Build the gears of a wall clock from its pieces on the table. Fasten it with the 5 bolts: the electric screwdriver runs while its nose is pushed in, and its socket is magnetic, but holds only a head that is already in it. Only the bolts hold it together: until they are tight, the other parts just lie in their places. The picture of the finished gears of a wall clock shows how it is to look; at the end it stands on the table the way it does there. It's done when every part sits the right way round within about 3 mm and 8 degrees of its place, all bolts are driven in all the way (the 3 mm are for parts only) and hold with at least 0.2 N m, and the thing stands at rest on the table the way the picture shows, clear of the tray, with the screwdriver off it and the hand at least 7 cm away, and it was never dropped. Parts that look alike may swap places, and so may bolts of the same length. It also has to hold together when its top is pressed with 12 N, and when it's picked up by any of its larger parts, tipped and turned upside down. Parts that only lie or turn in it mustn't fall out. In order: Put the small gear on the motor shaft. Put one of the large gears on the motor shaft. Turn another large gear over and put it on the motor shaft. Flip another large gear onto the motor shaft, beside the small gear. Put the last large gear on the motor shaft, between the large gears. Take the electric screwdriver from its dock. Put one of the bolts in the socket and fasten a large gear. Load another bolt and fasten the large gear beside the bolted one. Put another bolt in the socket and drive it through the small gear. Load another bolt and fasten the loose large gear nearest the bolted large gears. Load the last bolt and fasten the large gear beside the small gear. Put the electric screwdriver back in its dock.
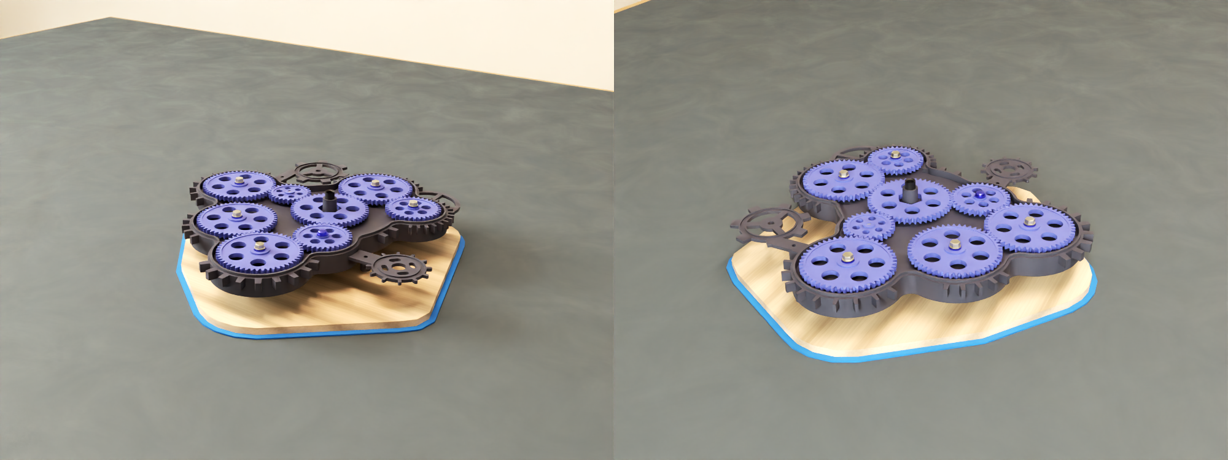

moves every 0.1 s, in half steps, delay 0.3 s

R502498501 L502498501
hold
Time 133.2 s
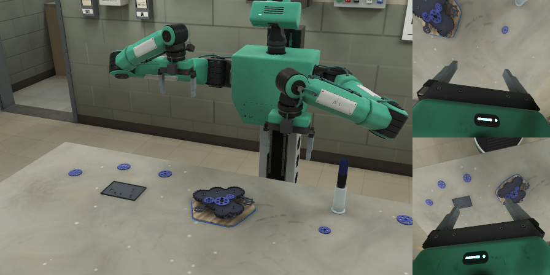C524 R472630631500600500592500462110e413616690 L556645536500600500592500462110e635629564

L501498503
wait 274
R503500503 L502500501
hold
Re497492501 Le502494501
hold
Re498484505 L503500503e504488500
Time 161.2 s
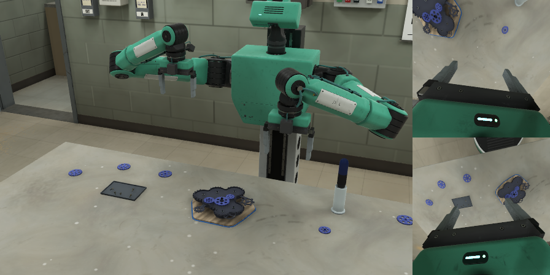C524 R472630631500600500592500462110e413616690 L555645536500600500592500462110e635629564

Re497484507
R502498501e495480506 Le506482501
Re495482506 Le506482501
Re497478507 Le506482501
Re497478507 Le504482502
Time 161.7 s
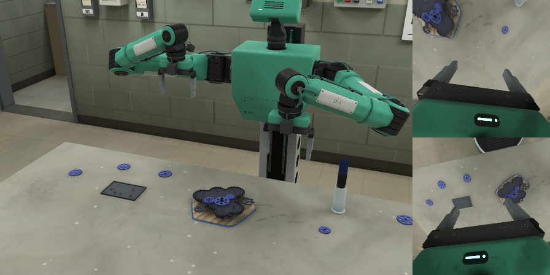C524 R472630631500600500592500462110e413613692 L556645536501600500592500462110e637626564

Re498476505 Le504480502
Re498474505 Le504478502
Re497476507 Le504480502
Re498478505 Le503482503
Re498480504 Le501482503
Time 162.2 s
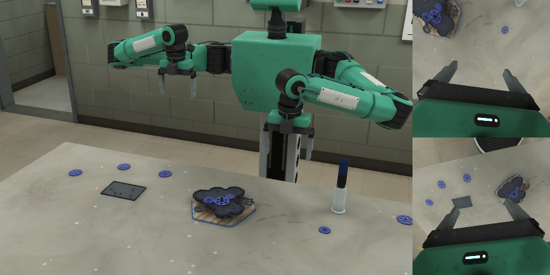C524 R472630631500600500592500462110e412607694 L556645536501600500592500462110e639621564

Re498480504 L502498501
hold
R502496501e499486502 Le500488500
L501496503
hold
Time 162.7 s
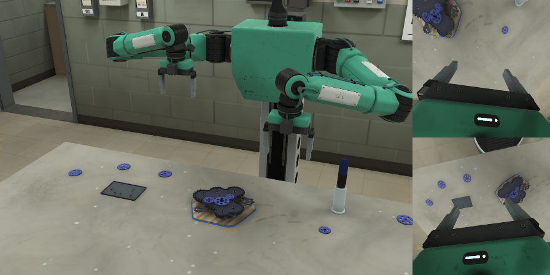C524 R472631631500600500592500462110e411600696 L556645536500600500592500462110e640615565

Re500494500
hold
hold
hold
hold
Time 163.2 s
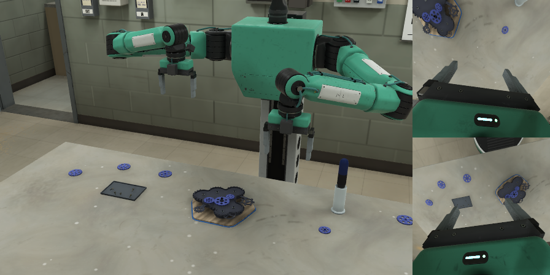C524 R472630631500600500592500462110e411598697 L555645536500600500592500462110e641614565

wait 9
Le501486498
Le505466498
Le507452499
Re501500498 Le507448499
Le504454500
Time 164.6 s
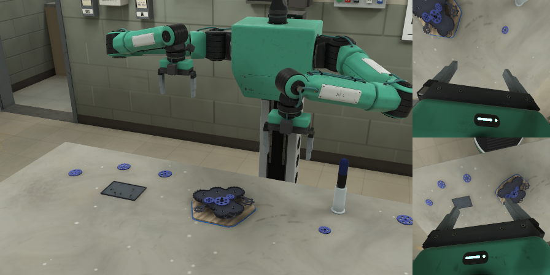C524 R472630631500600500592500462110e411598697 L555645536501600500592500462110e641612565

Re501506494
hold
hold
L502496501
hold
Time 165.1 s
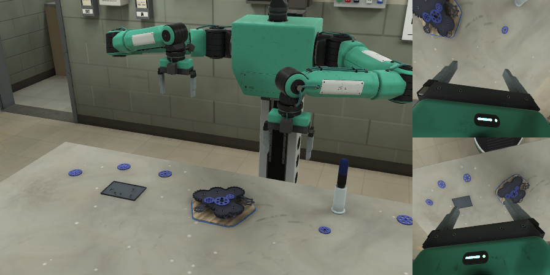C524 R472630631500600500592500462110e411596697 L555645536501600500592500462110e643601565

hold
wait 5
R501498503500500500460 L502498501500500500460
R498488504500502500500 L505490502500500500460
R492474508500506500500 L511476505500500500460
R477482518500518500500 L526486510500496500469
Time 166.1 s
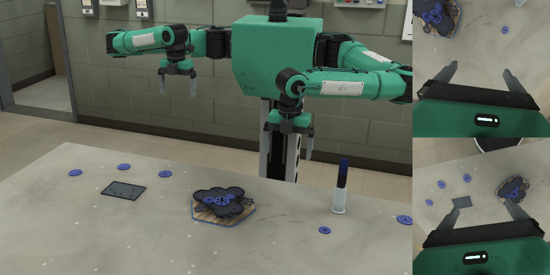C524 R472630631500600500592500462110e411597697 L556645536500600500592500462110e643601565

R455508528500532500500 L544514515500492500500
R440540532500540500500 L551550518500490500500
R435566532499544502500 L549578517500490500500
R440580532499544502500 L546592514500490500500
R442584533500544500500 L545592511500490500500e543536517
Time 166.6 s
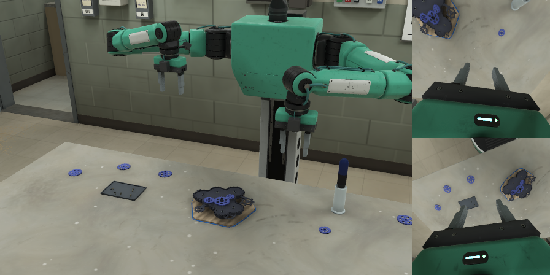C524 R464630635501600500584499446070e410597704 L562645538500600500594500465054e649602566

R443582534500544500500 L544592513500490500500
R445582535499542502500 L544592515500490500500
R445582535499542502500 L543594517499490502500
R445580530500544500500 L541596516499490502500
R445582530500544500500 L541596516500492500500e527530518
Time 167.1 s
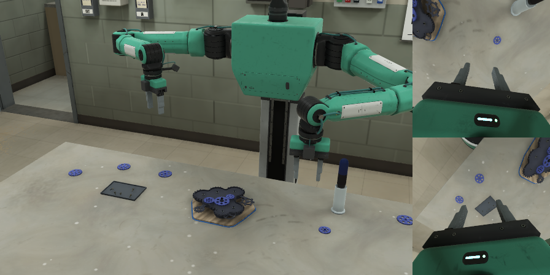C524 R448652643501600500556500417070e411602727 L574670542501600500597499474054e661612570

R442586531499544502500 L541592516500492500500
R441586530499544502500 L539582515500492500500
R441584530500544500500 L537574514500492500500
R441582530500542500500 L532566512500494500500
R441584530499542502500 L526558511
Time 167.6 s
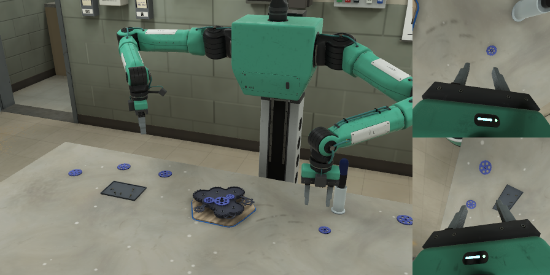C524 R432675651500600500518500402070e414603741 L585696546500600500598500483054e670621576

R445582530499540502500 L521546507499498502500
R450574528499538502500 L517536505
R458566525499530502500 L513524506500498500500
R465558519499524502500 L507512503
R475548517500516500500 L504506502
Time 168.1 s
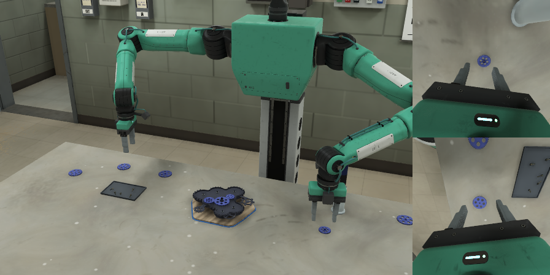C524 R416698659500600500479500402070e415603744 L591712548500600500599500486054e674627580

R484538512500510500500 L501506503
R491526509499506502500 L503506503
R498514504 L503504503e495496496
R501506503
R502502501500500500500
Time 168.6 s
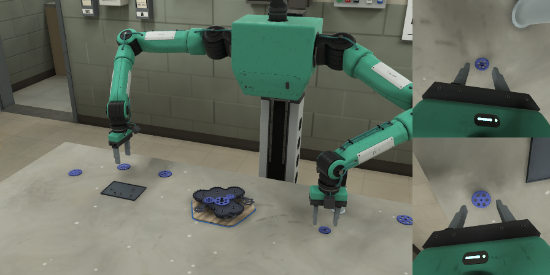C524 R409712664500600500462500407070e415606742 L592715549500600500599500487054e675629581

R503502499
R503502499 L502500501
R502502501
hold
hold
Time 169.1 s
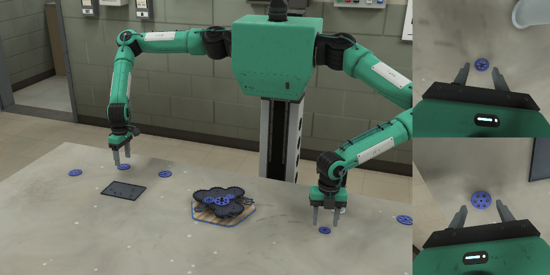C524 R408714664500600500462500408070e414607741 L593716549500600500599500487054e674628580

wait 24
L502502501498500499495
L503512499
L504520500
L504518500
L502510501
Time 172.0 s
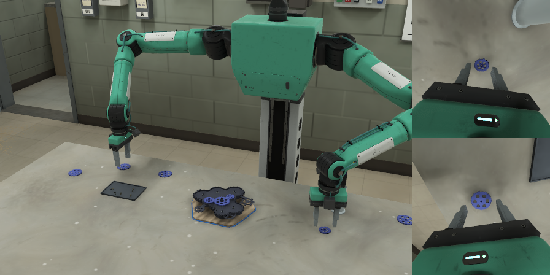C524 R408715664500600500462500408070e414607741 L593716549500600500599500487049e674629580

L502506501
L502504501
L502504501
hold
L501500503
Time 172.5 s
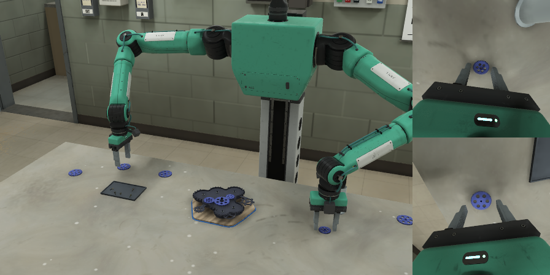C524 R408715664500600500462500408070e414607741 L593720548501600500599499487049e673630580

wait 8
L502500501
L502500501500500500497
L502500501500500500508
L502500501500500500497
hold
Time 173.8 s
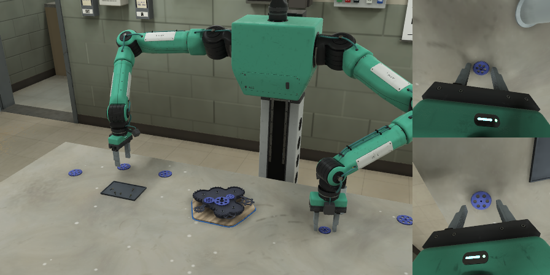C524 R408715664500600500462500408070e414607741 L593721549501600500599499487049e673631581

L502498501500500500497
hold
L502498501499500502497
hold
L502498501500500500497
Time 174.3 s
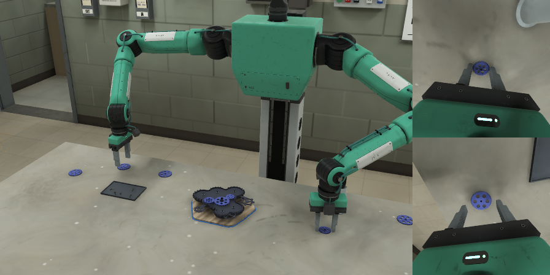C524 R408715664500600500462500408070e414607741 L593721548501600500599499487041e673631580

hold
hold
L502500501500500500496
L502500501500500500508
hold
hold
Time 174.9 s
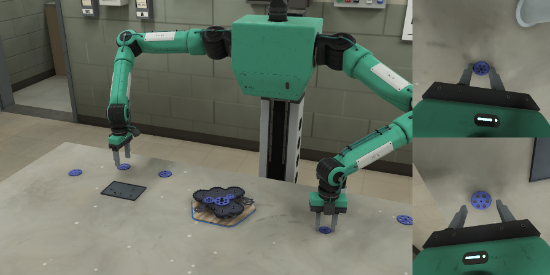C524 R408715664500600500462500408070e414607741 L593721548500600500599500487039e673631581

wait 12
L501496503500500500490
L497486503
L492470503
L481448504500496500500
L468430508500494500500
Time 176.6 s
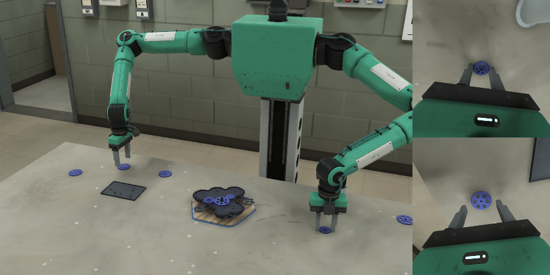C524 R408715664500600500462500408070e414607741 L593721549501600500599499487038e673631581

R502498501 L446428513500488500500
L424438519500482500500e449490471
L408456520500476500500
L399474521500472500500
L394486523499470502500e407516472
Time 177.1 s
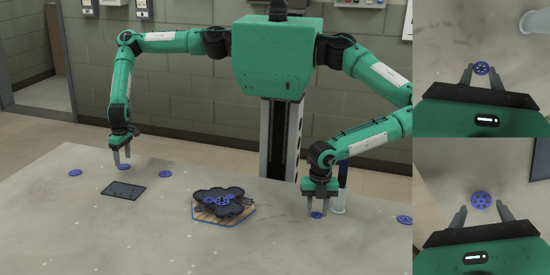C524 R408714664500600500462500408070e414607741 L583705551500600500600500494038e671627578

L395490525499472502500
L395494524499472502500
L397498524499472502500
L397500524499472502500e398516492
L396502526499472502500
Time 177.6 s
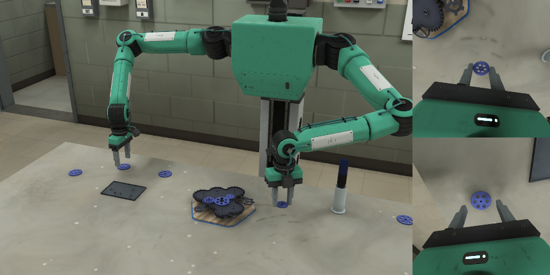C524 R408715664500600500462500408070e414607741 L555700556501600500598500520038e649630570

L399504525499472502500
L404506523500474500500
L419508519500478500500e414510512
L434510516499482502500
L450514513499488502500
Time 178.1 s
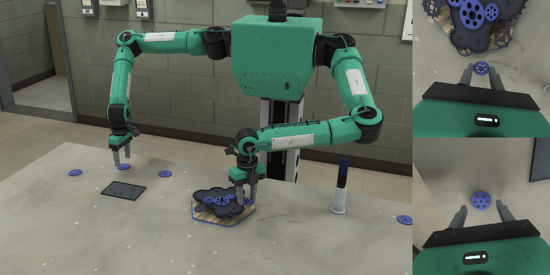C524 R408715664500600500462500408070e414607741 L527701562500600500589500545038e622635569

L465516511499492502500
L475520507499492502500
L482522505499494502500
L489518504
L499510502
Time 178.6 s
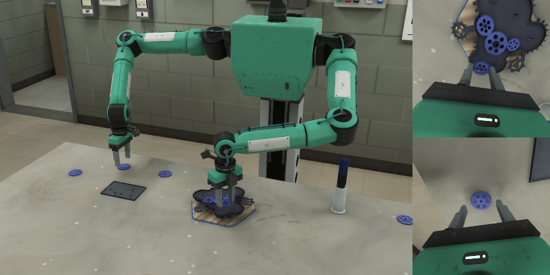C524 R408715664500600500462500408070e414607741 L511705566500600500582500557038e604638572

L503506499
L503504499
L502502501
L502502501
hold
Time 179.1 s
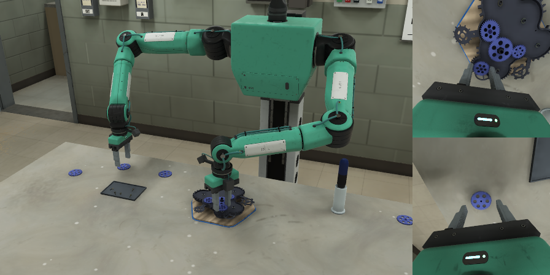C524 R408715664500600500462500408070e414607741 L509709566500600500581500558038e602641574

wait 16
L504500502
L504502502500498500500
L504504502
L502504501
hold
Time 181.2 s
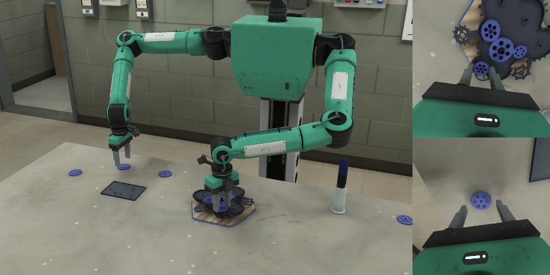C524 R408715664500600500462500408070e414607741 L509710566500600500581500558038e601641574

L504502502
L504502502
hold
L502500501
L504500502
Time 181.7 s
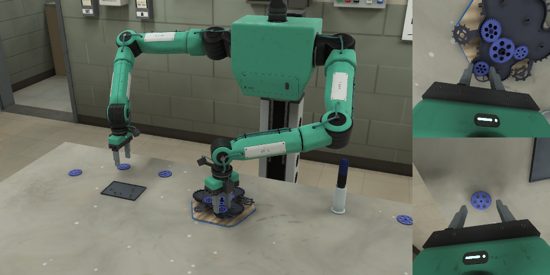C524 R408715664500600500462500408070e414607741 L509711566500600500581500559038e601642575

hold
L503498503
hold
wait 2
L501500503
hold
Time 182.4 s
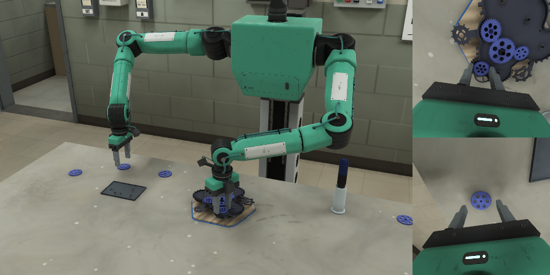C524 R408715664500600500462500408070e414607741 L509712566500600499581500559038e602642575

L502498501
hold
L504498502
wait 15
L504500502500500500515
L504500502500500500506
hold
hold
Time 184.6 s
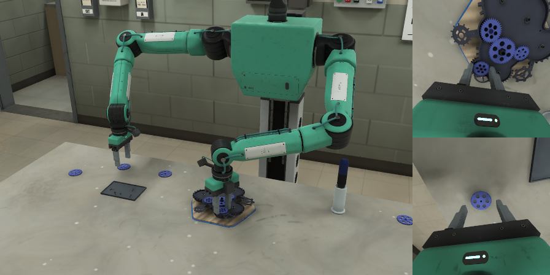C524 R408715664500600500462500408070e414607741 L509712566500600499581500559038e601642575

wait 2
L502498501
hold
L502496501
L502492501
L502488501
L501484503e495488496
L503478503
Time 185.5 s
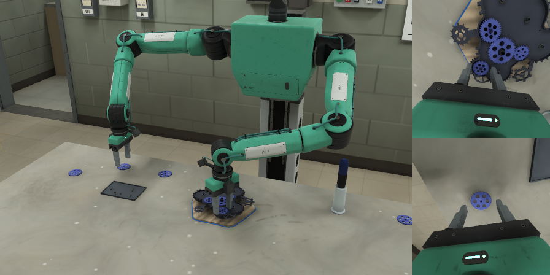C524 R408715664500600500462500408070e414607741 L510712566500600500581500559044e602642575

L502470501
L503466499
L502470501
L502478501
L502486501
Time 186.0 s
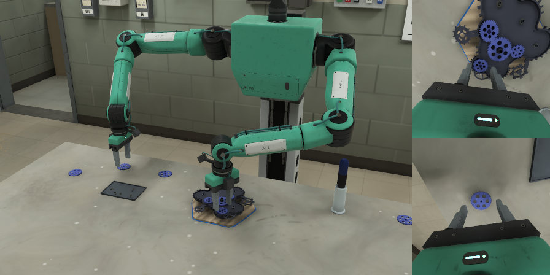C524 R408715664500600500462500408070e414607741 L509707566500600499581500559044e602639574

hold
hold
hold
hold
hold
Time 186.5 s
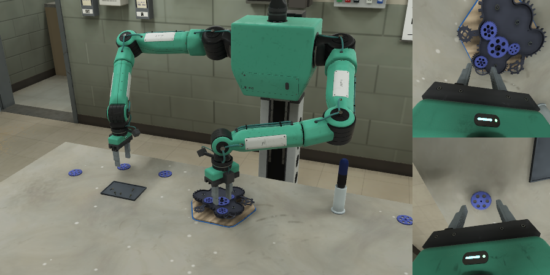C524 R408715664500600500462500408070e414607741 L509703566500600500581500559044e602638573

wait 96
L502496501500500500526
L505484498
L511468496
L517444492
L525426489500502500500e522462481
L552430482500504500500
L580446477500504500500
L600470477500504500500
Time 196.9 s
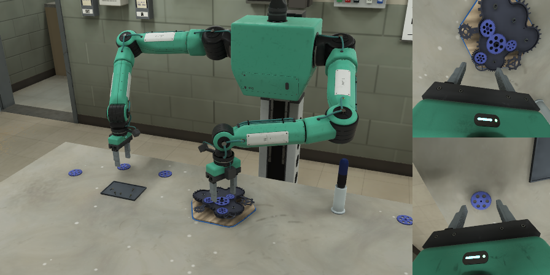C524 R408715664500600500462500408070e414607741 L511696565500600500581500559070e604635571

L606488477500504500500e597490493
L610500479503506499500
L607502480503506499500
L610502479500504500500e599490509
L610496479500504500500
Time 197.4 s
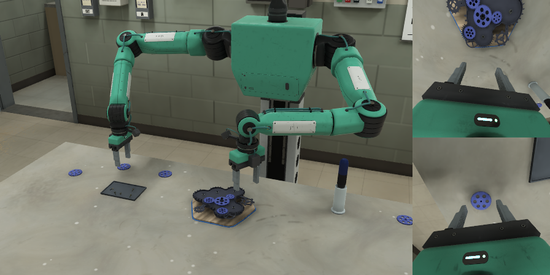C524 R408714664500600500462500408070e414607741 L532684559500600499583501556070e625628567

L611496482501506498500
L608500484501506498500
L607502486500504500500
L608504489500504500500e590482533
L610506494500506500500
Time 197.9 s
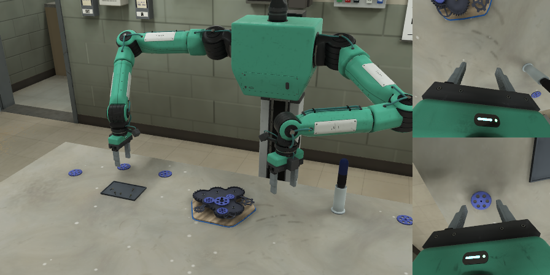C524 R408715664500600500462500408070e414607741 L561684554500600500586500551070e653626570

L613508498500506500500
L614510500501504498500
L610510503501504498500
L609512505500504500500
L607514506500504500500
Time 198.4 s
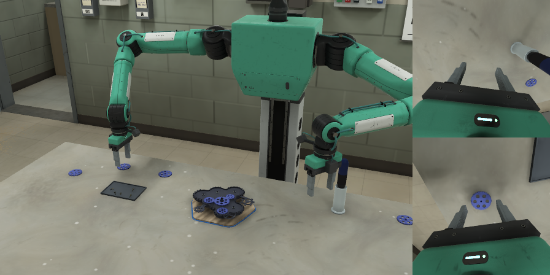C524 R408715664500600500462500408070e414607741 L590686551500600499588501547070e678622581

L608514509501506498500
L606514512501506498500
L606514517500504500500
L607514519500504500500
L608514517500506500500
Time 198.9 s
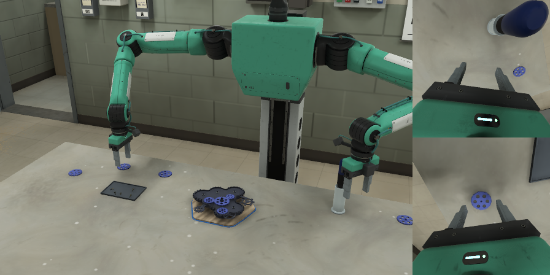C524 R408714664500600500462500408070e414607741 L619690553500600500590500543070e699616597

L608518513500506500500
L597522513500504500500
L582528512
L560536513500502500500
L543544512
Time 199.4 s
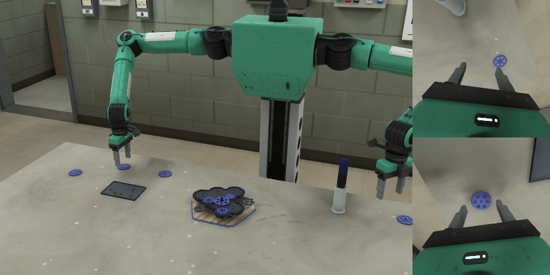C524 R409714664500600500462500408070e414607741 L648694557500600500592500538070e713607615

L528550510501502498500
L517552510
L512546508
L510538507
L505526504
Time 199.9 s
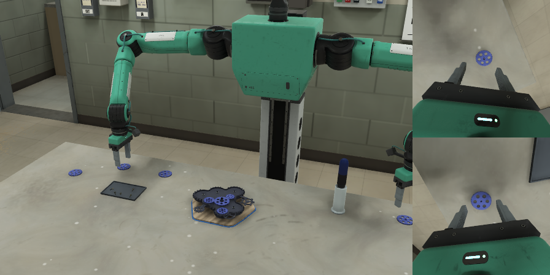C524 R408714664500600500462500408070e414607740 L663705560500600500593500537070e716604620

L501514503
L502506501
L502504501
L502504501
L501504503
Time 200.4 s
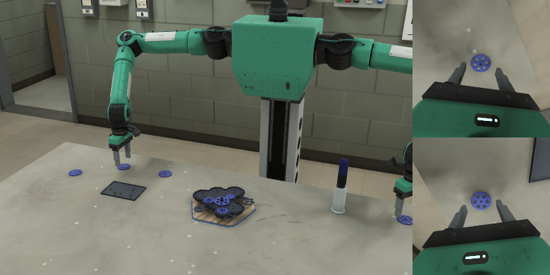C524 R409714664500600500462500408070e414607740 L665714561500600501593499536070e715606618

L501504503
hold
hold
hold
hold
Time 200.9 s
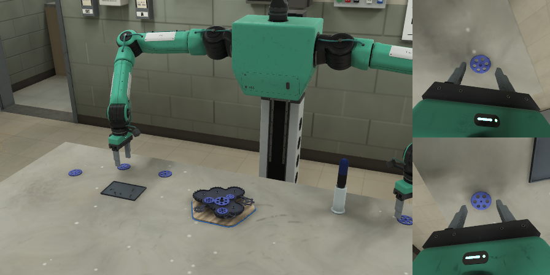C524 R408714664500600500462500408070e414607740 L665716561500600500593499536070e714607618

hold
hold
hold
hold
hold
hold
L500498500
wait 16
L501500503500500500495
L499504502499492502500
L500510500499482502500
L499512502500480500500
L499512502498482499500
L499508502498488499500
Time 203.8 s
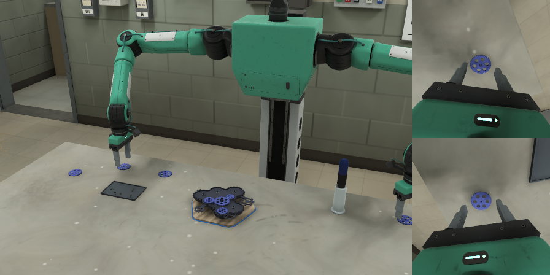C524 R408714664500600500462500408070e414607740 L665716561500600500592500539065e714607618

L499506502
L500506500
L502506501
L501504503
L501504503
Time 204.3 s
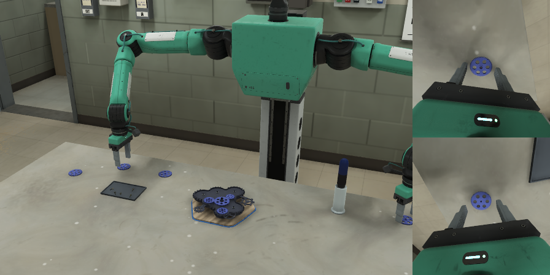C524 R408714664500600500462500408070e414607740 L664719561500600500586500550065e714608617

hold
hold
hold
hold
hold
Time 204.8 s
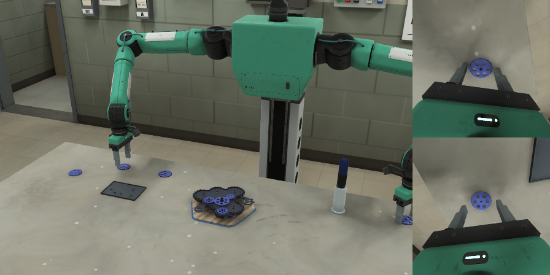C524 R408714664500600500462500408070e414607740 L664721561500600500587500550065e713609616

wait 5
L499500502500500500497
L499500502500500500508
L499500502500500500497
hold
L502498501500500500497
hold
L502498501500500500497
hold
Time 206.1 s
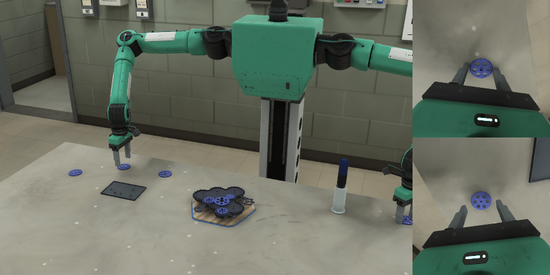C524 R408714664500600500462500408070e414607740 L664721561500600500586500550059e713609616

hold
L499498502
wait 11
L501500503499500502490
L498490499499500502490
L495474498500500500490
L487450494
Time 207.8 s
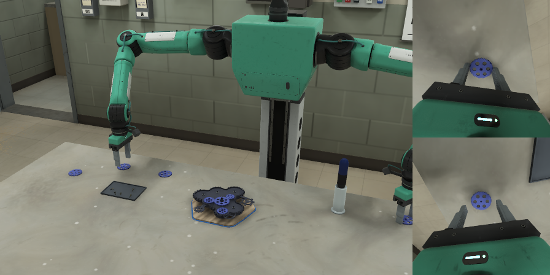C524 R408714664500600500462500408070e414607740 L664721561500600500587500550055e713609616

L482430492500502500500
L471414491500504500500
L460410491500504500500
L440424491500506500500
L418444488500510500500
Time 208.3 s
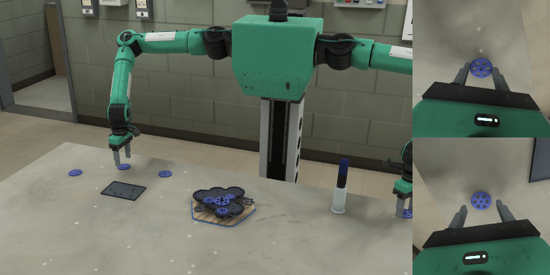C524 R409714664500600500462500408070e414607740 L662711559500600500587500550055e714606618

L405466486500512500500e468526444
L400482488500514500500
L399488490500514500500
L398492494500512500500
L394492492499512502500
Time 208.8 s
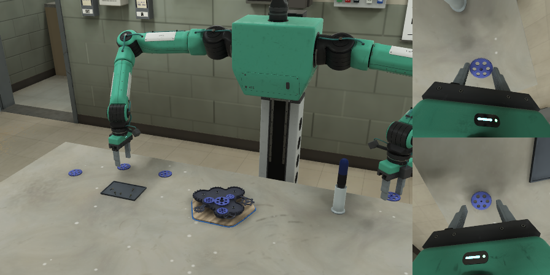C524 R408714664500600500462500408070e414607740 L644694556500600500590500543055e711608612

L392492491499514502500
L393492490499514502500e427526433
L393492490500514500500
L395492495500514500500
L400494499499512502500
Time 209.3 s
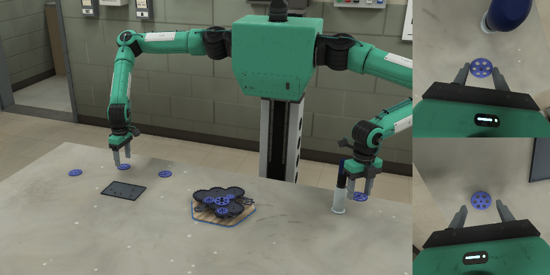C524 R408714664500600500462500408070e414607741 L616692553500600499595500531055e697617595

L401494506499512502500
L398494514499514502500e414514453
L393494518497514501500
L396494522498514499500
L398496527500514500500
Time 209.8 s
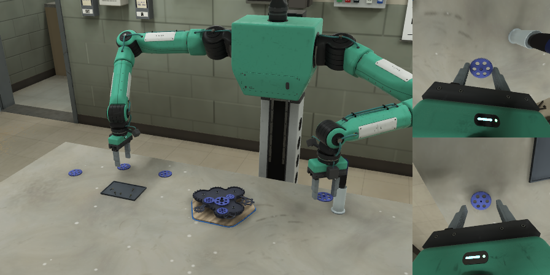C524 R408715664500600500462500408070e414607741 L588690552500600500598500520055e676624580

L401498530499514502500
L401500535499514502500e405512477
L401500537499514502500
L403502540500512500500
L406504544500512500500
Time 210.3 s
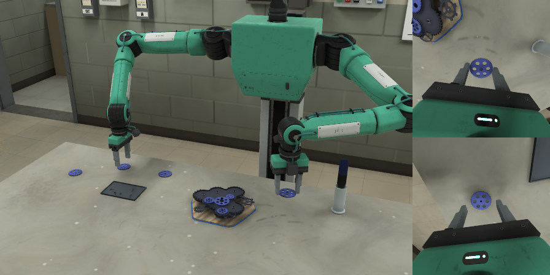C524 R408715664500600500462500408070e414607741 L559690558500600499600500506055e651628570

L408504549499514502500e404508499
L407504553499514502500
L407504553499512502500
L411508552499512502500
L415508548499512502500e409506518
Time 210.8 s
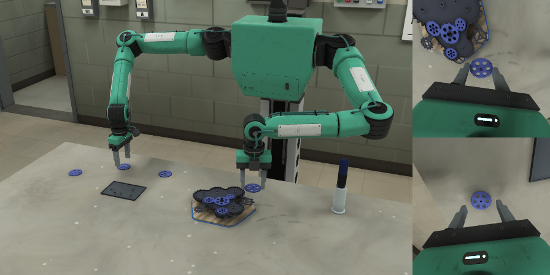C524 R408715664500600500462500408070e414607741 L532691569500600499600500494055e626631567

L415506543500512500500
L423506540500512500500
L436512540499510502500
L455518532499508502500
L472522525
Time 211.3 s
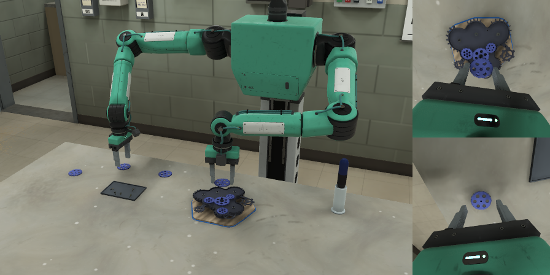C524 R408715664500600500462500408070e414607741 L508693581500600499599500483055e600633571

L480524520499504502500
L486524518e480508511
L491526516
L496528514502502501500
L499530513
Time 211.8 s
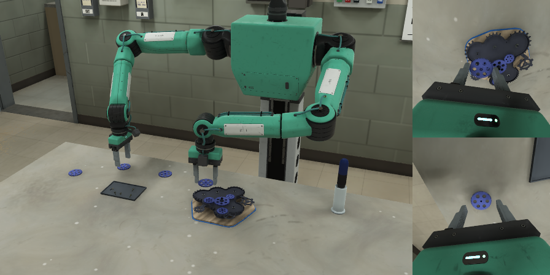C524 R408715664500600500462500408070e414607741 L495698589499600499597500476055e588636577

L497530512500502500500
L499522508
L499512506
L503506503
L504504502
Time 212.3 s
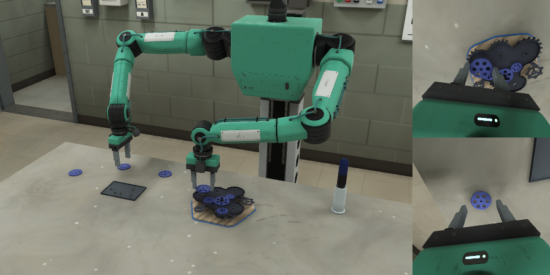C524 R408715664500600500462500408070e414607741 L493707593499600499597501475055e585640580

L502504501
L502504501
L502502501
hold
hold
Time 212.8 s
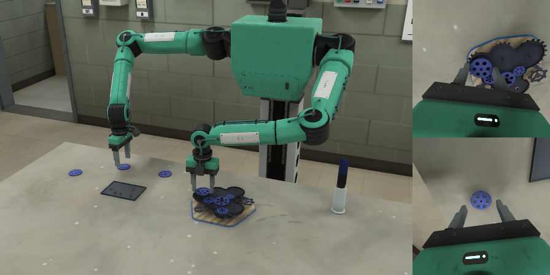C524 R408715664500600500462500408070e414607741 L493709593499600499597501474055e585641581

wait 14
L504500502
L504502502
L504502502
L504502502
L504502502
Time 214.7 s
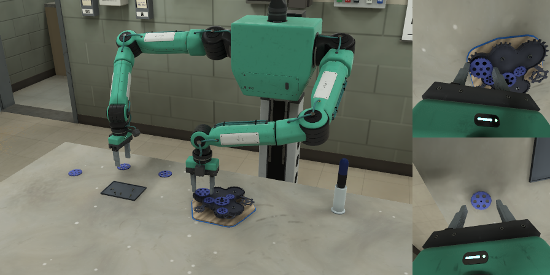C524 R408715664500600500462500408070e414607741 L493710593499600499597501474055e585641581

L502502501503498499500
L503502499
hold
hold
hold
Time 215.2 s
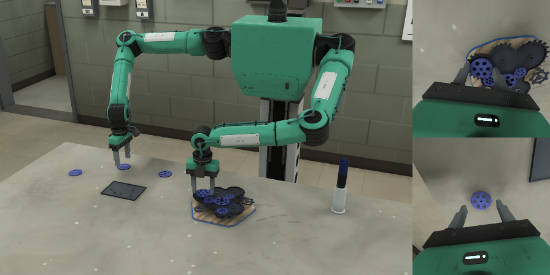C524 R408715664500600500462500408070e414607741 L493711593500600500597500475055e585642581

L504500502
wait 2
L501498503
L501498503
L502498501
hold
L503498499500502500500
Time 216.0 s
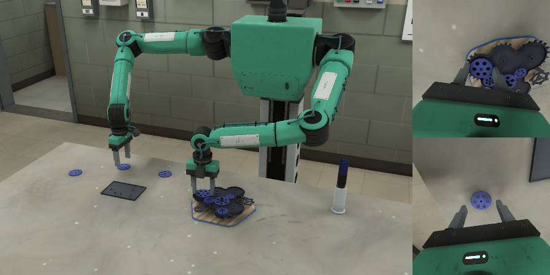C524 R408715664500600500462500408070e414607741 L493712593500600500597500475055e585642581

L503500499
L502500501
L502500501
hold
L502500501499498502500
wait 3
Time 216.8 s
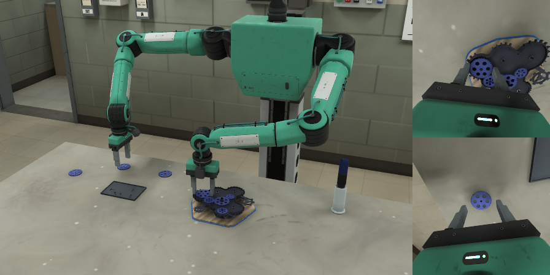C524 R408715664500600500462500408070e414607741 L493712593500600500597500474055e585643581

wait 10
L502498501500500500514
L502498501500500500505
hold
hold
hold
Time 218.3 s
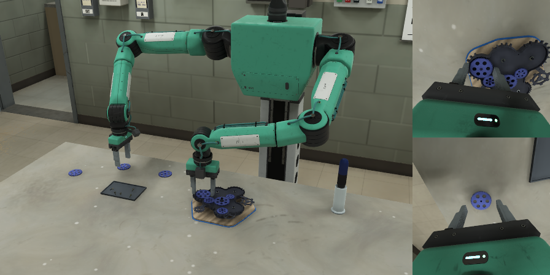C524 R408715664500600500462500408070e414607741 L493712593499600500597501475068e585643581

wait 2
L502496501
L504494502
L504492502
L502490501
L502482501
L502476501
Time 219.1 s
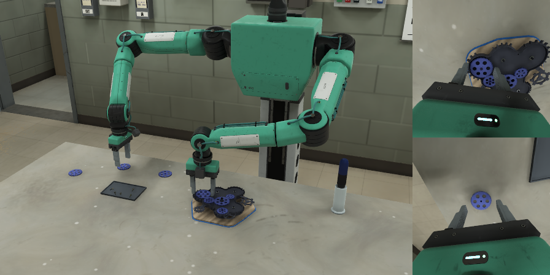C524 R408715664500600500462500408070e414607741 L493712593499600500597501475060e585643581

L502470501e494482493
L502468501
L504472502
L503478503
L501486503
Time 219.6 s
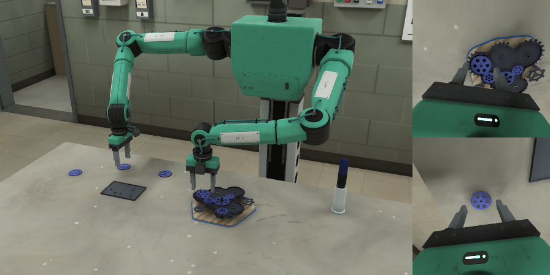C524 R408715664500600500462500408070e414607741 L493707593499600500597501475060e585640580

hold
L502498501
hold
hold
hold
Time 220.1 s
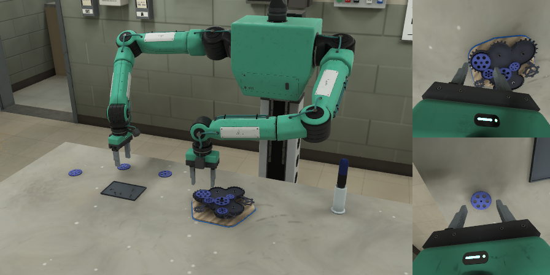C524 R408715664500600500462500408070e414607741 L493703593499600500597501475060e585638579

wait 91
R502498501500500500495
R502500501500492500500
R504502500500482500500
R504506500500470500500
R504510500500456500500
R504510500498452499500e497500488
R506510501498456499500
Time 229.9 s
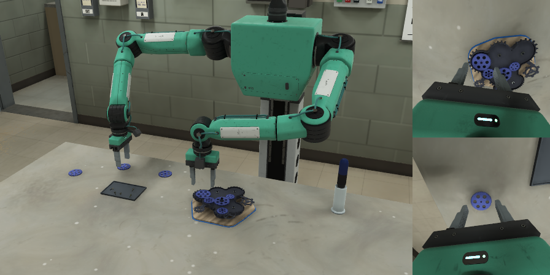C524 R408715664500600500470500404065e414607741 L493703593499600500597501475060e585638579

R504508502500466500500
R503506503500474500500
R499502502500484500500
R500502500
R502504501
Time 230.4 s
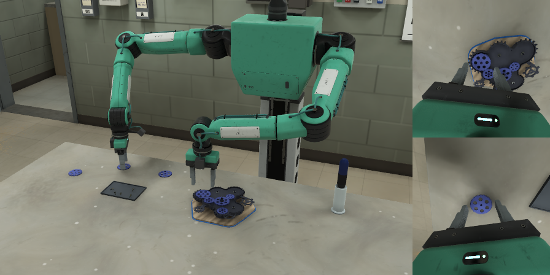C524 R409719663501600500508500400065e414608739 L493703593499600500597501475060e585637579

R502504501
R502502501
R502502501
hold
hold
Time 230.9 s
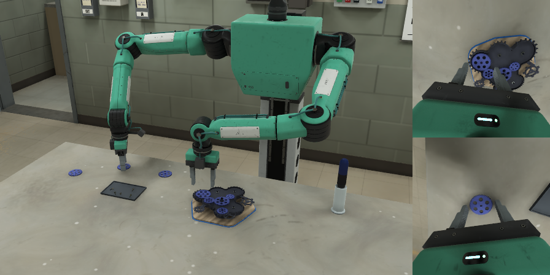C524 R409720663501600500513500401065e414609738 L493703593499600500597501475060e585637579

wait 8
R504500502499500502497
R504500502499500502496
R502498501500500500508
hold
R503498499
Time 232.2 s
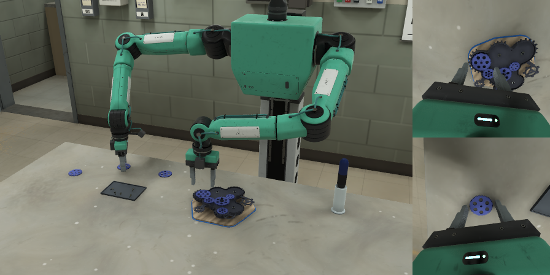C524 R409721664500600500513500401065e414609738 L493703593499600500597501475060e585637579

hold
R502498501500500500497
hold
hold
R504496502500500500497
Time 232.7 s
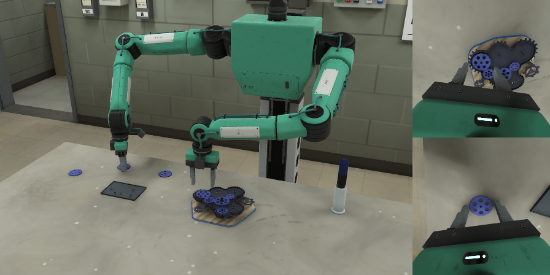C524 R409721663501600500513500401063e414609738 L493703593499600500597501475060e585637579

hold
R502498501499500502497
hold
hold
hold
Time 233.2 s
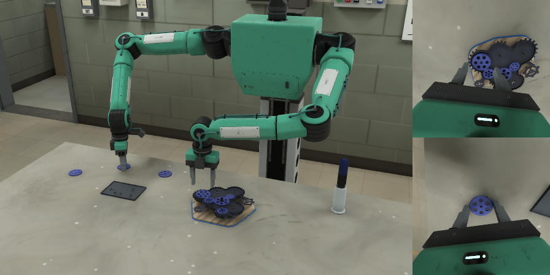C524 R409721663501600500513500401055e414609738 L493703593499600500597501475060e585637579

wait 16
R502496501500500500490 L502496501500500500510
R502484501500500500490 L504484502
R502466501500500500490 L505470502
R506444501498500495500 L506446505502502510500
R512424499496502489500 L509424509506506520500
R526414490495504482500 L510408511512508538500
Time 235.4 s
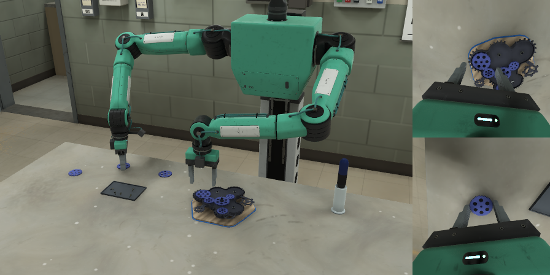C524 R409719663500600499513499401055e414608738 L493701593499600500597501475070e585637579

R544410480493504475500 L511398516515510550500
R559410471491504470500e506494520 L511396520517512560500e603516476
R565410468489506465500 L509402524517512565500
R566410466488508458500 L508406521516512566500
R568406465487508455500 L509404519514512567500
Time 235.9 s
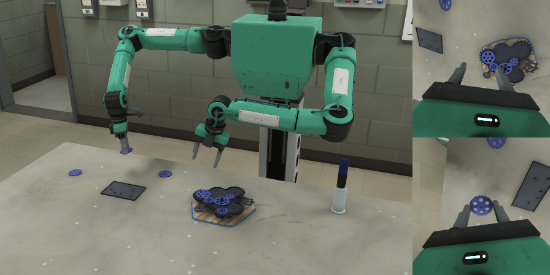C524 R415698660515599495509493401055e416602746 L495678596469595510590532470070e600635573

R568406465488508453500 L513404519514510567500
R568406465488508449500 L517404521514508567500e582550528
R570408465489508447500 L527402523511508568500
R575410465489506447500 L535404529510506566500
R581416460489506445500 L548424535511502555500
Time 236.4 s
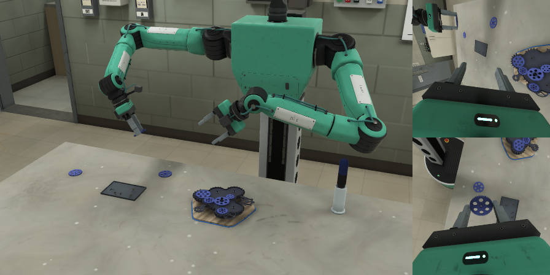C524 R433674651551584482497481402055e417601749 L498653602423558526551581470070e626645573

R583422451489506445500 L554452537512500542500
R588428449490506448500 L535476540509500528500
R594434452490504449500 L507492538505500513500
R595444455491504450500 L487498529502502505500
R594450456492504453500e486518452 L480502515
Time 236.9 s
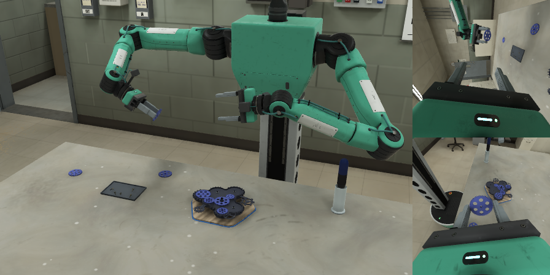C524 R453651640583549472481477405055e416601746 L508634610406513531506597477070e645658583

R596456455493502457500 L486500507
R597464453492500464500e485526434
R595472455491500470500
R588476456493502475500
R575486463497502483500e493528436
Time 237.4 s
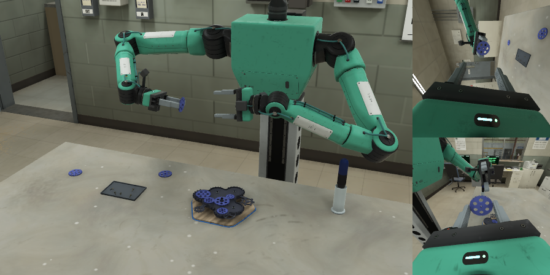C524 R478638628594509468470481407055e413606736 L505634615406509532502598479070e643662586

R561492470497500492500
R545496478497500497500
R531498485
R518498495
hold
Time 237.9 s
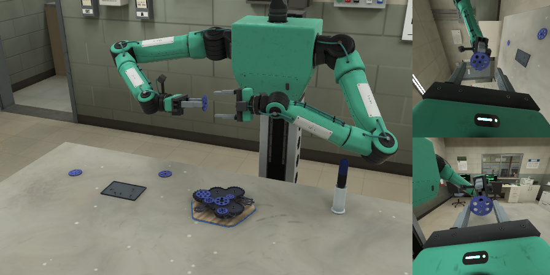C524 R497633617594491468467481407055e411613719 L505634615406509532502598479070e642663586

hold
hold
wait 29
L504498502497500501495
L502498501486500507500
L502498501471502511500
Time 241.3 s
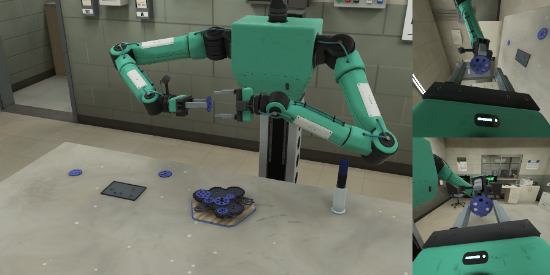C524 R500633616594491468467481408055e411615716 L505634615406509532502598479070e642663586

L502498501464504512500e504478486
L501496503459504514500
L499498502448504518500
L499498502440506522500
L501498503436506522500
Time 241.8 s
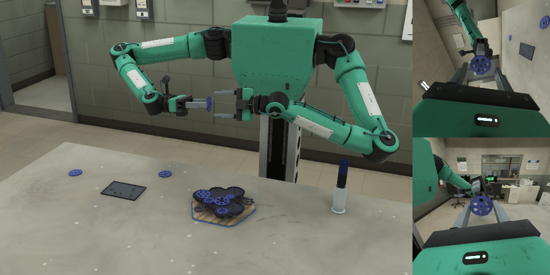C524 R500633616594491468467481408055e411615716 L505633615406509532496592462065e643661585

L501498503433506523500e503462477
L500498504435506524500
L498498504435506524500
L498498504435506524500
L499496502433506523500
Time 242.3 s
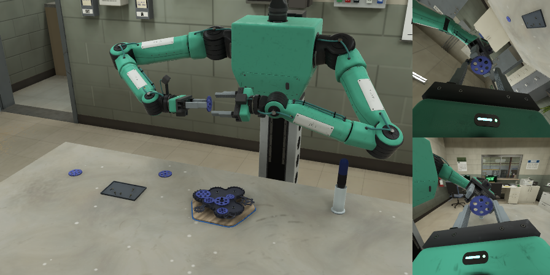C524 R500633616594491468467481408055e411615716 L504633615406509532478556420065e644654580

L501498503434506521500
L501498503436506522500
L501498503435506524500
L499498502435506524500
L498498504436506522500
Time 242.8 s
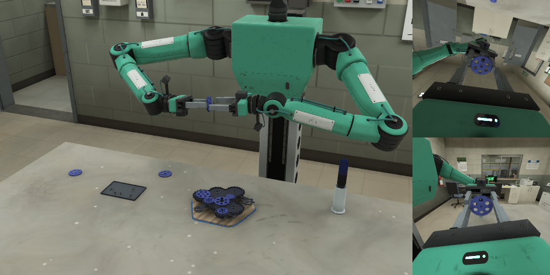C524 R500633616594491468467481408055e411615715 L503633615406509532467494406065e644644574

L500498504441506520500
L501498503449506517500
L502498501459504514500
L501498503466504511500
L500496504469504510500
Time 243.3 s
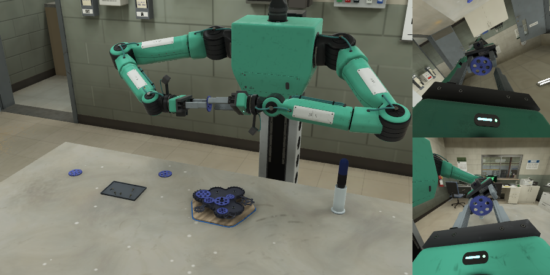C524 R500633616594491468467481408055e411615716 L502633615406509533469436429065e643633570

L498496504477502507500
L498500505488500503500
L498500505
L498500504499500502500
L497500503
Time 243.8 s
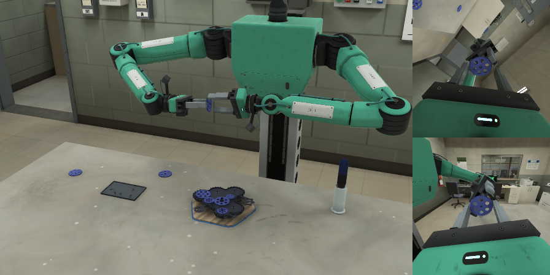C524 R500633616594491468467481408055e411615716 L502633616406509533475415454065e641628568

L497500503
hold
hold
hold
hold
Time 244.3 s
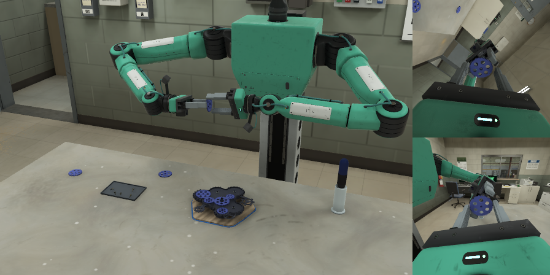C524 R500633616594491468467481408055e411615716 L500634616406509533476414456065e640630568

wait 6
L502498501500500500497
L502498501500500500496
L503498503500500500497
L503498503
L504498502500500500497
hold
L502498501500500500497
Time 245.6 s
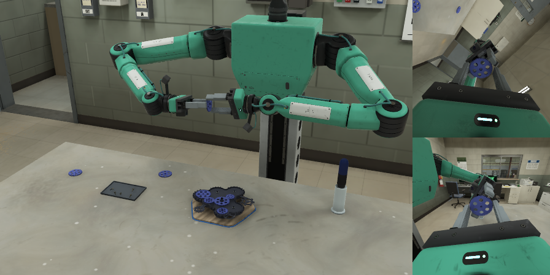C524 R500633616594491468467481408055e411615716 L500633616406509533476414455058e640630568

hold
hold
hold
hold
hold
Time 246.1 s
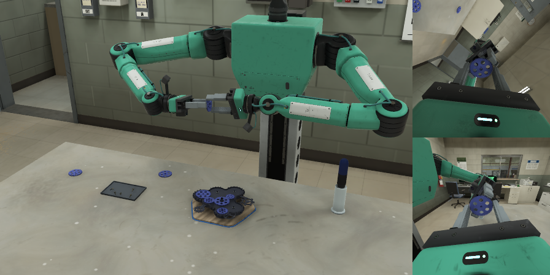C524 R500633616594491468466481408055e411615716 L500633616406510533475414455055e640629568

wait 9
R504500502500500500515 L504498502499500502490
L504498502499500502490
L502498501500500500490
hold
L503498503
hold
R499498502 L506498501
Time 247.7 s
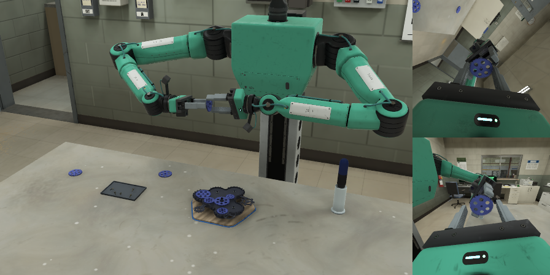C524 R500634616594491468466481408070e411615716 L500633616406509533476414456055e640629568

R486498507 L519498496
R468502514501500503500 L532502488498500499500
R446506522501500507500 L544516469496500489500
R427508527504500511500 L546532455497500477500
R408508529506500516500 L536554459508496462500
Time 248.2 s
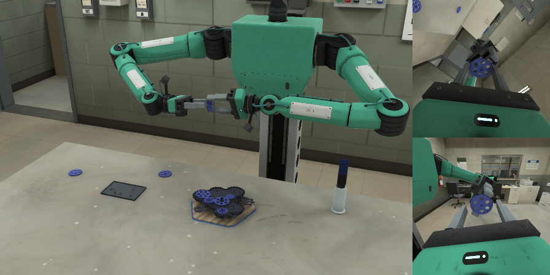C524 R499634616594491468466481408070e411614717 L501633615406509533476414455055e641628568

R397508531508500521500 L522568475521490452500
R391508528512500523500 L515568487530484448500
R392508526518500523500 L515562491536480448500
R394510527524502526500 L514556493536474448500
R394514527529504528500 L512554492536470448500
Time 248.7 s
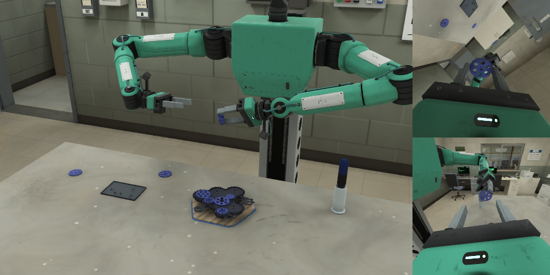C524 R477636623594503467468482407070e412608730 L510645607410530532457425449055e645600565

R396520528530504531500 L511552494535468452500e461480498
R396526526530506531500 L511550494532466453500
R396532526531508534500 L511550494528462451500
R399538525533510534500 L511548494527460453500
R405548526532512536500 L511548494524458456500
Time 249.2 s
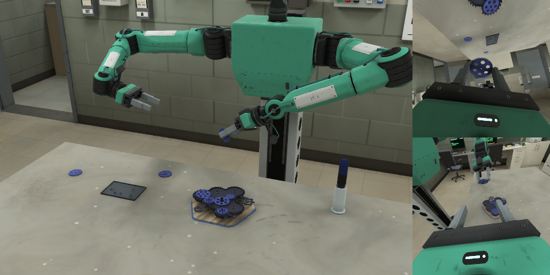C524 R448640630589533469469495405070e413604738 L513660604424560527449472419055e636588564

R407558527532514536500e497494488 L512548492522454455500e445492500
R405564526529516537500 L514548493518450455500
R406568524528516536500 L514548493514450458500
R409574523527516538500 L514550493512448459500e438498505
R412576520527518538500 L515548491509446460500
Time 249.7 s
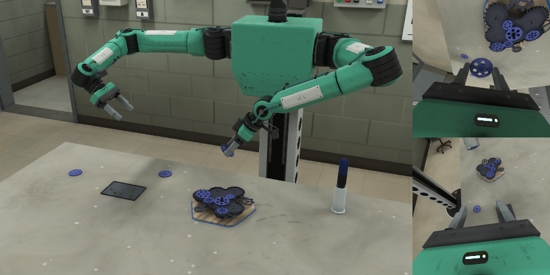C524 R420652638571566476458512410070e413603738 L516674602447582520481511402055e624587564

R416576522525518537500 L517550492505446463500
R420576522521518536500 L516550494502446466500e433508512
R420576522518518534500e495504476 L513548495499452469500
R420578522516518533500 L511544496499458473500
R419578519514516532500 L509540495498466479500
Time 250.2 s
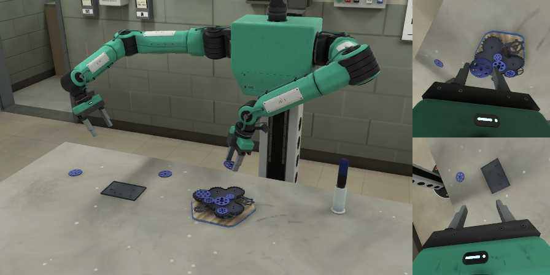C524 R395672644542590486440516422070e412604734 L519688599474596509536518408055e608587565

R421578515513514530500 L509538495496472485500
R428572514508512526500 L507534499496478489500
R435570517508510521500 L506534501497484492500
R451564516505508518500e496520461 L504532500498492495500
R470558509503504512500 L502530501e482520505
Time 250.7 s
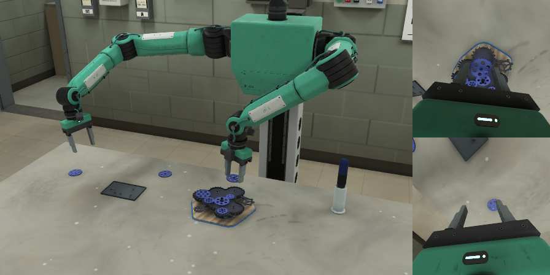C524 R372693649513599496425507434070e411607727 L521700597495600501569505428055e595590568

R485548504501502507500 L502520501
R497540503 L502508501
R502526501 L503506503
R503510499 L503504503
R502504501499500502500 L503504503
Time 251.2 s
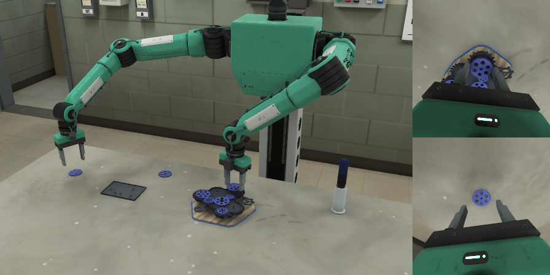C524 R360709653501600500420501440070e411612719 L522708597499600500574501433054e590595569

R502502501 L502502501
R502502501 L502500501
R502502501
hold
hold
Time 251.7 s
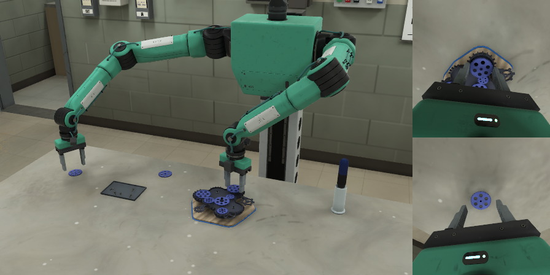C524 R360714653500600500420500440070e411614717 L522710598499600500574501433054e590596569

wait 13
L502500501
L502504501e503518499
Re500504491 L502506501498500499500e506526496
L502504501e508528497
L503502499500498500500
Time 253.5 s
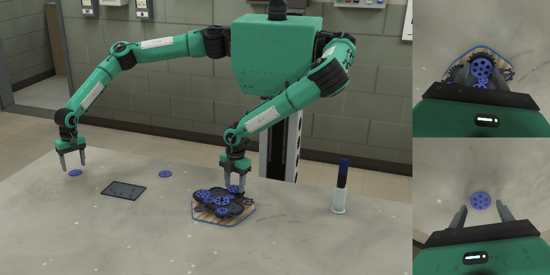C524 R360715653500600500420500440070e411614717 L522710598499600500574501433054e590596569

L504504500
L503500499
L503500499
hold
L504500502
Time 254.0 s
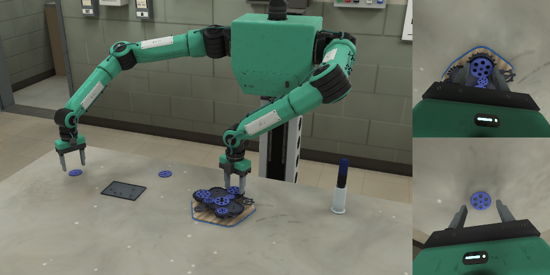C524 R360715653500600500420500440070e411614717 L522711597499600500575500434054e592601569

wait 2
L501498503
L500498500
hold
L501500498
hold
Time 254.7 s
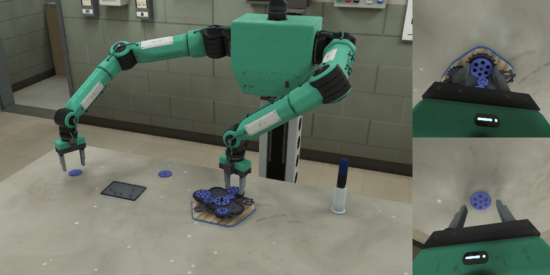C524 R360715653500600500420500440070e411614717 L522712598499600500575500434054e592601569

hold
L502500501
hold
hold
hold
hold
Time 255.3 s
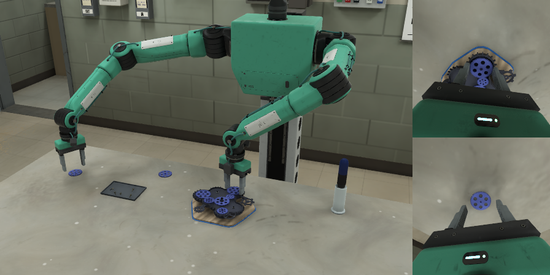C524 R360715653500600500420500440070e411614717 L522712597500600500575500434054e592602569

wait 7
L502500501500500500515
L502500501500500500505
hold
L502500501
hold
L502498501
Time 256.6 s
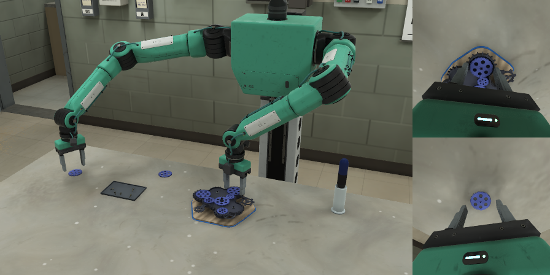C524 R360715653500600500420500440070e411614717 L522712597500600500575500434059e591602569

hold
L504496502
L504494502
L504492502
L504488502
L504482500
L504476500
L504470502
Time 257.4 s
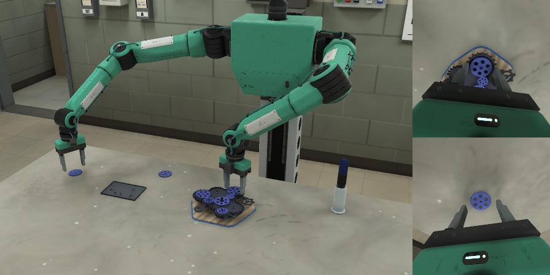C524 R360715653500600500420500440070e411614717 L522711597500600500575500434059e592601569

L501466503
L501472503
L502482501
L502490501
hold
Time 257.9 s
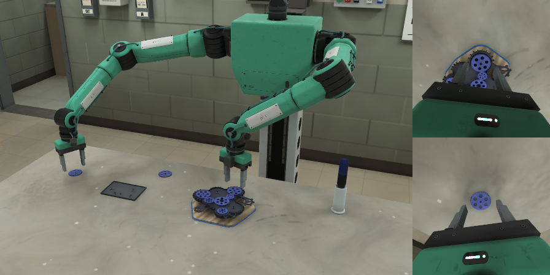C524 R360715653500600500420500440070e411614717 L522704598500600500575500434059e594597568

hold
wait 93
R504500500500500500495
R504510500
R504518500
R504518502
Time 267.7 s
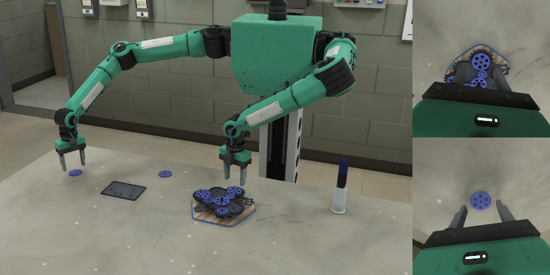C524 R360715653500600500420500440070e411614717 L522702598500600500575500434059e594596568

R504512502
R504506502
R504502500
R504502502
R502502501
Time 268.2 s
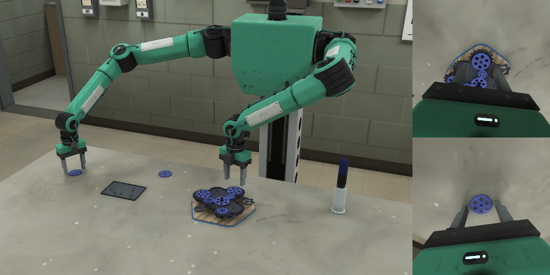C524 R360719652500600500420500440065e411616715 L522703597500600500575500434059e594596568

R502502501
hold
R504498502
hold
hold
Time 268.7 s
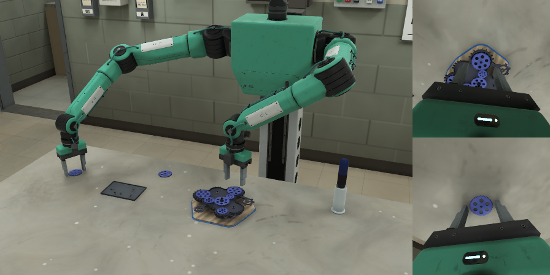C524 R360721652500600500420500440065e411617714 L522702598500600500575500434059e594596568

R502498501
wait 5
R502496501500500500497
R502496501500500500508
R504496502500500500497
hold
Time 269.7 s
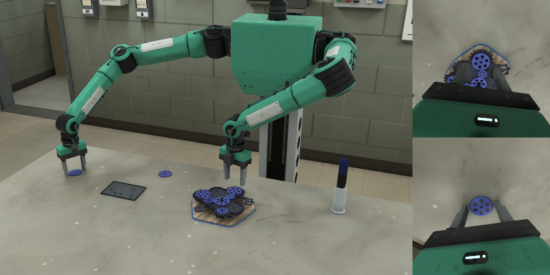C524 R360721652500600500420500440065e411617714 L522702598500600500575500434059e594596568

hold
R502496501500500500497
hold
R502498501500500500497
hold
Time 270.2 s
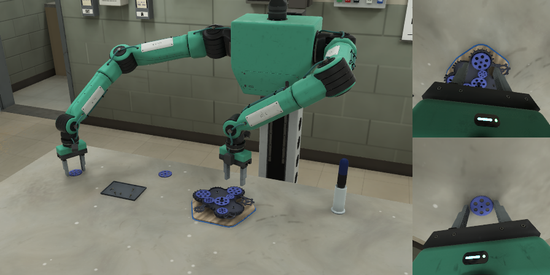C524 R360721652500600500420500440056e411617714 L522702598500600500575500434059e594596568

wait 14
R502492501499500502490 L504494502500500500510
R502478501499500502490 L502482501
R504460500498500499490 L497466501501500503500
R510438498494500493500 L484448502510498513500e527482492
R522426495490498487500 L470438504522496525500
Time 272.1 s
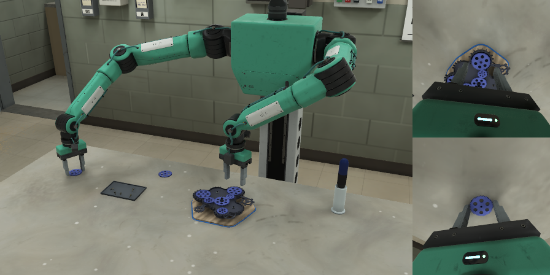C524 R360720653500600500420500440055e411616714 L522702598500600500575500434069e594596568

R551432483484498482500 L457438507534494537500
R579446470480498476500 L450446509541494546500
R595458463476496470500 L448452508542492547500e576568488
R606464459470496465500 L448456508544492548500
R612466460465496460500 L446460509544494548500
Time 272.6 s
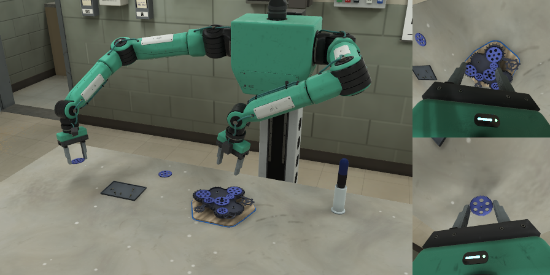C524 R367705650510599491421502439056e411610723 L514688599479596518574528439069e605594565

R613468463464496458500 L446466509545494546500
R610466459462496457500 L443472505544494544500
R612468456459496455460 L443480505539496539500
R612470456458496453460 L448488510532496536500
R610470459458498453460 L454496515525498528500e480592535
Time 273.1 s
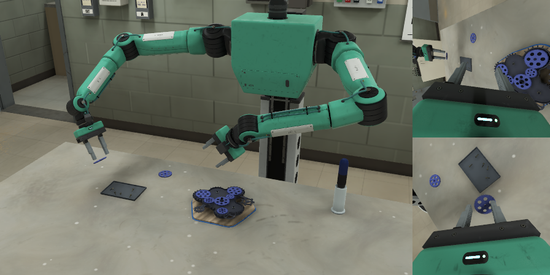C524 R395695639542584465425510434045e412608732 L499677600442565549555576464069e622618565

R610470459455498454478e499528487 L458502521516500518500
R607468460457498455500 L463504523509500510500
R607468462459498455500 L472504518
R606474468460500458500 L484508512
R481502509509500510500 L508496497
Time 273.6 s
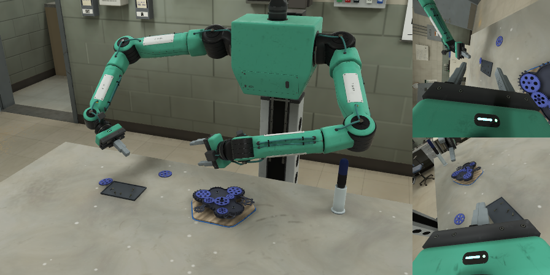C524 R424687628570541442433513427000e413612733 L486675604428536560534593485069e619644574

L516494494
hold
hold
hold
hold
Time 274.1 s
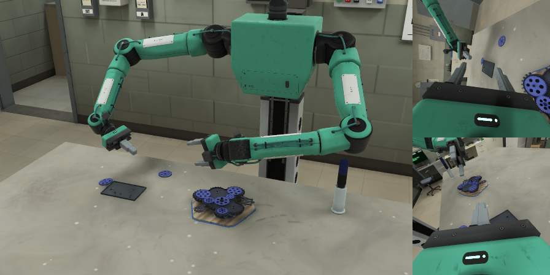C524 R430685626574531440434512426000e413614732 L484676604428534560533593486069e617646575

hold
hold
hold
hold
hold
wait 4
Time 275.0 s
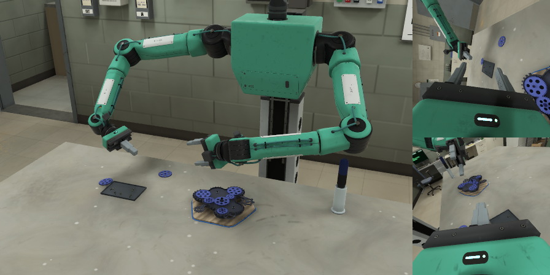C524 R430686626574531440434513426000e413614731 L484676604428534560533593486069e617646575

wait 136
R502498501500500500540
R493498501500500500540
R479500502500500500540
R459506504507500510540
R442514507516500523529
R439522510524498539500
R445526511527492552500
R449528510529488559500
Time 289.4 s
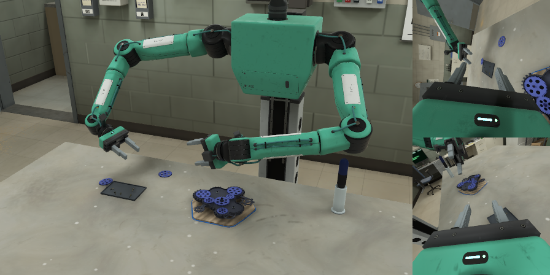C524 R425687626573534441434512426062e413615730 L484676604428534560533593486069e617646575

R452530509530486561500
R456532511532486560500e494486473
R456532511535484559500
R458534512535484555500
R459538513534482552500
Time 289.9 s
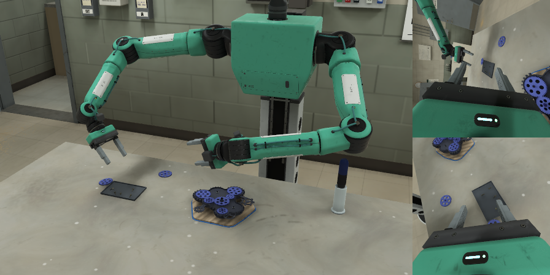C524 R410694628551575459437501423070e412611729 L484676604428534560533593486069e617646575

R464540512532484547500
R471540511529486539500
R483540510519490526500
R493536506510496511500
R500526504
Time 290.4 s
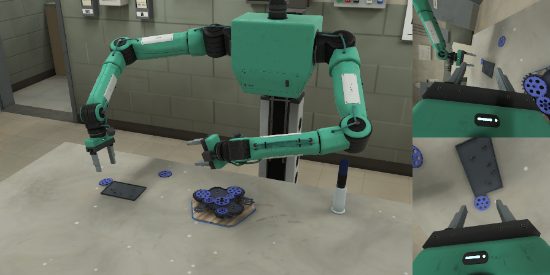C524 R398704631511599490450497414070e411610719 L484676604428534560533593486069e617646575

R501514503
R504506502
R504504500
R504502500
R503502499
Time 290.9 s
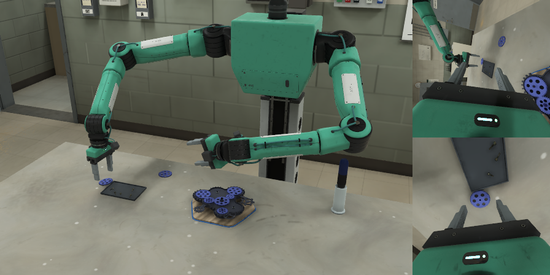C524 R395713632500600500454500411070e411614713 L484676604428534560533593486069e617646575

hold
hold
R504498502
hold
hold
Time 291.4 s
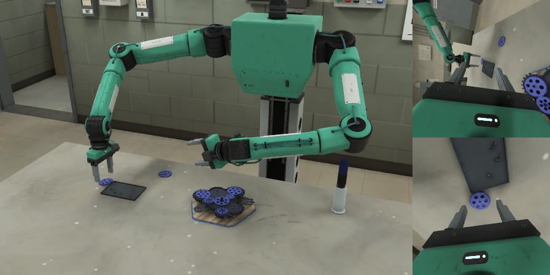C524 R395714632500600500454500411070e411614712 L484676604428534560533593486069e617646575

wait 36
R502498501498500499495
R501506503496494494500
R503514503492490488500
R505518504491488485500
R505516504493490486500e500506491
R503510503
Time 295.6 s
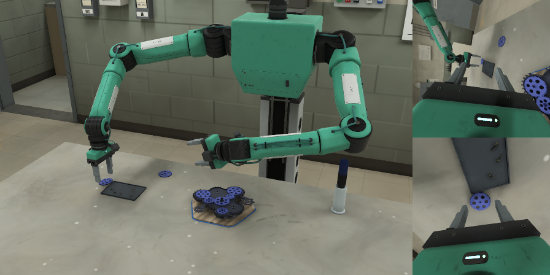C524 R395715632504600498456500410065e411614713 L484676604428534560533593486069e617646575

R503504499
R504502502
R504502502
R501504503
hold
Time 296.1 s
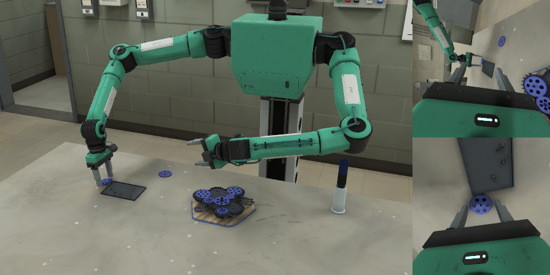C524 R396719632512599495461500408065e411616712 L484676604428534560533593486069e617646575

R504500502
hold
hold
hold
hold
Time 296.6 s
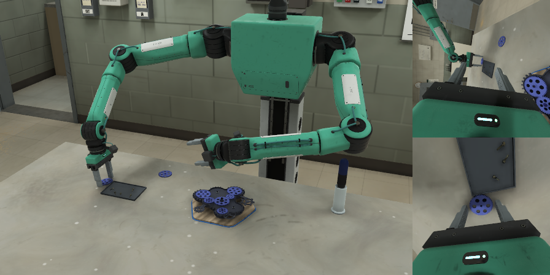C524 R396720632512599495461500408065e411616712 L484676604428534560533593486069e617646575

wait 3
R502498501500498500497
R502498501500498500496
R502496501500500500500
R502496501500500500497
hold
R502498501500500500497
hold
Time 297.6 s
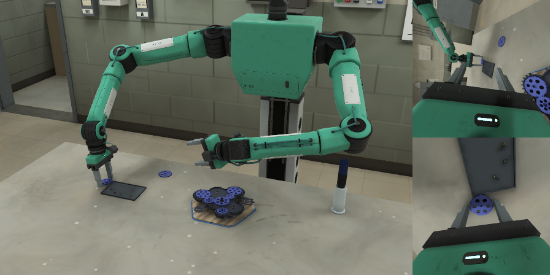C524 R396720632512599495462500408061e411616712 L484676604428534560533593486069e617646575

R504498502500500500497
hold
hold
R502498501500500500496
R502498501500500500508
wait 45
R502496501499500502490
R504482502
R504466500500500500500
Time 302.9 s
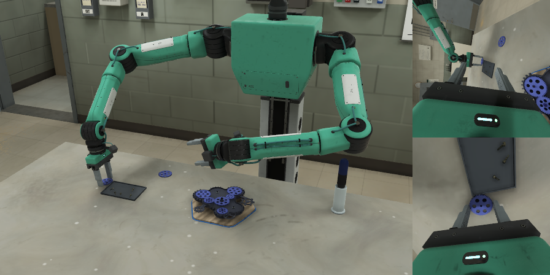C524 R396720632512599495462500408056e411616712 L484676604428534560533593486069e617646575

R505442498494502493500
R513424495488504484500
R544424489477506472500
R580434478469508462500
R601444470463510451500 L501498503497502503500
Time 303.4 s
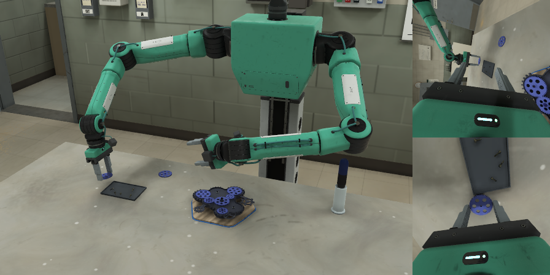C524 R396712632515599492461498408055e411614715 L484676604428534560533593486069e617646575

R604450467459512445500 L499498502493504506500
R602454469460512443500 L499500502490504509500
R599454470461510441500 L498500504490504509500
R594458470461508439500 L498502505493504506500
R594462472462508437500e503532488 L492502508
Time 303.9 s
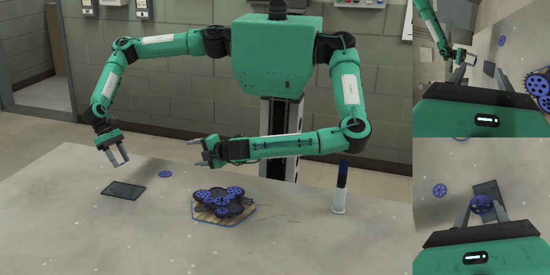C524 R418696625549578461450489414055e412611727 L484676605428534560530594482069e616647575

R594466472462506437500
R596466471462506437500 L498500504
R604468472464504438500
R608470474466502439500 L504498502
R605474475468502449500e521584457
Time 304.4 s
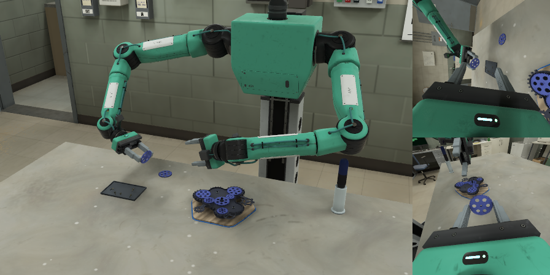C524 R443686617575524439439492421055e413617728 L482677606428535560526594477069e615648576

R597480478470502458500
R584488483479500473500
R569494487489500486500
R550496491495500496500
R535496496499500497500
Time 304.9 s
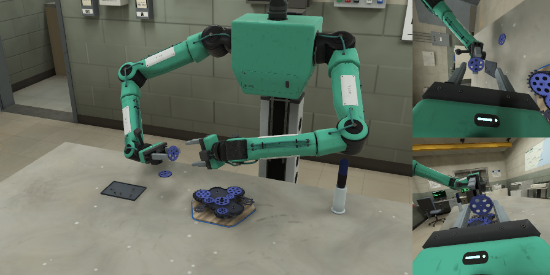C524 R469679611573471439436500423055e417637719 L482677606428535560526594477069e615648576

R519496497
hold
hold
hold
hold
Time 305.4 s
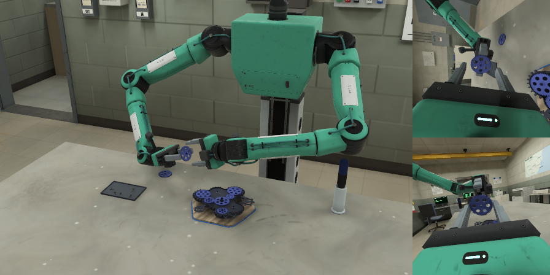C524 R478679608572466439435500424055e421644716 L482677606428535560526594477069e615648576

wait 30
L501498503503498499495
L498500504509496495500
L497500507513494490500
L494502508517492486500
L491502509520492485500e484492497
L492502508516494488500
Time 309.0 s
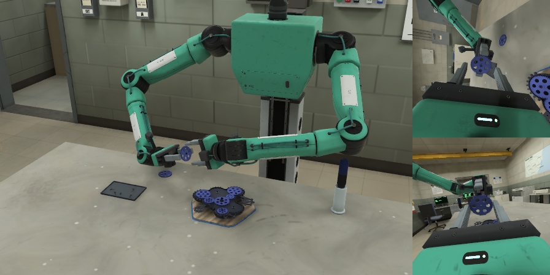C524 R478679608572466439436500424055e420644716 L482677606428534560529594482064e614648576

L496500505510496491500
L497498503506498496500
L498500504
L498500505
L498500505
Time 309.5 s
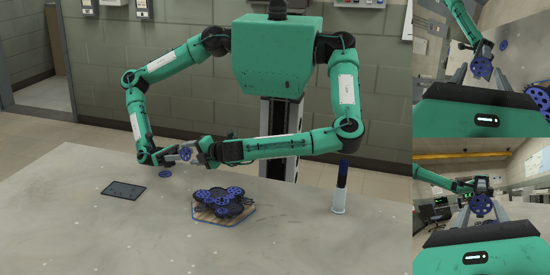C524 R478679608572466439436500424055e420644716 L479678608428534561540592497064e611647576

L500500504
L500500504
hold
hold
hold
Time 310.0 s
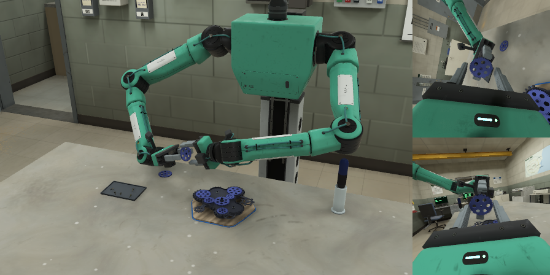C524 R478679608572466439436500424055e420644716 L478679609428533561540592497064e610647576

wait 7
L504498502500500500497
L504498502500500500496
L504498502500500500497
hold
L502498501500500500497
hold
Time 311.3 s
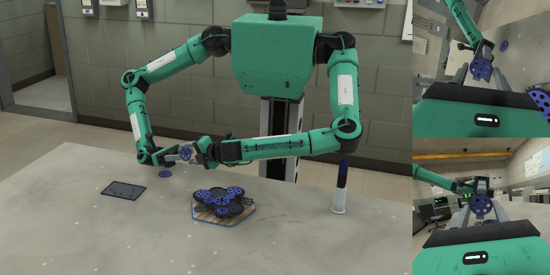C524 R478679608572466439436500424055e420644716 L478679609428533561540592497058e610647576

L502498501500500500497
hold
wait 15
R504498502499500502515 L504498502500498500490
L504498502500498500490
L504498502500500500490
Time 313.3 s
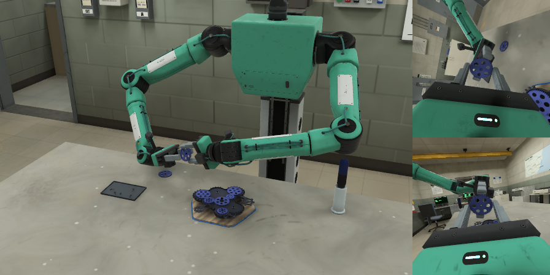C524 R478679608572466439436500424055e420644716 L478679609428533561540592497055e610647576

R502498501
hold
L502496501
R501498503 L505496498
R491504511 L516492489
R477512523503500503500e492484508 L530492476496500498500
R460518535514500517500 L552496457489500491500
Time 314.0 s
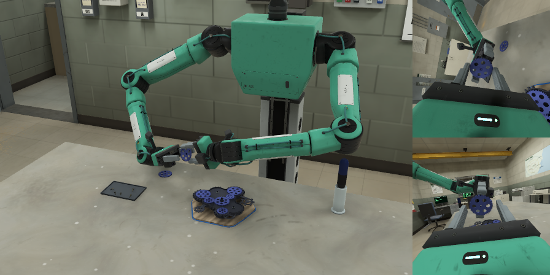C524 R478679608572466439436499424070e420644716 L478679609428533561540591498055e610647576

R446520542526500531500 L563500447478504486500e539440467
R443518540536498542500 L551502459461516498500
R443512534543498552500 L533504475448528514500
R448510529545500555500 L523508482445534521500
R451512531545500555500 L522506479444536523500e502482495
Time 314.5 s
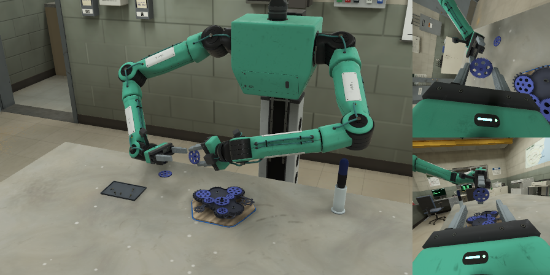C524 R470683615575481437436499424070e417635722 L488678600431543558545588490055e618640572

R460518537544500553500 L523506482447538520500
R466524542543500552500 L521506483450538519500
R479530543540500548500 L519506487455536517500
R489532543539500546500 L516506488456536515500e496484494
R498534545539500546500 L516506489457538514500
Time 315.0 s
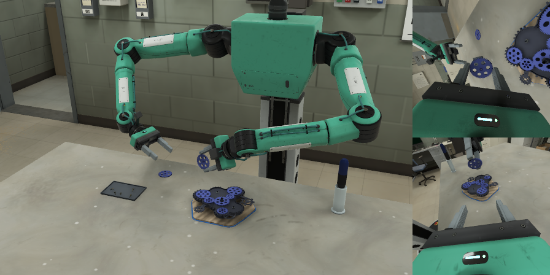C524 R456687624570543442436500423070e413612733 L494680594439559552519576437055e621634569

R502538545540500548500 L516506488459540514500
R504540545542500549500 L517508486459542514500
R504542550543500550500e490512449 L520510485456546515500e494484495
R504544550540500548500 L519510487455550513500
R503548543533500543500 L519510487455552513500
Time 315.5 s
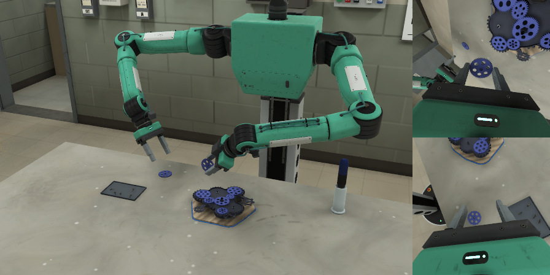C524 R453696635542584466437500423070e413607735 L499682590447571546482544412055e620631568

R502550534528500535500 L519510487458554512500
R500546520517500521500 L522510486458554510500
R500536509 L522510486459556508500e491480496
R502522505 L519510487461558509500
R503510503502500501500 L519510487464560506500
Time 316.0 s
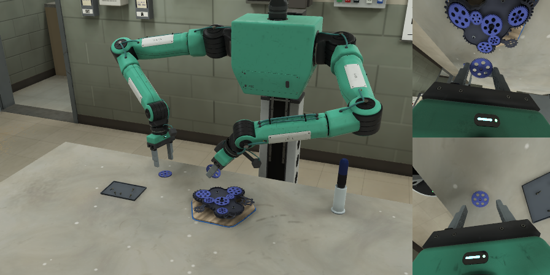C524 R453709647504600497436500423070e411612722 L503685586457582538438503422055e619627567

R502506501 L520512485465560504500
R503504499 L521512483465562504500e486482496
R504502500 L520514485468562503500
R504502502 L519512487469564501500
L519512487471564500500
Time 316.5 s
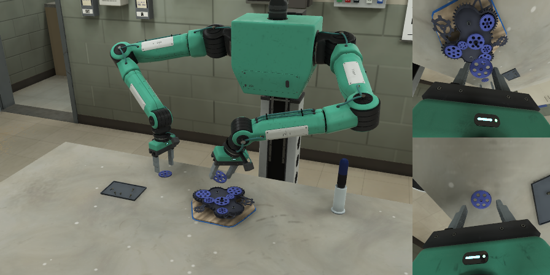C524 R453715648500600500436500423070e411615718 L508689582469591528407478469055e617623566

L520512485473564497500e483482499
L523516482476564496500
L522516481476566496500
L520520485478566495500
L519522487482566492500e479488502
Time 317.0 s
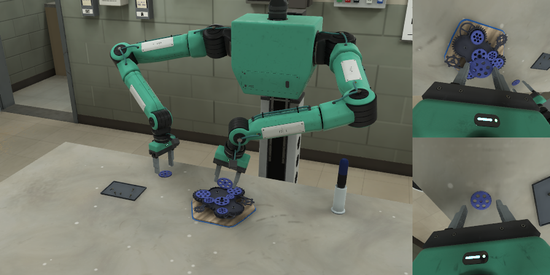C524 R453716648500600500436500423070e411615717 L513693578482597516408477533055e614619565

L519526487484564491500
L516528489484558491500
L512530492488550492500
L509530495492538494500
L507530499495520496500
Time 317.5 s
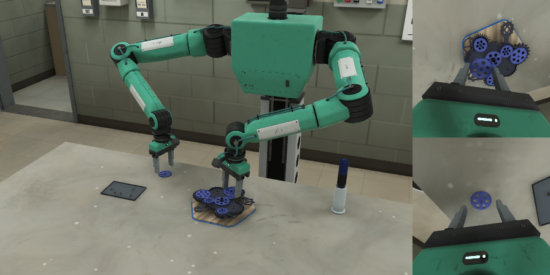C524 R453716648500600500436500423070e411615717 L518699573494600506444492583055e610616566

L504528502498508499500
L502518501
L502510501
L502504501
L502502501
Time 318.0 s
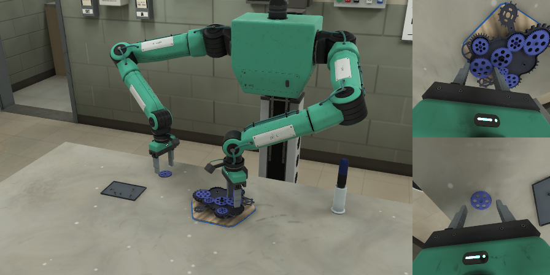C524 R453716648500600500436501423070e411615717 L519708572500600500471500596055e606619567

L502502501
L502504501
hold
hold
hold
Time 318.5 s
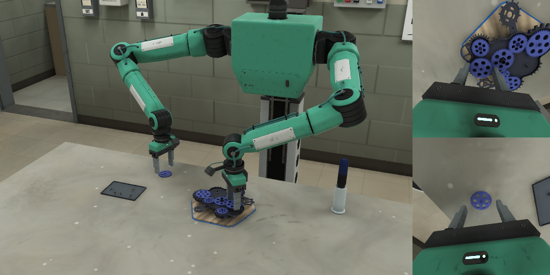C524 R453716648500600500436501423070e411615717 L519710572500600500471500596055e606620567

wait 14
L504500502
L504504502
L504504502
L502504501
hold
hold
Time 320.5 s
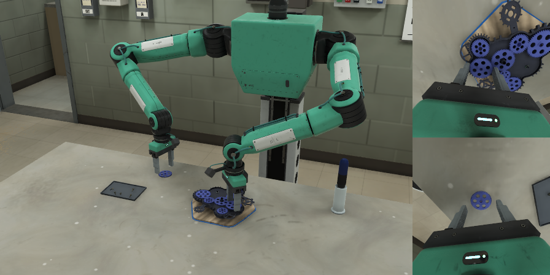C524 R453716648500600500436501423070e411615717 L519711572500600500471500596055e606621567

hold
L504500502
hold
L504498502
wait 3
L502500501
hold
hold
L504498502
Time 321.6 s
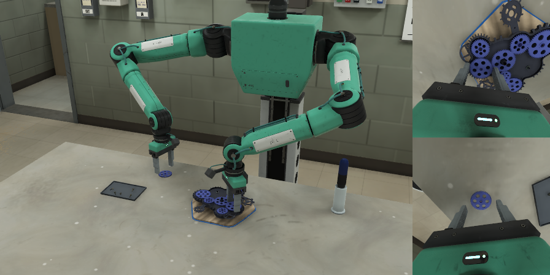C524 R453716648500600500436501423070e411615717 L519712572500600500471500596055e606621567

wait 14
L504498502500500500514
L504498502500500500505
hold
hold
hold
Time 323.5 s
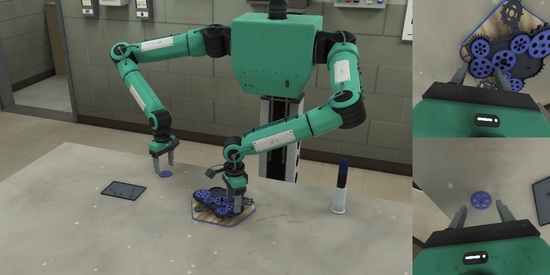C524 R453716648500600500436501423070e411615717 L519712572500600500471500596068e606621567

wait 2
L502496501
L502494501e495492498
L502490501
L504486502
L504478502
L504474502
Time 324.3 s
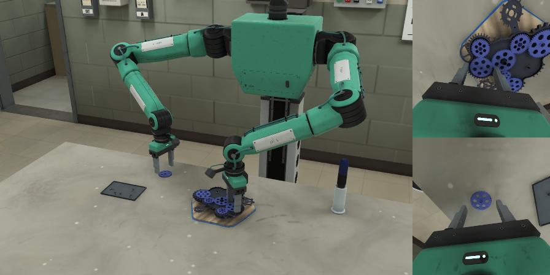C524 R453716648500600500436500423070e411615717 L519711572500600500471500596060e606620567

L502468501
L500468500
L502474501
L502484501
L502492501
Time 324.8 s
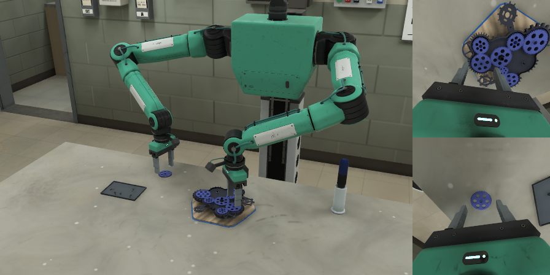C524 R453716648500600500436500423070e411616717 L520705572500600500471500596060e607617566

hold
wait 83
L505490502500500500486
L510476502
L517454501499498502500
L526432501
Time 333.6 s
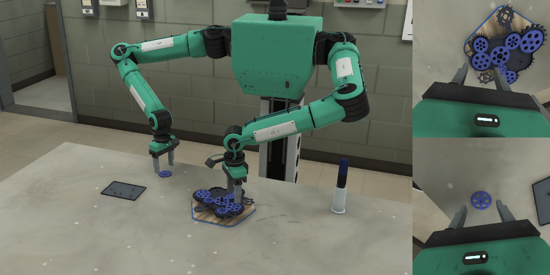C524 R453716648500600500436501423070e411616717 L519702572500600500471500596060e607615566

L533414499500496500500e533448490
L535404500
L536400503501496498500
L538400504501494498500
L549406504500482500500e549446498
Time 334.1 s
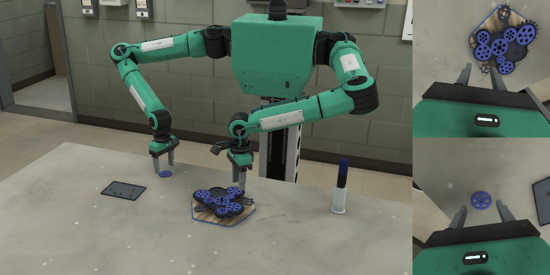C524 R453716648500600500436501423070e411615717 L524688572499600499469500595046e614607564

Re500498496 L567424506500466500500
L583446504501450498500e576468505
Re499508502 L590470505503438499500
L590478505501432498500
L595486507501430498500
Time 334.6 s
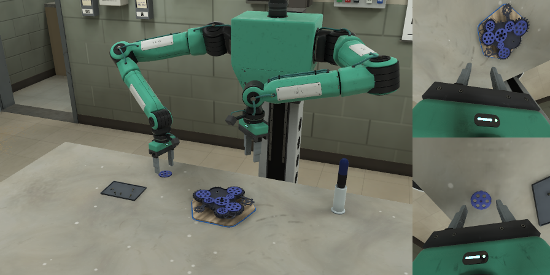C524 R453715648501600500436501423070e411614717 L536664572499600499455501590046e628593563

L600494507501432498500
L602494506500432500500
L607498506500432500500
L608500509502436501500
L610502509503438499500e604506553
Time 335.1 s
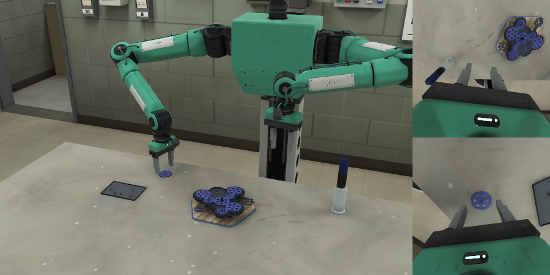C524 R453716648500600500436501423070e411615717 L561659574500600499412501547046e653589567

L610506507501438498500
L606508508501442498500
L600508507500446500500
L585514505500452500500
L568520504501462498500
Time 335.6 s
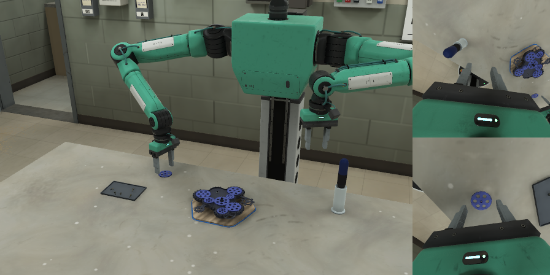C524 R453716648500600500436501423070e411616717 L590659576500600500401500488046e682592581

L548522501501472498500
L528522501500482500500
L512516503500492500500
hold
hold
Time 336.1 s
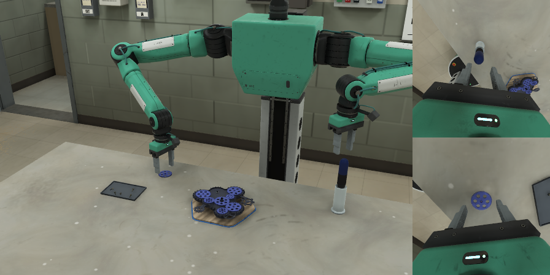C524 R454715648500600500436500423070e411616717 L610664577500600500413500450046e700596597

hold
hold
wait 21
R502500501500504500495
R502502501499512502500
R502504501499526502500
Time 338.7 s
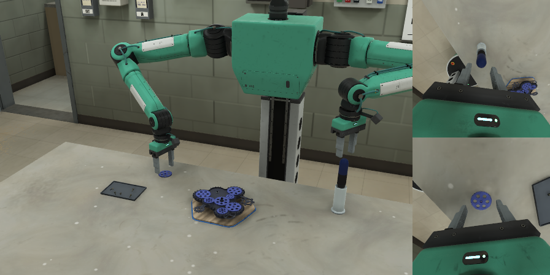C524 R453716648500600500436500423070e411616717 L612666577500600500415501447046e701597598

R504508502500538500500
R503508499498544499500
R503508499498542499500e500504491
R502508501500534500500 Le497494497
R500506500499524502500e501504494
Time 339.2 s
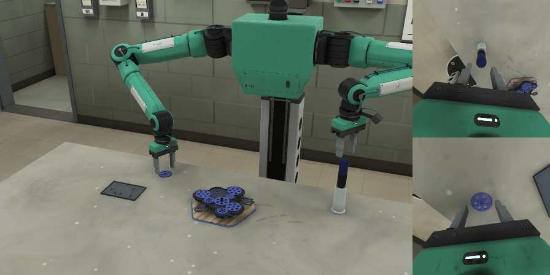C524 R454717647500600500421500439065e411617717 L612666577500600500415500447046e701597598

R502504501499516502500
R504506502
R500502500
R499504502
R501504503
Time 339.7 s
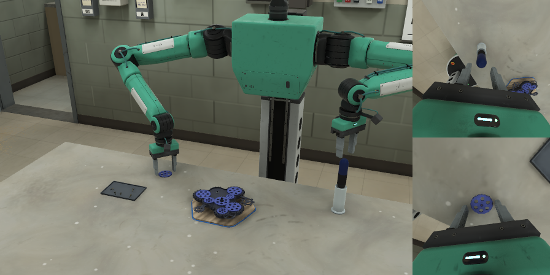C524 R454719647499600500408499460065e412618716 L612666577500600500415501447046e701597598

R502504501
R502502501
hold
hold
hold
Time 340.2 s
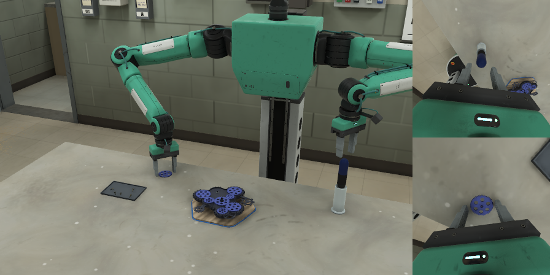C524 R454721647500600500408499460065e412618715 L612666577500600500415500447046e701597598

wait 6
R501500503
R501500503500500500497
R501500503500500500508
R500498500500500500497
hold
R500498500500500500497
R501500503
R501500503500500500497
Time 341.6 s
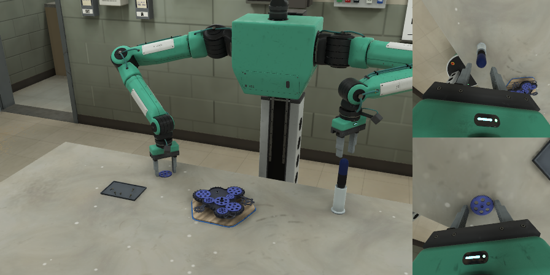C524 R454721647500600500408500460060e412619715 L612666577500600500415501447046e701597598

hold
hold
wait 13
R503492499500500500490
R506480496500500500490
R511462490500498500490
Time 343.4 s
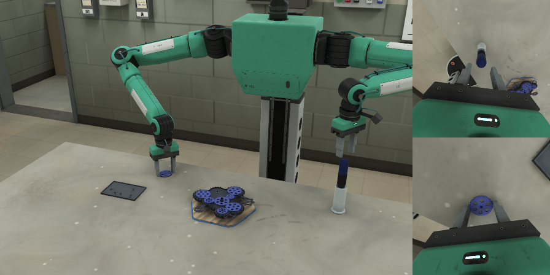C524 R454721647500600500408500460055e412619715 L612666577500600500415500447046e701597598

R519442482500496500500
R528430471500490500500
R546432455500482500500
R562446440500474500500
R574464432499468502500e510512399
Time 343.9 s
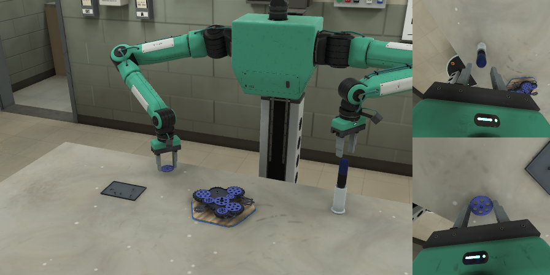C524 R457711644500600500409500458055e411617715 L612666577500600500415501447046e701597598

R577480429499464502500
R577490429499464502500
R576496427498464499500
R577498425498464499500e537514387
R575500426500466500500 L501498503e497496497
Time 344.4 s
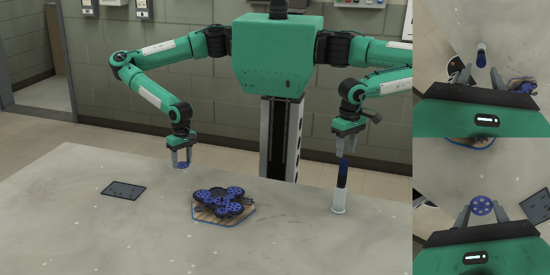C524 R475701627499600500424499435055e413619694 L612666577500600500415501447046e701597598

R573502430499468502500e548512401
R567506438497472501500 Le497494497
R559514452498476499500
R544512460498480499500
R534518473498486499500
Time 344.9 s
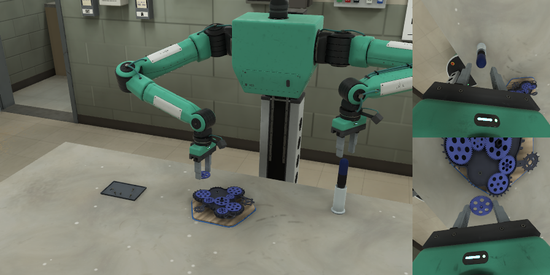C524 R495702607498600499449498414055e424622665 L612666577500600500415500447046e701597598

R524518480498490499500
R517520486498492499500
R510520491
R505514498500498500500
R499506502
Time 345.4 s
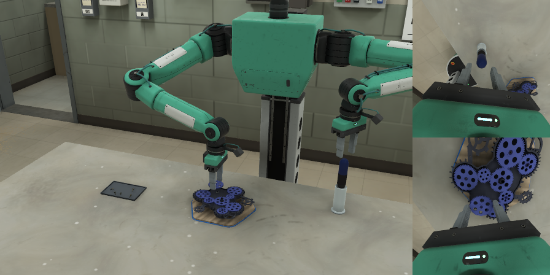C524 R506706598499600498462498408055e433626653 L612666577500600500415500447046e701596598

R498504504
R498504504
R498504504
R499502502
hold
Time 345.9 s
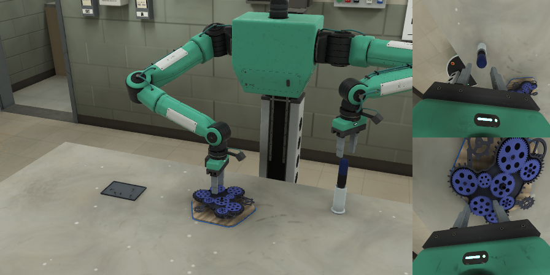C524 R507709597499600498463498407055e435628651 L612666577500600500415500447046e701596598

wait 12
R498500504
R498504504
R498506504
R498504504
R498502504
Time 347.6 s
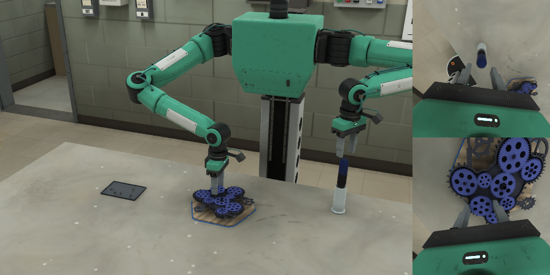C524 R506710597499600498463498407055e435628651 L612666577500600500415500447046e701596598

R499502502
hold
R501500503500502500500
hold
R501498503500498500500
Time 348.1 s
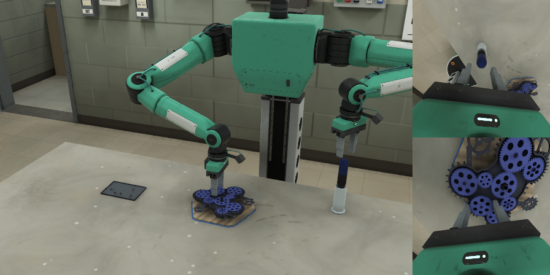C524 R506711597499600498463498407055e436629652 L612666577500600500415500447046e701596598

hold
R498498504500500500500
hold
R497500503
R497500501
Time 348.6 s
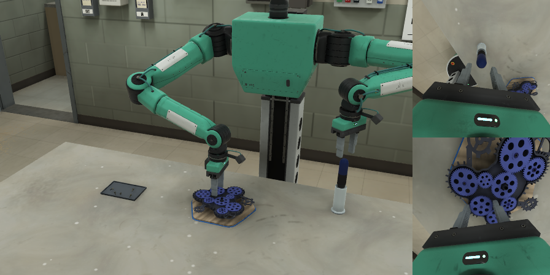C524 R506712597498600498463498407055e436629651 L612666577500600500415500447046e701596598

hold
hold
R499498502
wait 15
R499500502498500499514
R499500502498500499505
hold
hold
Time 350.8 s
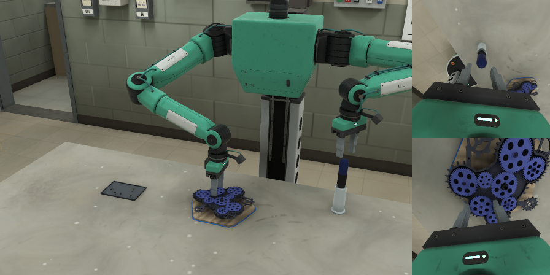C524 R506712597498600498463498407055e436629651 L612666577500600500415500447046e701596598

hold
hold
hold
R500498504500500500500
hold
hold
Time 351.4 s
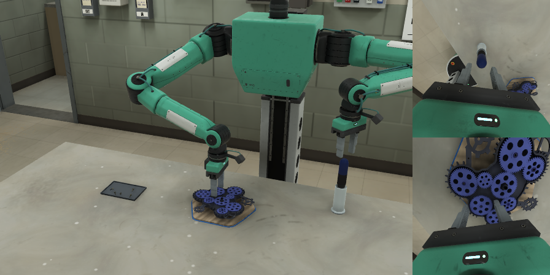C524 R506712597499600498463497407060e436629652 L612666577500600500415500447046e701596598

hold
R499498502
R499496502
R499494502
R499490502
R498484504
R498478504
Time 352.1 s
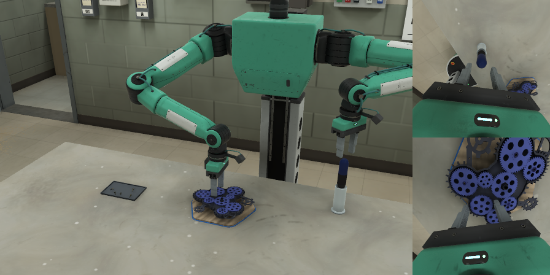C524 R506711597499600498463498407060e435629652 L612666577500600500415500447046e701596598

R498472504
R499468502
R501472503
R502478501
R499488502
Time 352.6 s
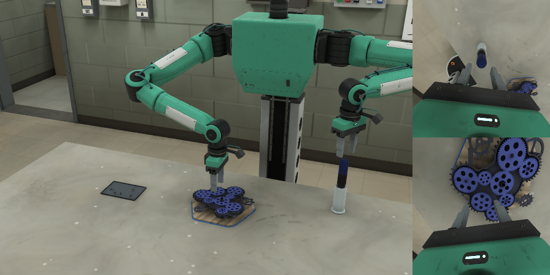C524 R506706598499600498463497407060e434627652 L612666577500600500415500447046e701596598

R499494502
hold
hold
hold
hold
hold
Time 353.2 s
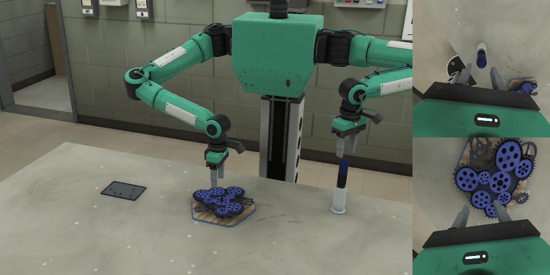C524 R506702597499600498463498407060e434625652 L612666577500600500415500447046e701596598

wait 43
R497496501500500500460
R492486503500498500460
R483472503500492500462
R461462509500478500500
R438460516500466500500
R418474523501454498500
R404490525501444498500
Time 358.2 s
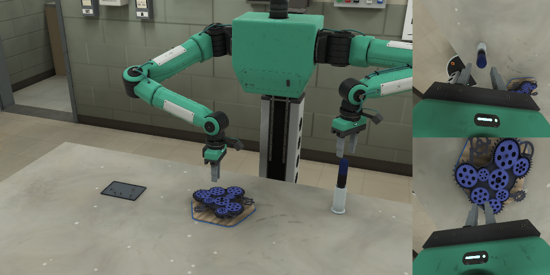C524 R504699597499600498467498406008e433623653 L612666577500600500415500447046e701596598

R401502526502440501500
R402504524500440500500e465474563
R400508523500440500500
R398512523502438501500
R403516522502438501500
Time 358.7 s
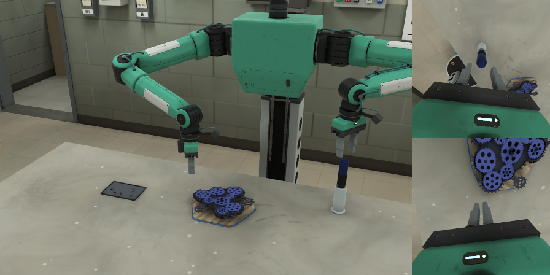C524 R480695603500600498515498401009e421615668 L612666577500600500415500447046e701596598

R403518522500440500500
R401520522500440500500
R401524522501442503500e490492537
R407526518501446503500
R416524513500450500500
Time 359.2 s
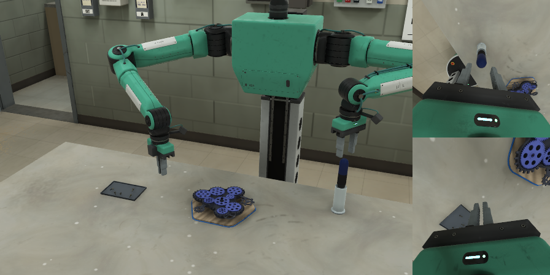C524 R453699609501600499565498424009e414611685 L612666577500600500415500447046e701597598

R433524512500460500500
R449526510499472502500
R463526510499480502500
R470524509499484502500
R479526508500488500500
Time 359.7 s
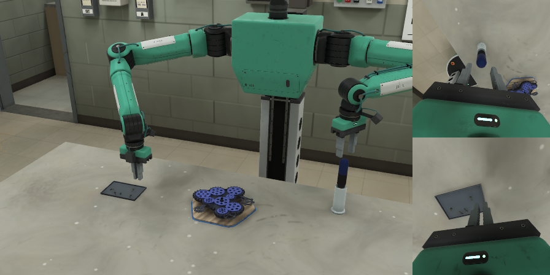C524 R431706612501600500591499459009e412610694 L612666577500600500415500447046e701597598

R487526505500494500500
R493518501
R497508501499498502500
R499504502
R501502503500500500500
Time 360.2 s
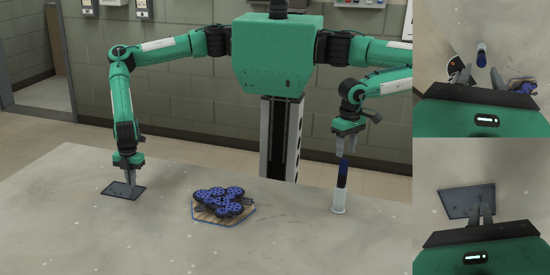C524 R425714614501600500595499470009e412613695 L612666577500600500415500447046e701597598

R501502503
R502502501
R502502501
hold
hold
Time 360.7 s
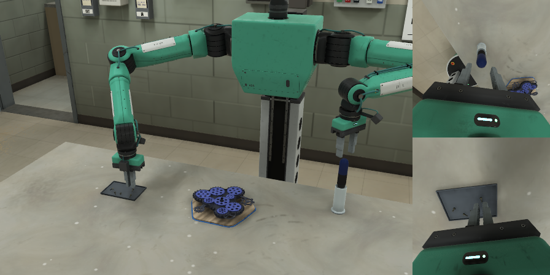C524 R424715614501600500595499470009e412614694 L612666577500600500415500447046e701597598

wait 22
L502502501500498500503
R502506501500496500500 L500514500
R502516501500492500500 L501530498500500500493
R502518501 L501546498
R500514500499496502500 L503560499
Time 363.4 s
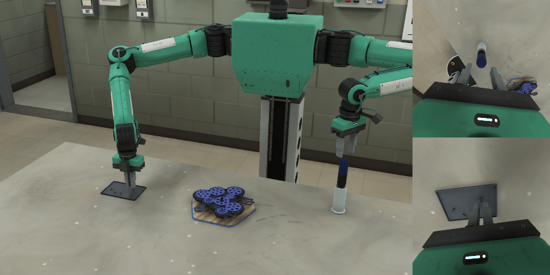C524 R424715614500600500595499470009e412614694 L612666577500600500415501447047e701597598

R499508502 L504566502
R501504503500500500500 L502564505e488512488
R501502503 L502554505
R502502501 L501548503
R501506503 L502534501
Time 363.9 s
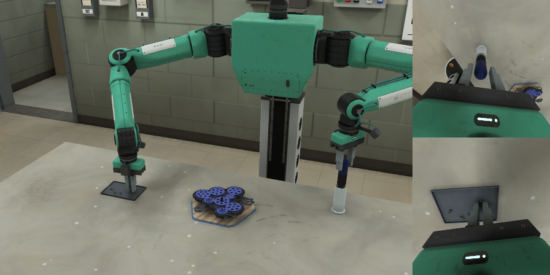C524 R425719613500600500597500475009e413616692 L612679576501600501415501447040e700600596

R502502501500500500492 L500516500
L501508503
L501506503
hold
hold
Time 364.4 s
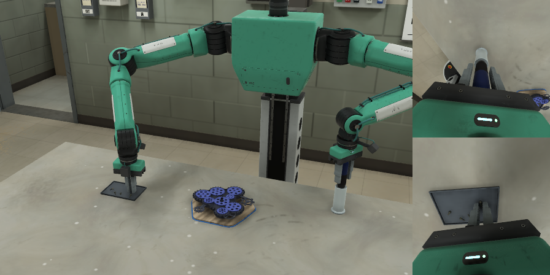C524 R425720613500600500597500474009e413615691 L612691576500600501415501447040e697603594

L501498503499500502460
hold
hold
hold
hold
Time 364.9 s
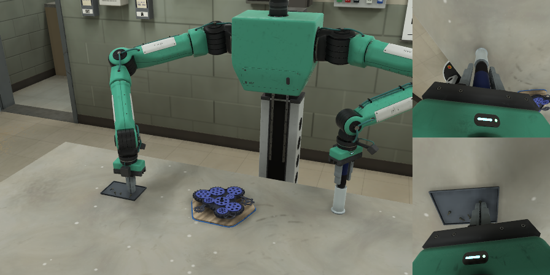C524 R425720613500600500597500474002e414615691 L612691576500600500415500447030e697603594

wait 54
R499488502 L503488503
R499472502 L501472503
R509456500500510491500 L501446503
R521450496498524479500 L499424502
R533460495499538467500 L498410499
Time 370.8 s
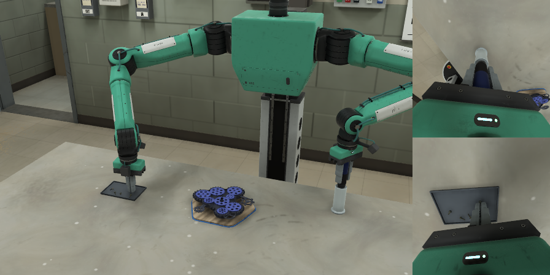C524 R425719613500600500597500474002e413614691 L612690576500600500415500447030e698603595

R543476491502546457500 L498406499
R547488488505550454500 L490410502
R544490489510550454500 L480418506
R543488491515548452500 L450438513e459478455
R541486492517546451500 L417464520
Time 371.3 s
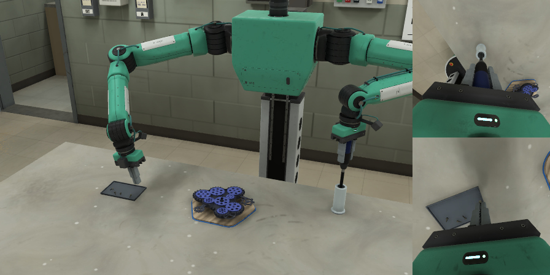C524 R433710612526596497581476447002e412613696 L612669576500600500415500447030e701598598

R539486491522544451500 L394478521e403484413
R539488491526542450500 L390480521
R539484491529538449500 L392478522500500500500
R541486492532536448500 L395482524e386490436
R541484492535532450500 L396484522
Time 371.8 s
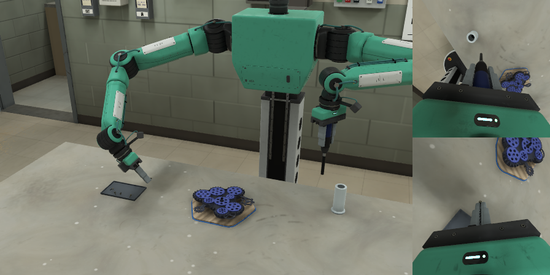C524 R444707609563577492535462414002e414618695 L592657580500600500415500447030e688594585

R541484492538528449500 L394486521
R542482490533522449500e519536467 L393486520e381490462
R546486490528514451500 L394488521
R551486488518508460500 L395488519
R555488485507504470500 L395490519e385496488
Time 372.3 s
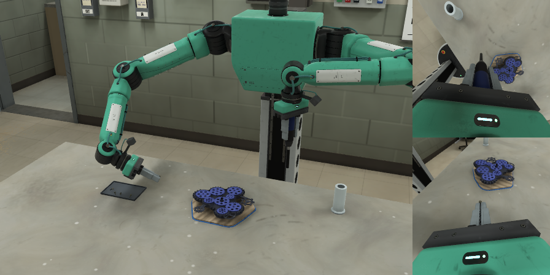C524 R454703606589543488493487401002e417628691 L563653585501600500415501447030e657591568

R550490487499502482500e516524483 L394494521
R536492492 L394494521
R519494496 L396496522
L395504524
R504498502 L394502521
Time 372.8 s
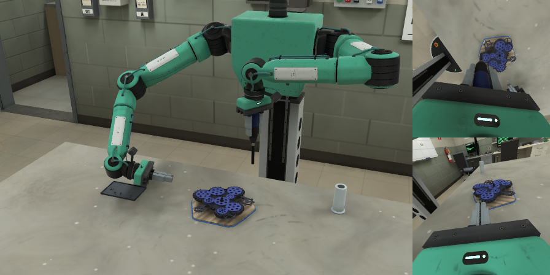C524 R466700602598517486486500401002e422637686 L534651590501600500415501447030e625589563

L393504520
L395504519e398508533
L397502520
L398502518
R502496501 L398504518e403510551
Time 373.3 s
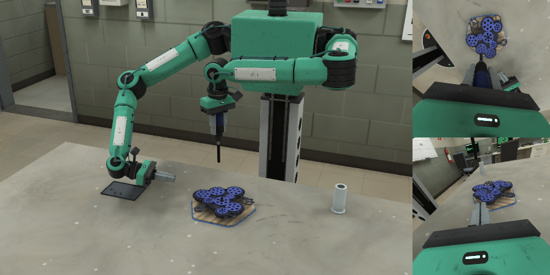C524 R468700602597518486486500401002e422637686 L504653596501600501415501447030e596591568

Re508498488 L408506516
L422506513
L441506511
L457510507
L475508502
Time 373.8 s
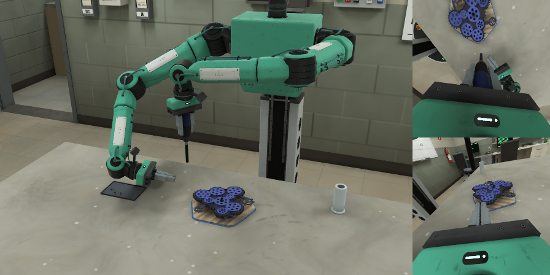C524 R468700602598517486486500401002e422638686 L477654601501600501415501447030e570592580

L493508501
L502504501
L504502500
L504502502
L502504501
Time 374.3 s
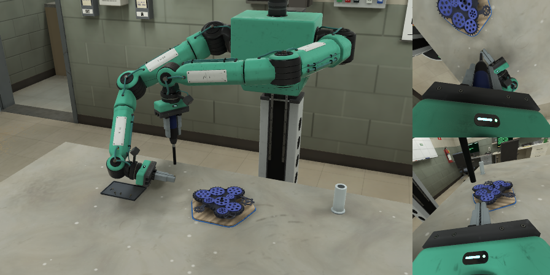C524 R468701602597518486486500401002e422637685 L468657602500600500415501447030e560595587

L502502501
hold
hold
hold
hold
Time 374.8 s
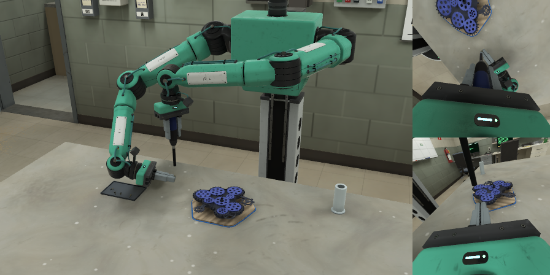C524 R468700602597518486486500401002e422637686 L468659602500600500415500447030e560595587

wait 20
L504502502
L502512501
L501524498
L501528498
L501526498498500499500
L501518498
L500512500
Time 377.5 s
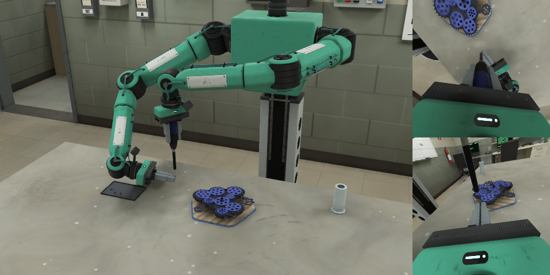C524 R468700602597518486486500401002e422637685 L468663602501600500415501447030e560598587

L502506501
L504502502
L504500502
L504502502
L503504503
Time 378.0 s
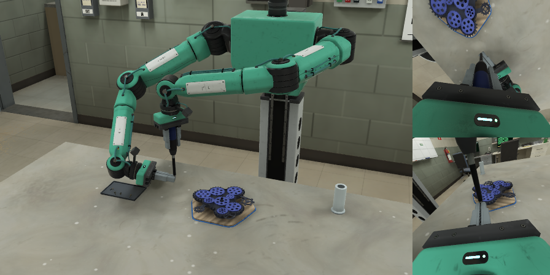C524 R468700602597518486486500401002e422637685 L467668601501600500415501447030e559601588

L503504503
L505506502
L505508502
hold
hold
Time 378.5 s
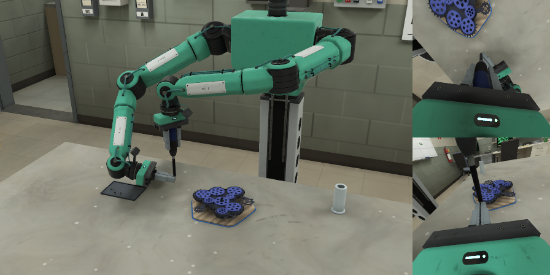C524 R468701602597518486486500401002e422637685 L467669601501600499415501447030e559601588

hold
L505506502
hold
hold
hold
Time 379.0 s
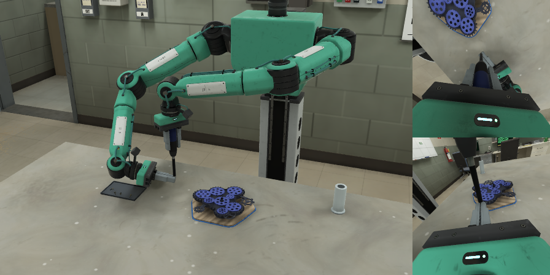C524 R468701602597518486486500401001e422637685 L467669601500600500415500447030e559602588

L504502502
L504500502
L504498502
L504496502
L502496501
L502496501
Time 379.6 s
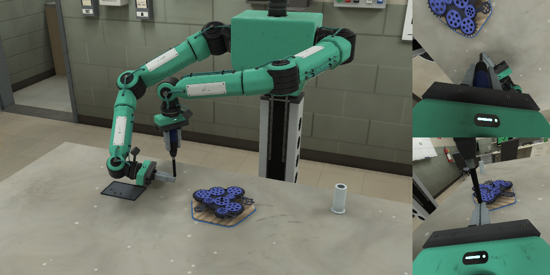C524 R468701602597518486486500401001e422637685 L467670601501600500415501447030e559602588

hold
hold
hold
hold
hold
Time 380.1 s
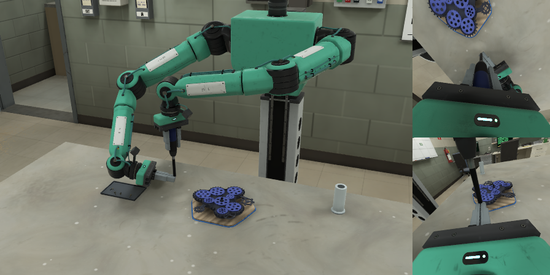C524 R468700602597518486486500401001e422637685 L467669601501600500415501447030e559602588

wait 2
R502496501500498500514
R504498502500498500508
R504498502
hold
L504496502
R499498502
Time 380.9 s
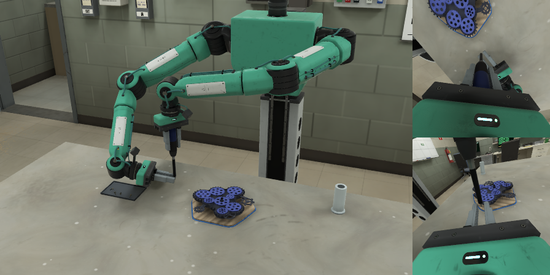C524 R468701602598518487487500401008e422637685 L467669601501600500415501447030e559602588

R495500502 L504494500
R489500504 L503490499
R485502504 L502488501
R478500505 L511490500
R472496505 L526494496
R457494507501502512500 L545500487e532496473
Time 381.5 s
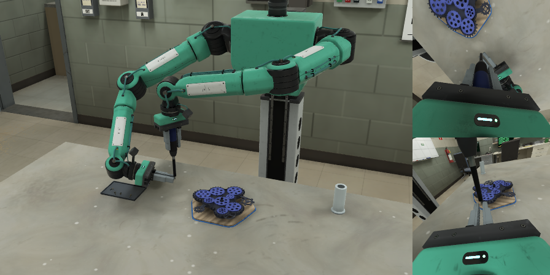C524 R466701602598518487487500401008e422637685 L467669601501600500415501447030e559602588

R443494510506502527500 L562506479
R440498513519504537500 L573508478
R449506512538512539500 L575508479
R456508511548520541500 L570506481e557500466
R458510512548524541500 L559508485
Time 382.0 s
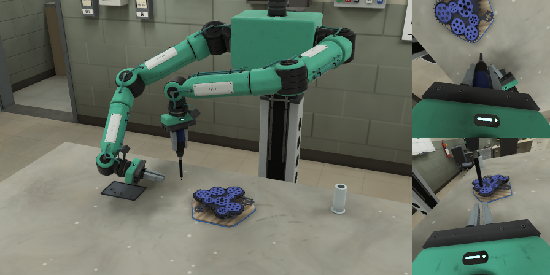C524 R455701603596526487486501401008e420633686 L475669598501600499415500447030e566600582

R458508512546528540500 L544510489
R460508511544532539500 L528512495
R461506509541534540500 L516508498
R462506507536538542500 L509506500
R461504509533540543500e492450492 L504502500
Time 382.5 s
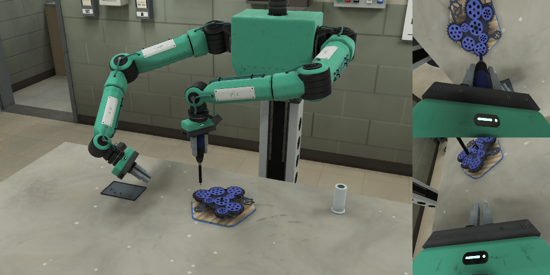C524 R443704606577563490463530412008e415619690 L492672594501600500415500447030e581601573

R458504510531542542500 L502500501e495500502
R457502509527544543500 L502500501
R456502511523546543500 L502502501
R457504514519546541500e501476487
R455502513516542538500e502490490 L502498501
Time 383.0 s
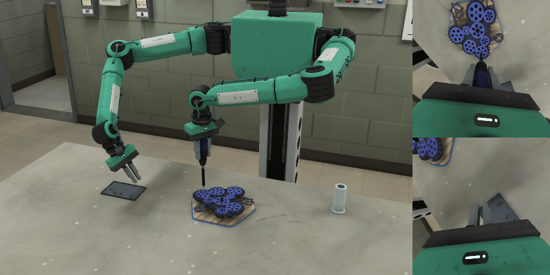C524 R431706608544590494424533444008e412605690 L494674593501600500415501447030e583602573

R458508512510536533500
R465516511506530527500e501514492
R475522507503518517500 Le497504501
R487524505503508508500e505524489
R496518500
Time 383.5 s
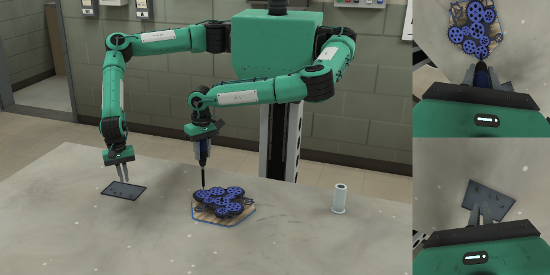C524 R418708611508600499402508483008e412599688 L493675593501600499415501447030e582602573

R502516505
R502506501
R504502500
R504502500
hold
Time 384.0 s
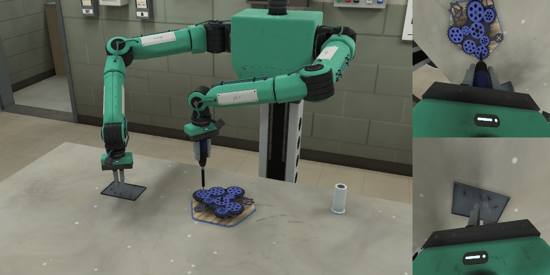C524 R414714612500600500400501491008e413603687 L493675593501600500415501447030e582602573

R502500501
hold
hold
hold
hold
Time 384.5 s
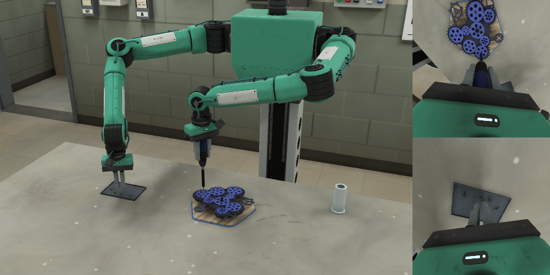C524 R415715612500600500400500491008e413604687 L493675593501600500415501447030e582602573

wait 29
L502500501
L502504501
L502506501
L504508502
L504508502
L502506501
L502504501
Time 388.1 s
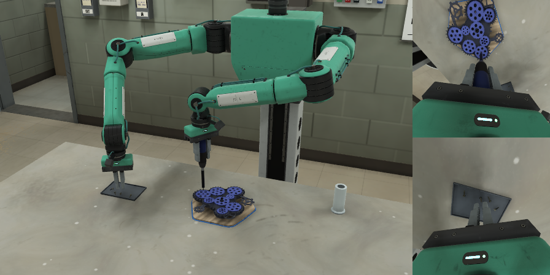C524 R415715612500600500400500491008e413604687 L493677593501600500415501447030e582603573

L504504502
L504504502
L504502502
L502500501
L504502502
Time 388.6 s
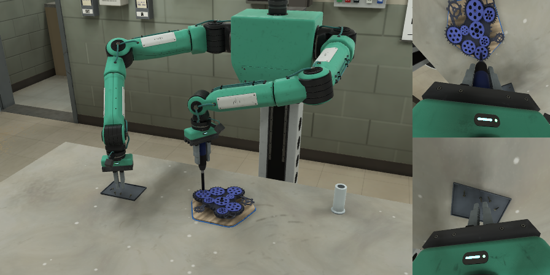C524 R415715612500600500400500491008e413604687 L493679593501600500415501447030e582604573

L504504502
L502504501
L502504501
L502504501
L504504500
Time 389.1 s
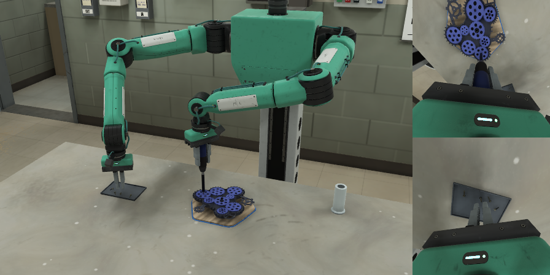C524 R415715612500600500400500491008e413604687 L493681593501600500415501447030e582605573

L504506500
L504506500500500500500
hold
L504504502
hold
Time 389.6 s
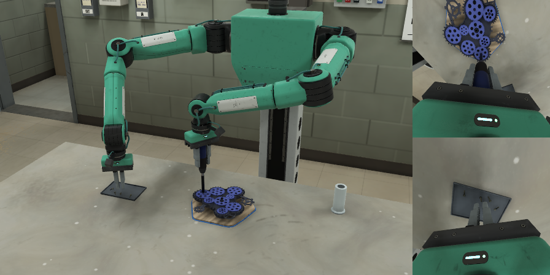C524 R415715612500600500400500491008e413604686 L493682593500600500415500447030e582606574

R502500501 L504506502
R502506501499502502500
R502508501499504502500
R502508501
R500510500500502500500
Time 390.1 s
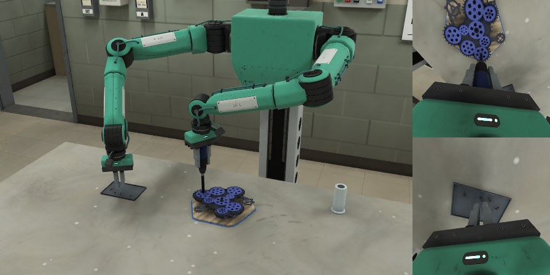C524 R415715612500600500400500491008e413604686 L493682593501600500415500447030e582606574

R502510501500502500500
R502508501
R502504501
R504502502
R504502502 L504506502
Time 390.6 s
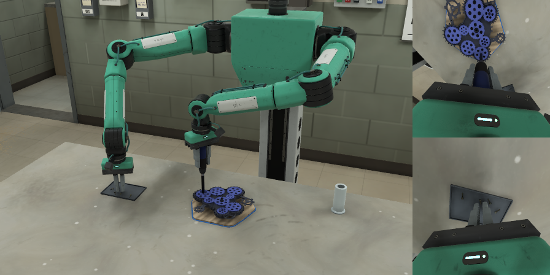C524 R414718612500600500400500494008e414606685 L493682593501600500415500447030e582606574

R503502503
R501502503
R502502501
hold
hold
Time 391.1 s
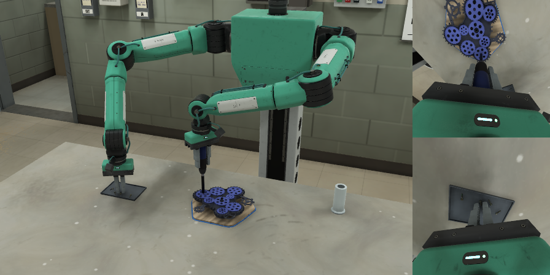C524 R415720612500600500400500494008e414606685 L493683593501600500415500447030e582606574

R502498501500500500492
hold
hold
hold
L504504500
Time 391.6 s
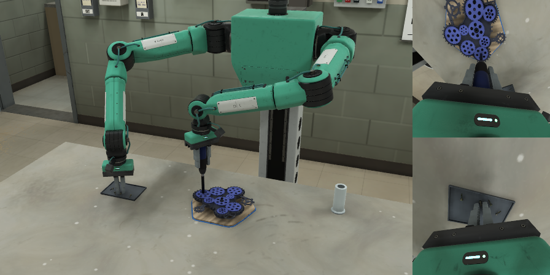C524 R415720612500600500400500494003e414607685 L493683593501600500415500447030e582606574

hold
hold
hold
hold
hold
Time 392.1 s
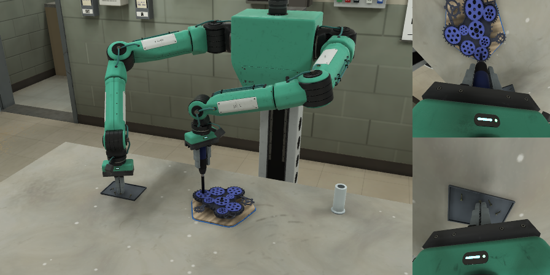C524 R414720612500600500400500494002e414607685 L493683593500600500415500447030e582607574

L504506500
hold
hold
L504504502
hold
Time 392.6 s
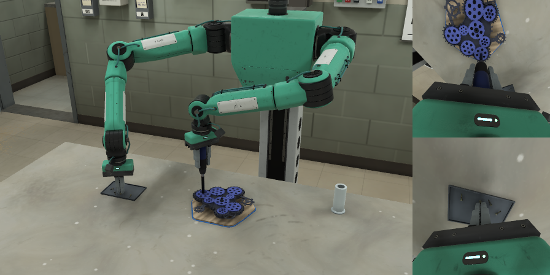C524 R414720612500600500400500494002e414607685 L493683593500600500415500447030e582607574

L504506502
hold
hold
hold
hold
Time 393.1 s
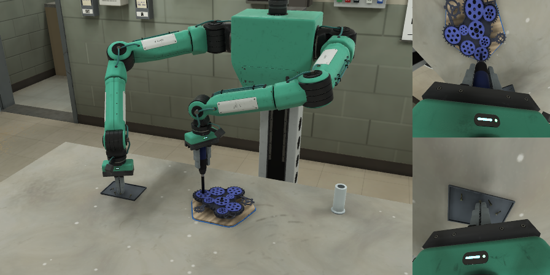C524 R414720612500600500400500494002e414607685 L493683593501600500415500447030e582607574

hold
L505506502
hold
L504506502
hold
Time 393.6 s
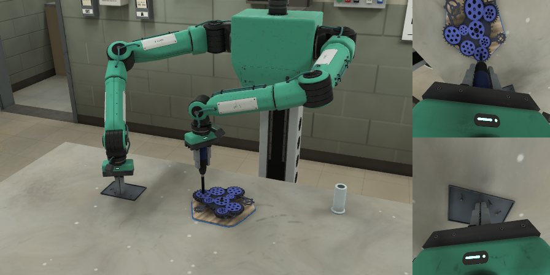C524 R414720612500600500400500494002e414607685 L493683593501600500415500447030e582607574

hold
hold
hold
hold
hold
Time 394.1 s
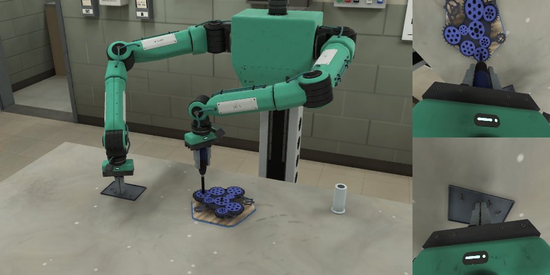C524 R414720612500600500400500494002e414607685 L493683593501600500415500447030e582607574

hold
hold
hold
hold
hold
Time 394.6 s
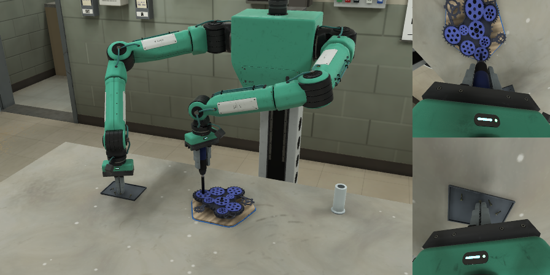C524 R415720612500600500400500494002e414607685 L493683593500600500415500447030e582607574

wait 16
R502494501 L504504502
R502482501 L504502502
R502472501 L502500501
R502468501 L502498501500498500500
R502472501 L504496502500496500500
L504496502499494502500
L504494502500494500500
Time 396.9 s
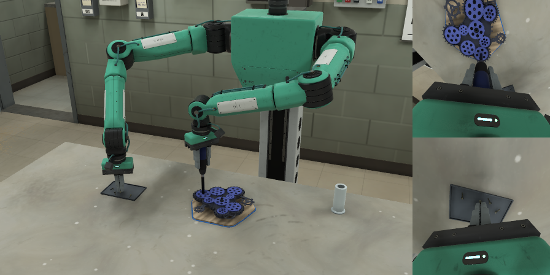C524 R414718612500600500400500494002e413605686 L493683593501600500415501447030e582607574

L501490503500496500500
L501486503500496500500
L501482503
L504486502
L504492500
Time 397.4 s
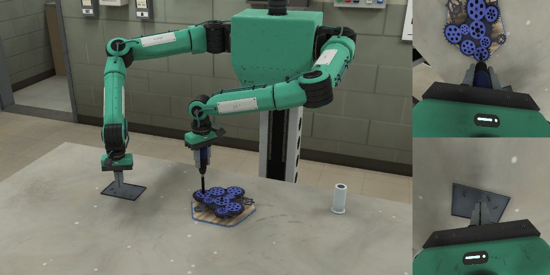C524 R414715612500600500400500494002e413604687 L493683593501600500418501443030e582607574

hold
L502496501
R502496501
hold
hold
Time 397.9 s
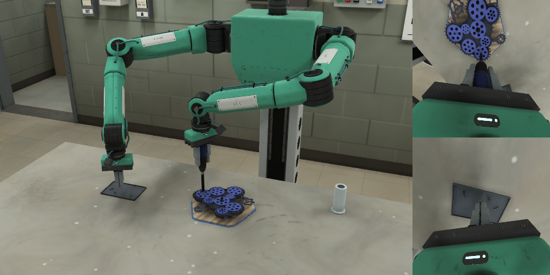C524 R414714612500600500400500494002e413604687 L493680593501600500418501442030e582606573

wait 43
R504496502
R509486500
R516474498498500499500
R538472493493490490500 L498486504500504500500
R561480490487476475500 L489470504500508500500
R568486489479464464500 L471454511500518500500e470474513
R567488488472458459500 L452442518499528502500
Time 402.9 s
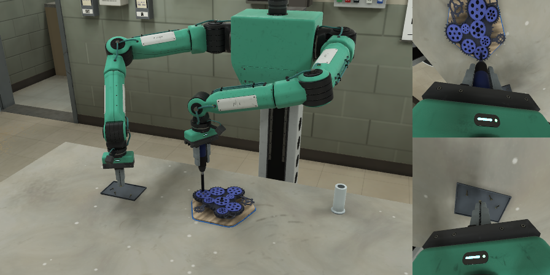C524 R417711611501600499400501493002e413603688 L493680593501600500418501443030e582606573

R561490490467456457500 L438432525499538502500
R557488490462456457500 L434430525500542500500
R554486491459458460500 L438436521500540500500
R555484489454462460500 L448446518499534502500
R552484490452464461500e510550511 L460462515499528502500
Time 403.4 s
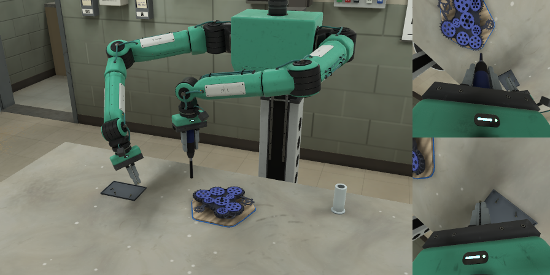C524 R433708608537591484415527456002e412608696 L481667597501600500407501464030e573599578

R551484490448466464500 L468478514499522502500
R551484490446470465500 L481494509500512500500
R553486493443474466500 L494502504
R556484492445482467500 L502502501
R559482491452488465500 L504502502499500502500
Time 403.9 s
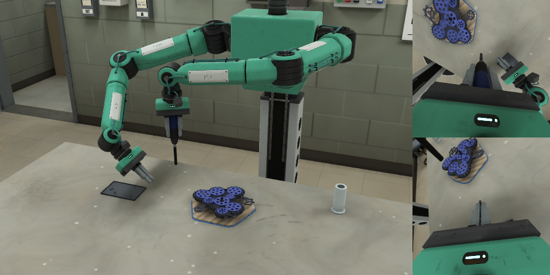C524 R447705605573561469446523419002e413620701 L468657601500600500400500491030e561594586

R563484491465492469500 L504502502
R563488491480496476500 L504502502
R553492493492500488500 L504500502
R537494495e504506491
R522496499500500500500
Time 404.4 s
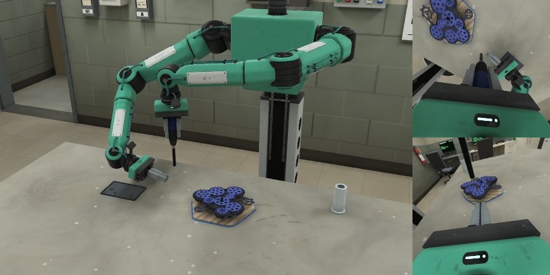C524 R462701602590521462461500408002e419636701 L468658601500600500400500491030e560596587

hold
hold
R504498502
hold
hold
hold
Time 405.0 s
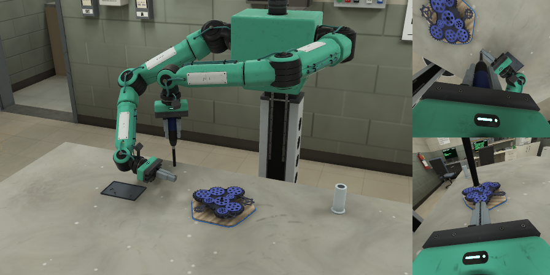C524 R468700601591517462461500408002e421639700 L468659601500600500400500491030e560596587

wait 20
L504502502
L503512499
L503522499e493512506
L504528502
L505528502500500500500
L505520502
L504510502
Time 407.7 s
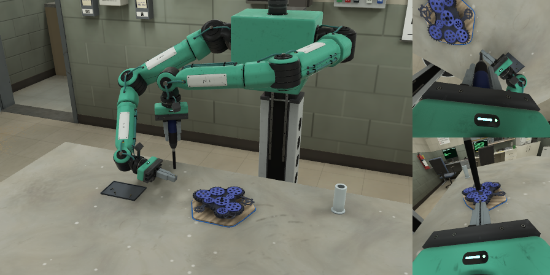C524 R469700601591518462461500408002e421639700 L468662601500600500400500491030e560597587

L503504503
L503502503
L504502502
L504502502
L504502502
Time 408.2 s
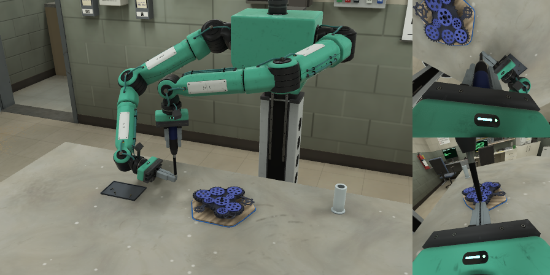C524 R469700601591518462461500408002e421639700 L468667601500600500400500491030e560600588

R502496501 L504504502
L504506502
L504506500
hold
L505504502
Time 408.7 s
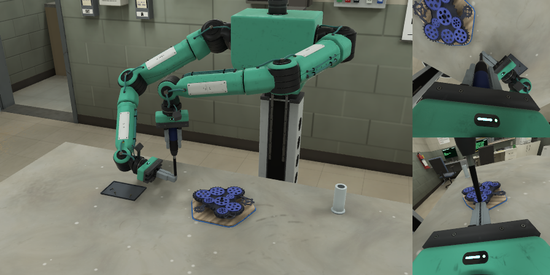C524 R468701602591518462461500408002e421639700 L468669601500600500400500491030e560601588

hold
L504504502
hold
hold
hold
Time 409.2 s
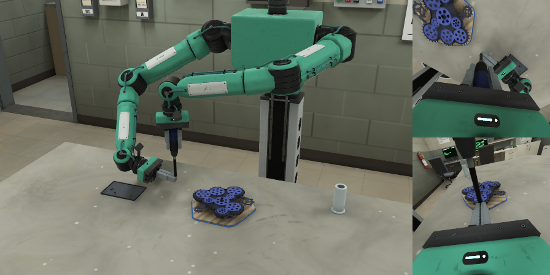C524 R468701601591518462461500408001e421639700 L468669601500600499400500491030e560601588

L505502502
L505500502
L504498502
L504496502
hold
L504498502
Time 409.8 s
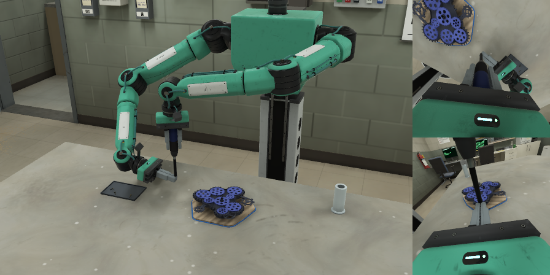C524 R468701601591518462461500408001e421639700 L468669601500600500400500491030e560601588

hold
hold
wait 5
R502496501500500500514
R502498501500500500508
hold
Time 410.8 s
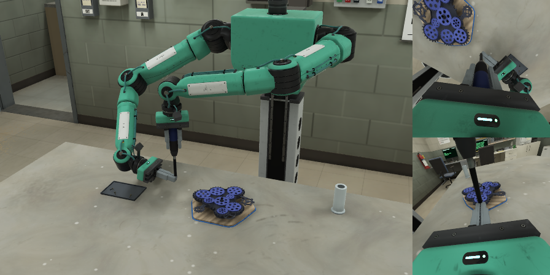C524 R468700601591518462461500408001e421639700 L468669601500600500400500491030e560601588

hold
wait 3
R501498503
R496500505 L504494502
R490500509 L504492502
R483502510 L504488502
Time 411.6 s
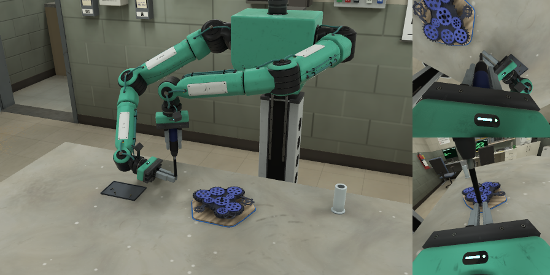C524 R468700601591518462461500408008e421639700 L468669601500600500400500491030e560601588

R475500511 L513490499
R471494511 L529494498e518492484
R458494516502500510500 L555496494
R437498524509500524500 L579496489
R425504526505496542500 L598502487e578496447
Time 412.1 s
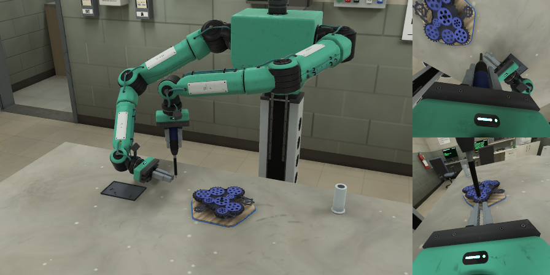C524 R464701603591518462461500408008e421639701 L469668601500600500400500491030e561601587

R428508518493488556500 L608506489
R433512514488482562500 L602510493
R437510514487476564500e483452499 L588514495
R439510514489472563500 L569516498
R437510514491470564500 L554516498e537504486
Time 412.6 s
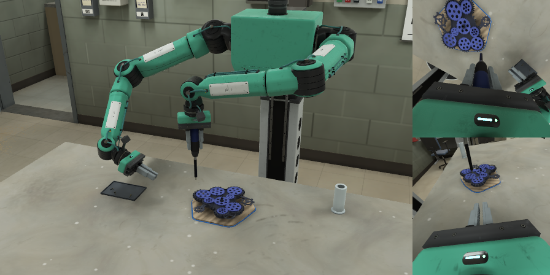C524 R447702608584542465466491407008e416629705 L490669598500600499400500491030e579599574

R438508512495466561500 L533512499
R438504512498464558500 L515508500
R435504513501462557500 L504506500
R432504516503460556500
R432504516508460552500 L502502501
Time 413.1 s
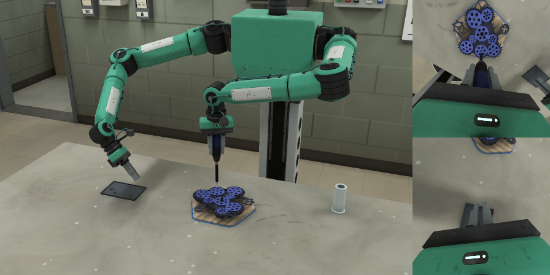C524 R430705611554581478503471404008e412618706 L506673597500600500400500491030e593600569

R434502515510464546500 L502502501
R442506513512470538500
R450512513511476529500 L502498501
R465522509507486518500
R482528505502494510500
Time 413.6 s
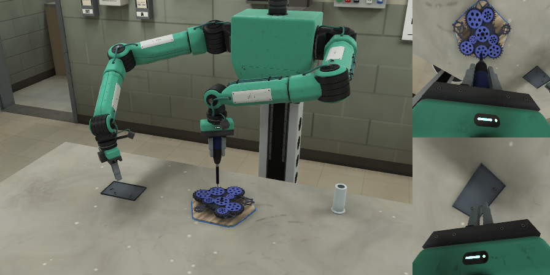C524 R412707615515599494548487413008e412612702 L506675597500600500400500491030e593601569

R494524504e503508484
R501512503
R504504500
R504504502
R504504502
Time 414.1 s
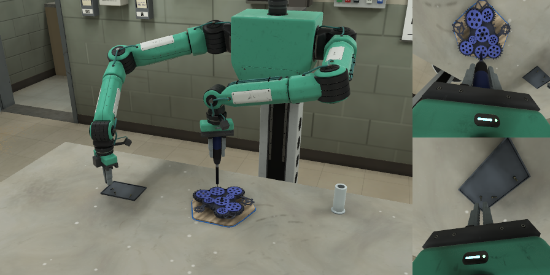C524 R403713617500600500559500419008e412613698 L506676597500600500400500491030e593601569

R504502502
R502500501
hold
hold
hold
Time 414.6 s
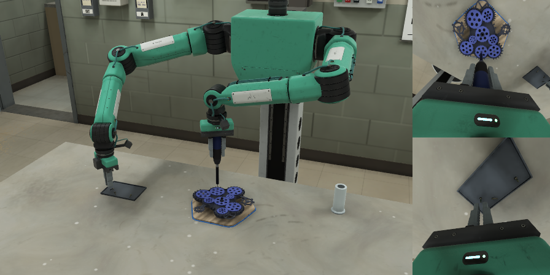C524 R403715617500600500559500419008e412614698 L506675597500600500400500491030e593601569

hold
hold
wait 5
R504498502
hold
hold
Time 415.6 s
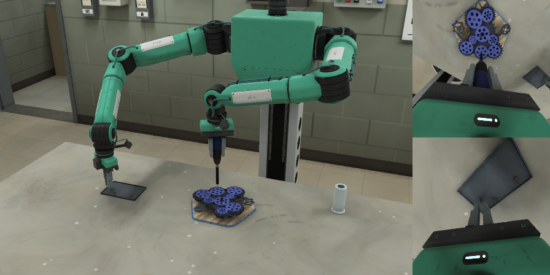C524 R403715616500600500559500419008e412614698 L506675597500600500400500491030e593601569

hold
hold
hold
hold
hold
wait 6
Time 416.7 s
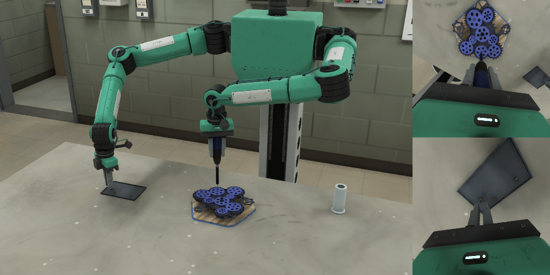C524 R403715617500600500559500419008e412614698 L506675597500600500400500491030e593601569

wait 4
L502502501
L501506503
L503508503
L504506502
L502506501
L502506501
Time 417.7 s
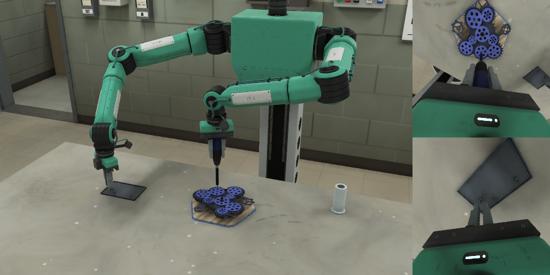C524 R403715617500600500559500419008e412614698 L506677597500600500400500491030e592602569

L502504501
L502502501
L502502501
L502502501
L502502501
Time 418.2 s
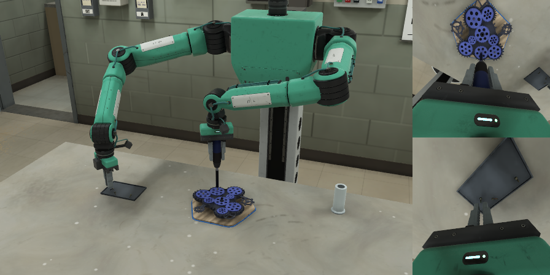C524 R403715617500600500559500419008e412614698 L506679597500600500400500491030e592603569

L502502501
L504504502
L504506502
L504506502
L504506502
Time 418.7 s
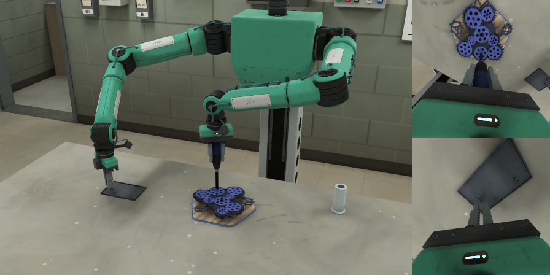C524 R403715617500600500559500419008e412614698 L506681597500600500400500491030e592604569

L504506502
L504508502
hold
hold
hold
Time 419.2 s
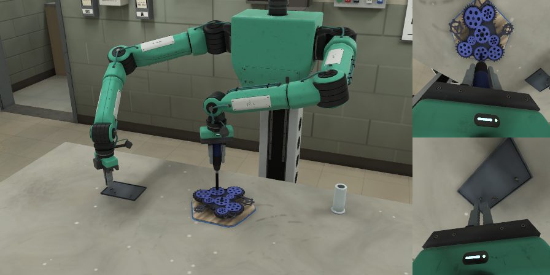C524 R403715617500600500559500419008e412614698 L506682597500600500400500491030e592605569

R502498501500502500503
R505500502500504500500
R509502504500508500500
R508504506500510500500
R508504506500510500500
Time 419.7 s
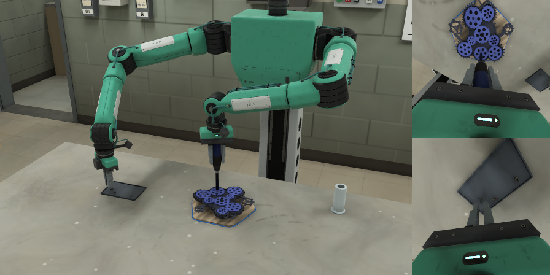C524 R403715617500600500558500418011e412614698 L506682597500600500400500491030e592606569

R510504507500510500500
R511504505500510500500
R509504504500510500500
R509506504499508502500 L504506502
R507506503499506502500
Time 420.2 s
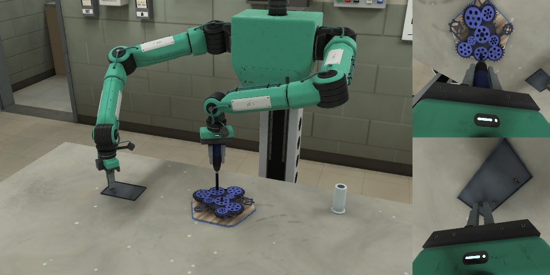C524 R405717618501600500550500414011e412615698 L506682597500600500400500491030e592606569

R504504502500502500500
R502502501
R502502501
R502502501
R502504501
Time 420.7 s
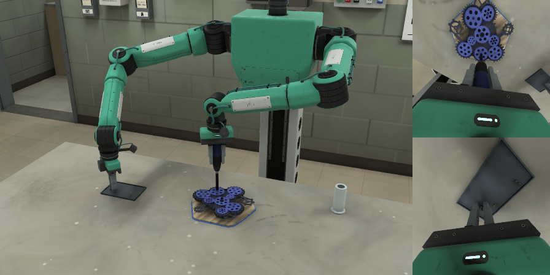C524 R406719618500600500546500411011e413616698 L506683597500600500400500491030e592606569

hold
hold
R502496501500500500496
hold
R502496501500500500497
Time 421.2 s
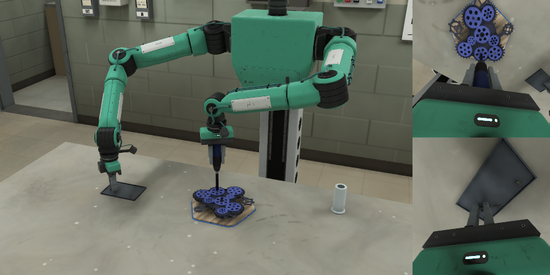C524 R406720618500600500546500411011e413616698 L506683597500600500400500491030e592606569

hold
hold
L504504502
hold
hold
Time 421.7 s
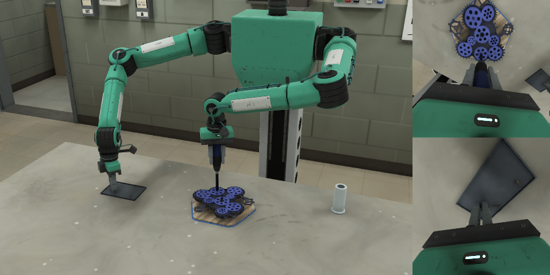C524 R406720618501600500546500411006e413616698 L506683597500600500400500491030e592606569

hold
R506498501
R510498498499500502505 L504506502
R510498498
R507498499500500500500 L504504502
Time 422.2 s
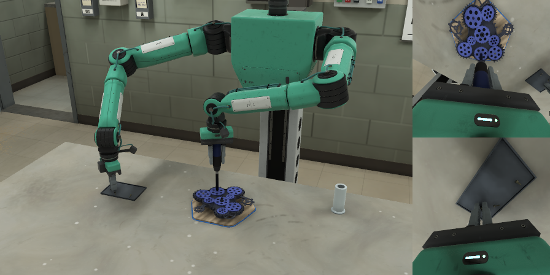C524 R406720618501600500546500411006e413616698 L506683597500600500400500491030e592606569

hold
hold
R502494501
R501490503
R501486503 L504504502
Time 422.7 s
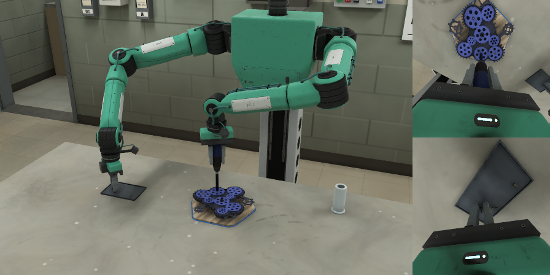C524 R408720618500600500546500411011e413616698 L506683597500600499400500491030e592606569

R502486501
R501486498500500500503
R499488497
R495490498500500500495 L502504501
R493492497
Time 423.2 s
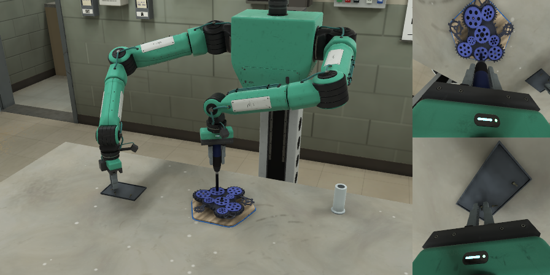C524 R407718618500600500546500411011e413615699 L506683597500600499400500491030e592606569

R494492495
R495492496 L504504502
R495492498
R495492498
hold
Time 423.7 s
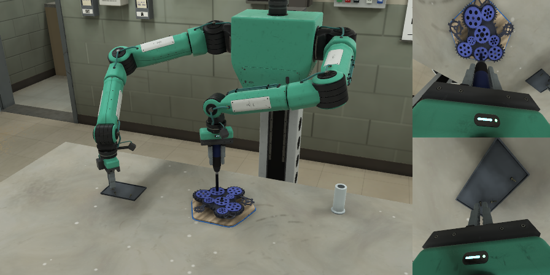C524 R406716617500600500546500411007e413615698 L506683597501600500400501491030e592606569

hold
hold
L504504502
hold
hold
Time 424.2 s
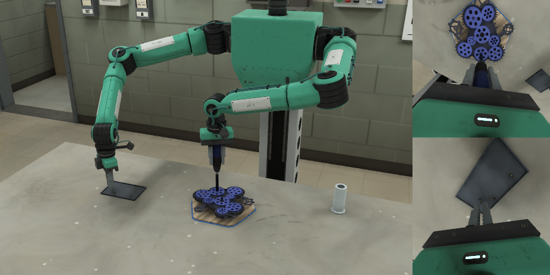C524 R404715616500600500546500411007e413615698 L506683597500600500400500490030e592606569

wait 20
L504502502
L504500500500498500500
L503498499
L502498501500496500500e495494502
L504496502500494500500
L504492502500494500500
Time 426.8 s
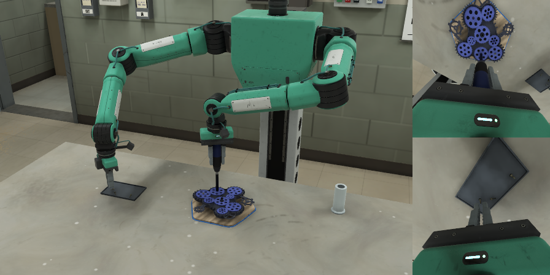C524 R404715616500600500546500411007e413615698 L506683597500600500400500491030e592606569

L504488500500496500500
L502484501
L504482502
hold
L502494501
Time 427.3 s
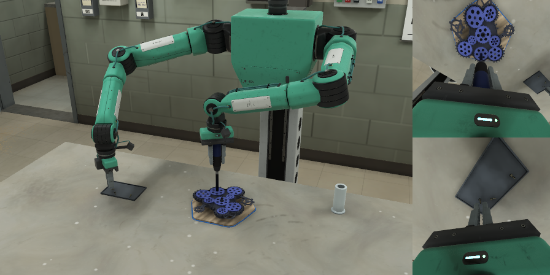C524 R404716616500600500546500411007e413614698 L506682597500600500401500487030e592605569

hold
hold
hold
hold
hold
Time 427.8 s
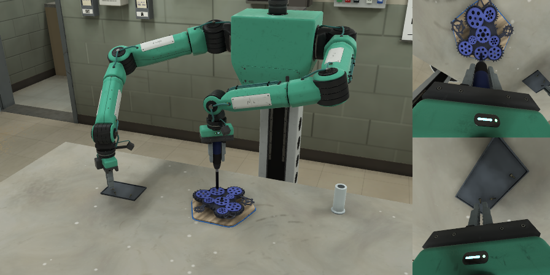C524 R404715616500600500546500411007e413614698 L506680597501600500401501486030e592604569

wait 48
R502502501500502500500
R499510502500504500500
R498516504
R498514504
R501510503
R502504501
R503502499
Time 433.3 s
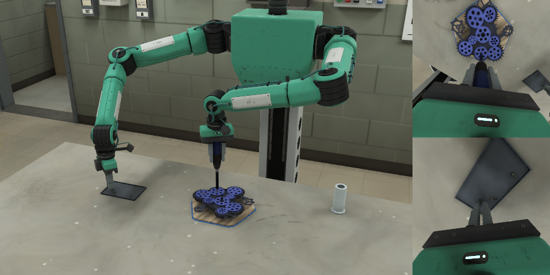C524 R404718617501600500544500410007e413615697 L506680597501600500401500486030e592604569

R503502499
R502502501
R502502501
hold
R504500502500502500493
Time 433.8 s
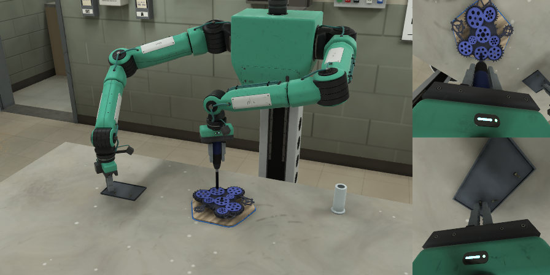C524 R404720616501600500544500410007e413616696 L506680597500600500401500486030e592604569

hold
hold
hold
hold
hold
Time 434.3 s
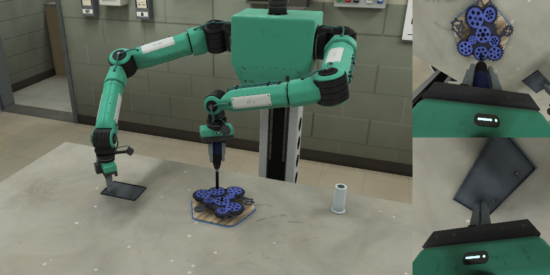C524 R403720617500600500543500410002e413617696 L506680597500600500401500486030e592604569

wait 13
R504494502 L499492502
R504480502 L493480501
R509462500499502497500 L479466504
R524450495494508489500 L457454507
R545452492491516476500 L437446509
R570466485488528462500 L421444511
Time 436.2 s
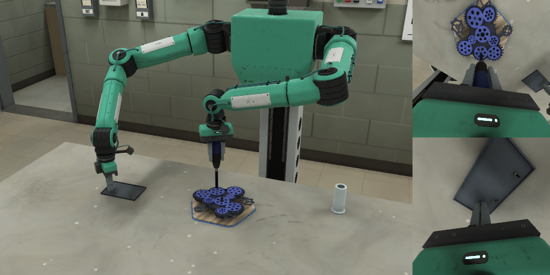C524 R404719617501600500543500410002e413616697 L505679597501600500401501486030e592603569

R585480481488534449500 L416446513e424476538
R586484479488536442500 L416446511
R582484482491536441500 L421448511
R577484484495534438500 L432458511
R575482485497532437500 L442468507
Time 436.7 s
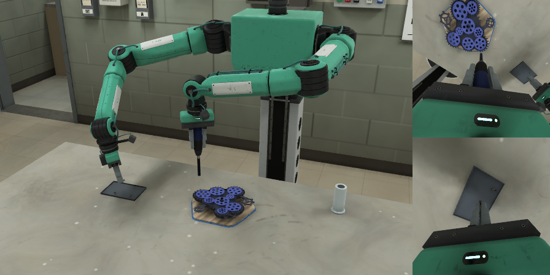C524 R417710613526596490523483404002e412615702 L487666599501600500401501487030e576598576

R575482483502530437500 L458482505
R575482483504526436500e512544488 L476492505
R577480484506522433500 L492500503e485500513
R580478483507518435500e520554485 L500502500
R584478483503512440500 L502500501e493502506
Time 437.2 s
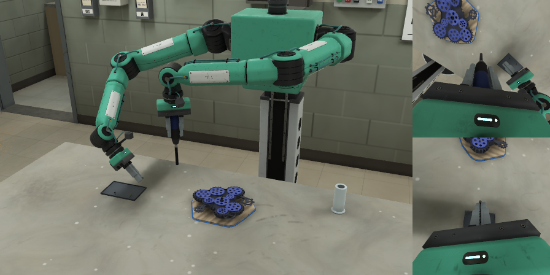C524 R437706609567568472481479404002e414623705 L469657601501600500401501486030e561595586

R582480482497508453500e529548480 L504500502
R576490486494502469500 L505506502e496514505
R560488487494500484500e515520485 L503498499
R546496494 L504502502
R527494494
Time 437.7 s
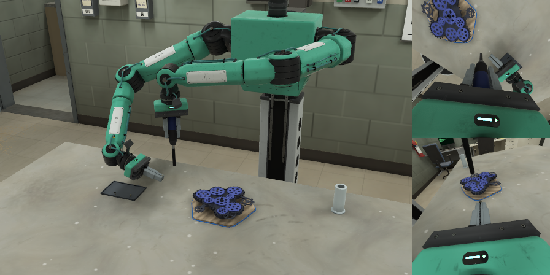C524 R458701604589525463462500408002e419637703 L468658601501600500401501487030e560594587

R515502500500500500500
hold
hold
hold
hold
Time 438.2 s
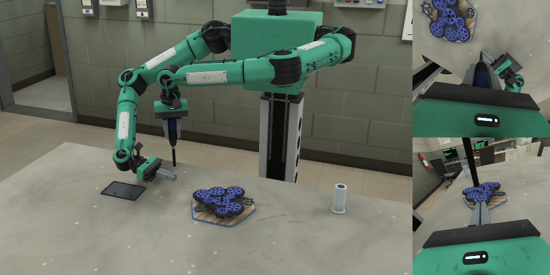C524 R468700601591517462461500408002e421639701 L468659601500600500401500486030e560594587

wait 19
L504502502
L503514503
L503524503
L503526503
L503524503
L504516502
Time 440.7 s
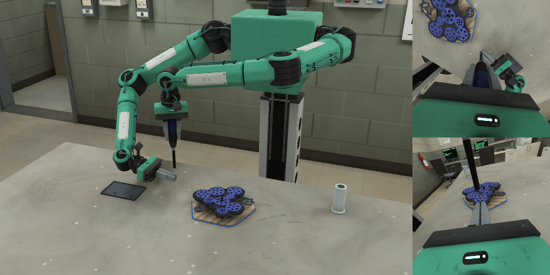C524 R468700602591517462461500408002e421639701 L468661601501600500401501486030e559595588

L504508502
R502496501 L504502500
L504502502
L504502502
L504502502
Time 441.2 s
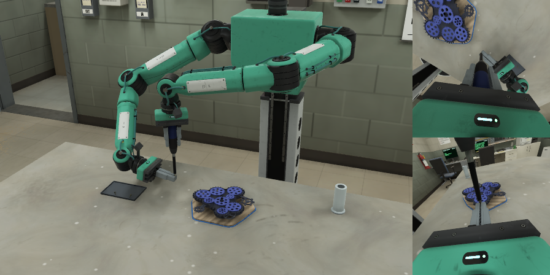C524 R468700602591517462461500408002e421639701 L468667602501600500401501486030e559599588

L504502502
R504496502 L504504502
L505508502
L505508502
hold
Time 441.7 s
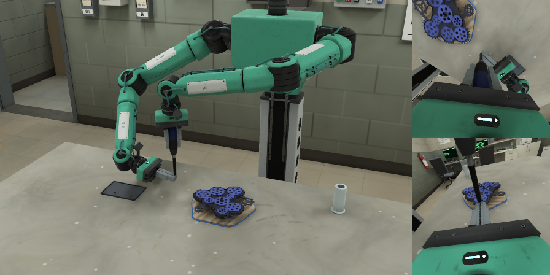C524 R468700602591518462461500408002e421639701 L468668602500600500401500486030e559600588

L504504502
hold
L503506503
hold
hold
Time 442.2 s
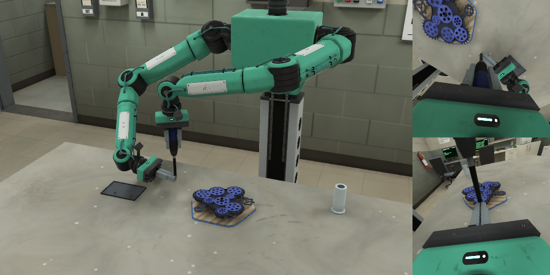C524 R468700602591518462461500408001e421639701 L468669602500600500401500486030e559600588

hold
L504502502
L504500502
L504498502500498500500
L504496502
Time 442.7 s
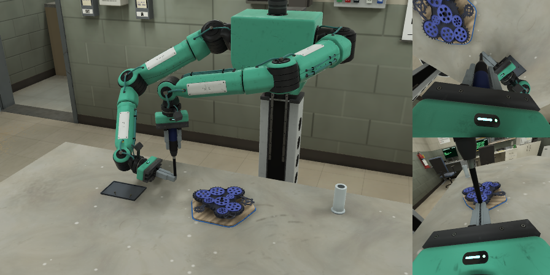C524 R468700602591518462461500408002e421639701 L468669602501600500401500486030e559600588

L504496502
hold
hold
hold
hold
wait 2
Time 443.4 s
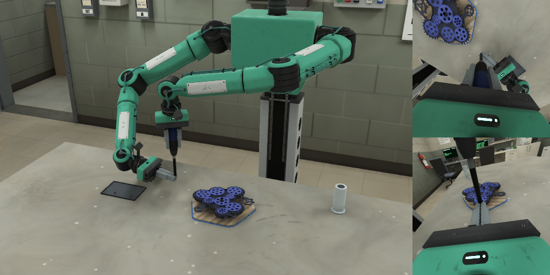C524 R468700602591518462461500408002e421639701 L468669601501600500401500486030e559600588

hold
hold
R502498501500500500515
R502498501500500500507
hold
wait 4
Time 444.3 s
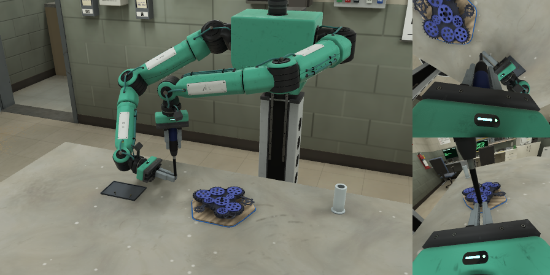C524 R468700601591518462461500408007e421639701 L468669601501600500401501486030e559600588

R498500504 L504494502
R493500506
R488502508 L502490501
R482502512 L504488500
R476498514 L514490493
R469494515501500503500 L526494481
R459494514505500518500 L542494464
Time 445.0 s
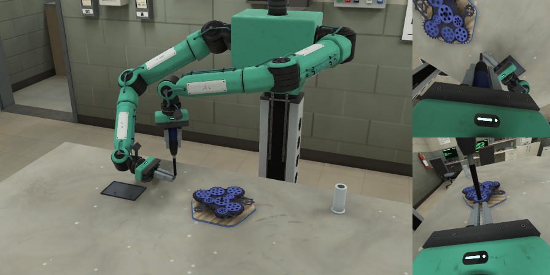C524 R466701603591517462462500408007e421639701 L468668601501600500401501486030e559600588

R448496514505498533500 L559494450
R454500510492490547500 L573494438e564494454
R465506504478482554500e487464501 L579498435
R472508499471476555500 L582502434
R472508499471472555500 L583508436
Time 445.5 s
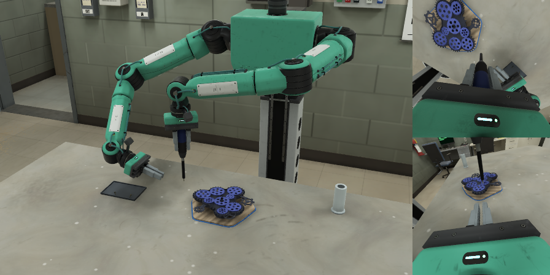C524 R454701606587533464463495407007e418634704 L478667593500600500401500486030e568599581

R473510497474468554500 L579514441
R473508497476466553500 L573512445
R473508497477464551500 L563510451e554502482
R473506497480460550500 L551510459
R473506497484456550500 L537512471
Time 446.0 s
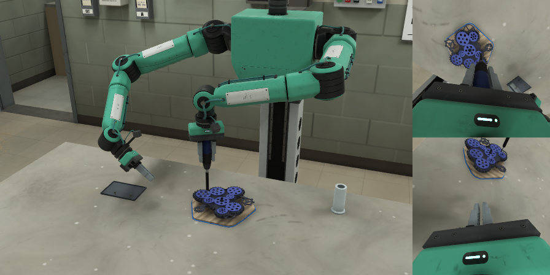C524 R446703605570565471499461408007e415625705 L499670575500600500401500486030e589599570

R472508499489454550500 L528516482
R470504500490454546500 L514506489
R470502500493452545500 L505504498
R470502500498450545500 L504502502
R469500497501448542500
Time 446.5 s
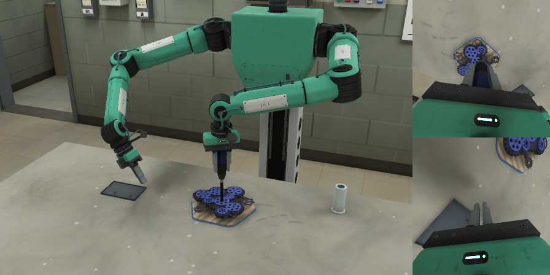C524 R438706604544588482552458426007e414619700 L509674566501600500401501486030e601600566

R467502496504450539500 L504500502
R466506498506454536500 L502502501
R470512498507462529500
R477516498506470520500
R487522499503482512500
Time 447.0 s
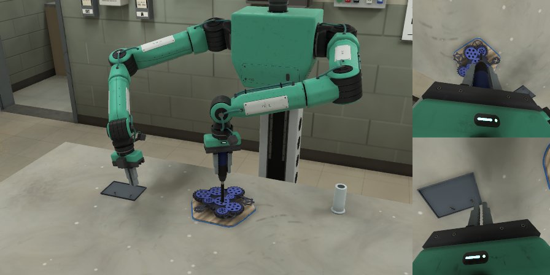C524 R429707603513599495591486461007e414616693 L510675566501600500401501486030e601601566

R494524499502494505500
R500518500
R504508500
R504504502
R504502502
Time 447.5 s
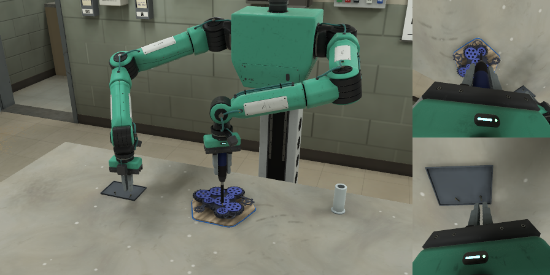C524 R424713603500600500598500478007e416617687 L509675566501600500401501486030e601601566

R503502503
R501502503
R502502501
hold
hold
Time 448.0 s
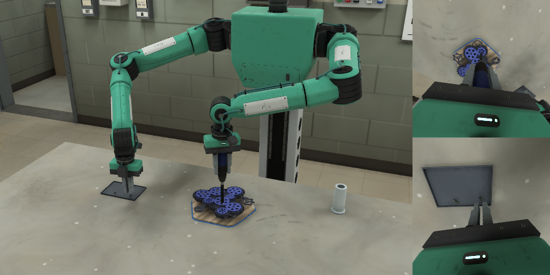C524 R424715603500600500598500478007e416618686 L509675566501600500401501486030e601601566

hold
hold
hold
hold
hold
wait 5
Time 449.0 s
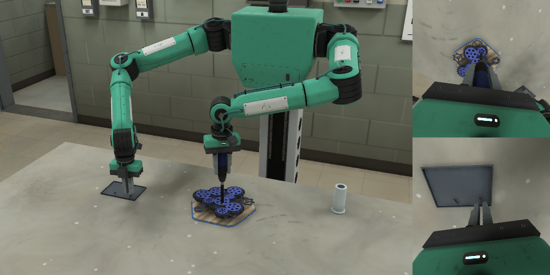C524 R424715603501600500598500478007e416618686 L509675566501600500401501486030e601601566

hold
hold
hold
hold
hold
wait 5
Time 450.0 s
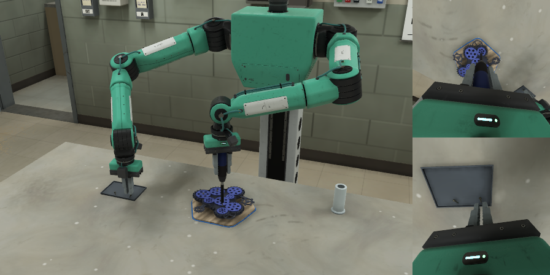C524 R424715603501600500598500478007e416618686 L509675566501600500401501486030e601601566

hold
hold
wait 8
L504498502
L504502502
L502506501
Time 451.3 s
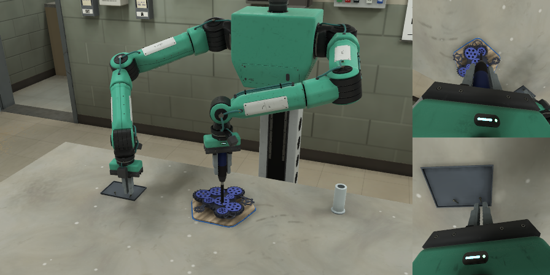C524 R424715603501600500598499478007e416618686 L509675566501600500401501486030e601601566

L502508501
L502508501
L502508501
L501506498
L503504499
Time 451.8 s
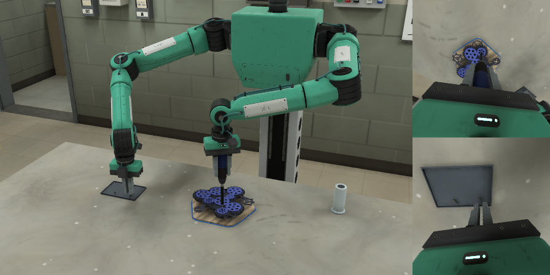C524 R424715603501600500598499478007e416618686 L509677566501600500401501486030e601602567

L502502501
hold
L502500501
L504502502
L504504502
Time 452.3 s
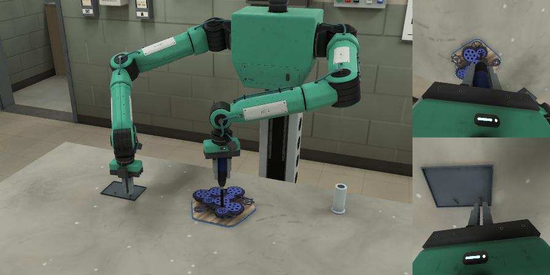C524 R424715603500600500598500478007e416618686 L509679566501600500401501486030e600604567

L503506503
L503510503
L503512503
L505512504
L505512504
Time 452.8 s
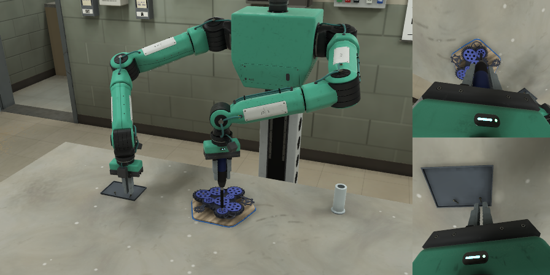C524 R424715603500600500598500478007e416618686 L509680566501600499401500486030e600604567

L505514504
hold
L505498502501500498500
hold
hold
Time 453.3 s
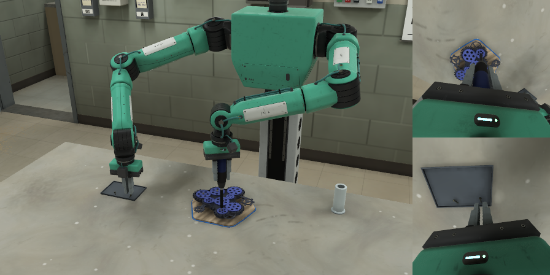C524 R424715603500600500598500478007e417618686 L509681566500600499401499486030e600605567

hold
hold
hold
hold
hold
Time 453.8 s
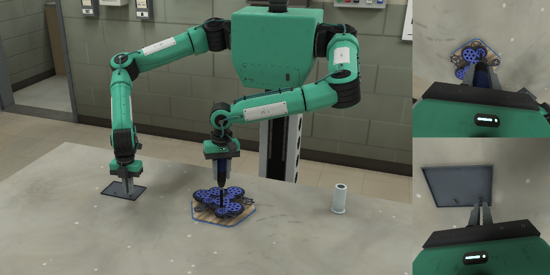C524 R424715603501600500598499478007e416618686 L509680566500600499401499486030e600605567

L506502501501500498500
L506496501
L505490502
L504482502
L501476503
L502476501
L502480501
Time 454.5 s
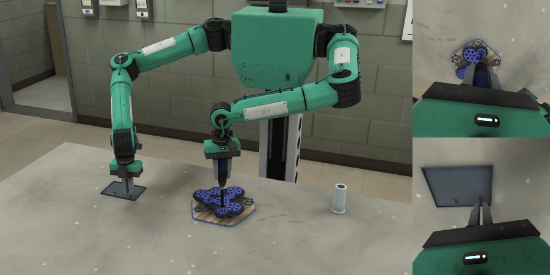C524 R424716603501600500598500478007e416618686 L509679566500600499401500486030e601604567

hold
L504494502
hold
hold
L502496501
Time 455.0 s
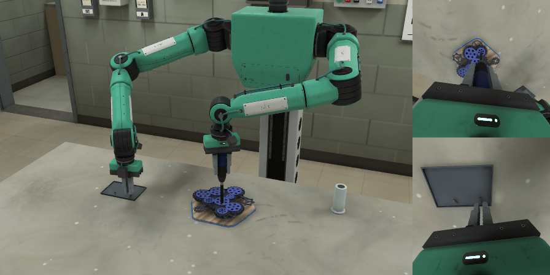C524 R424715603500600500598500478007e416618686 L509675566500600499401500486030e601602567

hold
hold
hold
hold
hold
hold
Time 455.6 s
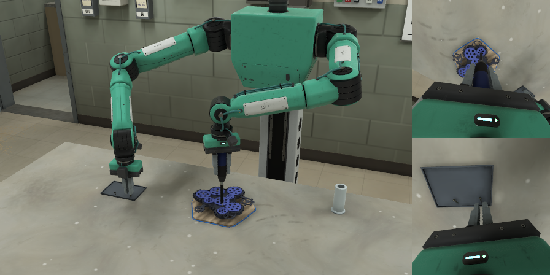C524 R424715603501600500598500478007e416618686 L509675566500600499401500486030e601602566

hold
hold
hold
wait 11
L504500502
L504506502
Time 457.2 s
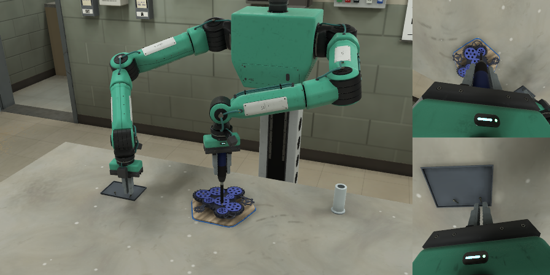C524 R424715603501600500598500478007e416618686 L509675566500600499401500486030e601602566

L504508502
L502508501
L502506501
L503506503
L503506503
L504506502
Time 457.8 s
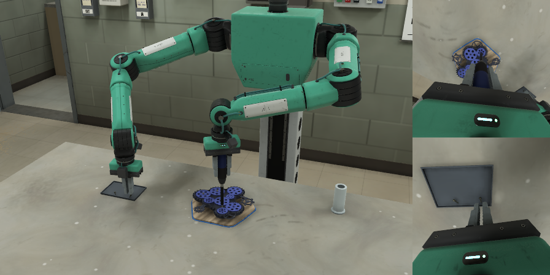C524 R424715603501600500598500478007e416618686 L509677566500600499401500486030e601603567

L504504500
hold
L504500502
hold
L503498503
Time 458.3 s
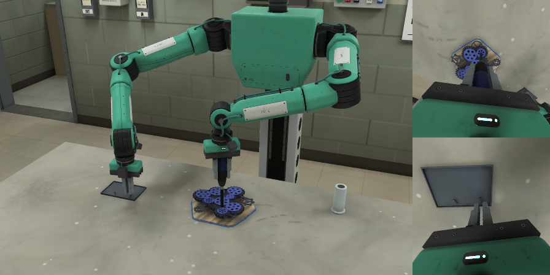C524 R424715603501600500598499478007e416618686 L509680566500600499401500486030e601605567

hold
hold
L502496501
L501496498
hold
hold
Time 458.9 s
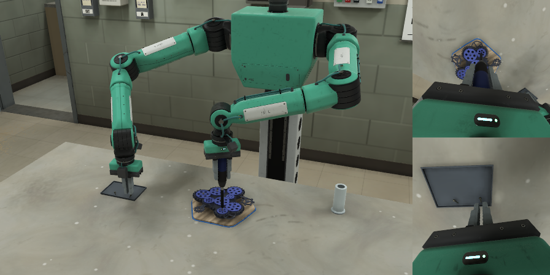C524 R424715603501600500598500478007e416618686 L509680566500600499401500486030e601605567

L504498500
hold
hold
L504496502
L505498502
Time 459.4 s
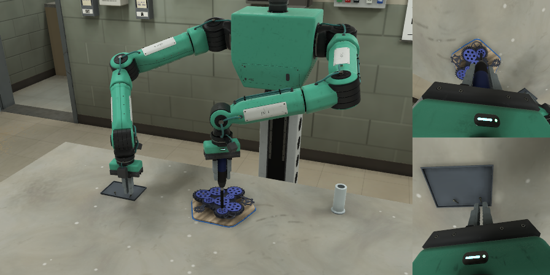C524 R424715603501600500598499478007e416618686 L509680566500600500401500486030e601605567

L503498503
hold
L502500501
L502502501
L503504503
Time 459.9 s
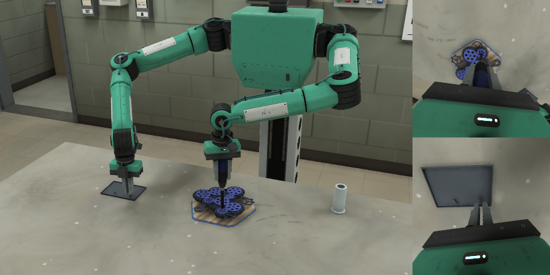C524 R424715603500600500598500478007e416618686 L509681566500600499401500486030e601605567

L504506502
L504506502
L504508502
L504508502
hold
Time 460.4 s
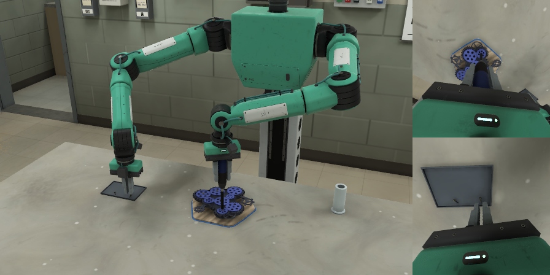C524 R424715603500600500598500478007e416618686 L509682566500600499401500486030e601606567

L504506502
R502498501500500500504 L504506502
R503500503
R505502509
R504504511
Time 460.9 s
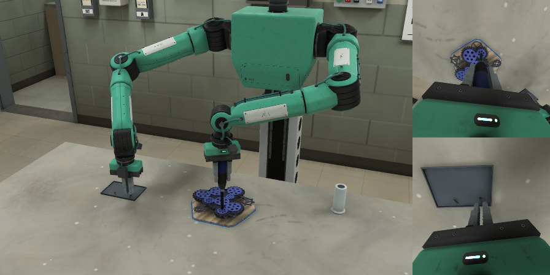C524 R424715603501600500598499478008e417618686 L509682566500600500401500486030e601607567

R504504511
R504504511
R504504511
R504506511499498502500 L504506502
R504506511
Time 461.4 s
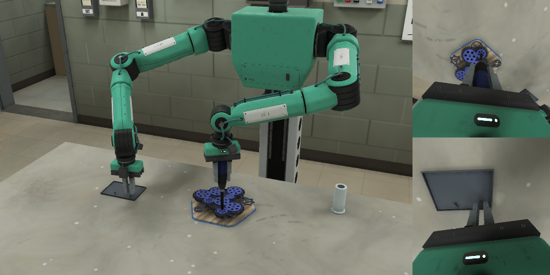C524 R425717605501600500598499478011e416619687 L509682566500600499401500486030e601607567

R503506508
R503504503
R502504501 L504506502
R503502499
R503502499 L504506502
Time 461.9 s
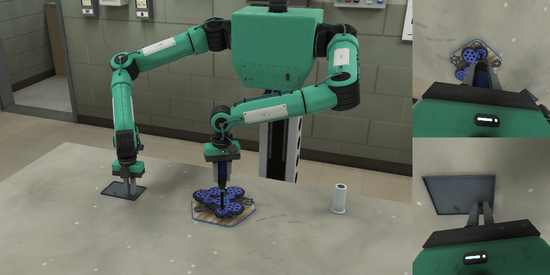C524 R425719607500600500598500479011e416619689 L509682566500600499401500486030e600607567

R503502499
L504506500
hold
R502498501
L504506502
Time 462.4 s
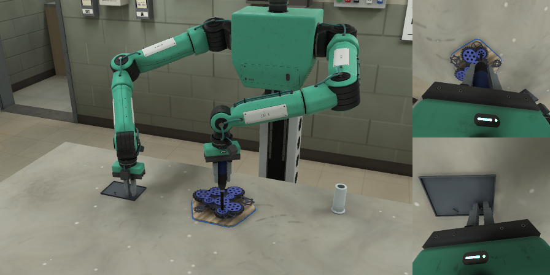C524 R425720607500600500598500479011e416620688 L509683566500600500401500486030e600607567

R502498501500500500495
hold
hold
hold
hold
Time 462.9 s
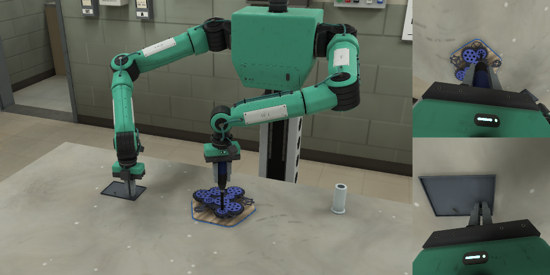C524 R425720607500600500598500479006e416620688 L509683566500600500401500486030e600607567

hold
hold
L504506502
R503496503
R505496509
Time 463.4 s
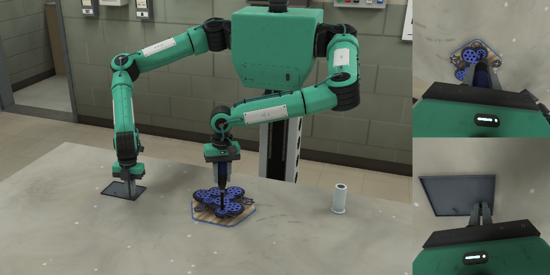C524 R425720607500600500598500479006e416620688 L509683566500600500401500486030e600607567

R506496511
R506498511
R506498511500500500505 L502506501
R505498509
R503500503
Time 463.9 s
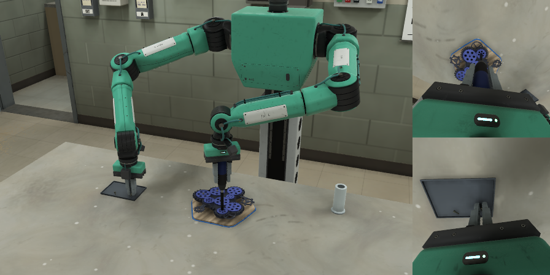C524 R426720608500600500598500479006e416620690 L509683566500600500401500486030e600607567

hold
hold
R502494501
R502490501
R502486501
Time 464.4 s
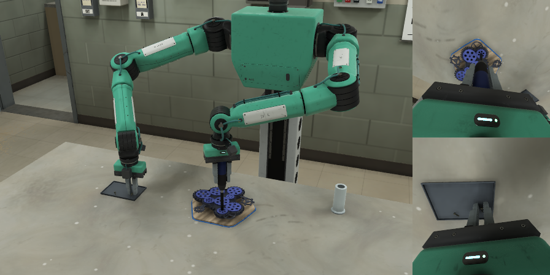C524 R426720610500600500598500479011e416620691 L509683566501600500401501486030e600607567

R503486499
R502486496500500500503
R501488494 L504506502
R499490493500500500496
R499492493
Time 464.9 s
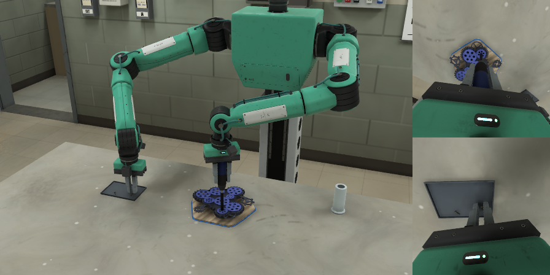C524 R426718609500600500598500479011e415619691 L509683566501600500401501486030e600607567

R499492493
R500492491
R500492491
R500494491
L504506502
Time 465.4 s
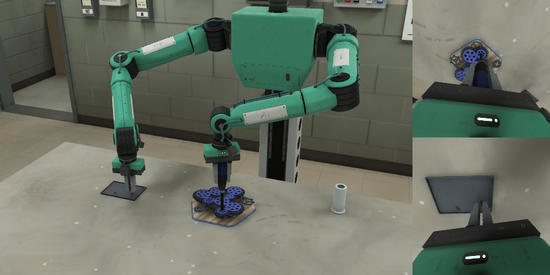C524 R425716607500600500598500479007e415618690 L509683566501600500401500485030e600607567

R503496499
hold
hold
hold
hold
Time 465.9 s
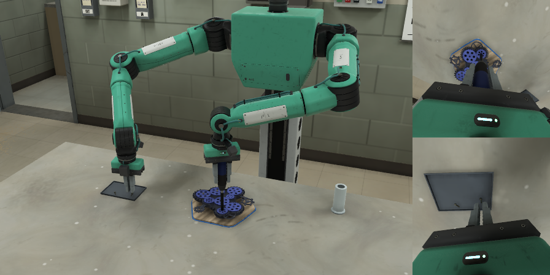C524 R425715606500600500598500479007e416618689 L509683566501600500401500486030e600607567

hold
hold
hold
hold
hold
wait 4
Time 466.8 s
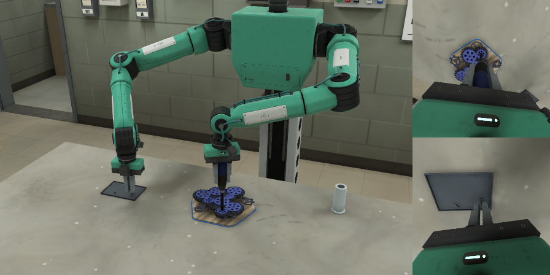C524 R425715606500600500598500479007e416618689 L509683566500600500401500486030e600607567

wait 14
L504504502
L504502502
L504500502
L504498502500498500500e496496500
L504498502500496500500
L503496503500494500500
L503494503500494500500
L503490503500496500500
L504484502
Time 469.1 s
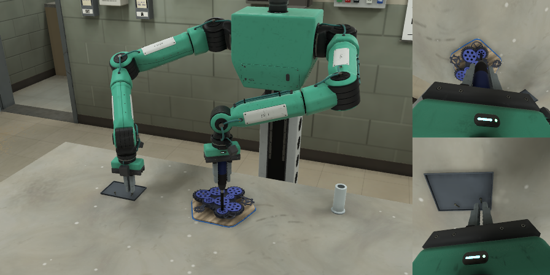C524 R425715606500600500598500479007e416618689 L509683566500600500401500484030e600606567

L504482502
L504488502
L502494501
L502496501
hold
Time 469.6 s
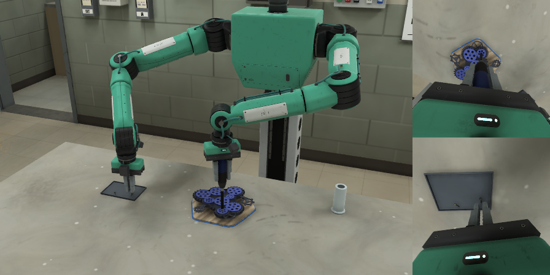C524 R425715606500600500598500479007e416618689 L509681566500600499402500481030e601605567

hold
hold
hold
hold
hold
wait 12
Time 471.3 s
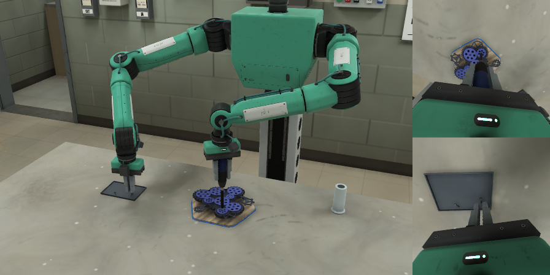C524 R425715606500600500598500479007e416618689 L509681566501600500402500481030e601605567

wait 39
R502500501
R502508501500502500500
R503514499
R503516499
R502514501
R502508501
R502502501
R504500502
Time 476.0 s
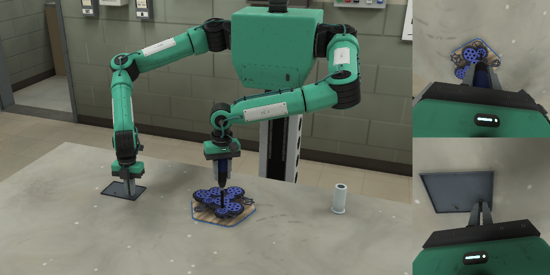C524 R425719605501600500598499478007e416620688 L509681566501600500402500481030e601605567

R504502502
R504502502
hold
R502500501500502500493
hold
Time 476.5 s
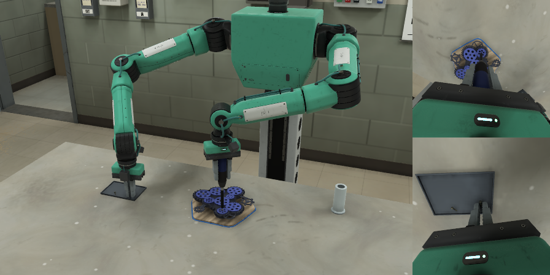C524 R425720605501600500598499478007e417621687 L509680566501600500402500481030e601605567

hold
hold
hold
hold
hold
hold
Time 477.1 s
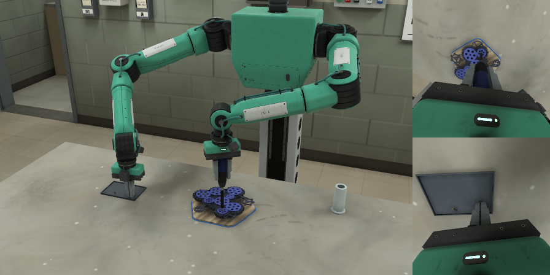C524 R425720605500600500597500477002e417621687 L509681566501600500402500481030e601605567

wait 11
R504490500 L498488505
R504474500 L492476512
R508458501499508493500 L478464525
R519452502500524480500 L461456539
R530460500501538468500 L442448553e440478517
R542474499503546460500e500504509 L432446560
R547484499505550454500 L428450564
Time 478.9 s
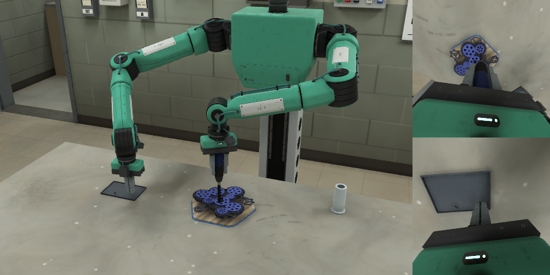C524 R426715605504600499596496473002e416619689 L506676569501600500402500481030e598604567

R547484497510552454500 L427452566
R547488497515550452500 L428460569
R544486495517548451500 L428462564
R541486496522546451500 L433470558e427490546
R540484498526542452500 L442476551
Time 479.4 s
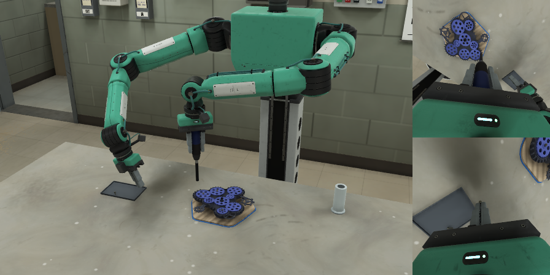C524 R437709605541591495567466434002e416620693 L486663586501600500402501481030e580597574

R541482496529538449500 L455482541
R541482496533536449500 L466490533
R543484497535532450500 L479498522
R541484496537528451500 L493504510
R545484496537522451500 L501504503
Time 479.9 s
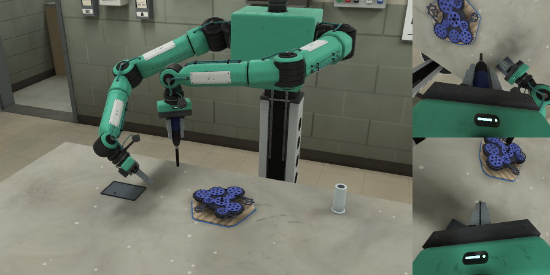C524 R447705603575565490517466407002e418627692 L470657599501600500402501481030e563595585

R547484497533518451500e525538474
R552484497521510459500 L502500501
R558486497506504468500 L502500501
R553490499500500480500 L504500502
R539494500499500493500
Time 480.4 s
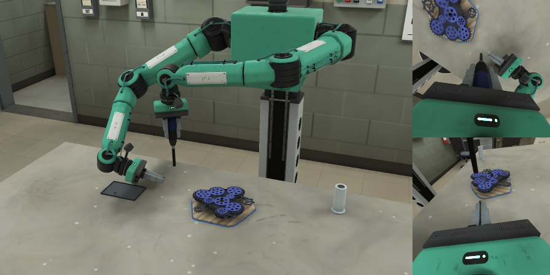C524 R458702602595529487487498401002e423637688 L468658601501600500402500481030e560596587

R524496500
hold
hold
hold
hold
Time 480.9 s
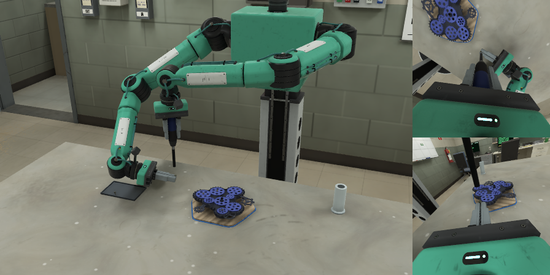C524 R469700601598518487487500401002e426641688 L468659601501600499402500481030e560596588

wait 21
L504498502
L504508502
L505520502e497510503
Re501502492 L505526502
L504526502
L504520502
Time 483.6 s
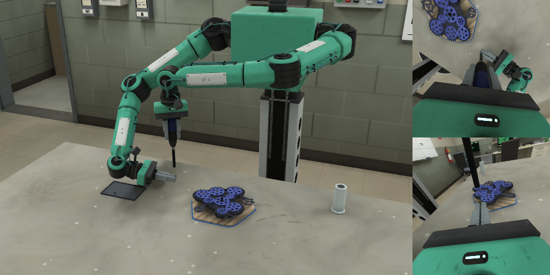C524 R468700601597518487487500401002e426641688 L468660601501600499402500481030e560597588

L505514504
L504504502
L504502502
L504502502
L504502502
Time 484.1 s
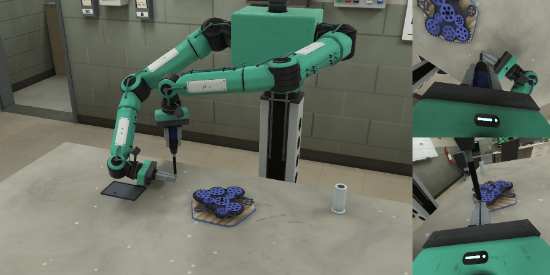C524 R468700601597518487487500401002e426641688 L468667601501600500402501481030e560600588

L504502502
L504502502
L504504502
L504506502
L504506502
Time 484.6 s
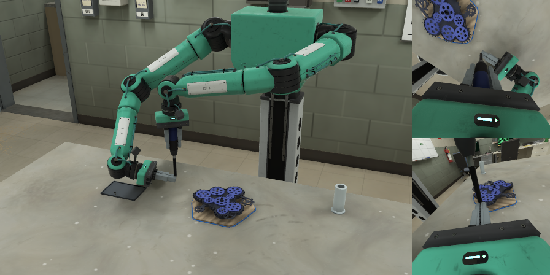C524 R468700601597518487487500401002e426641688 L468668601500600500402500481030e560601588

hold
R502492501499500497500 L504504502
hold
hold
L504504502
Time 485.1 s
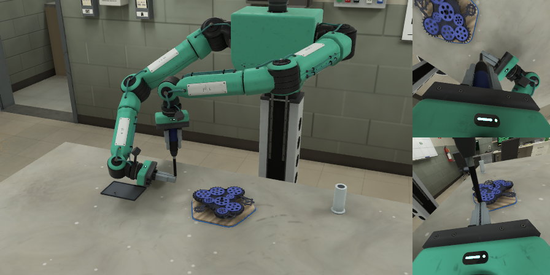C524 R468701602597519487487500401002e426641688 L468669601500600500402500481030e560601588

hold
hold
hold
L504498502
L504496502
L503496503
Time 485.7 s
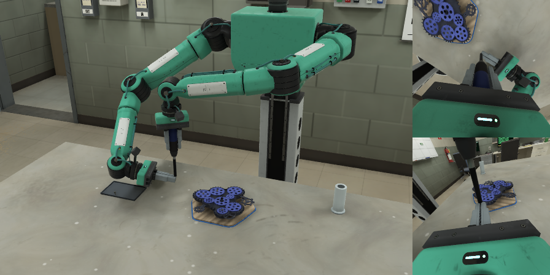C524 R468701601597518487487500401002e426641688 L468669601500600500402500481030e560601588

hold
L503498503502500501500
hold
hold
hold
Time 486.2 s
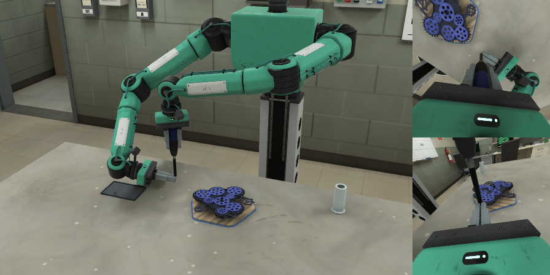C524 R468700601598518487487500401002e426641688 L468669601501600499402500481030e559601588

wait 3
R504498500500500500514 L504498502
R504498500500500500507
hold
R501498503
hold
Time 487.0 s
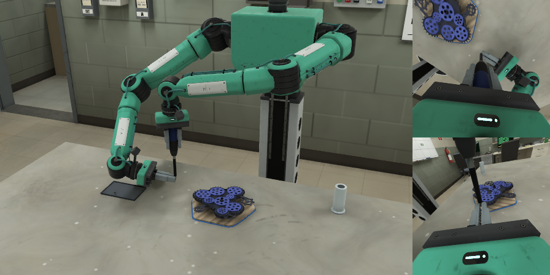C524 R468700601598517487487500401014e426641688 L468669602500600500402500481030e560601588

R499498502
R495498502 L504494500
R488500503 L504490500
R481502504 L504488502
R473498506 L513490501
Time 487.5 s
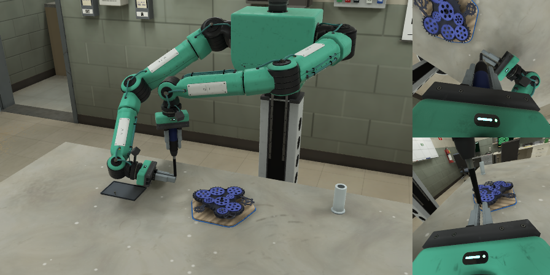C524 R468700601598517487487500401007e426641687 L468669602500600500402500481030e560601588

R466494507 L527494499
R455494508503500512500 L550496496
R439496510509502528500 L573496493
R444498508529508528500 L592496490e570492450
R464502506550516520500 L600498492
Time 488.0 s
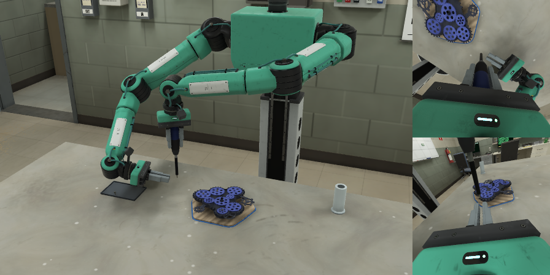C524 R461701602598517487487500401007e426641687 L470668601500600500402500481030e562601586

R476502505560524513500e486466492 L604500493
R476502505562528512500 L608502493
R481502504562530512500 L604506493
R481504503562532512500 L596508495
R481502503561534512500 L585510496e569500478
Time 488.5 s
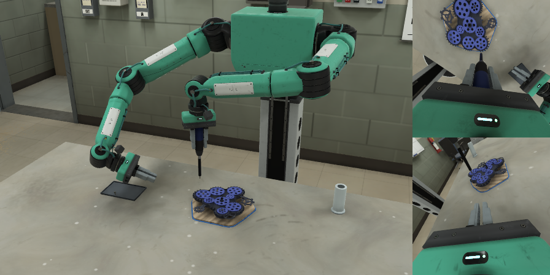C524 R449701604591540487475529408007e420631689 L493668599500600500402500481030e582599573

R483502503558536513500 L571512497
R483502503555538514500 L554512498
R481502503555540514500e494468489 L539510500
R483504503553542513500 L523510502
R483504503553544513500 L508506501
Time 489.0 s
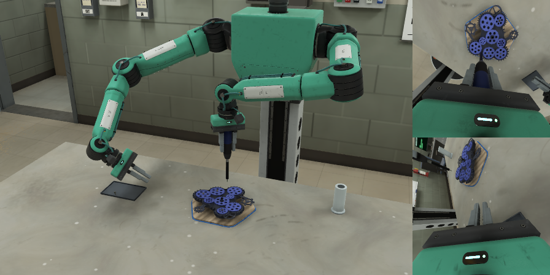C524 R443703604582556489447567449007e417624689 L517671598500600500402500481030e603599566

R483504503552546512500 L502504501
R483500503549548513500 L502502501
R483500503548550515500 L504502502
R483500503545550516500 L504502502
R483500503544552515500
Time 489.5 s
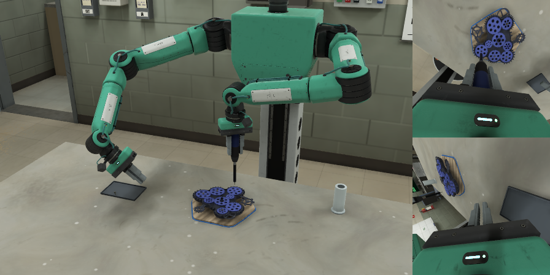C524 R438704605570571490430571510007e415616688 L522674597500600500402500481030e607601565

R482500505542554514500e498470484
R481502504539556515500
R481502503537558516500
R481502503535558515500
R481500504535558515500
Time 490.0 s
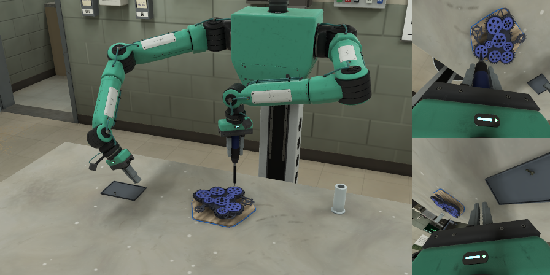C524 R432705606556583493442545568007e414608687 L522675597500600500402500481030e607601565

R481500504532562516500
R479500502528562517500
R481500503525562518500e503488488
R481500504525564518500e502500496
R478500505523566517500
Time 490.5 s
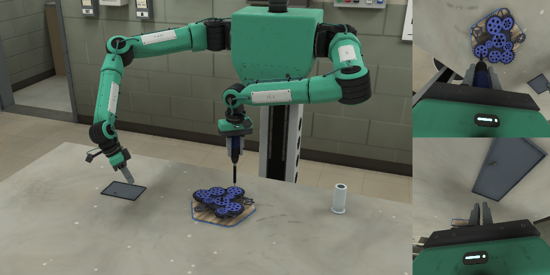C524 R426706606539592495485512598007e414601685 L522675597500600500402500481030e607601565

R476500505519566517500e501504498
R475496502516564518500
R475500507515566520500e501500494
R474500504512566518500e502508496
R474502504510562517500
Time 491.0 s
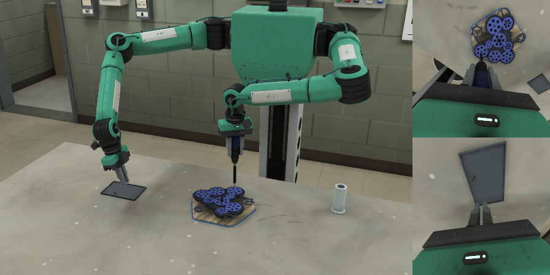C524 R420707607522598497543493590007e414598684 L522675597500600500402500481030e607601565

R474504504506554516500
R481512504504546515500
R486516502502532510500
R492524503500514504500
R496524505
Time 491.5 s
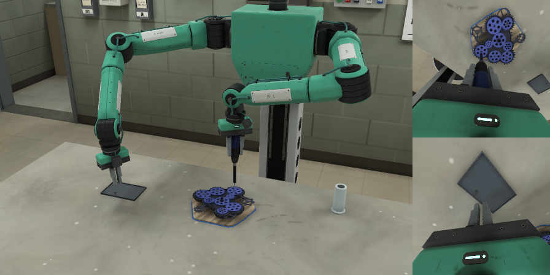C524 R413708608505600499586496551007e414598684 L522675597500600500402500481030e607600565

R501514503
R503506499
R503504499
R504502502
R504502502
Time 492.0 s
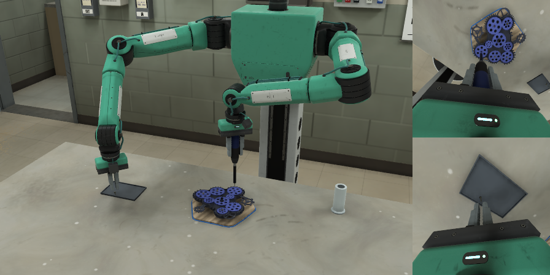C524 R410714608500600500592500538007e415600681 L522675597500600500402500481030e607600565

hold
hold
hold
hold
hold
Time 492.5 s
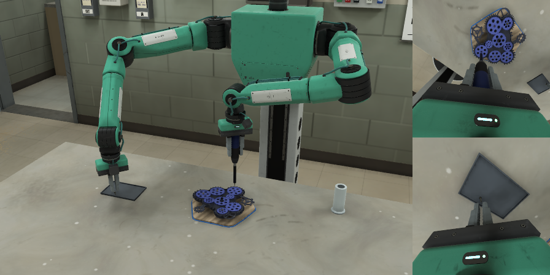C524 R410715608500600500592500538007e415601681 L522675597500600500402500481030e607600565

hold
hold
hold
hold
hold
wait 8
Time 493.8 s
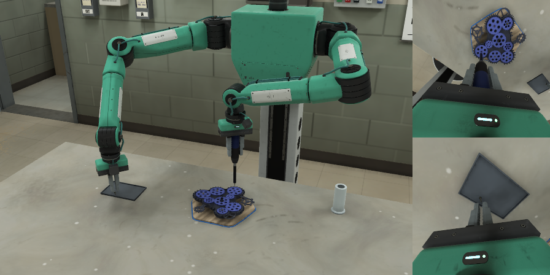C524 R410715608500600500592500538007e415601681 L522675597500600500402500481030e607600565

hold
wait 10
L502500501
L502504501
L502508501
L502508501
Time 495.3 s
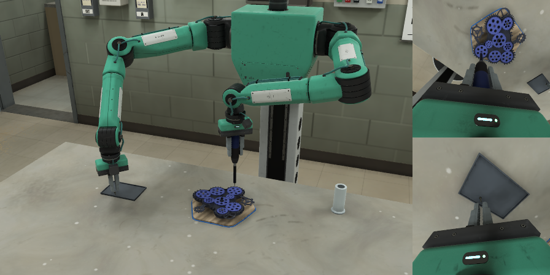C524 R410715608500600500592500538007e415601681 L522675597500600500402500481030e607600565

L502508501
L502508501
L501508503
L503506503
L504504502
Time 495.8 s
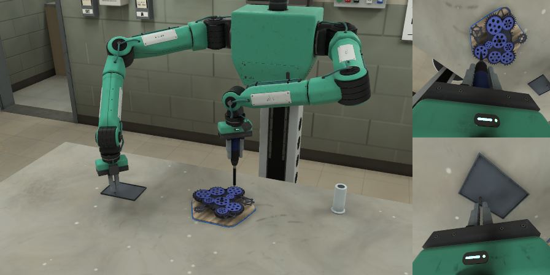C524 R410715608500600500592500538007e415601681 L522678597500600500402500481030e607602565

hold
L502502501
L502502501
L502504501
L504504502
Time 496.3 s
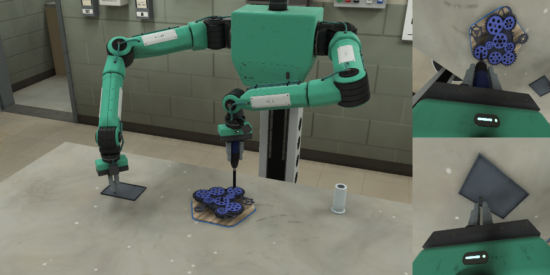C524 R410715608500600500592500538007e415601681 L522680597500600500402500481030e607603566

L504506502
L504504502
L502504501
L504508502498500499500
R502498501 L504508502
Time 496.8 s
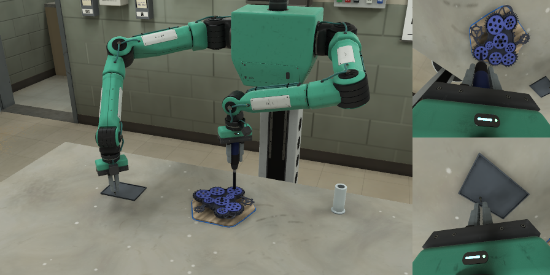C524 R410715608500600500592500538007e415601681 L522682597500600500402500481030e606604566

L504508500
hold
R502498501500500500504 L504506500
R500498504500502500500
R500500509
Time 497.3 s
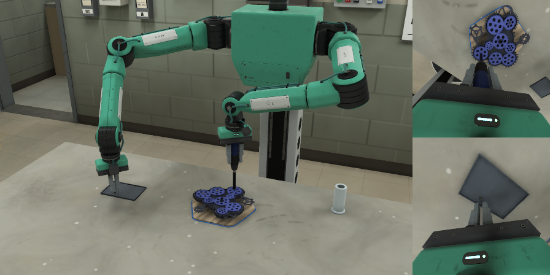C524 R410715608500600500592500538007e415601681 L522682597500600499402500481030e606605566

R500502511
R500504511
R498504510500502500500 L504506502
R499502508
R499502508499502502500
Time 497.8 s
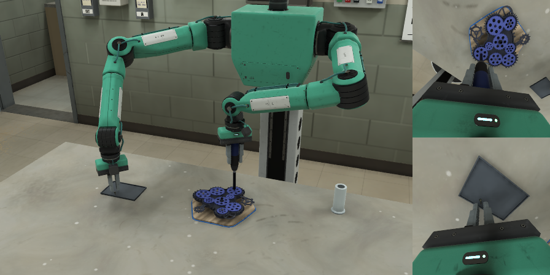C524 R410716609500600500593500538011e415601681 L522682597500600499402500481030e606605566

R500502511
R500504511500502500500
R498504510
R499502508
R500502504 L504508502
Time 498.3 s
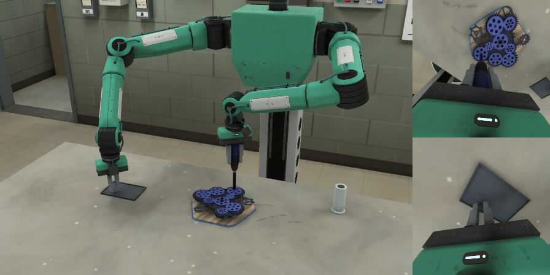C524 R409718612500600500593500536011e414602683 L522682597501600499402500481030e606605566

R503502503
R502502501 L505506502
R502504501
hold
R504500502
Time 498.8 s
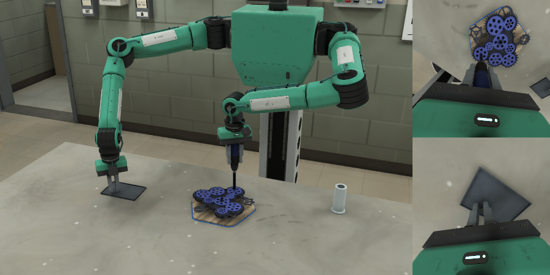C524 R408719613500600500593500536011e414603684 L522682597501600499402500481030e606605566

R502498501500500500495
L504508502
hold
R502498501 L504508502
hold
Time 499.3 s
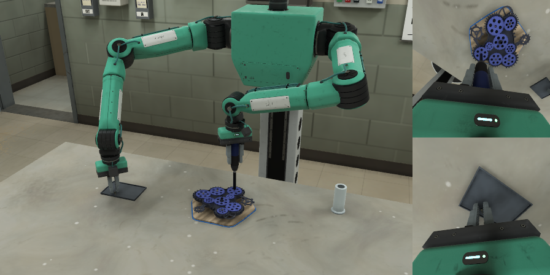C524 R408720613500600500593500536006e414603683 L522682597501600499402500481030e606605566

hold
hold
R503496503
R505496509
R506496511
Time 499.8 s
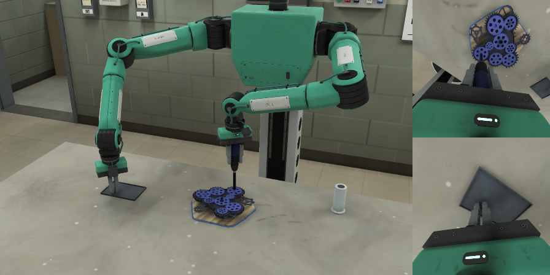C524 R408720613500600500593500536006e414603683 L522683597501600499402500481030e606605566

R508498512
R506498511 L504508502
R506498511
R507498510
R507500510500500500505
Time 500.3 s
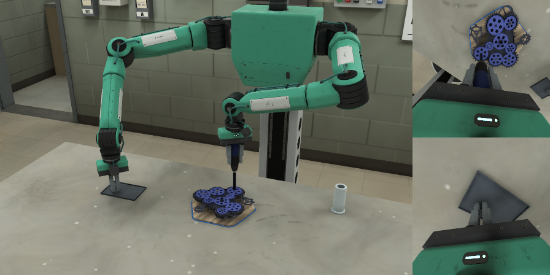C524 R409720615500600500593500536006e414603685 L522683597501600499402500481030e606605566

hold
R502498501
hold
hold
hold
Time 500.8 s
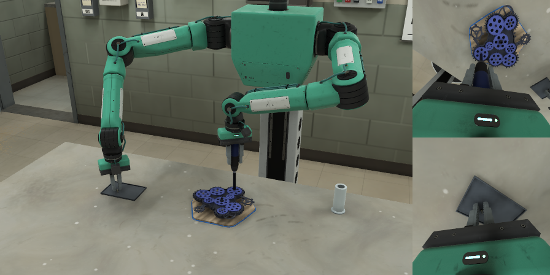C524 R410720617500600500593500536011e413602687 L522683597501600499402501481030e606605566

R502494501499500502503
R502490501
R503486499500500500495
R503486497
R503486497 L504508502
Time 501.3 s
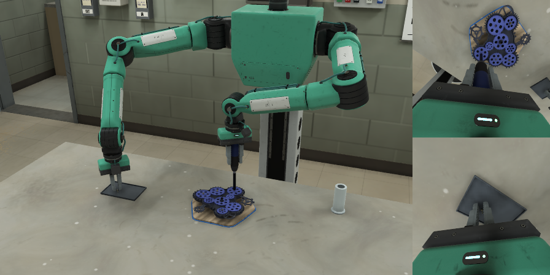C524 R410720617500600500593500536014e413602687 L522683597501600499402501481030e606605566

R503488497
R505490494
R506492492
R506492492 L504506500
R506492492
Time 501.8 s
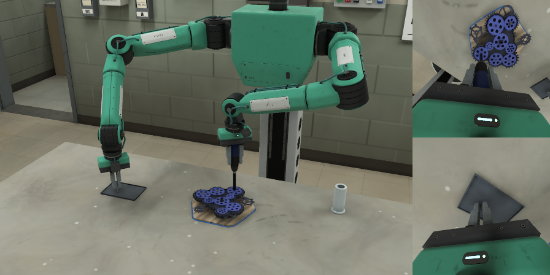C524 R410717617500600500593500536008e413601687 L522683597501600499402501481030e606605566

R507492490
R507494490 L504506502
R506494492
hold
R503496499
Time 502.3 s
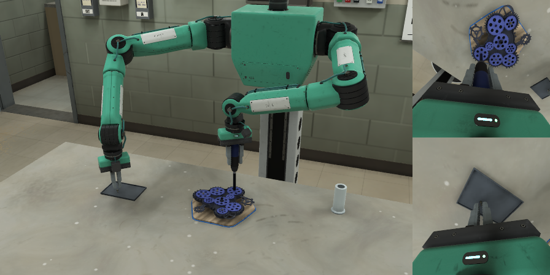C524 R411716614500600500593500536008e413600686 L522683597501600500402501481030e606605566

hold
hold
hold
hold
hold
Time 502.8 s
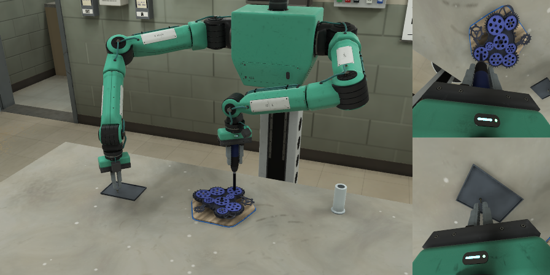C524 R411715613500600500593500536008e414600685 L522683597501600499402501481030e606605566

hold
hold
hold
hold
hold
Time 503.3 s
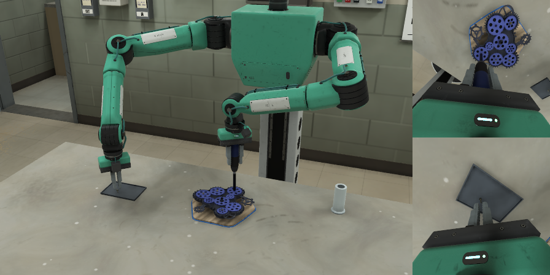C524 R411715613500600500593500536008e414600685 L522684597501600499402501481030e606606566

hold
hold
hold
hold
hold
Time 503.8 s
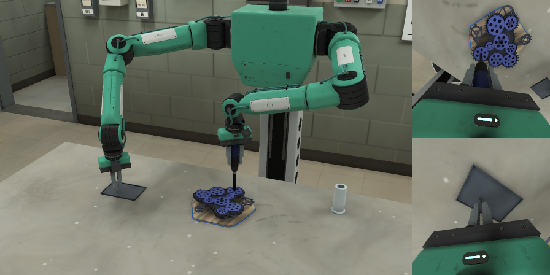C524 R411715613500600500593500536008e414600685 L522684597501600499402501481030e606606566

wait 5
L504502502
L504500502
L504498502500496500500
L504498502
L504496502500496500500
L502496501500494500500
L504492502500494500500
L504488502
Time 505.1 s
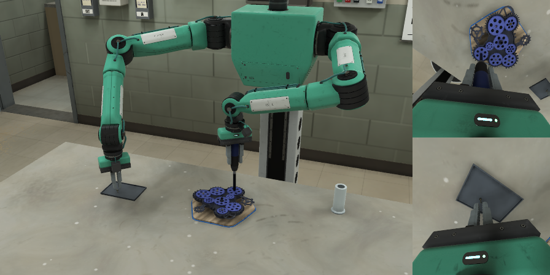C524 R411715613500600500593500536008e414600685 L522683597501600499402501479030e606605566

L504484502
L504486502
L502492501
hold
hold
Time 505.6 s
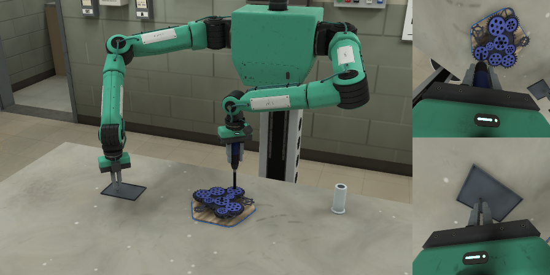C524 R412715613500600500593500536008e414600685 L522681597501600499403501476030e606605566

hold
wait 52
R504500502500502500500
R503508499500504500500
R501514498500506500500
R503514499
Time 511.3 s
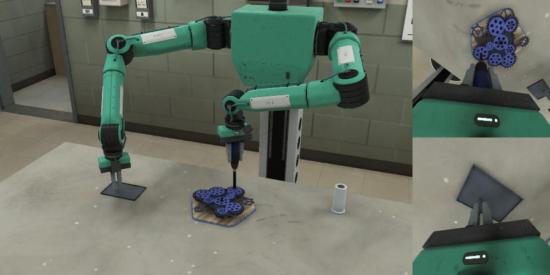C524 R411715613500600500593500536008e414600685 L522681597501600499403501476030e606604566

R502510501499502502500
R502506501
R501504503 L504496502
R502502501
R504502502
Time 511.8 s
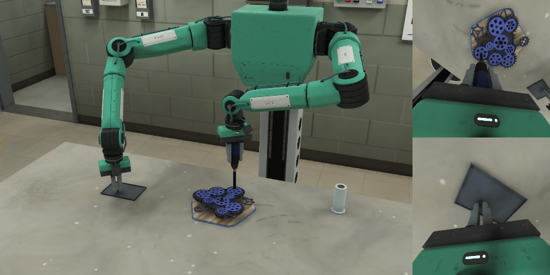C524 R411719612500600500595500532008e414602683 L522681597501600499403501476030e606604566

R504502502
R502502501
hold
hold
R502498501500500500492
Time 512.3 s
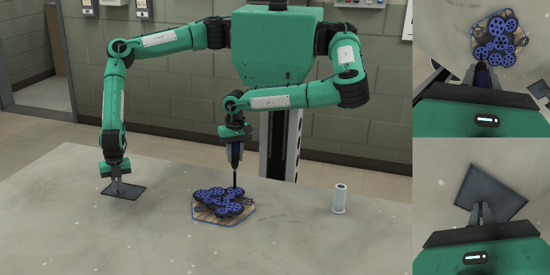C524 R411720612500600500595500532008e415603683 L522681597501600499403501476030e606604566

hold
hold
hold
hold
hold
hold
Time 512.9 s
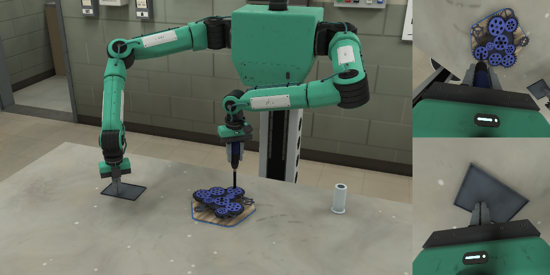C524 R411720612500600500595500532002e415604682 L522681597501600499403501476030e606604566

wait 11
R504496502
R502482501
R502466501498498499500
R509456500495484496500e494480513
R517456497492466492500
R528468495488450488500
R535482496484440486500
R537490495480436487500
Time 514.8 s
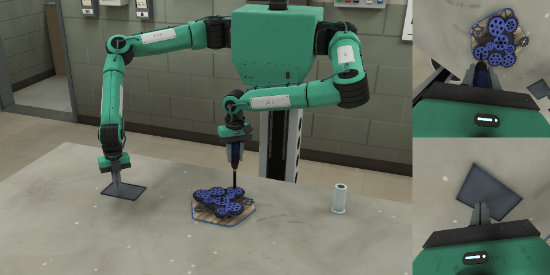C524 R412714612502600498592499540002e414600685 L522680597501600499403501476030e606604566

R535492496476436489500
R533492495475434491500
R533490495475436493500
R531490494472438494500
R528490495469438497500
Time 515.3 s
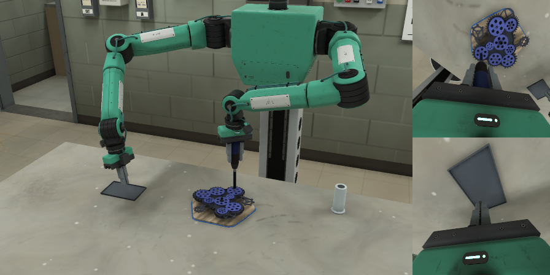C524 R421710610518597486555502583002e412601693 L522681597501600499403501476030e606604566

R530492496466438498500
R530492496464440497500
R528492497463440499500
R526492496462442503500 L502494501
R527492494459444504500 L493484501500502500500
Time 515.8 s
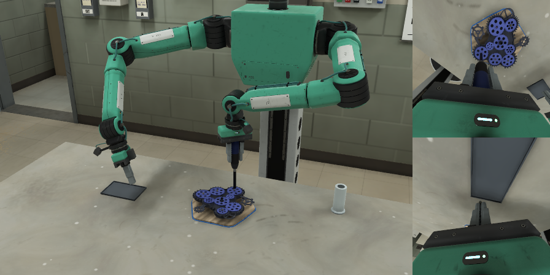C524 R428708608533591474502527596002e412606700 L522681597501600499403501476030e606604566

R526490496456446505500 L482470501500506500500
R525490498456446507500e503522512 L457456503500512500500
R525492498455448508500 L436450507499518502500
R525492493452450509500 L419448510499522502500
R526492496450452509500 L413448509500524500500e419474525
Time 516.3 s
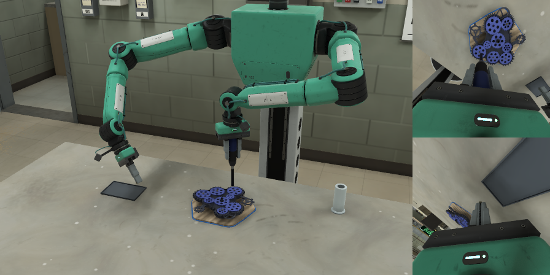C524 R435707607547580463455557568002e412612706 L519677597501600499402501479030e605602566

R528490497449454510500 L406450511500526500500
R526492496448456514500 L404452510499528502500
R526492496445456515500 L404458510499528502500
R526492496445460515500 L409464508499526502500e418486547
R528490497445462515500e512532508 L416470507499524502500
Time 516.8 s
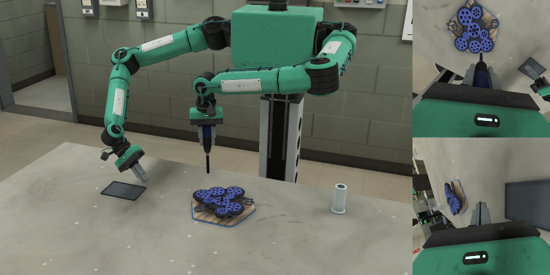C524 R441705606559566454430570512002e414619710 L495664599501600500400501501030e585596571

R529488498443464516500 L429478508499520502500
R529488498440466517500 L447486507499516502500
R531494499439468519500 L463498503499512502500
R530490496439472519500 L480502500
R531490494442476518500 L496504500
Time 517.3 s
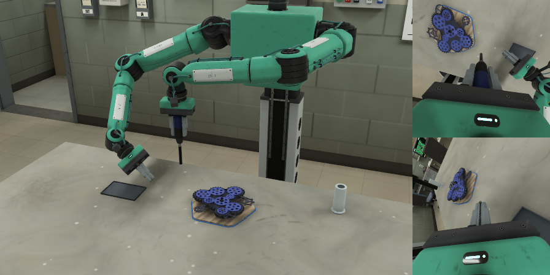C524 R447703605569550447427550453002e417627714 L472656601501600500403501523030e565592583

R540490494445482511500 L503504499
R547488492452488500500 L504504500
R555488494468494492500 L504504502
R557490495483498490500e518530495 L502502501
R548492495492500492500 L502500501500502500500
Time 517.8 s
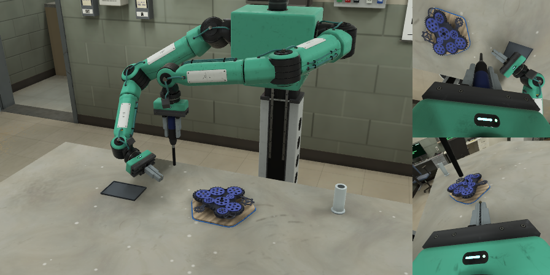C524 R456701603575529441437506422002e422638717 L468658601500600499404500527030e560594587

R534496498
R518496499 L504496502
R508498501
hold
hold
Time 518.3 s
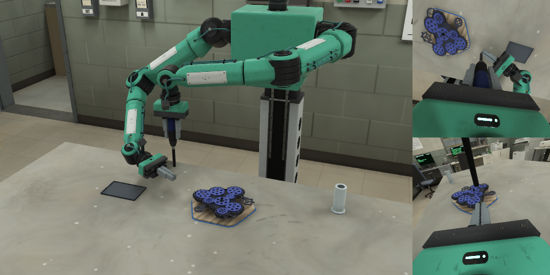C524 R468700602578517440439501421002e426645717 L468659601500600500404500528030e560594588

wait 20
L503504503
L503516503
L502526505
L500528504
L500524504
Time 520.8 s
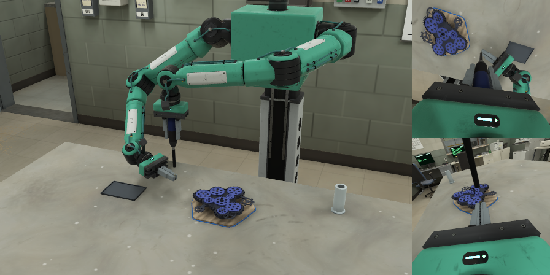C524 R468700602578518440439501421002e426645717 L468660601500600500404500528030e560595588

L503514503
R502496501 L504506502
L502502501
L502502501
L504502502
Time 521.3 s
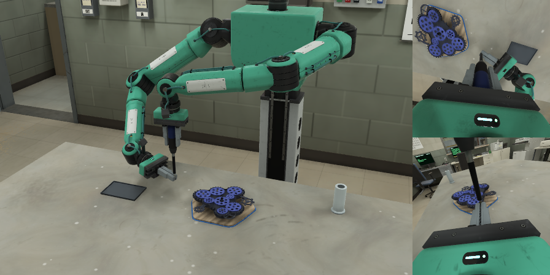C524 R468700602578518440439501421002e426645717 L467667602500600500404500528030e559599589

L504502502
L504504502
L504506502
L504506500
hold
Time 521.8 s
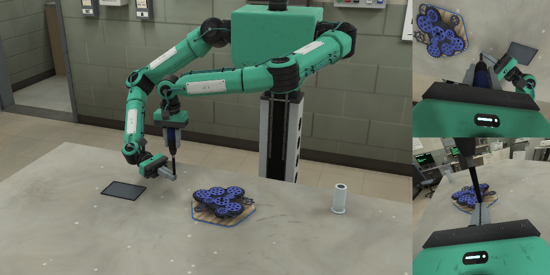C524 R468700602578518440439501421002e426645717 L467668602500600500404500528030e559600589

L506504501
L505504502
hold
L504504502
hold
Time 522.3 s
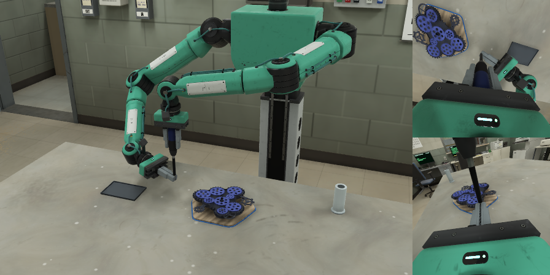C524 R468700602578519440439501421002e426645717 L467669602500600500404500528030e559600589

L504504502
hold
L504500502
L503498503
L503496503
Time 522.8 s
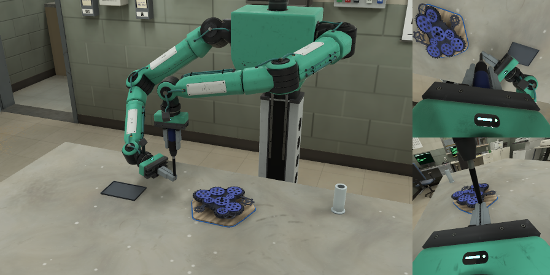C524 R468700602578518440439501421002e426645717 L467669602500600499404500528030e559601589

L504496502
L504496502
hold
hold
hold
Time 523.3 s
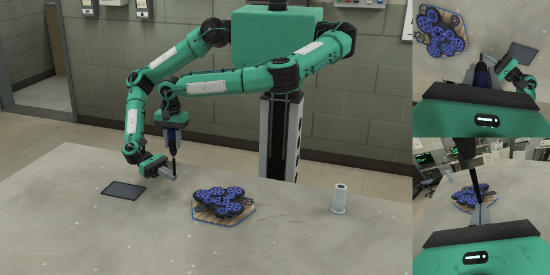C524 R468700602578518440439501421001e426645717 L467669602500600499404500528030e559600589

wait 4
R502496501500500500514
R502498501500500500508
hold
hold
hold
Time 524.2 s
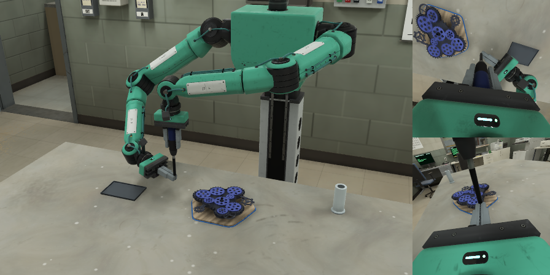C524 R468700602578518440439501421009e426645717 L467669602500600499404500528030e559600589

R500498504
R498500505
R491502509 L504492502
R485502513 L504488500
R484496517 L511486496
R483488519 L525490489
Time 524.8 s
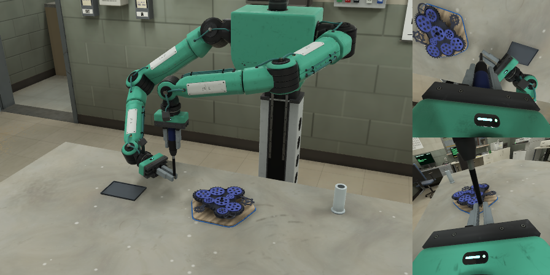C524 R467700602578518440439501421008e426645717 L467669602500600500404500528030e559601589

R476476524 L547492477e538492469
R466466533 L569492463
R461462533 L585494452
R465466530 L593496447e583496447
R472472523 L597498445
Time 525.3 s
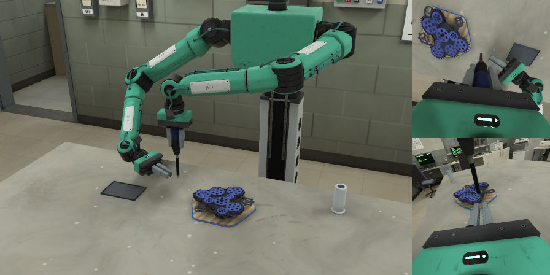C524 R462698607578518440439501421008e425642721 L472667599500600499404500528030e564599584

R481480518 L599502445e589496457
R489486510 L595506448
L594510452
L585512457e577502479
L572514460
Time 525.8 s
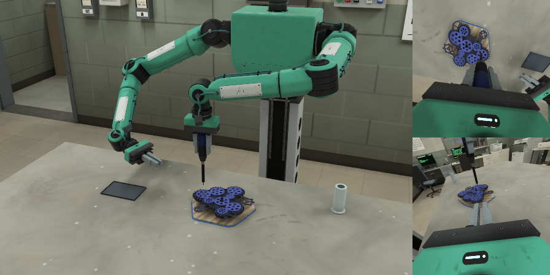C524 R453691613578518440438501421008e421635727 L496667585500600499404500528030e588597570

L556514468
L542516479
L525510487
L513508495
L504506500
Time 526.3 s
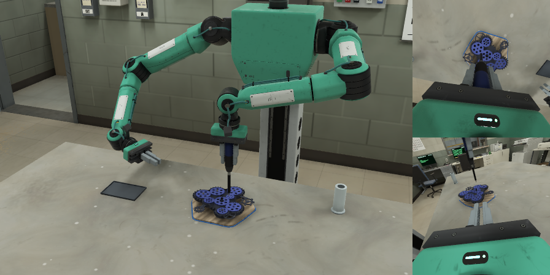C524 R452690614578518440439501421008e422633727 L517671574500600500404500528030e608598565

L502502501
L500502500
L500502500
hold
hold
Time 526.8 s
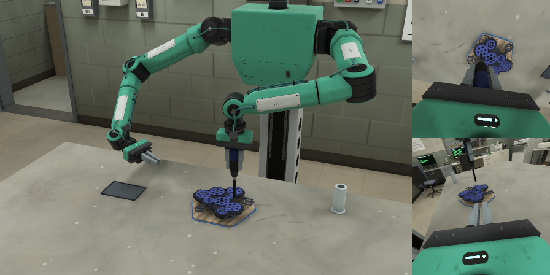C524 R452690614578518440439501421008e421633727 L520674572500600500404500528030e611600565

hold
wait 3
L504498502
hold
hold
hold
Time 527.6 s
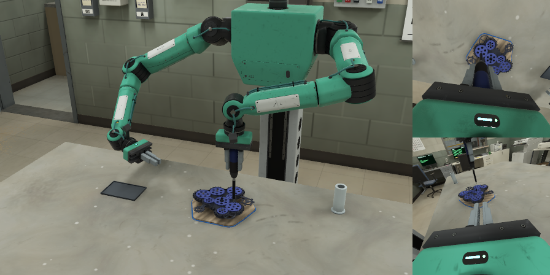C524 R452690614578518440439501421008e421633727 L519675572500600500404500528030e610600565

L502496501
hold
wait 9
L502500501
L503506499
L503508499
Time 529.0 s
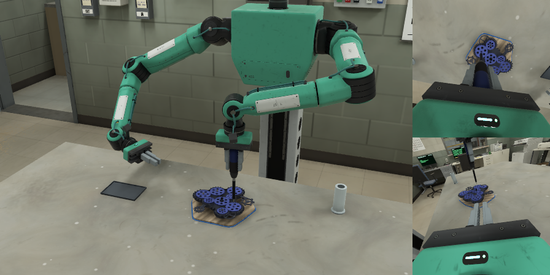C524 R452690614578518440439501421008e421633727 L519675572500600500404500528030e610600565

L502508501
L502508501
L502508501
L502506501502500501500
L502504501
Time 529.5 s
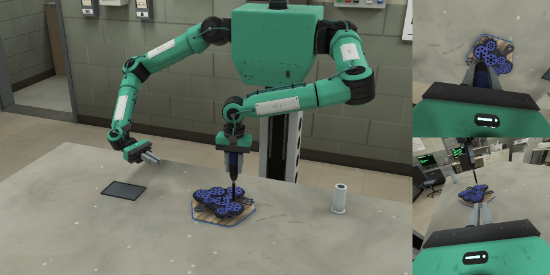C524 R452690614578518440439501421008e421633727 L519678571500600500404500528030e610602565

L502502501
L501500503
L503502503
L504502502
L504506502
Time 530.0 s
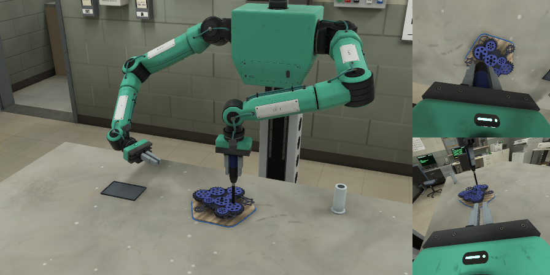C524 R452690614578518440439501421008e421633727 L519680571500600501404500528030e610603565

L504508502
L504510502
L505512502
L505514502
L506514501
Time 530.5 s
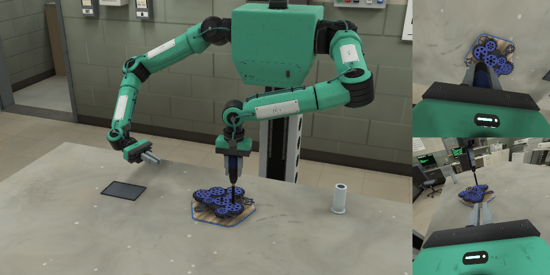C524 R452690614578518440439501421008e421633727 L519680571500600500404500528030e610604565

L506516501
L504498500
hold
hold
hold
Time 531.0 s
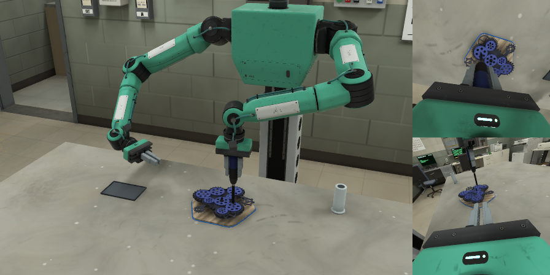C524 R452690614578518440439501421008e422633727 L519681572500600501404499528030e610604565

hold
hold
hold
hold
hold
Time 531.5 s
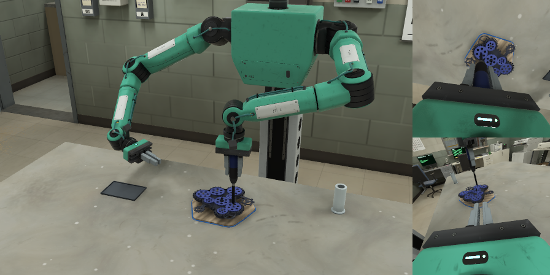C524 R452690614578518440439501421008e421633727 L519680572500600501404500528030e610604565

L504498500
L504492500
L504486500
L502478501
L502476501
L501478503
L502484501
hold
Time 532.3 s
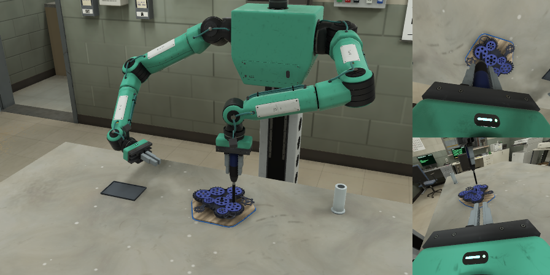C524 R452690614578518440439501421008e421633727 L519678571500600500404500528030e610603565

L504498502
hold
hold
hold
hold
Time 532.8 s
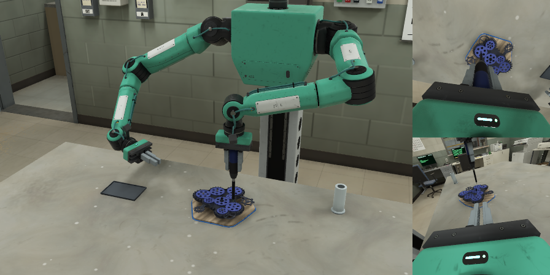C524 R452690614578518440439501421008e421633727 L519675571500600500404500528030e611601565

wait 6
L502500501
L504506502
L504508502
L504508502
L502506501
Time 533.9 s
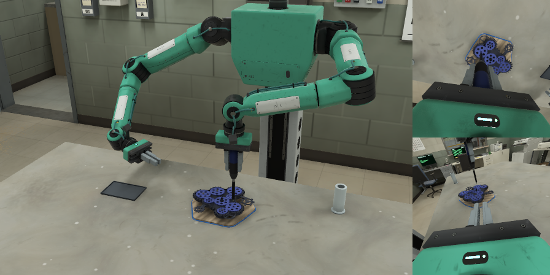C524 R452690614578518440439501421008e421633727 L519676571500600500404500528030e610602565

L501506503
L501504503
L502504501
L502502501
L504502502
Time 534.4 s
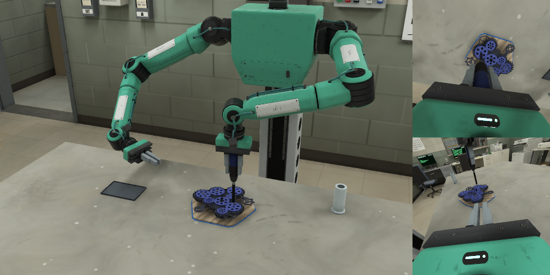C524 R452690614578518440439501421008e421633727 L519679572500600501404500528030e610603565

hold
L504500502
hold
L501498503
hold
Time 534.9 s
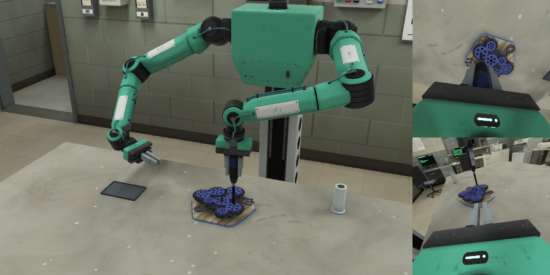C524 R452690614578518440439501421008e421633727 L519680571500600500404500528030e610604565

hold
L502498501
L503498499
hold
L503496499
L504498500
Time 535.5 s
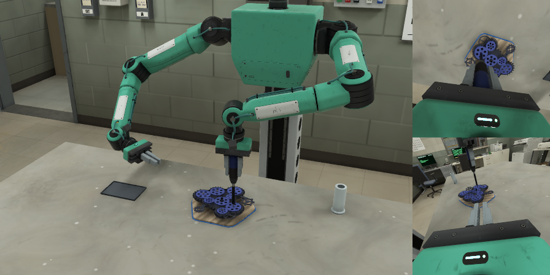C524 R452690614578518440439501421008e421633727 L519680572500600500404500528030e610604565

hold
hold
L504496502
L503496503
hold
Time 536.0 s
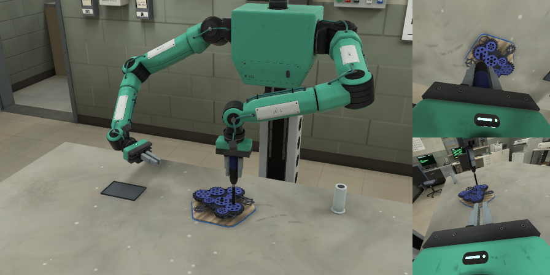C524 R452690614578518440439501421008e421633727 L519681571500600500404500528030e610605565

L501500503
L502504501
L504506502
L503506503
L503506503
L504508502500500500500
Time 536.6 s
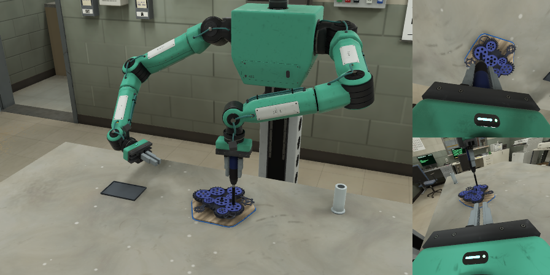C524 R452690614578518440439501421008e421633727 L519681571500600500404500528030e610605565

L504508502
hold
hold
L504506502
hold
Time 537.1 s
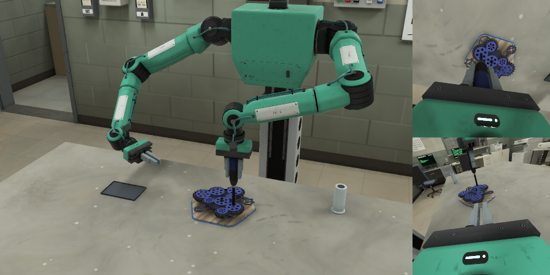C524 R452690614578518440439501421008e421633727 L519682572500600500404500528030e610606566

hold
hold
L504506502
hold
hold
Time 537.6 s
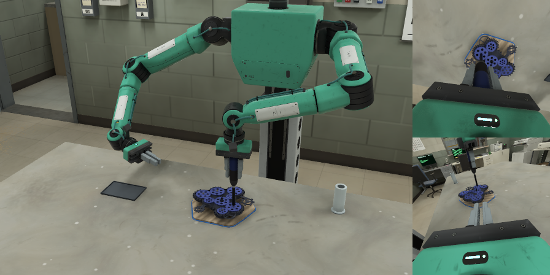C524 R452690614578518440439501421008e421633727 L519682571500600500404500528030e610606566

hold
L504506502
hold
hold
L504506502
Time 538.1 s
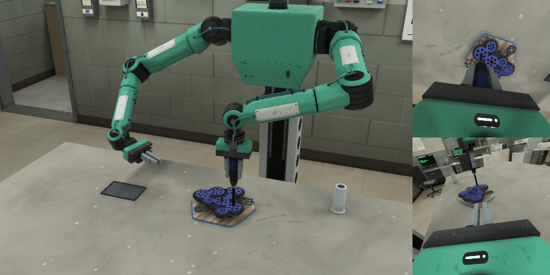C524 R452690614578518440439501421008e421633727 L519683571500600500404500528030e610606566

hold
L504508502
hold
hold
hold
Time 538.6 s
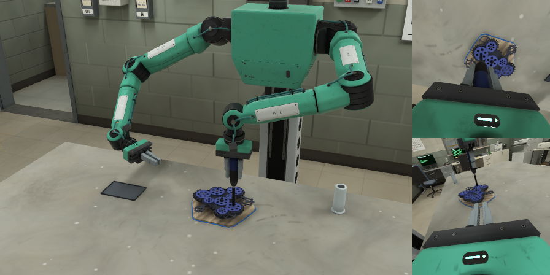C524 R452690614578518440439501421008e421633727 L519683571500600500404500528030e610606566

hold
hold
hold
hold
L504508502
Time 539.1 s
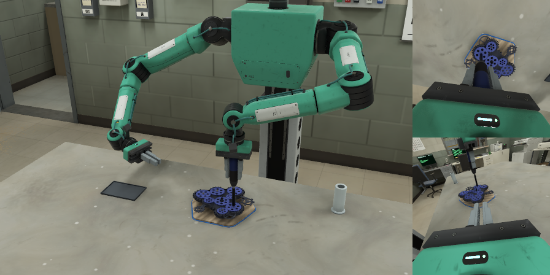C524 R452690614578518440439501421008e421633727 L519683571500600500404500528030e610606566

hold
L504506502
hold
hold
hold
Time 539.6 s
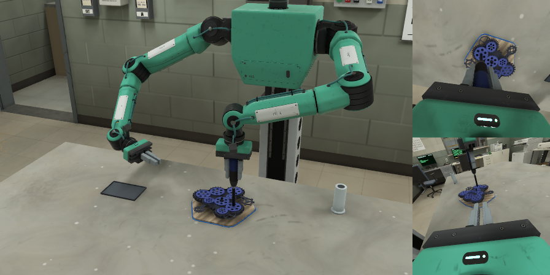C524 R452690614578518440439501421008e421633727 L519683571500600500404500528030e610606566

L504506502
hold
hold
hold
L504506502
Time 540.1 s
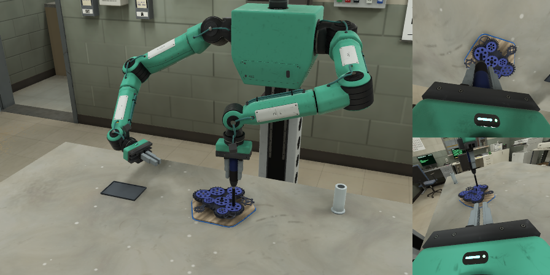C524 R452690614578518440439501421008e421633727 L519683571500600500404500528030e610606566

hold
L504508502
hold
hold
hold
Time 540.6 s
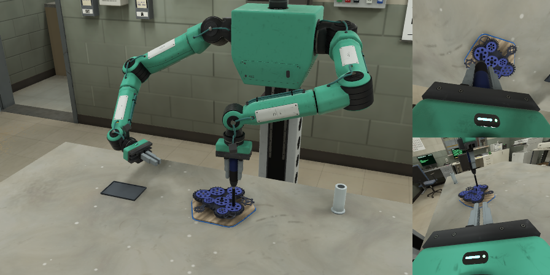C524 R452690614578518440439501421008e421633727 L519683571500600500404500528030e610606566

hold
hold
hold
hold
hold
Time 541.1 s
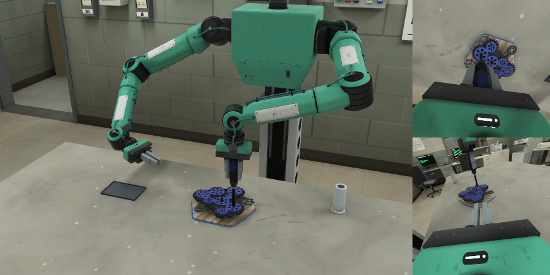C524 R452690614578518440439501421008e421633727 L519684571500600500404500528030e610606566

hold
hold
hold
hold
hold
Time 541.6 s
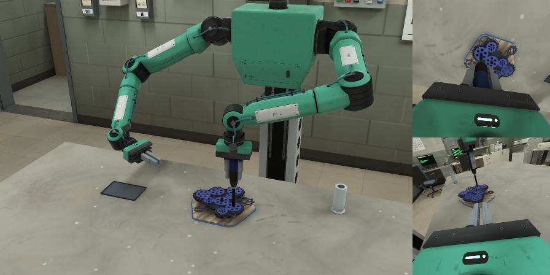C524 R452690614578518440439501421008e421633727 L519684571500600500404500526030e610606566

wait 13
L504504502
L504502502
L504500502500498500500
L504498502
L504498502500496500500
L504498502500494500500
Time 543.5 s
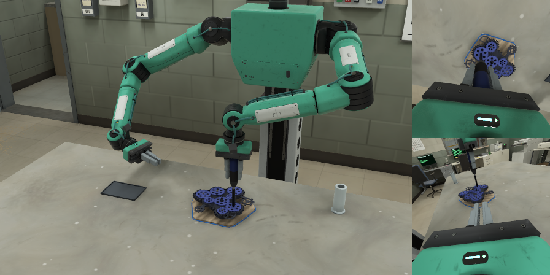C524 R452690614578518440439501421008e421633727 L519683571500600500404500527030e610606566

L504494502500494500500e496494500
L504490502500496500500
L504486502
L504484502500498500500
L502486501
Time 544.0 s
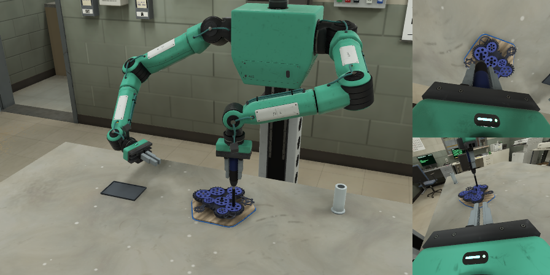C524 R452690614578518440439501421008e421633727 L519683571500600500403500523030e610606566

L502492501
hold
hold
hold
hold
hold
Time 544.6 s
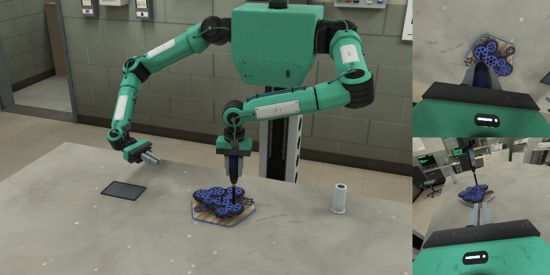C524 R452690614578518440439501421008e422633727 L519681571500600500402500522030e610604565

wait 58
L505488502
L510472502
L521450503
L531430503
L549422502e546456490
L571428503
L591442503
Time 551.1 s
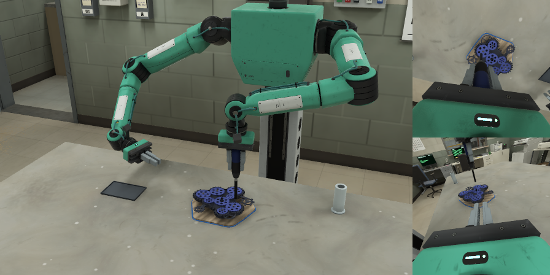C524 R452690614578518440439501421008e422633727 L522673572500600500402500522030e613602565

L604456502
L612470504e603478509
L612478504
L612482504
L613488506
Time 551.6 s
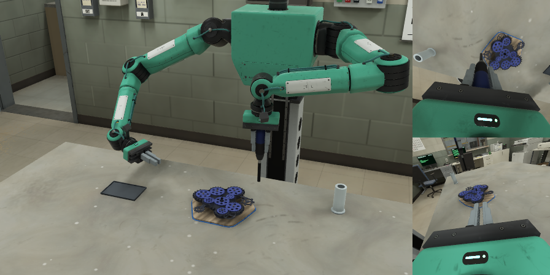C524 R452690614578518440439501421008e421634727 L543658572500600500402500522030e633592563

L613484506
L614486509
L614490509
L610494507
L607496506
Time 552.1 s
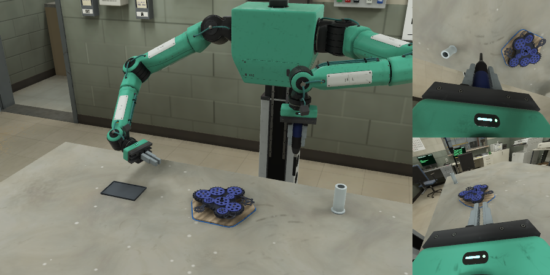C524 R452690614578518440439501421008e422633727 L573654574500600500403500522030e663589570

L602498508
L588500509
L572506506
L553514504
L535524505
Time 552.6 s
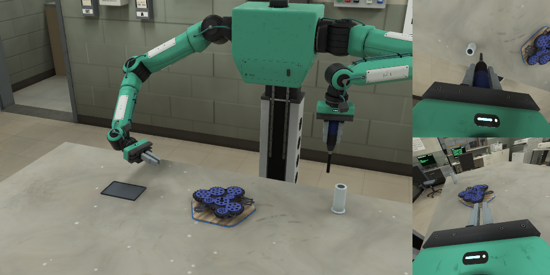C524 R452690614578518440439501421008e422633726 L601653575500600500402500522030e691589587

L520530504
L510532502
L504532502
L501534503
L501534503
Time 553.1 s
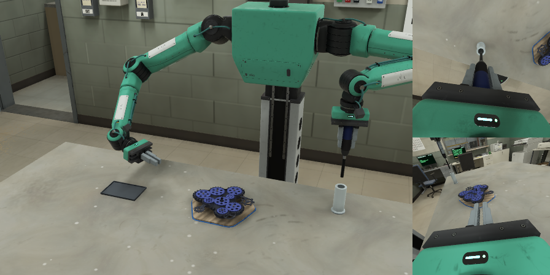C524 R452690614578518440439501421008e422633726 L612660576500600500403500522030e701590598

L502532501e492504492
L502536501
L502544501
L501552503
L502556501
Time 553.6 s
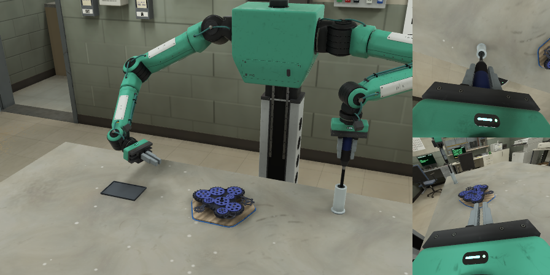C524 R452690614578518440439501421008e422633726 L612670576500600500402500522030e700593597

L502554501
L502546501
L501534503
L501522503e490504489
L499512502
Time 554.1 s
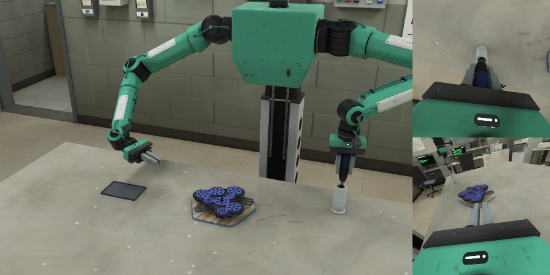C524 R452690614578518440439501421008e422633726 L612685576500600500402500522030e698597595

L499506502
L500506504
L501508503
L502504501
L502500501
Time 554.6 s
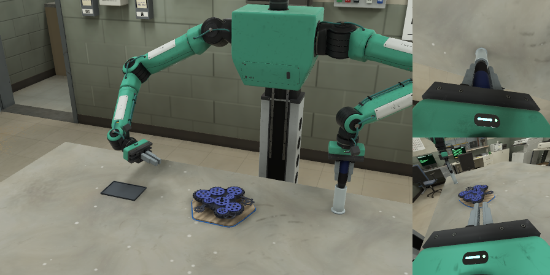C524 R452690614578518440439501421008e421634727 L612690576500600500402500522030e696599593

hold
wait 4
L502500501498500499520
hold
hold
hold
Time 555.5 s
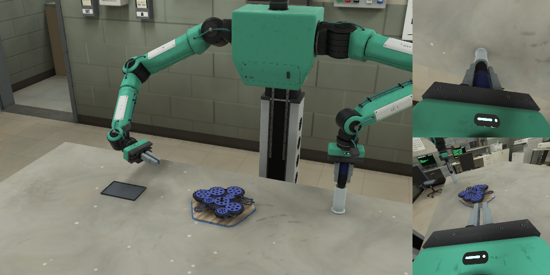C524 R452690614578518440439501421008e421634727 L612691576500600500402500522030e696599593

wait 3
L502490501
L502476501
L501454503
L501434503
L503422503
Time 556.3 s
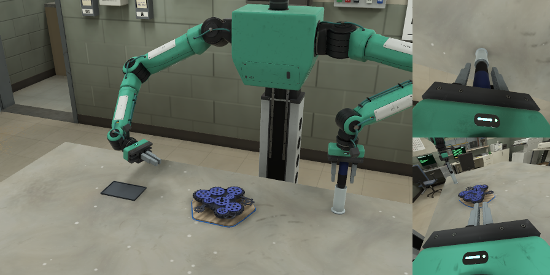C524 R452690614578518440439501421008e421634727 L612691576500600500402500522050e696599593

L503418503
L501424503
L502438501
L499454502
L499468502
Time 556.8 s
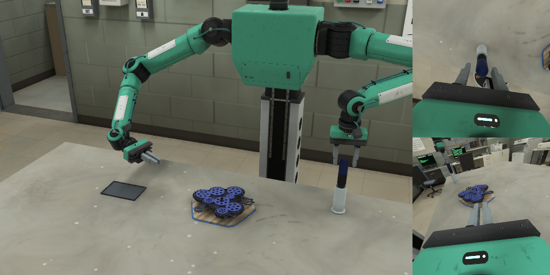C524 R452690614578518440439501421008e421634727 L612673576500600499403500522050e700594597

L499480502
hold
hold
hold
hold
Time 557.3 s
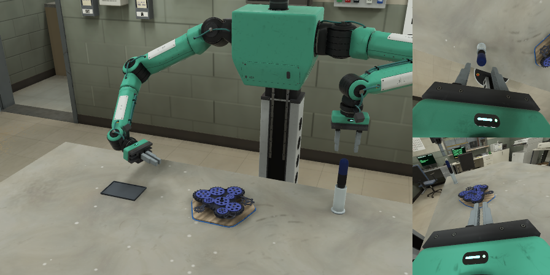C524 R452690614578518440439501421008e421634727 L612662576500600499402500522050e701592598

hold
hold
hold
hold
hold
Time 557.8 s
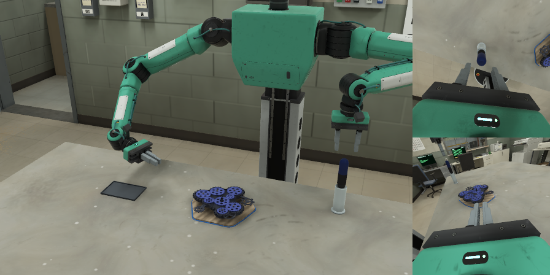C524 R452690614578518440439501421008e421634727 L612662576500600500402500522050e701592598

hold
hold
hold
hold
hold
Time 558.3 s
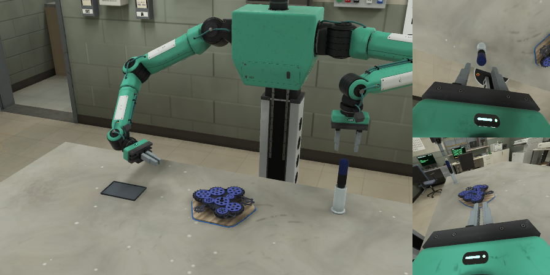C524 R452690614578518440439501421008e421634727 L612662576500600500402500522050e701592598

done
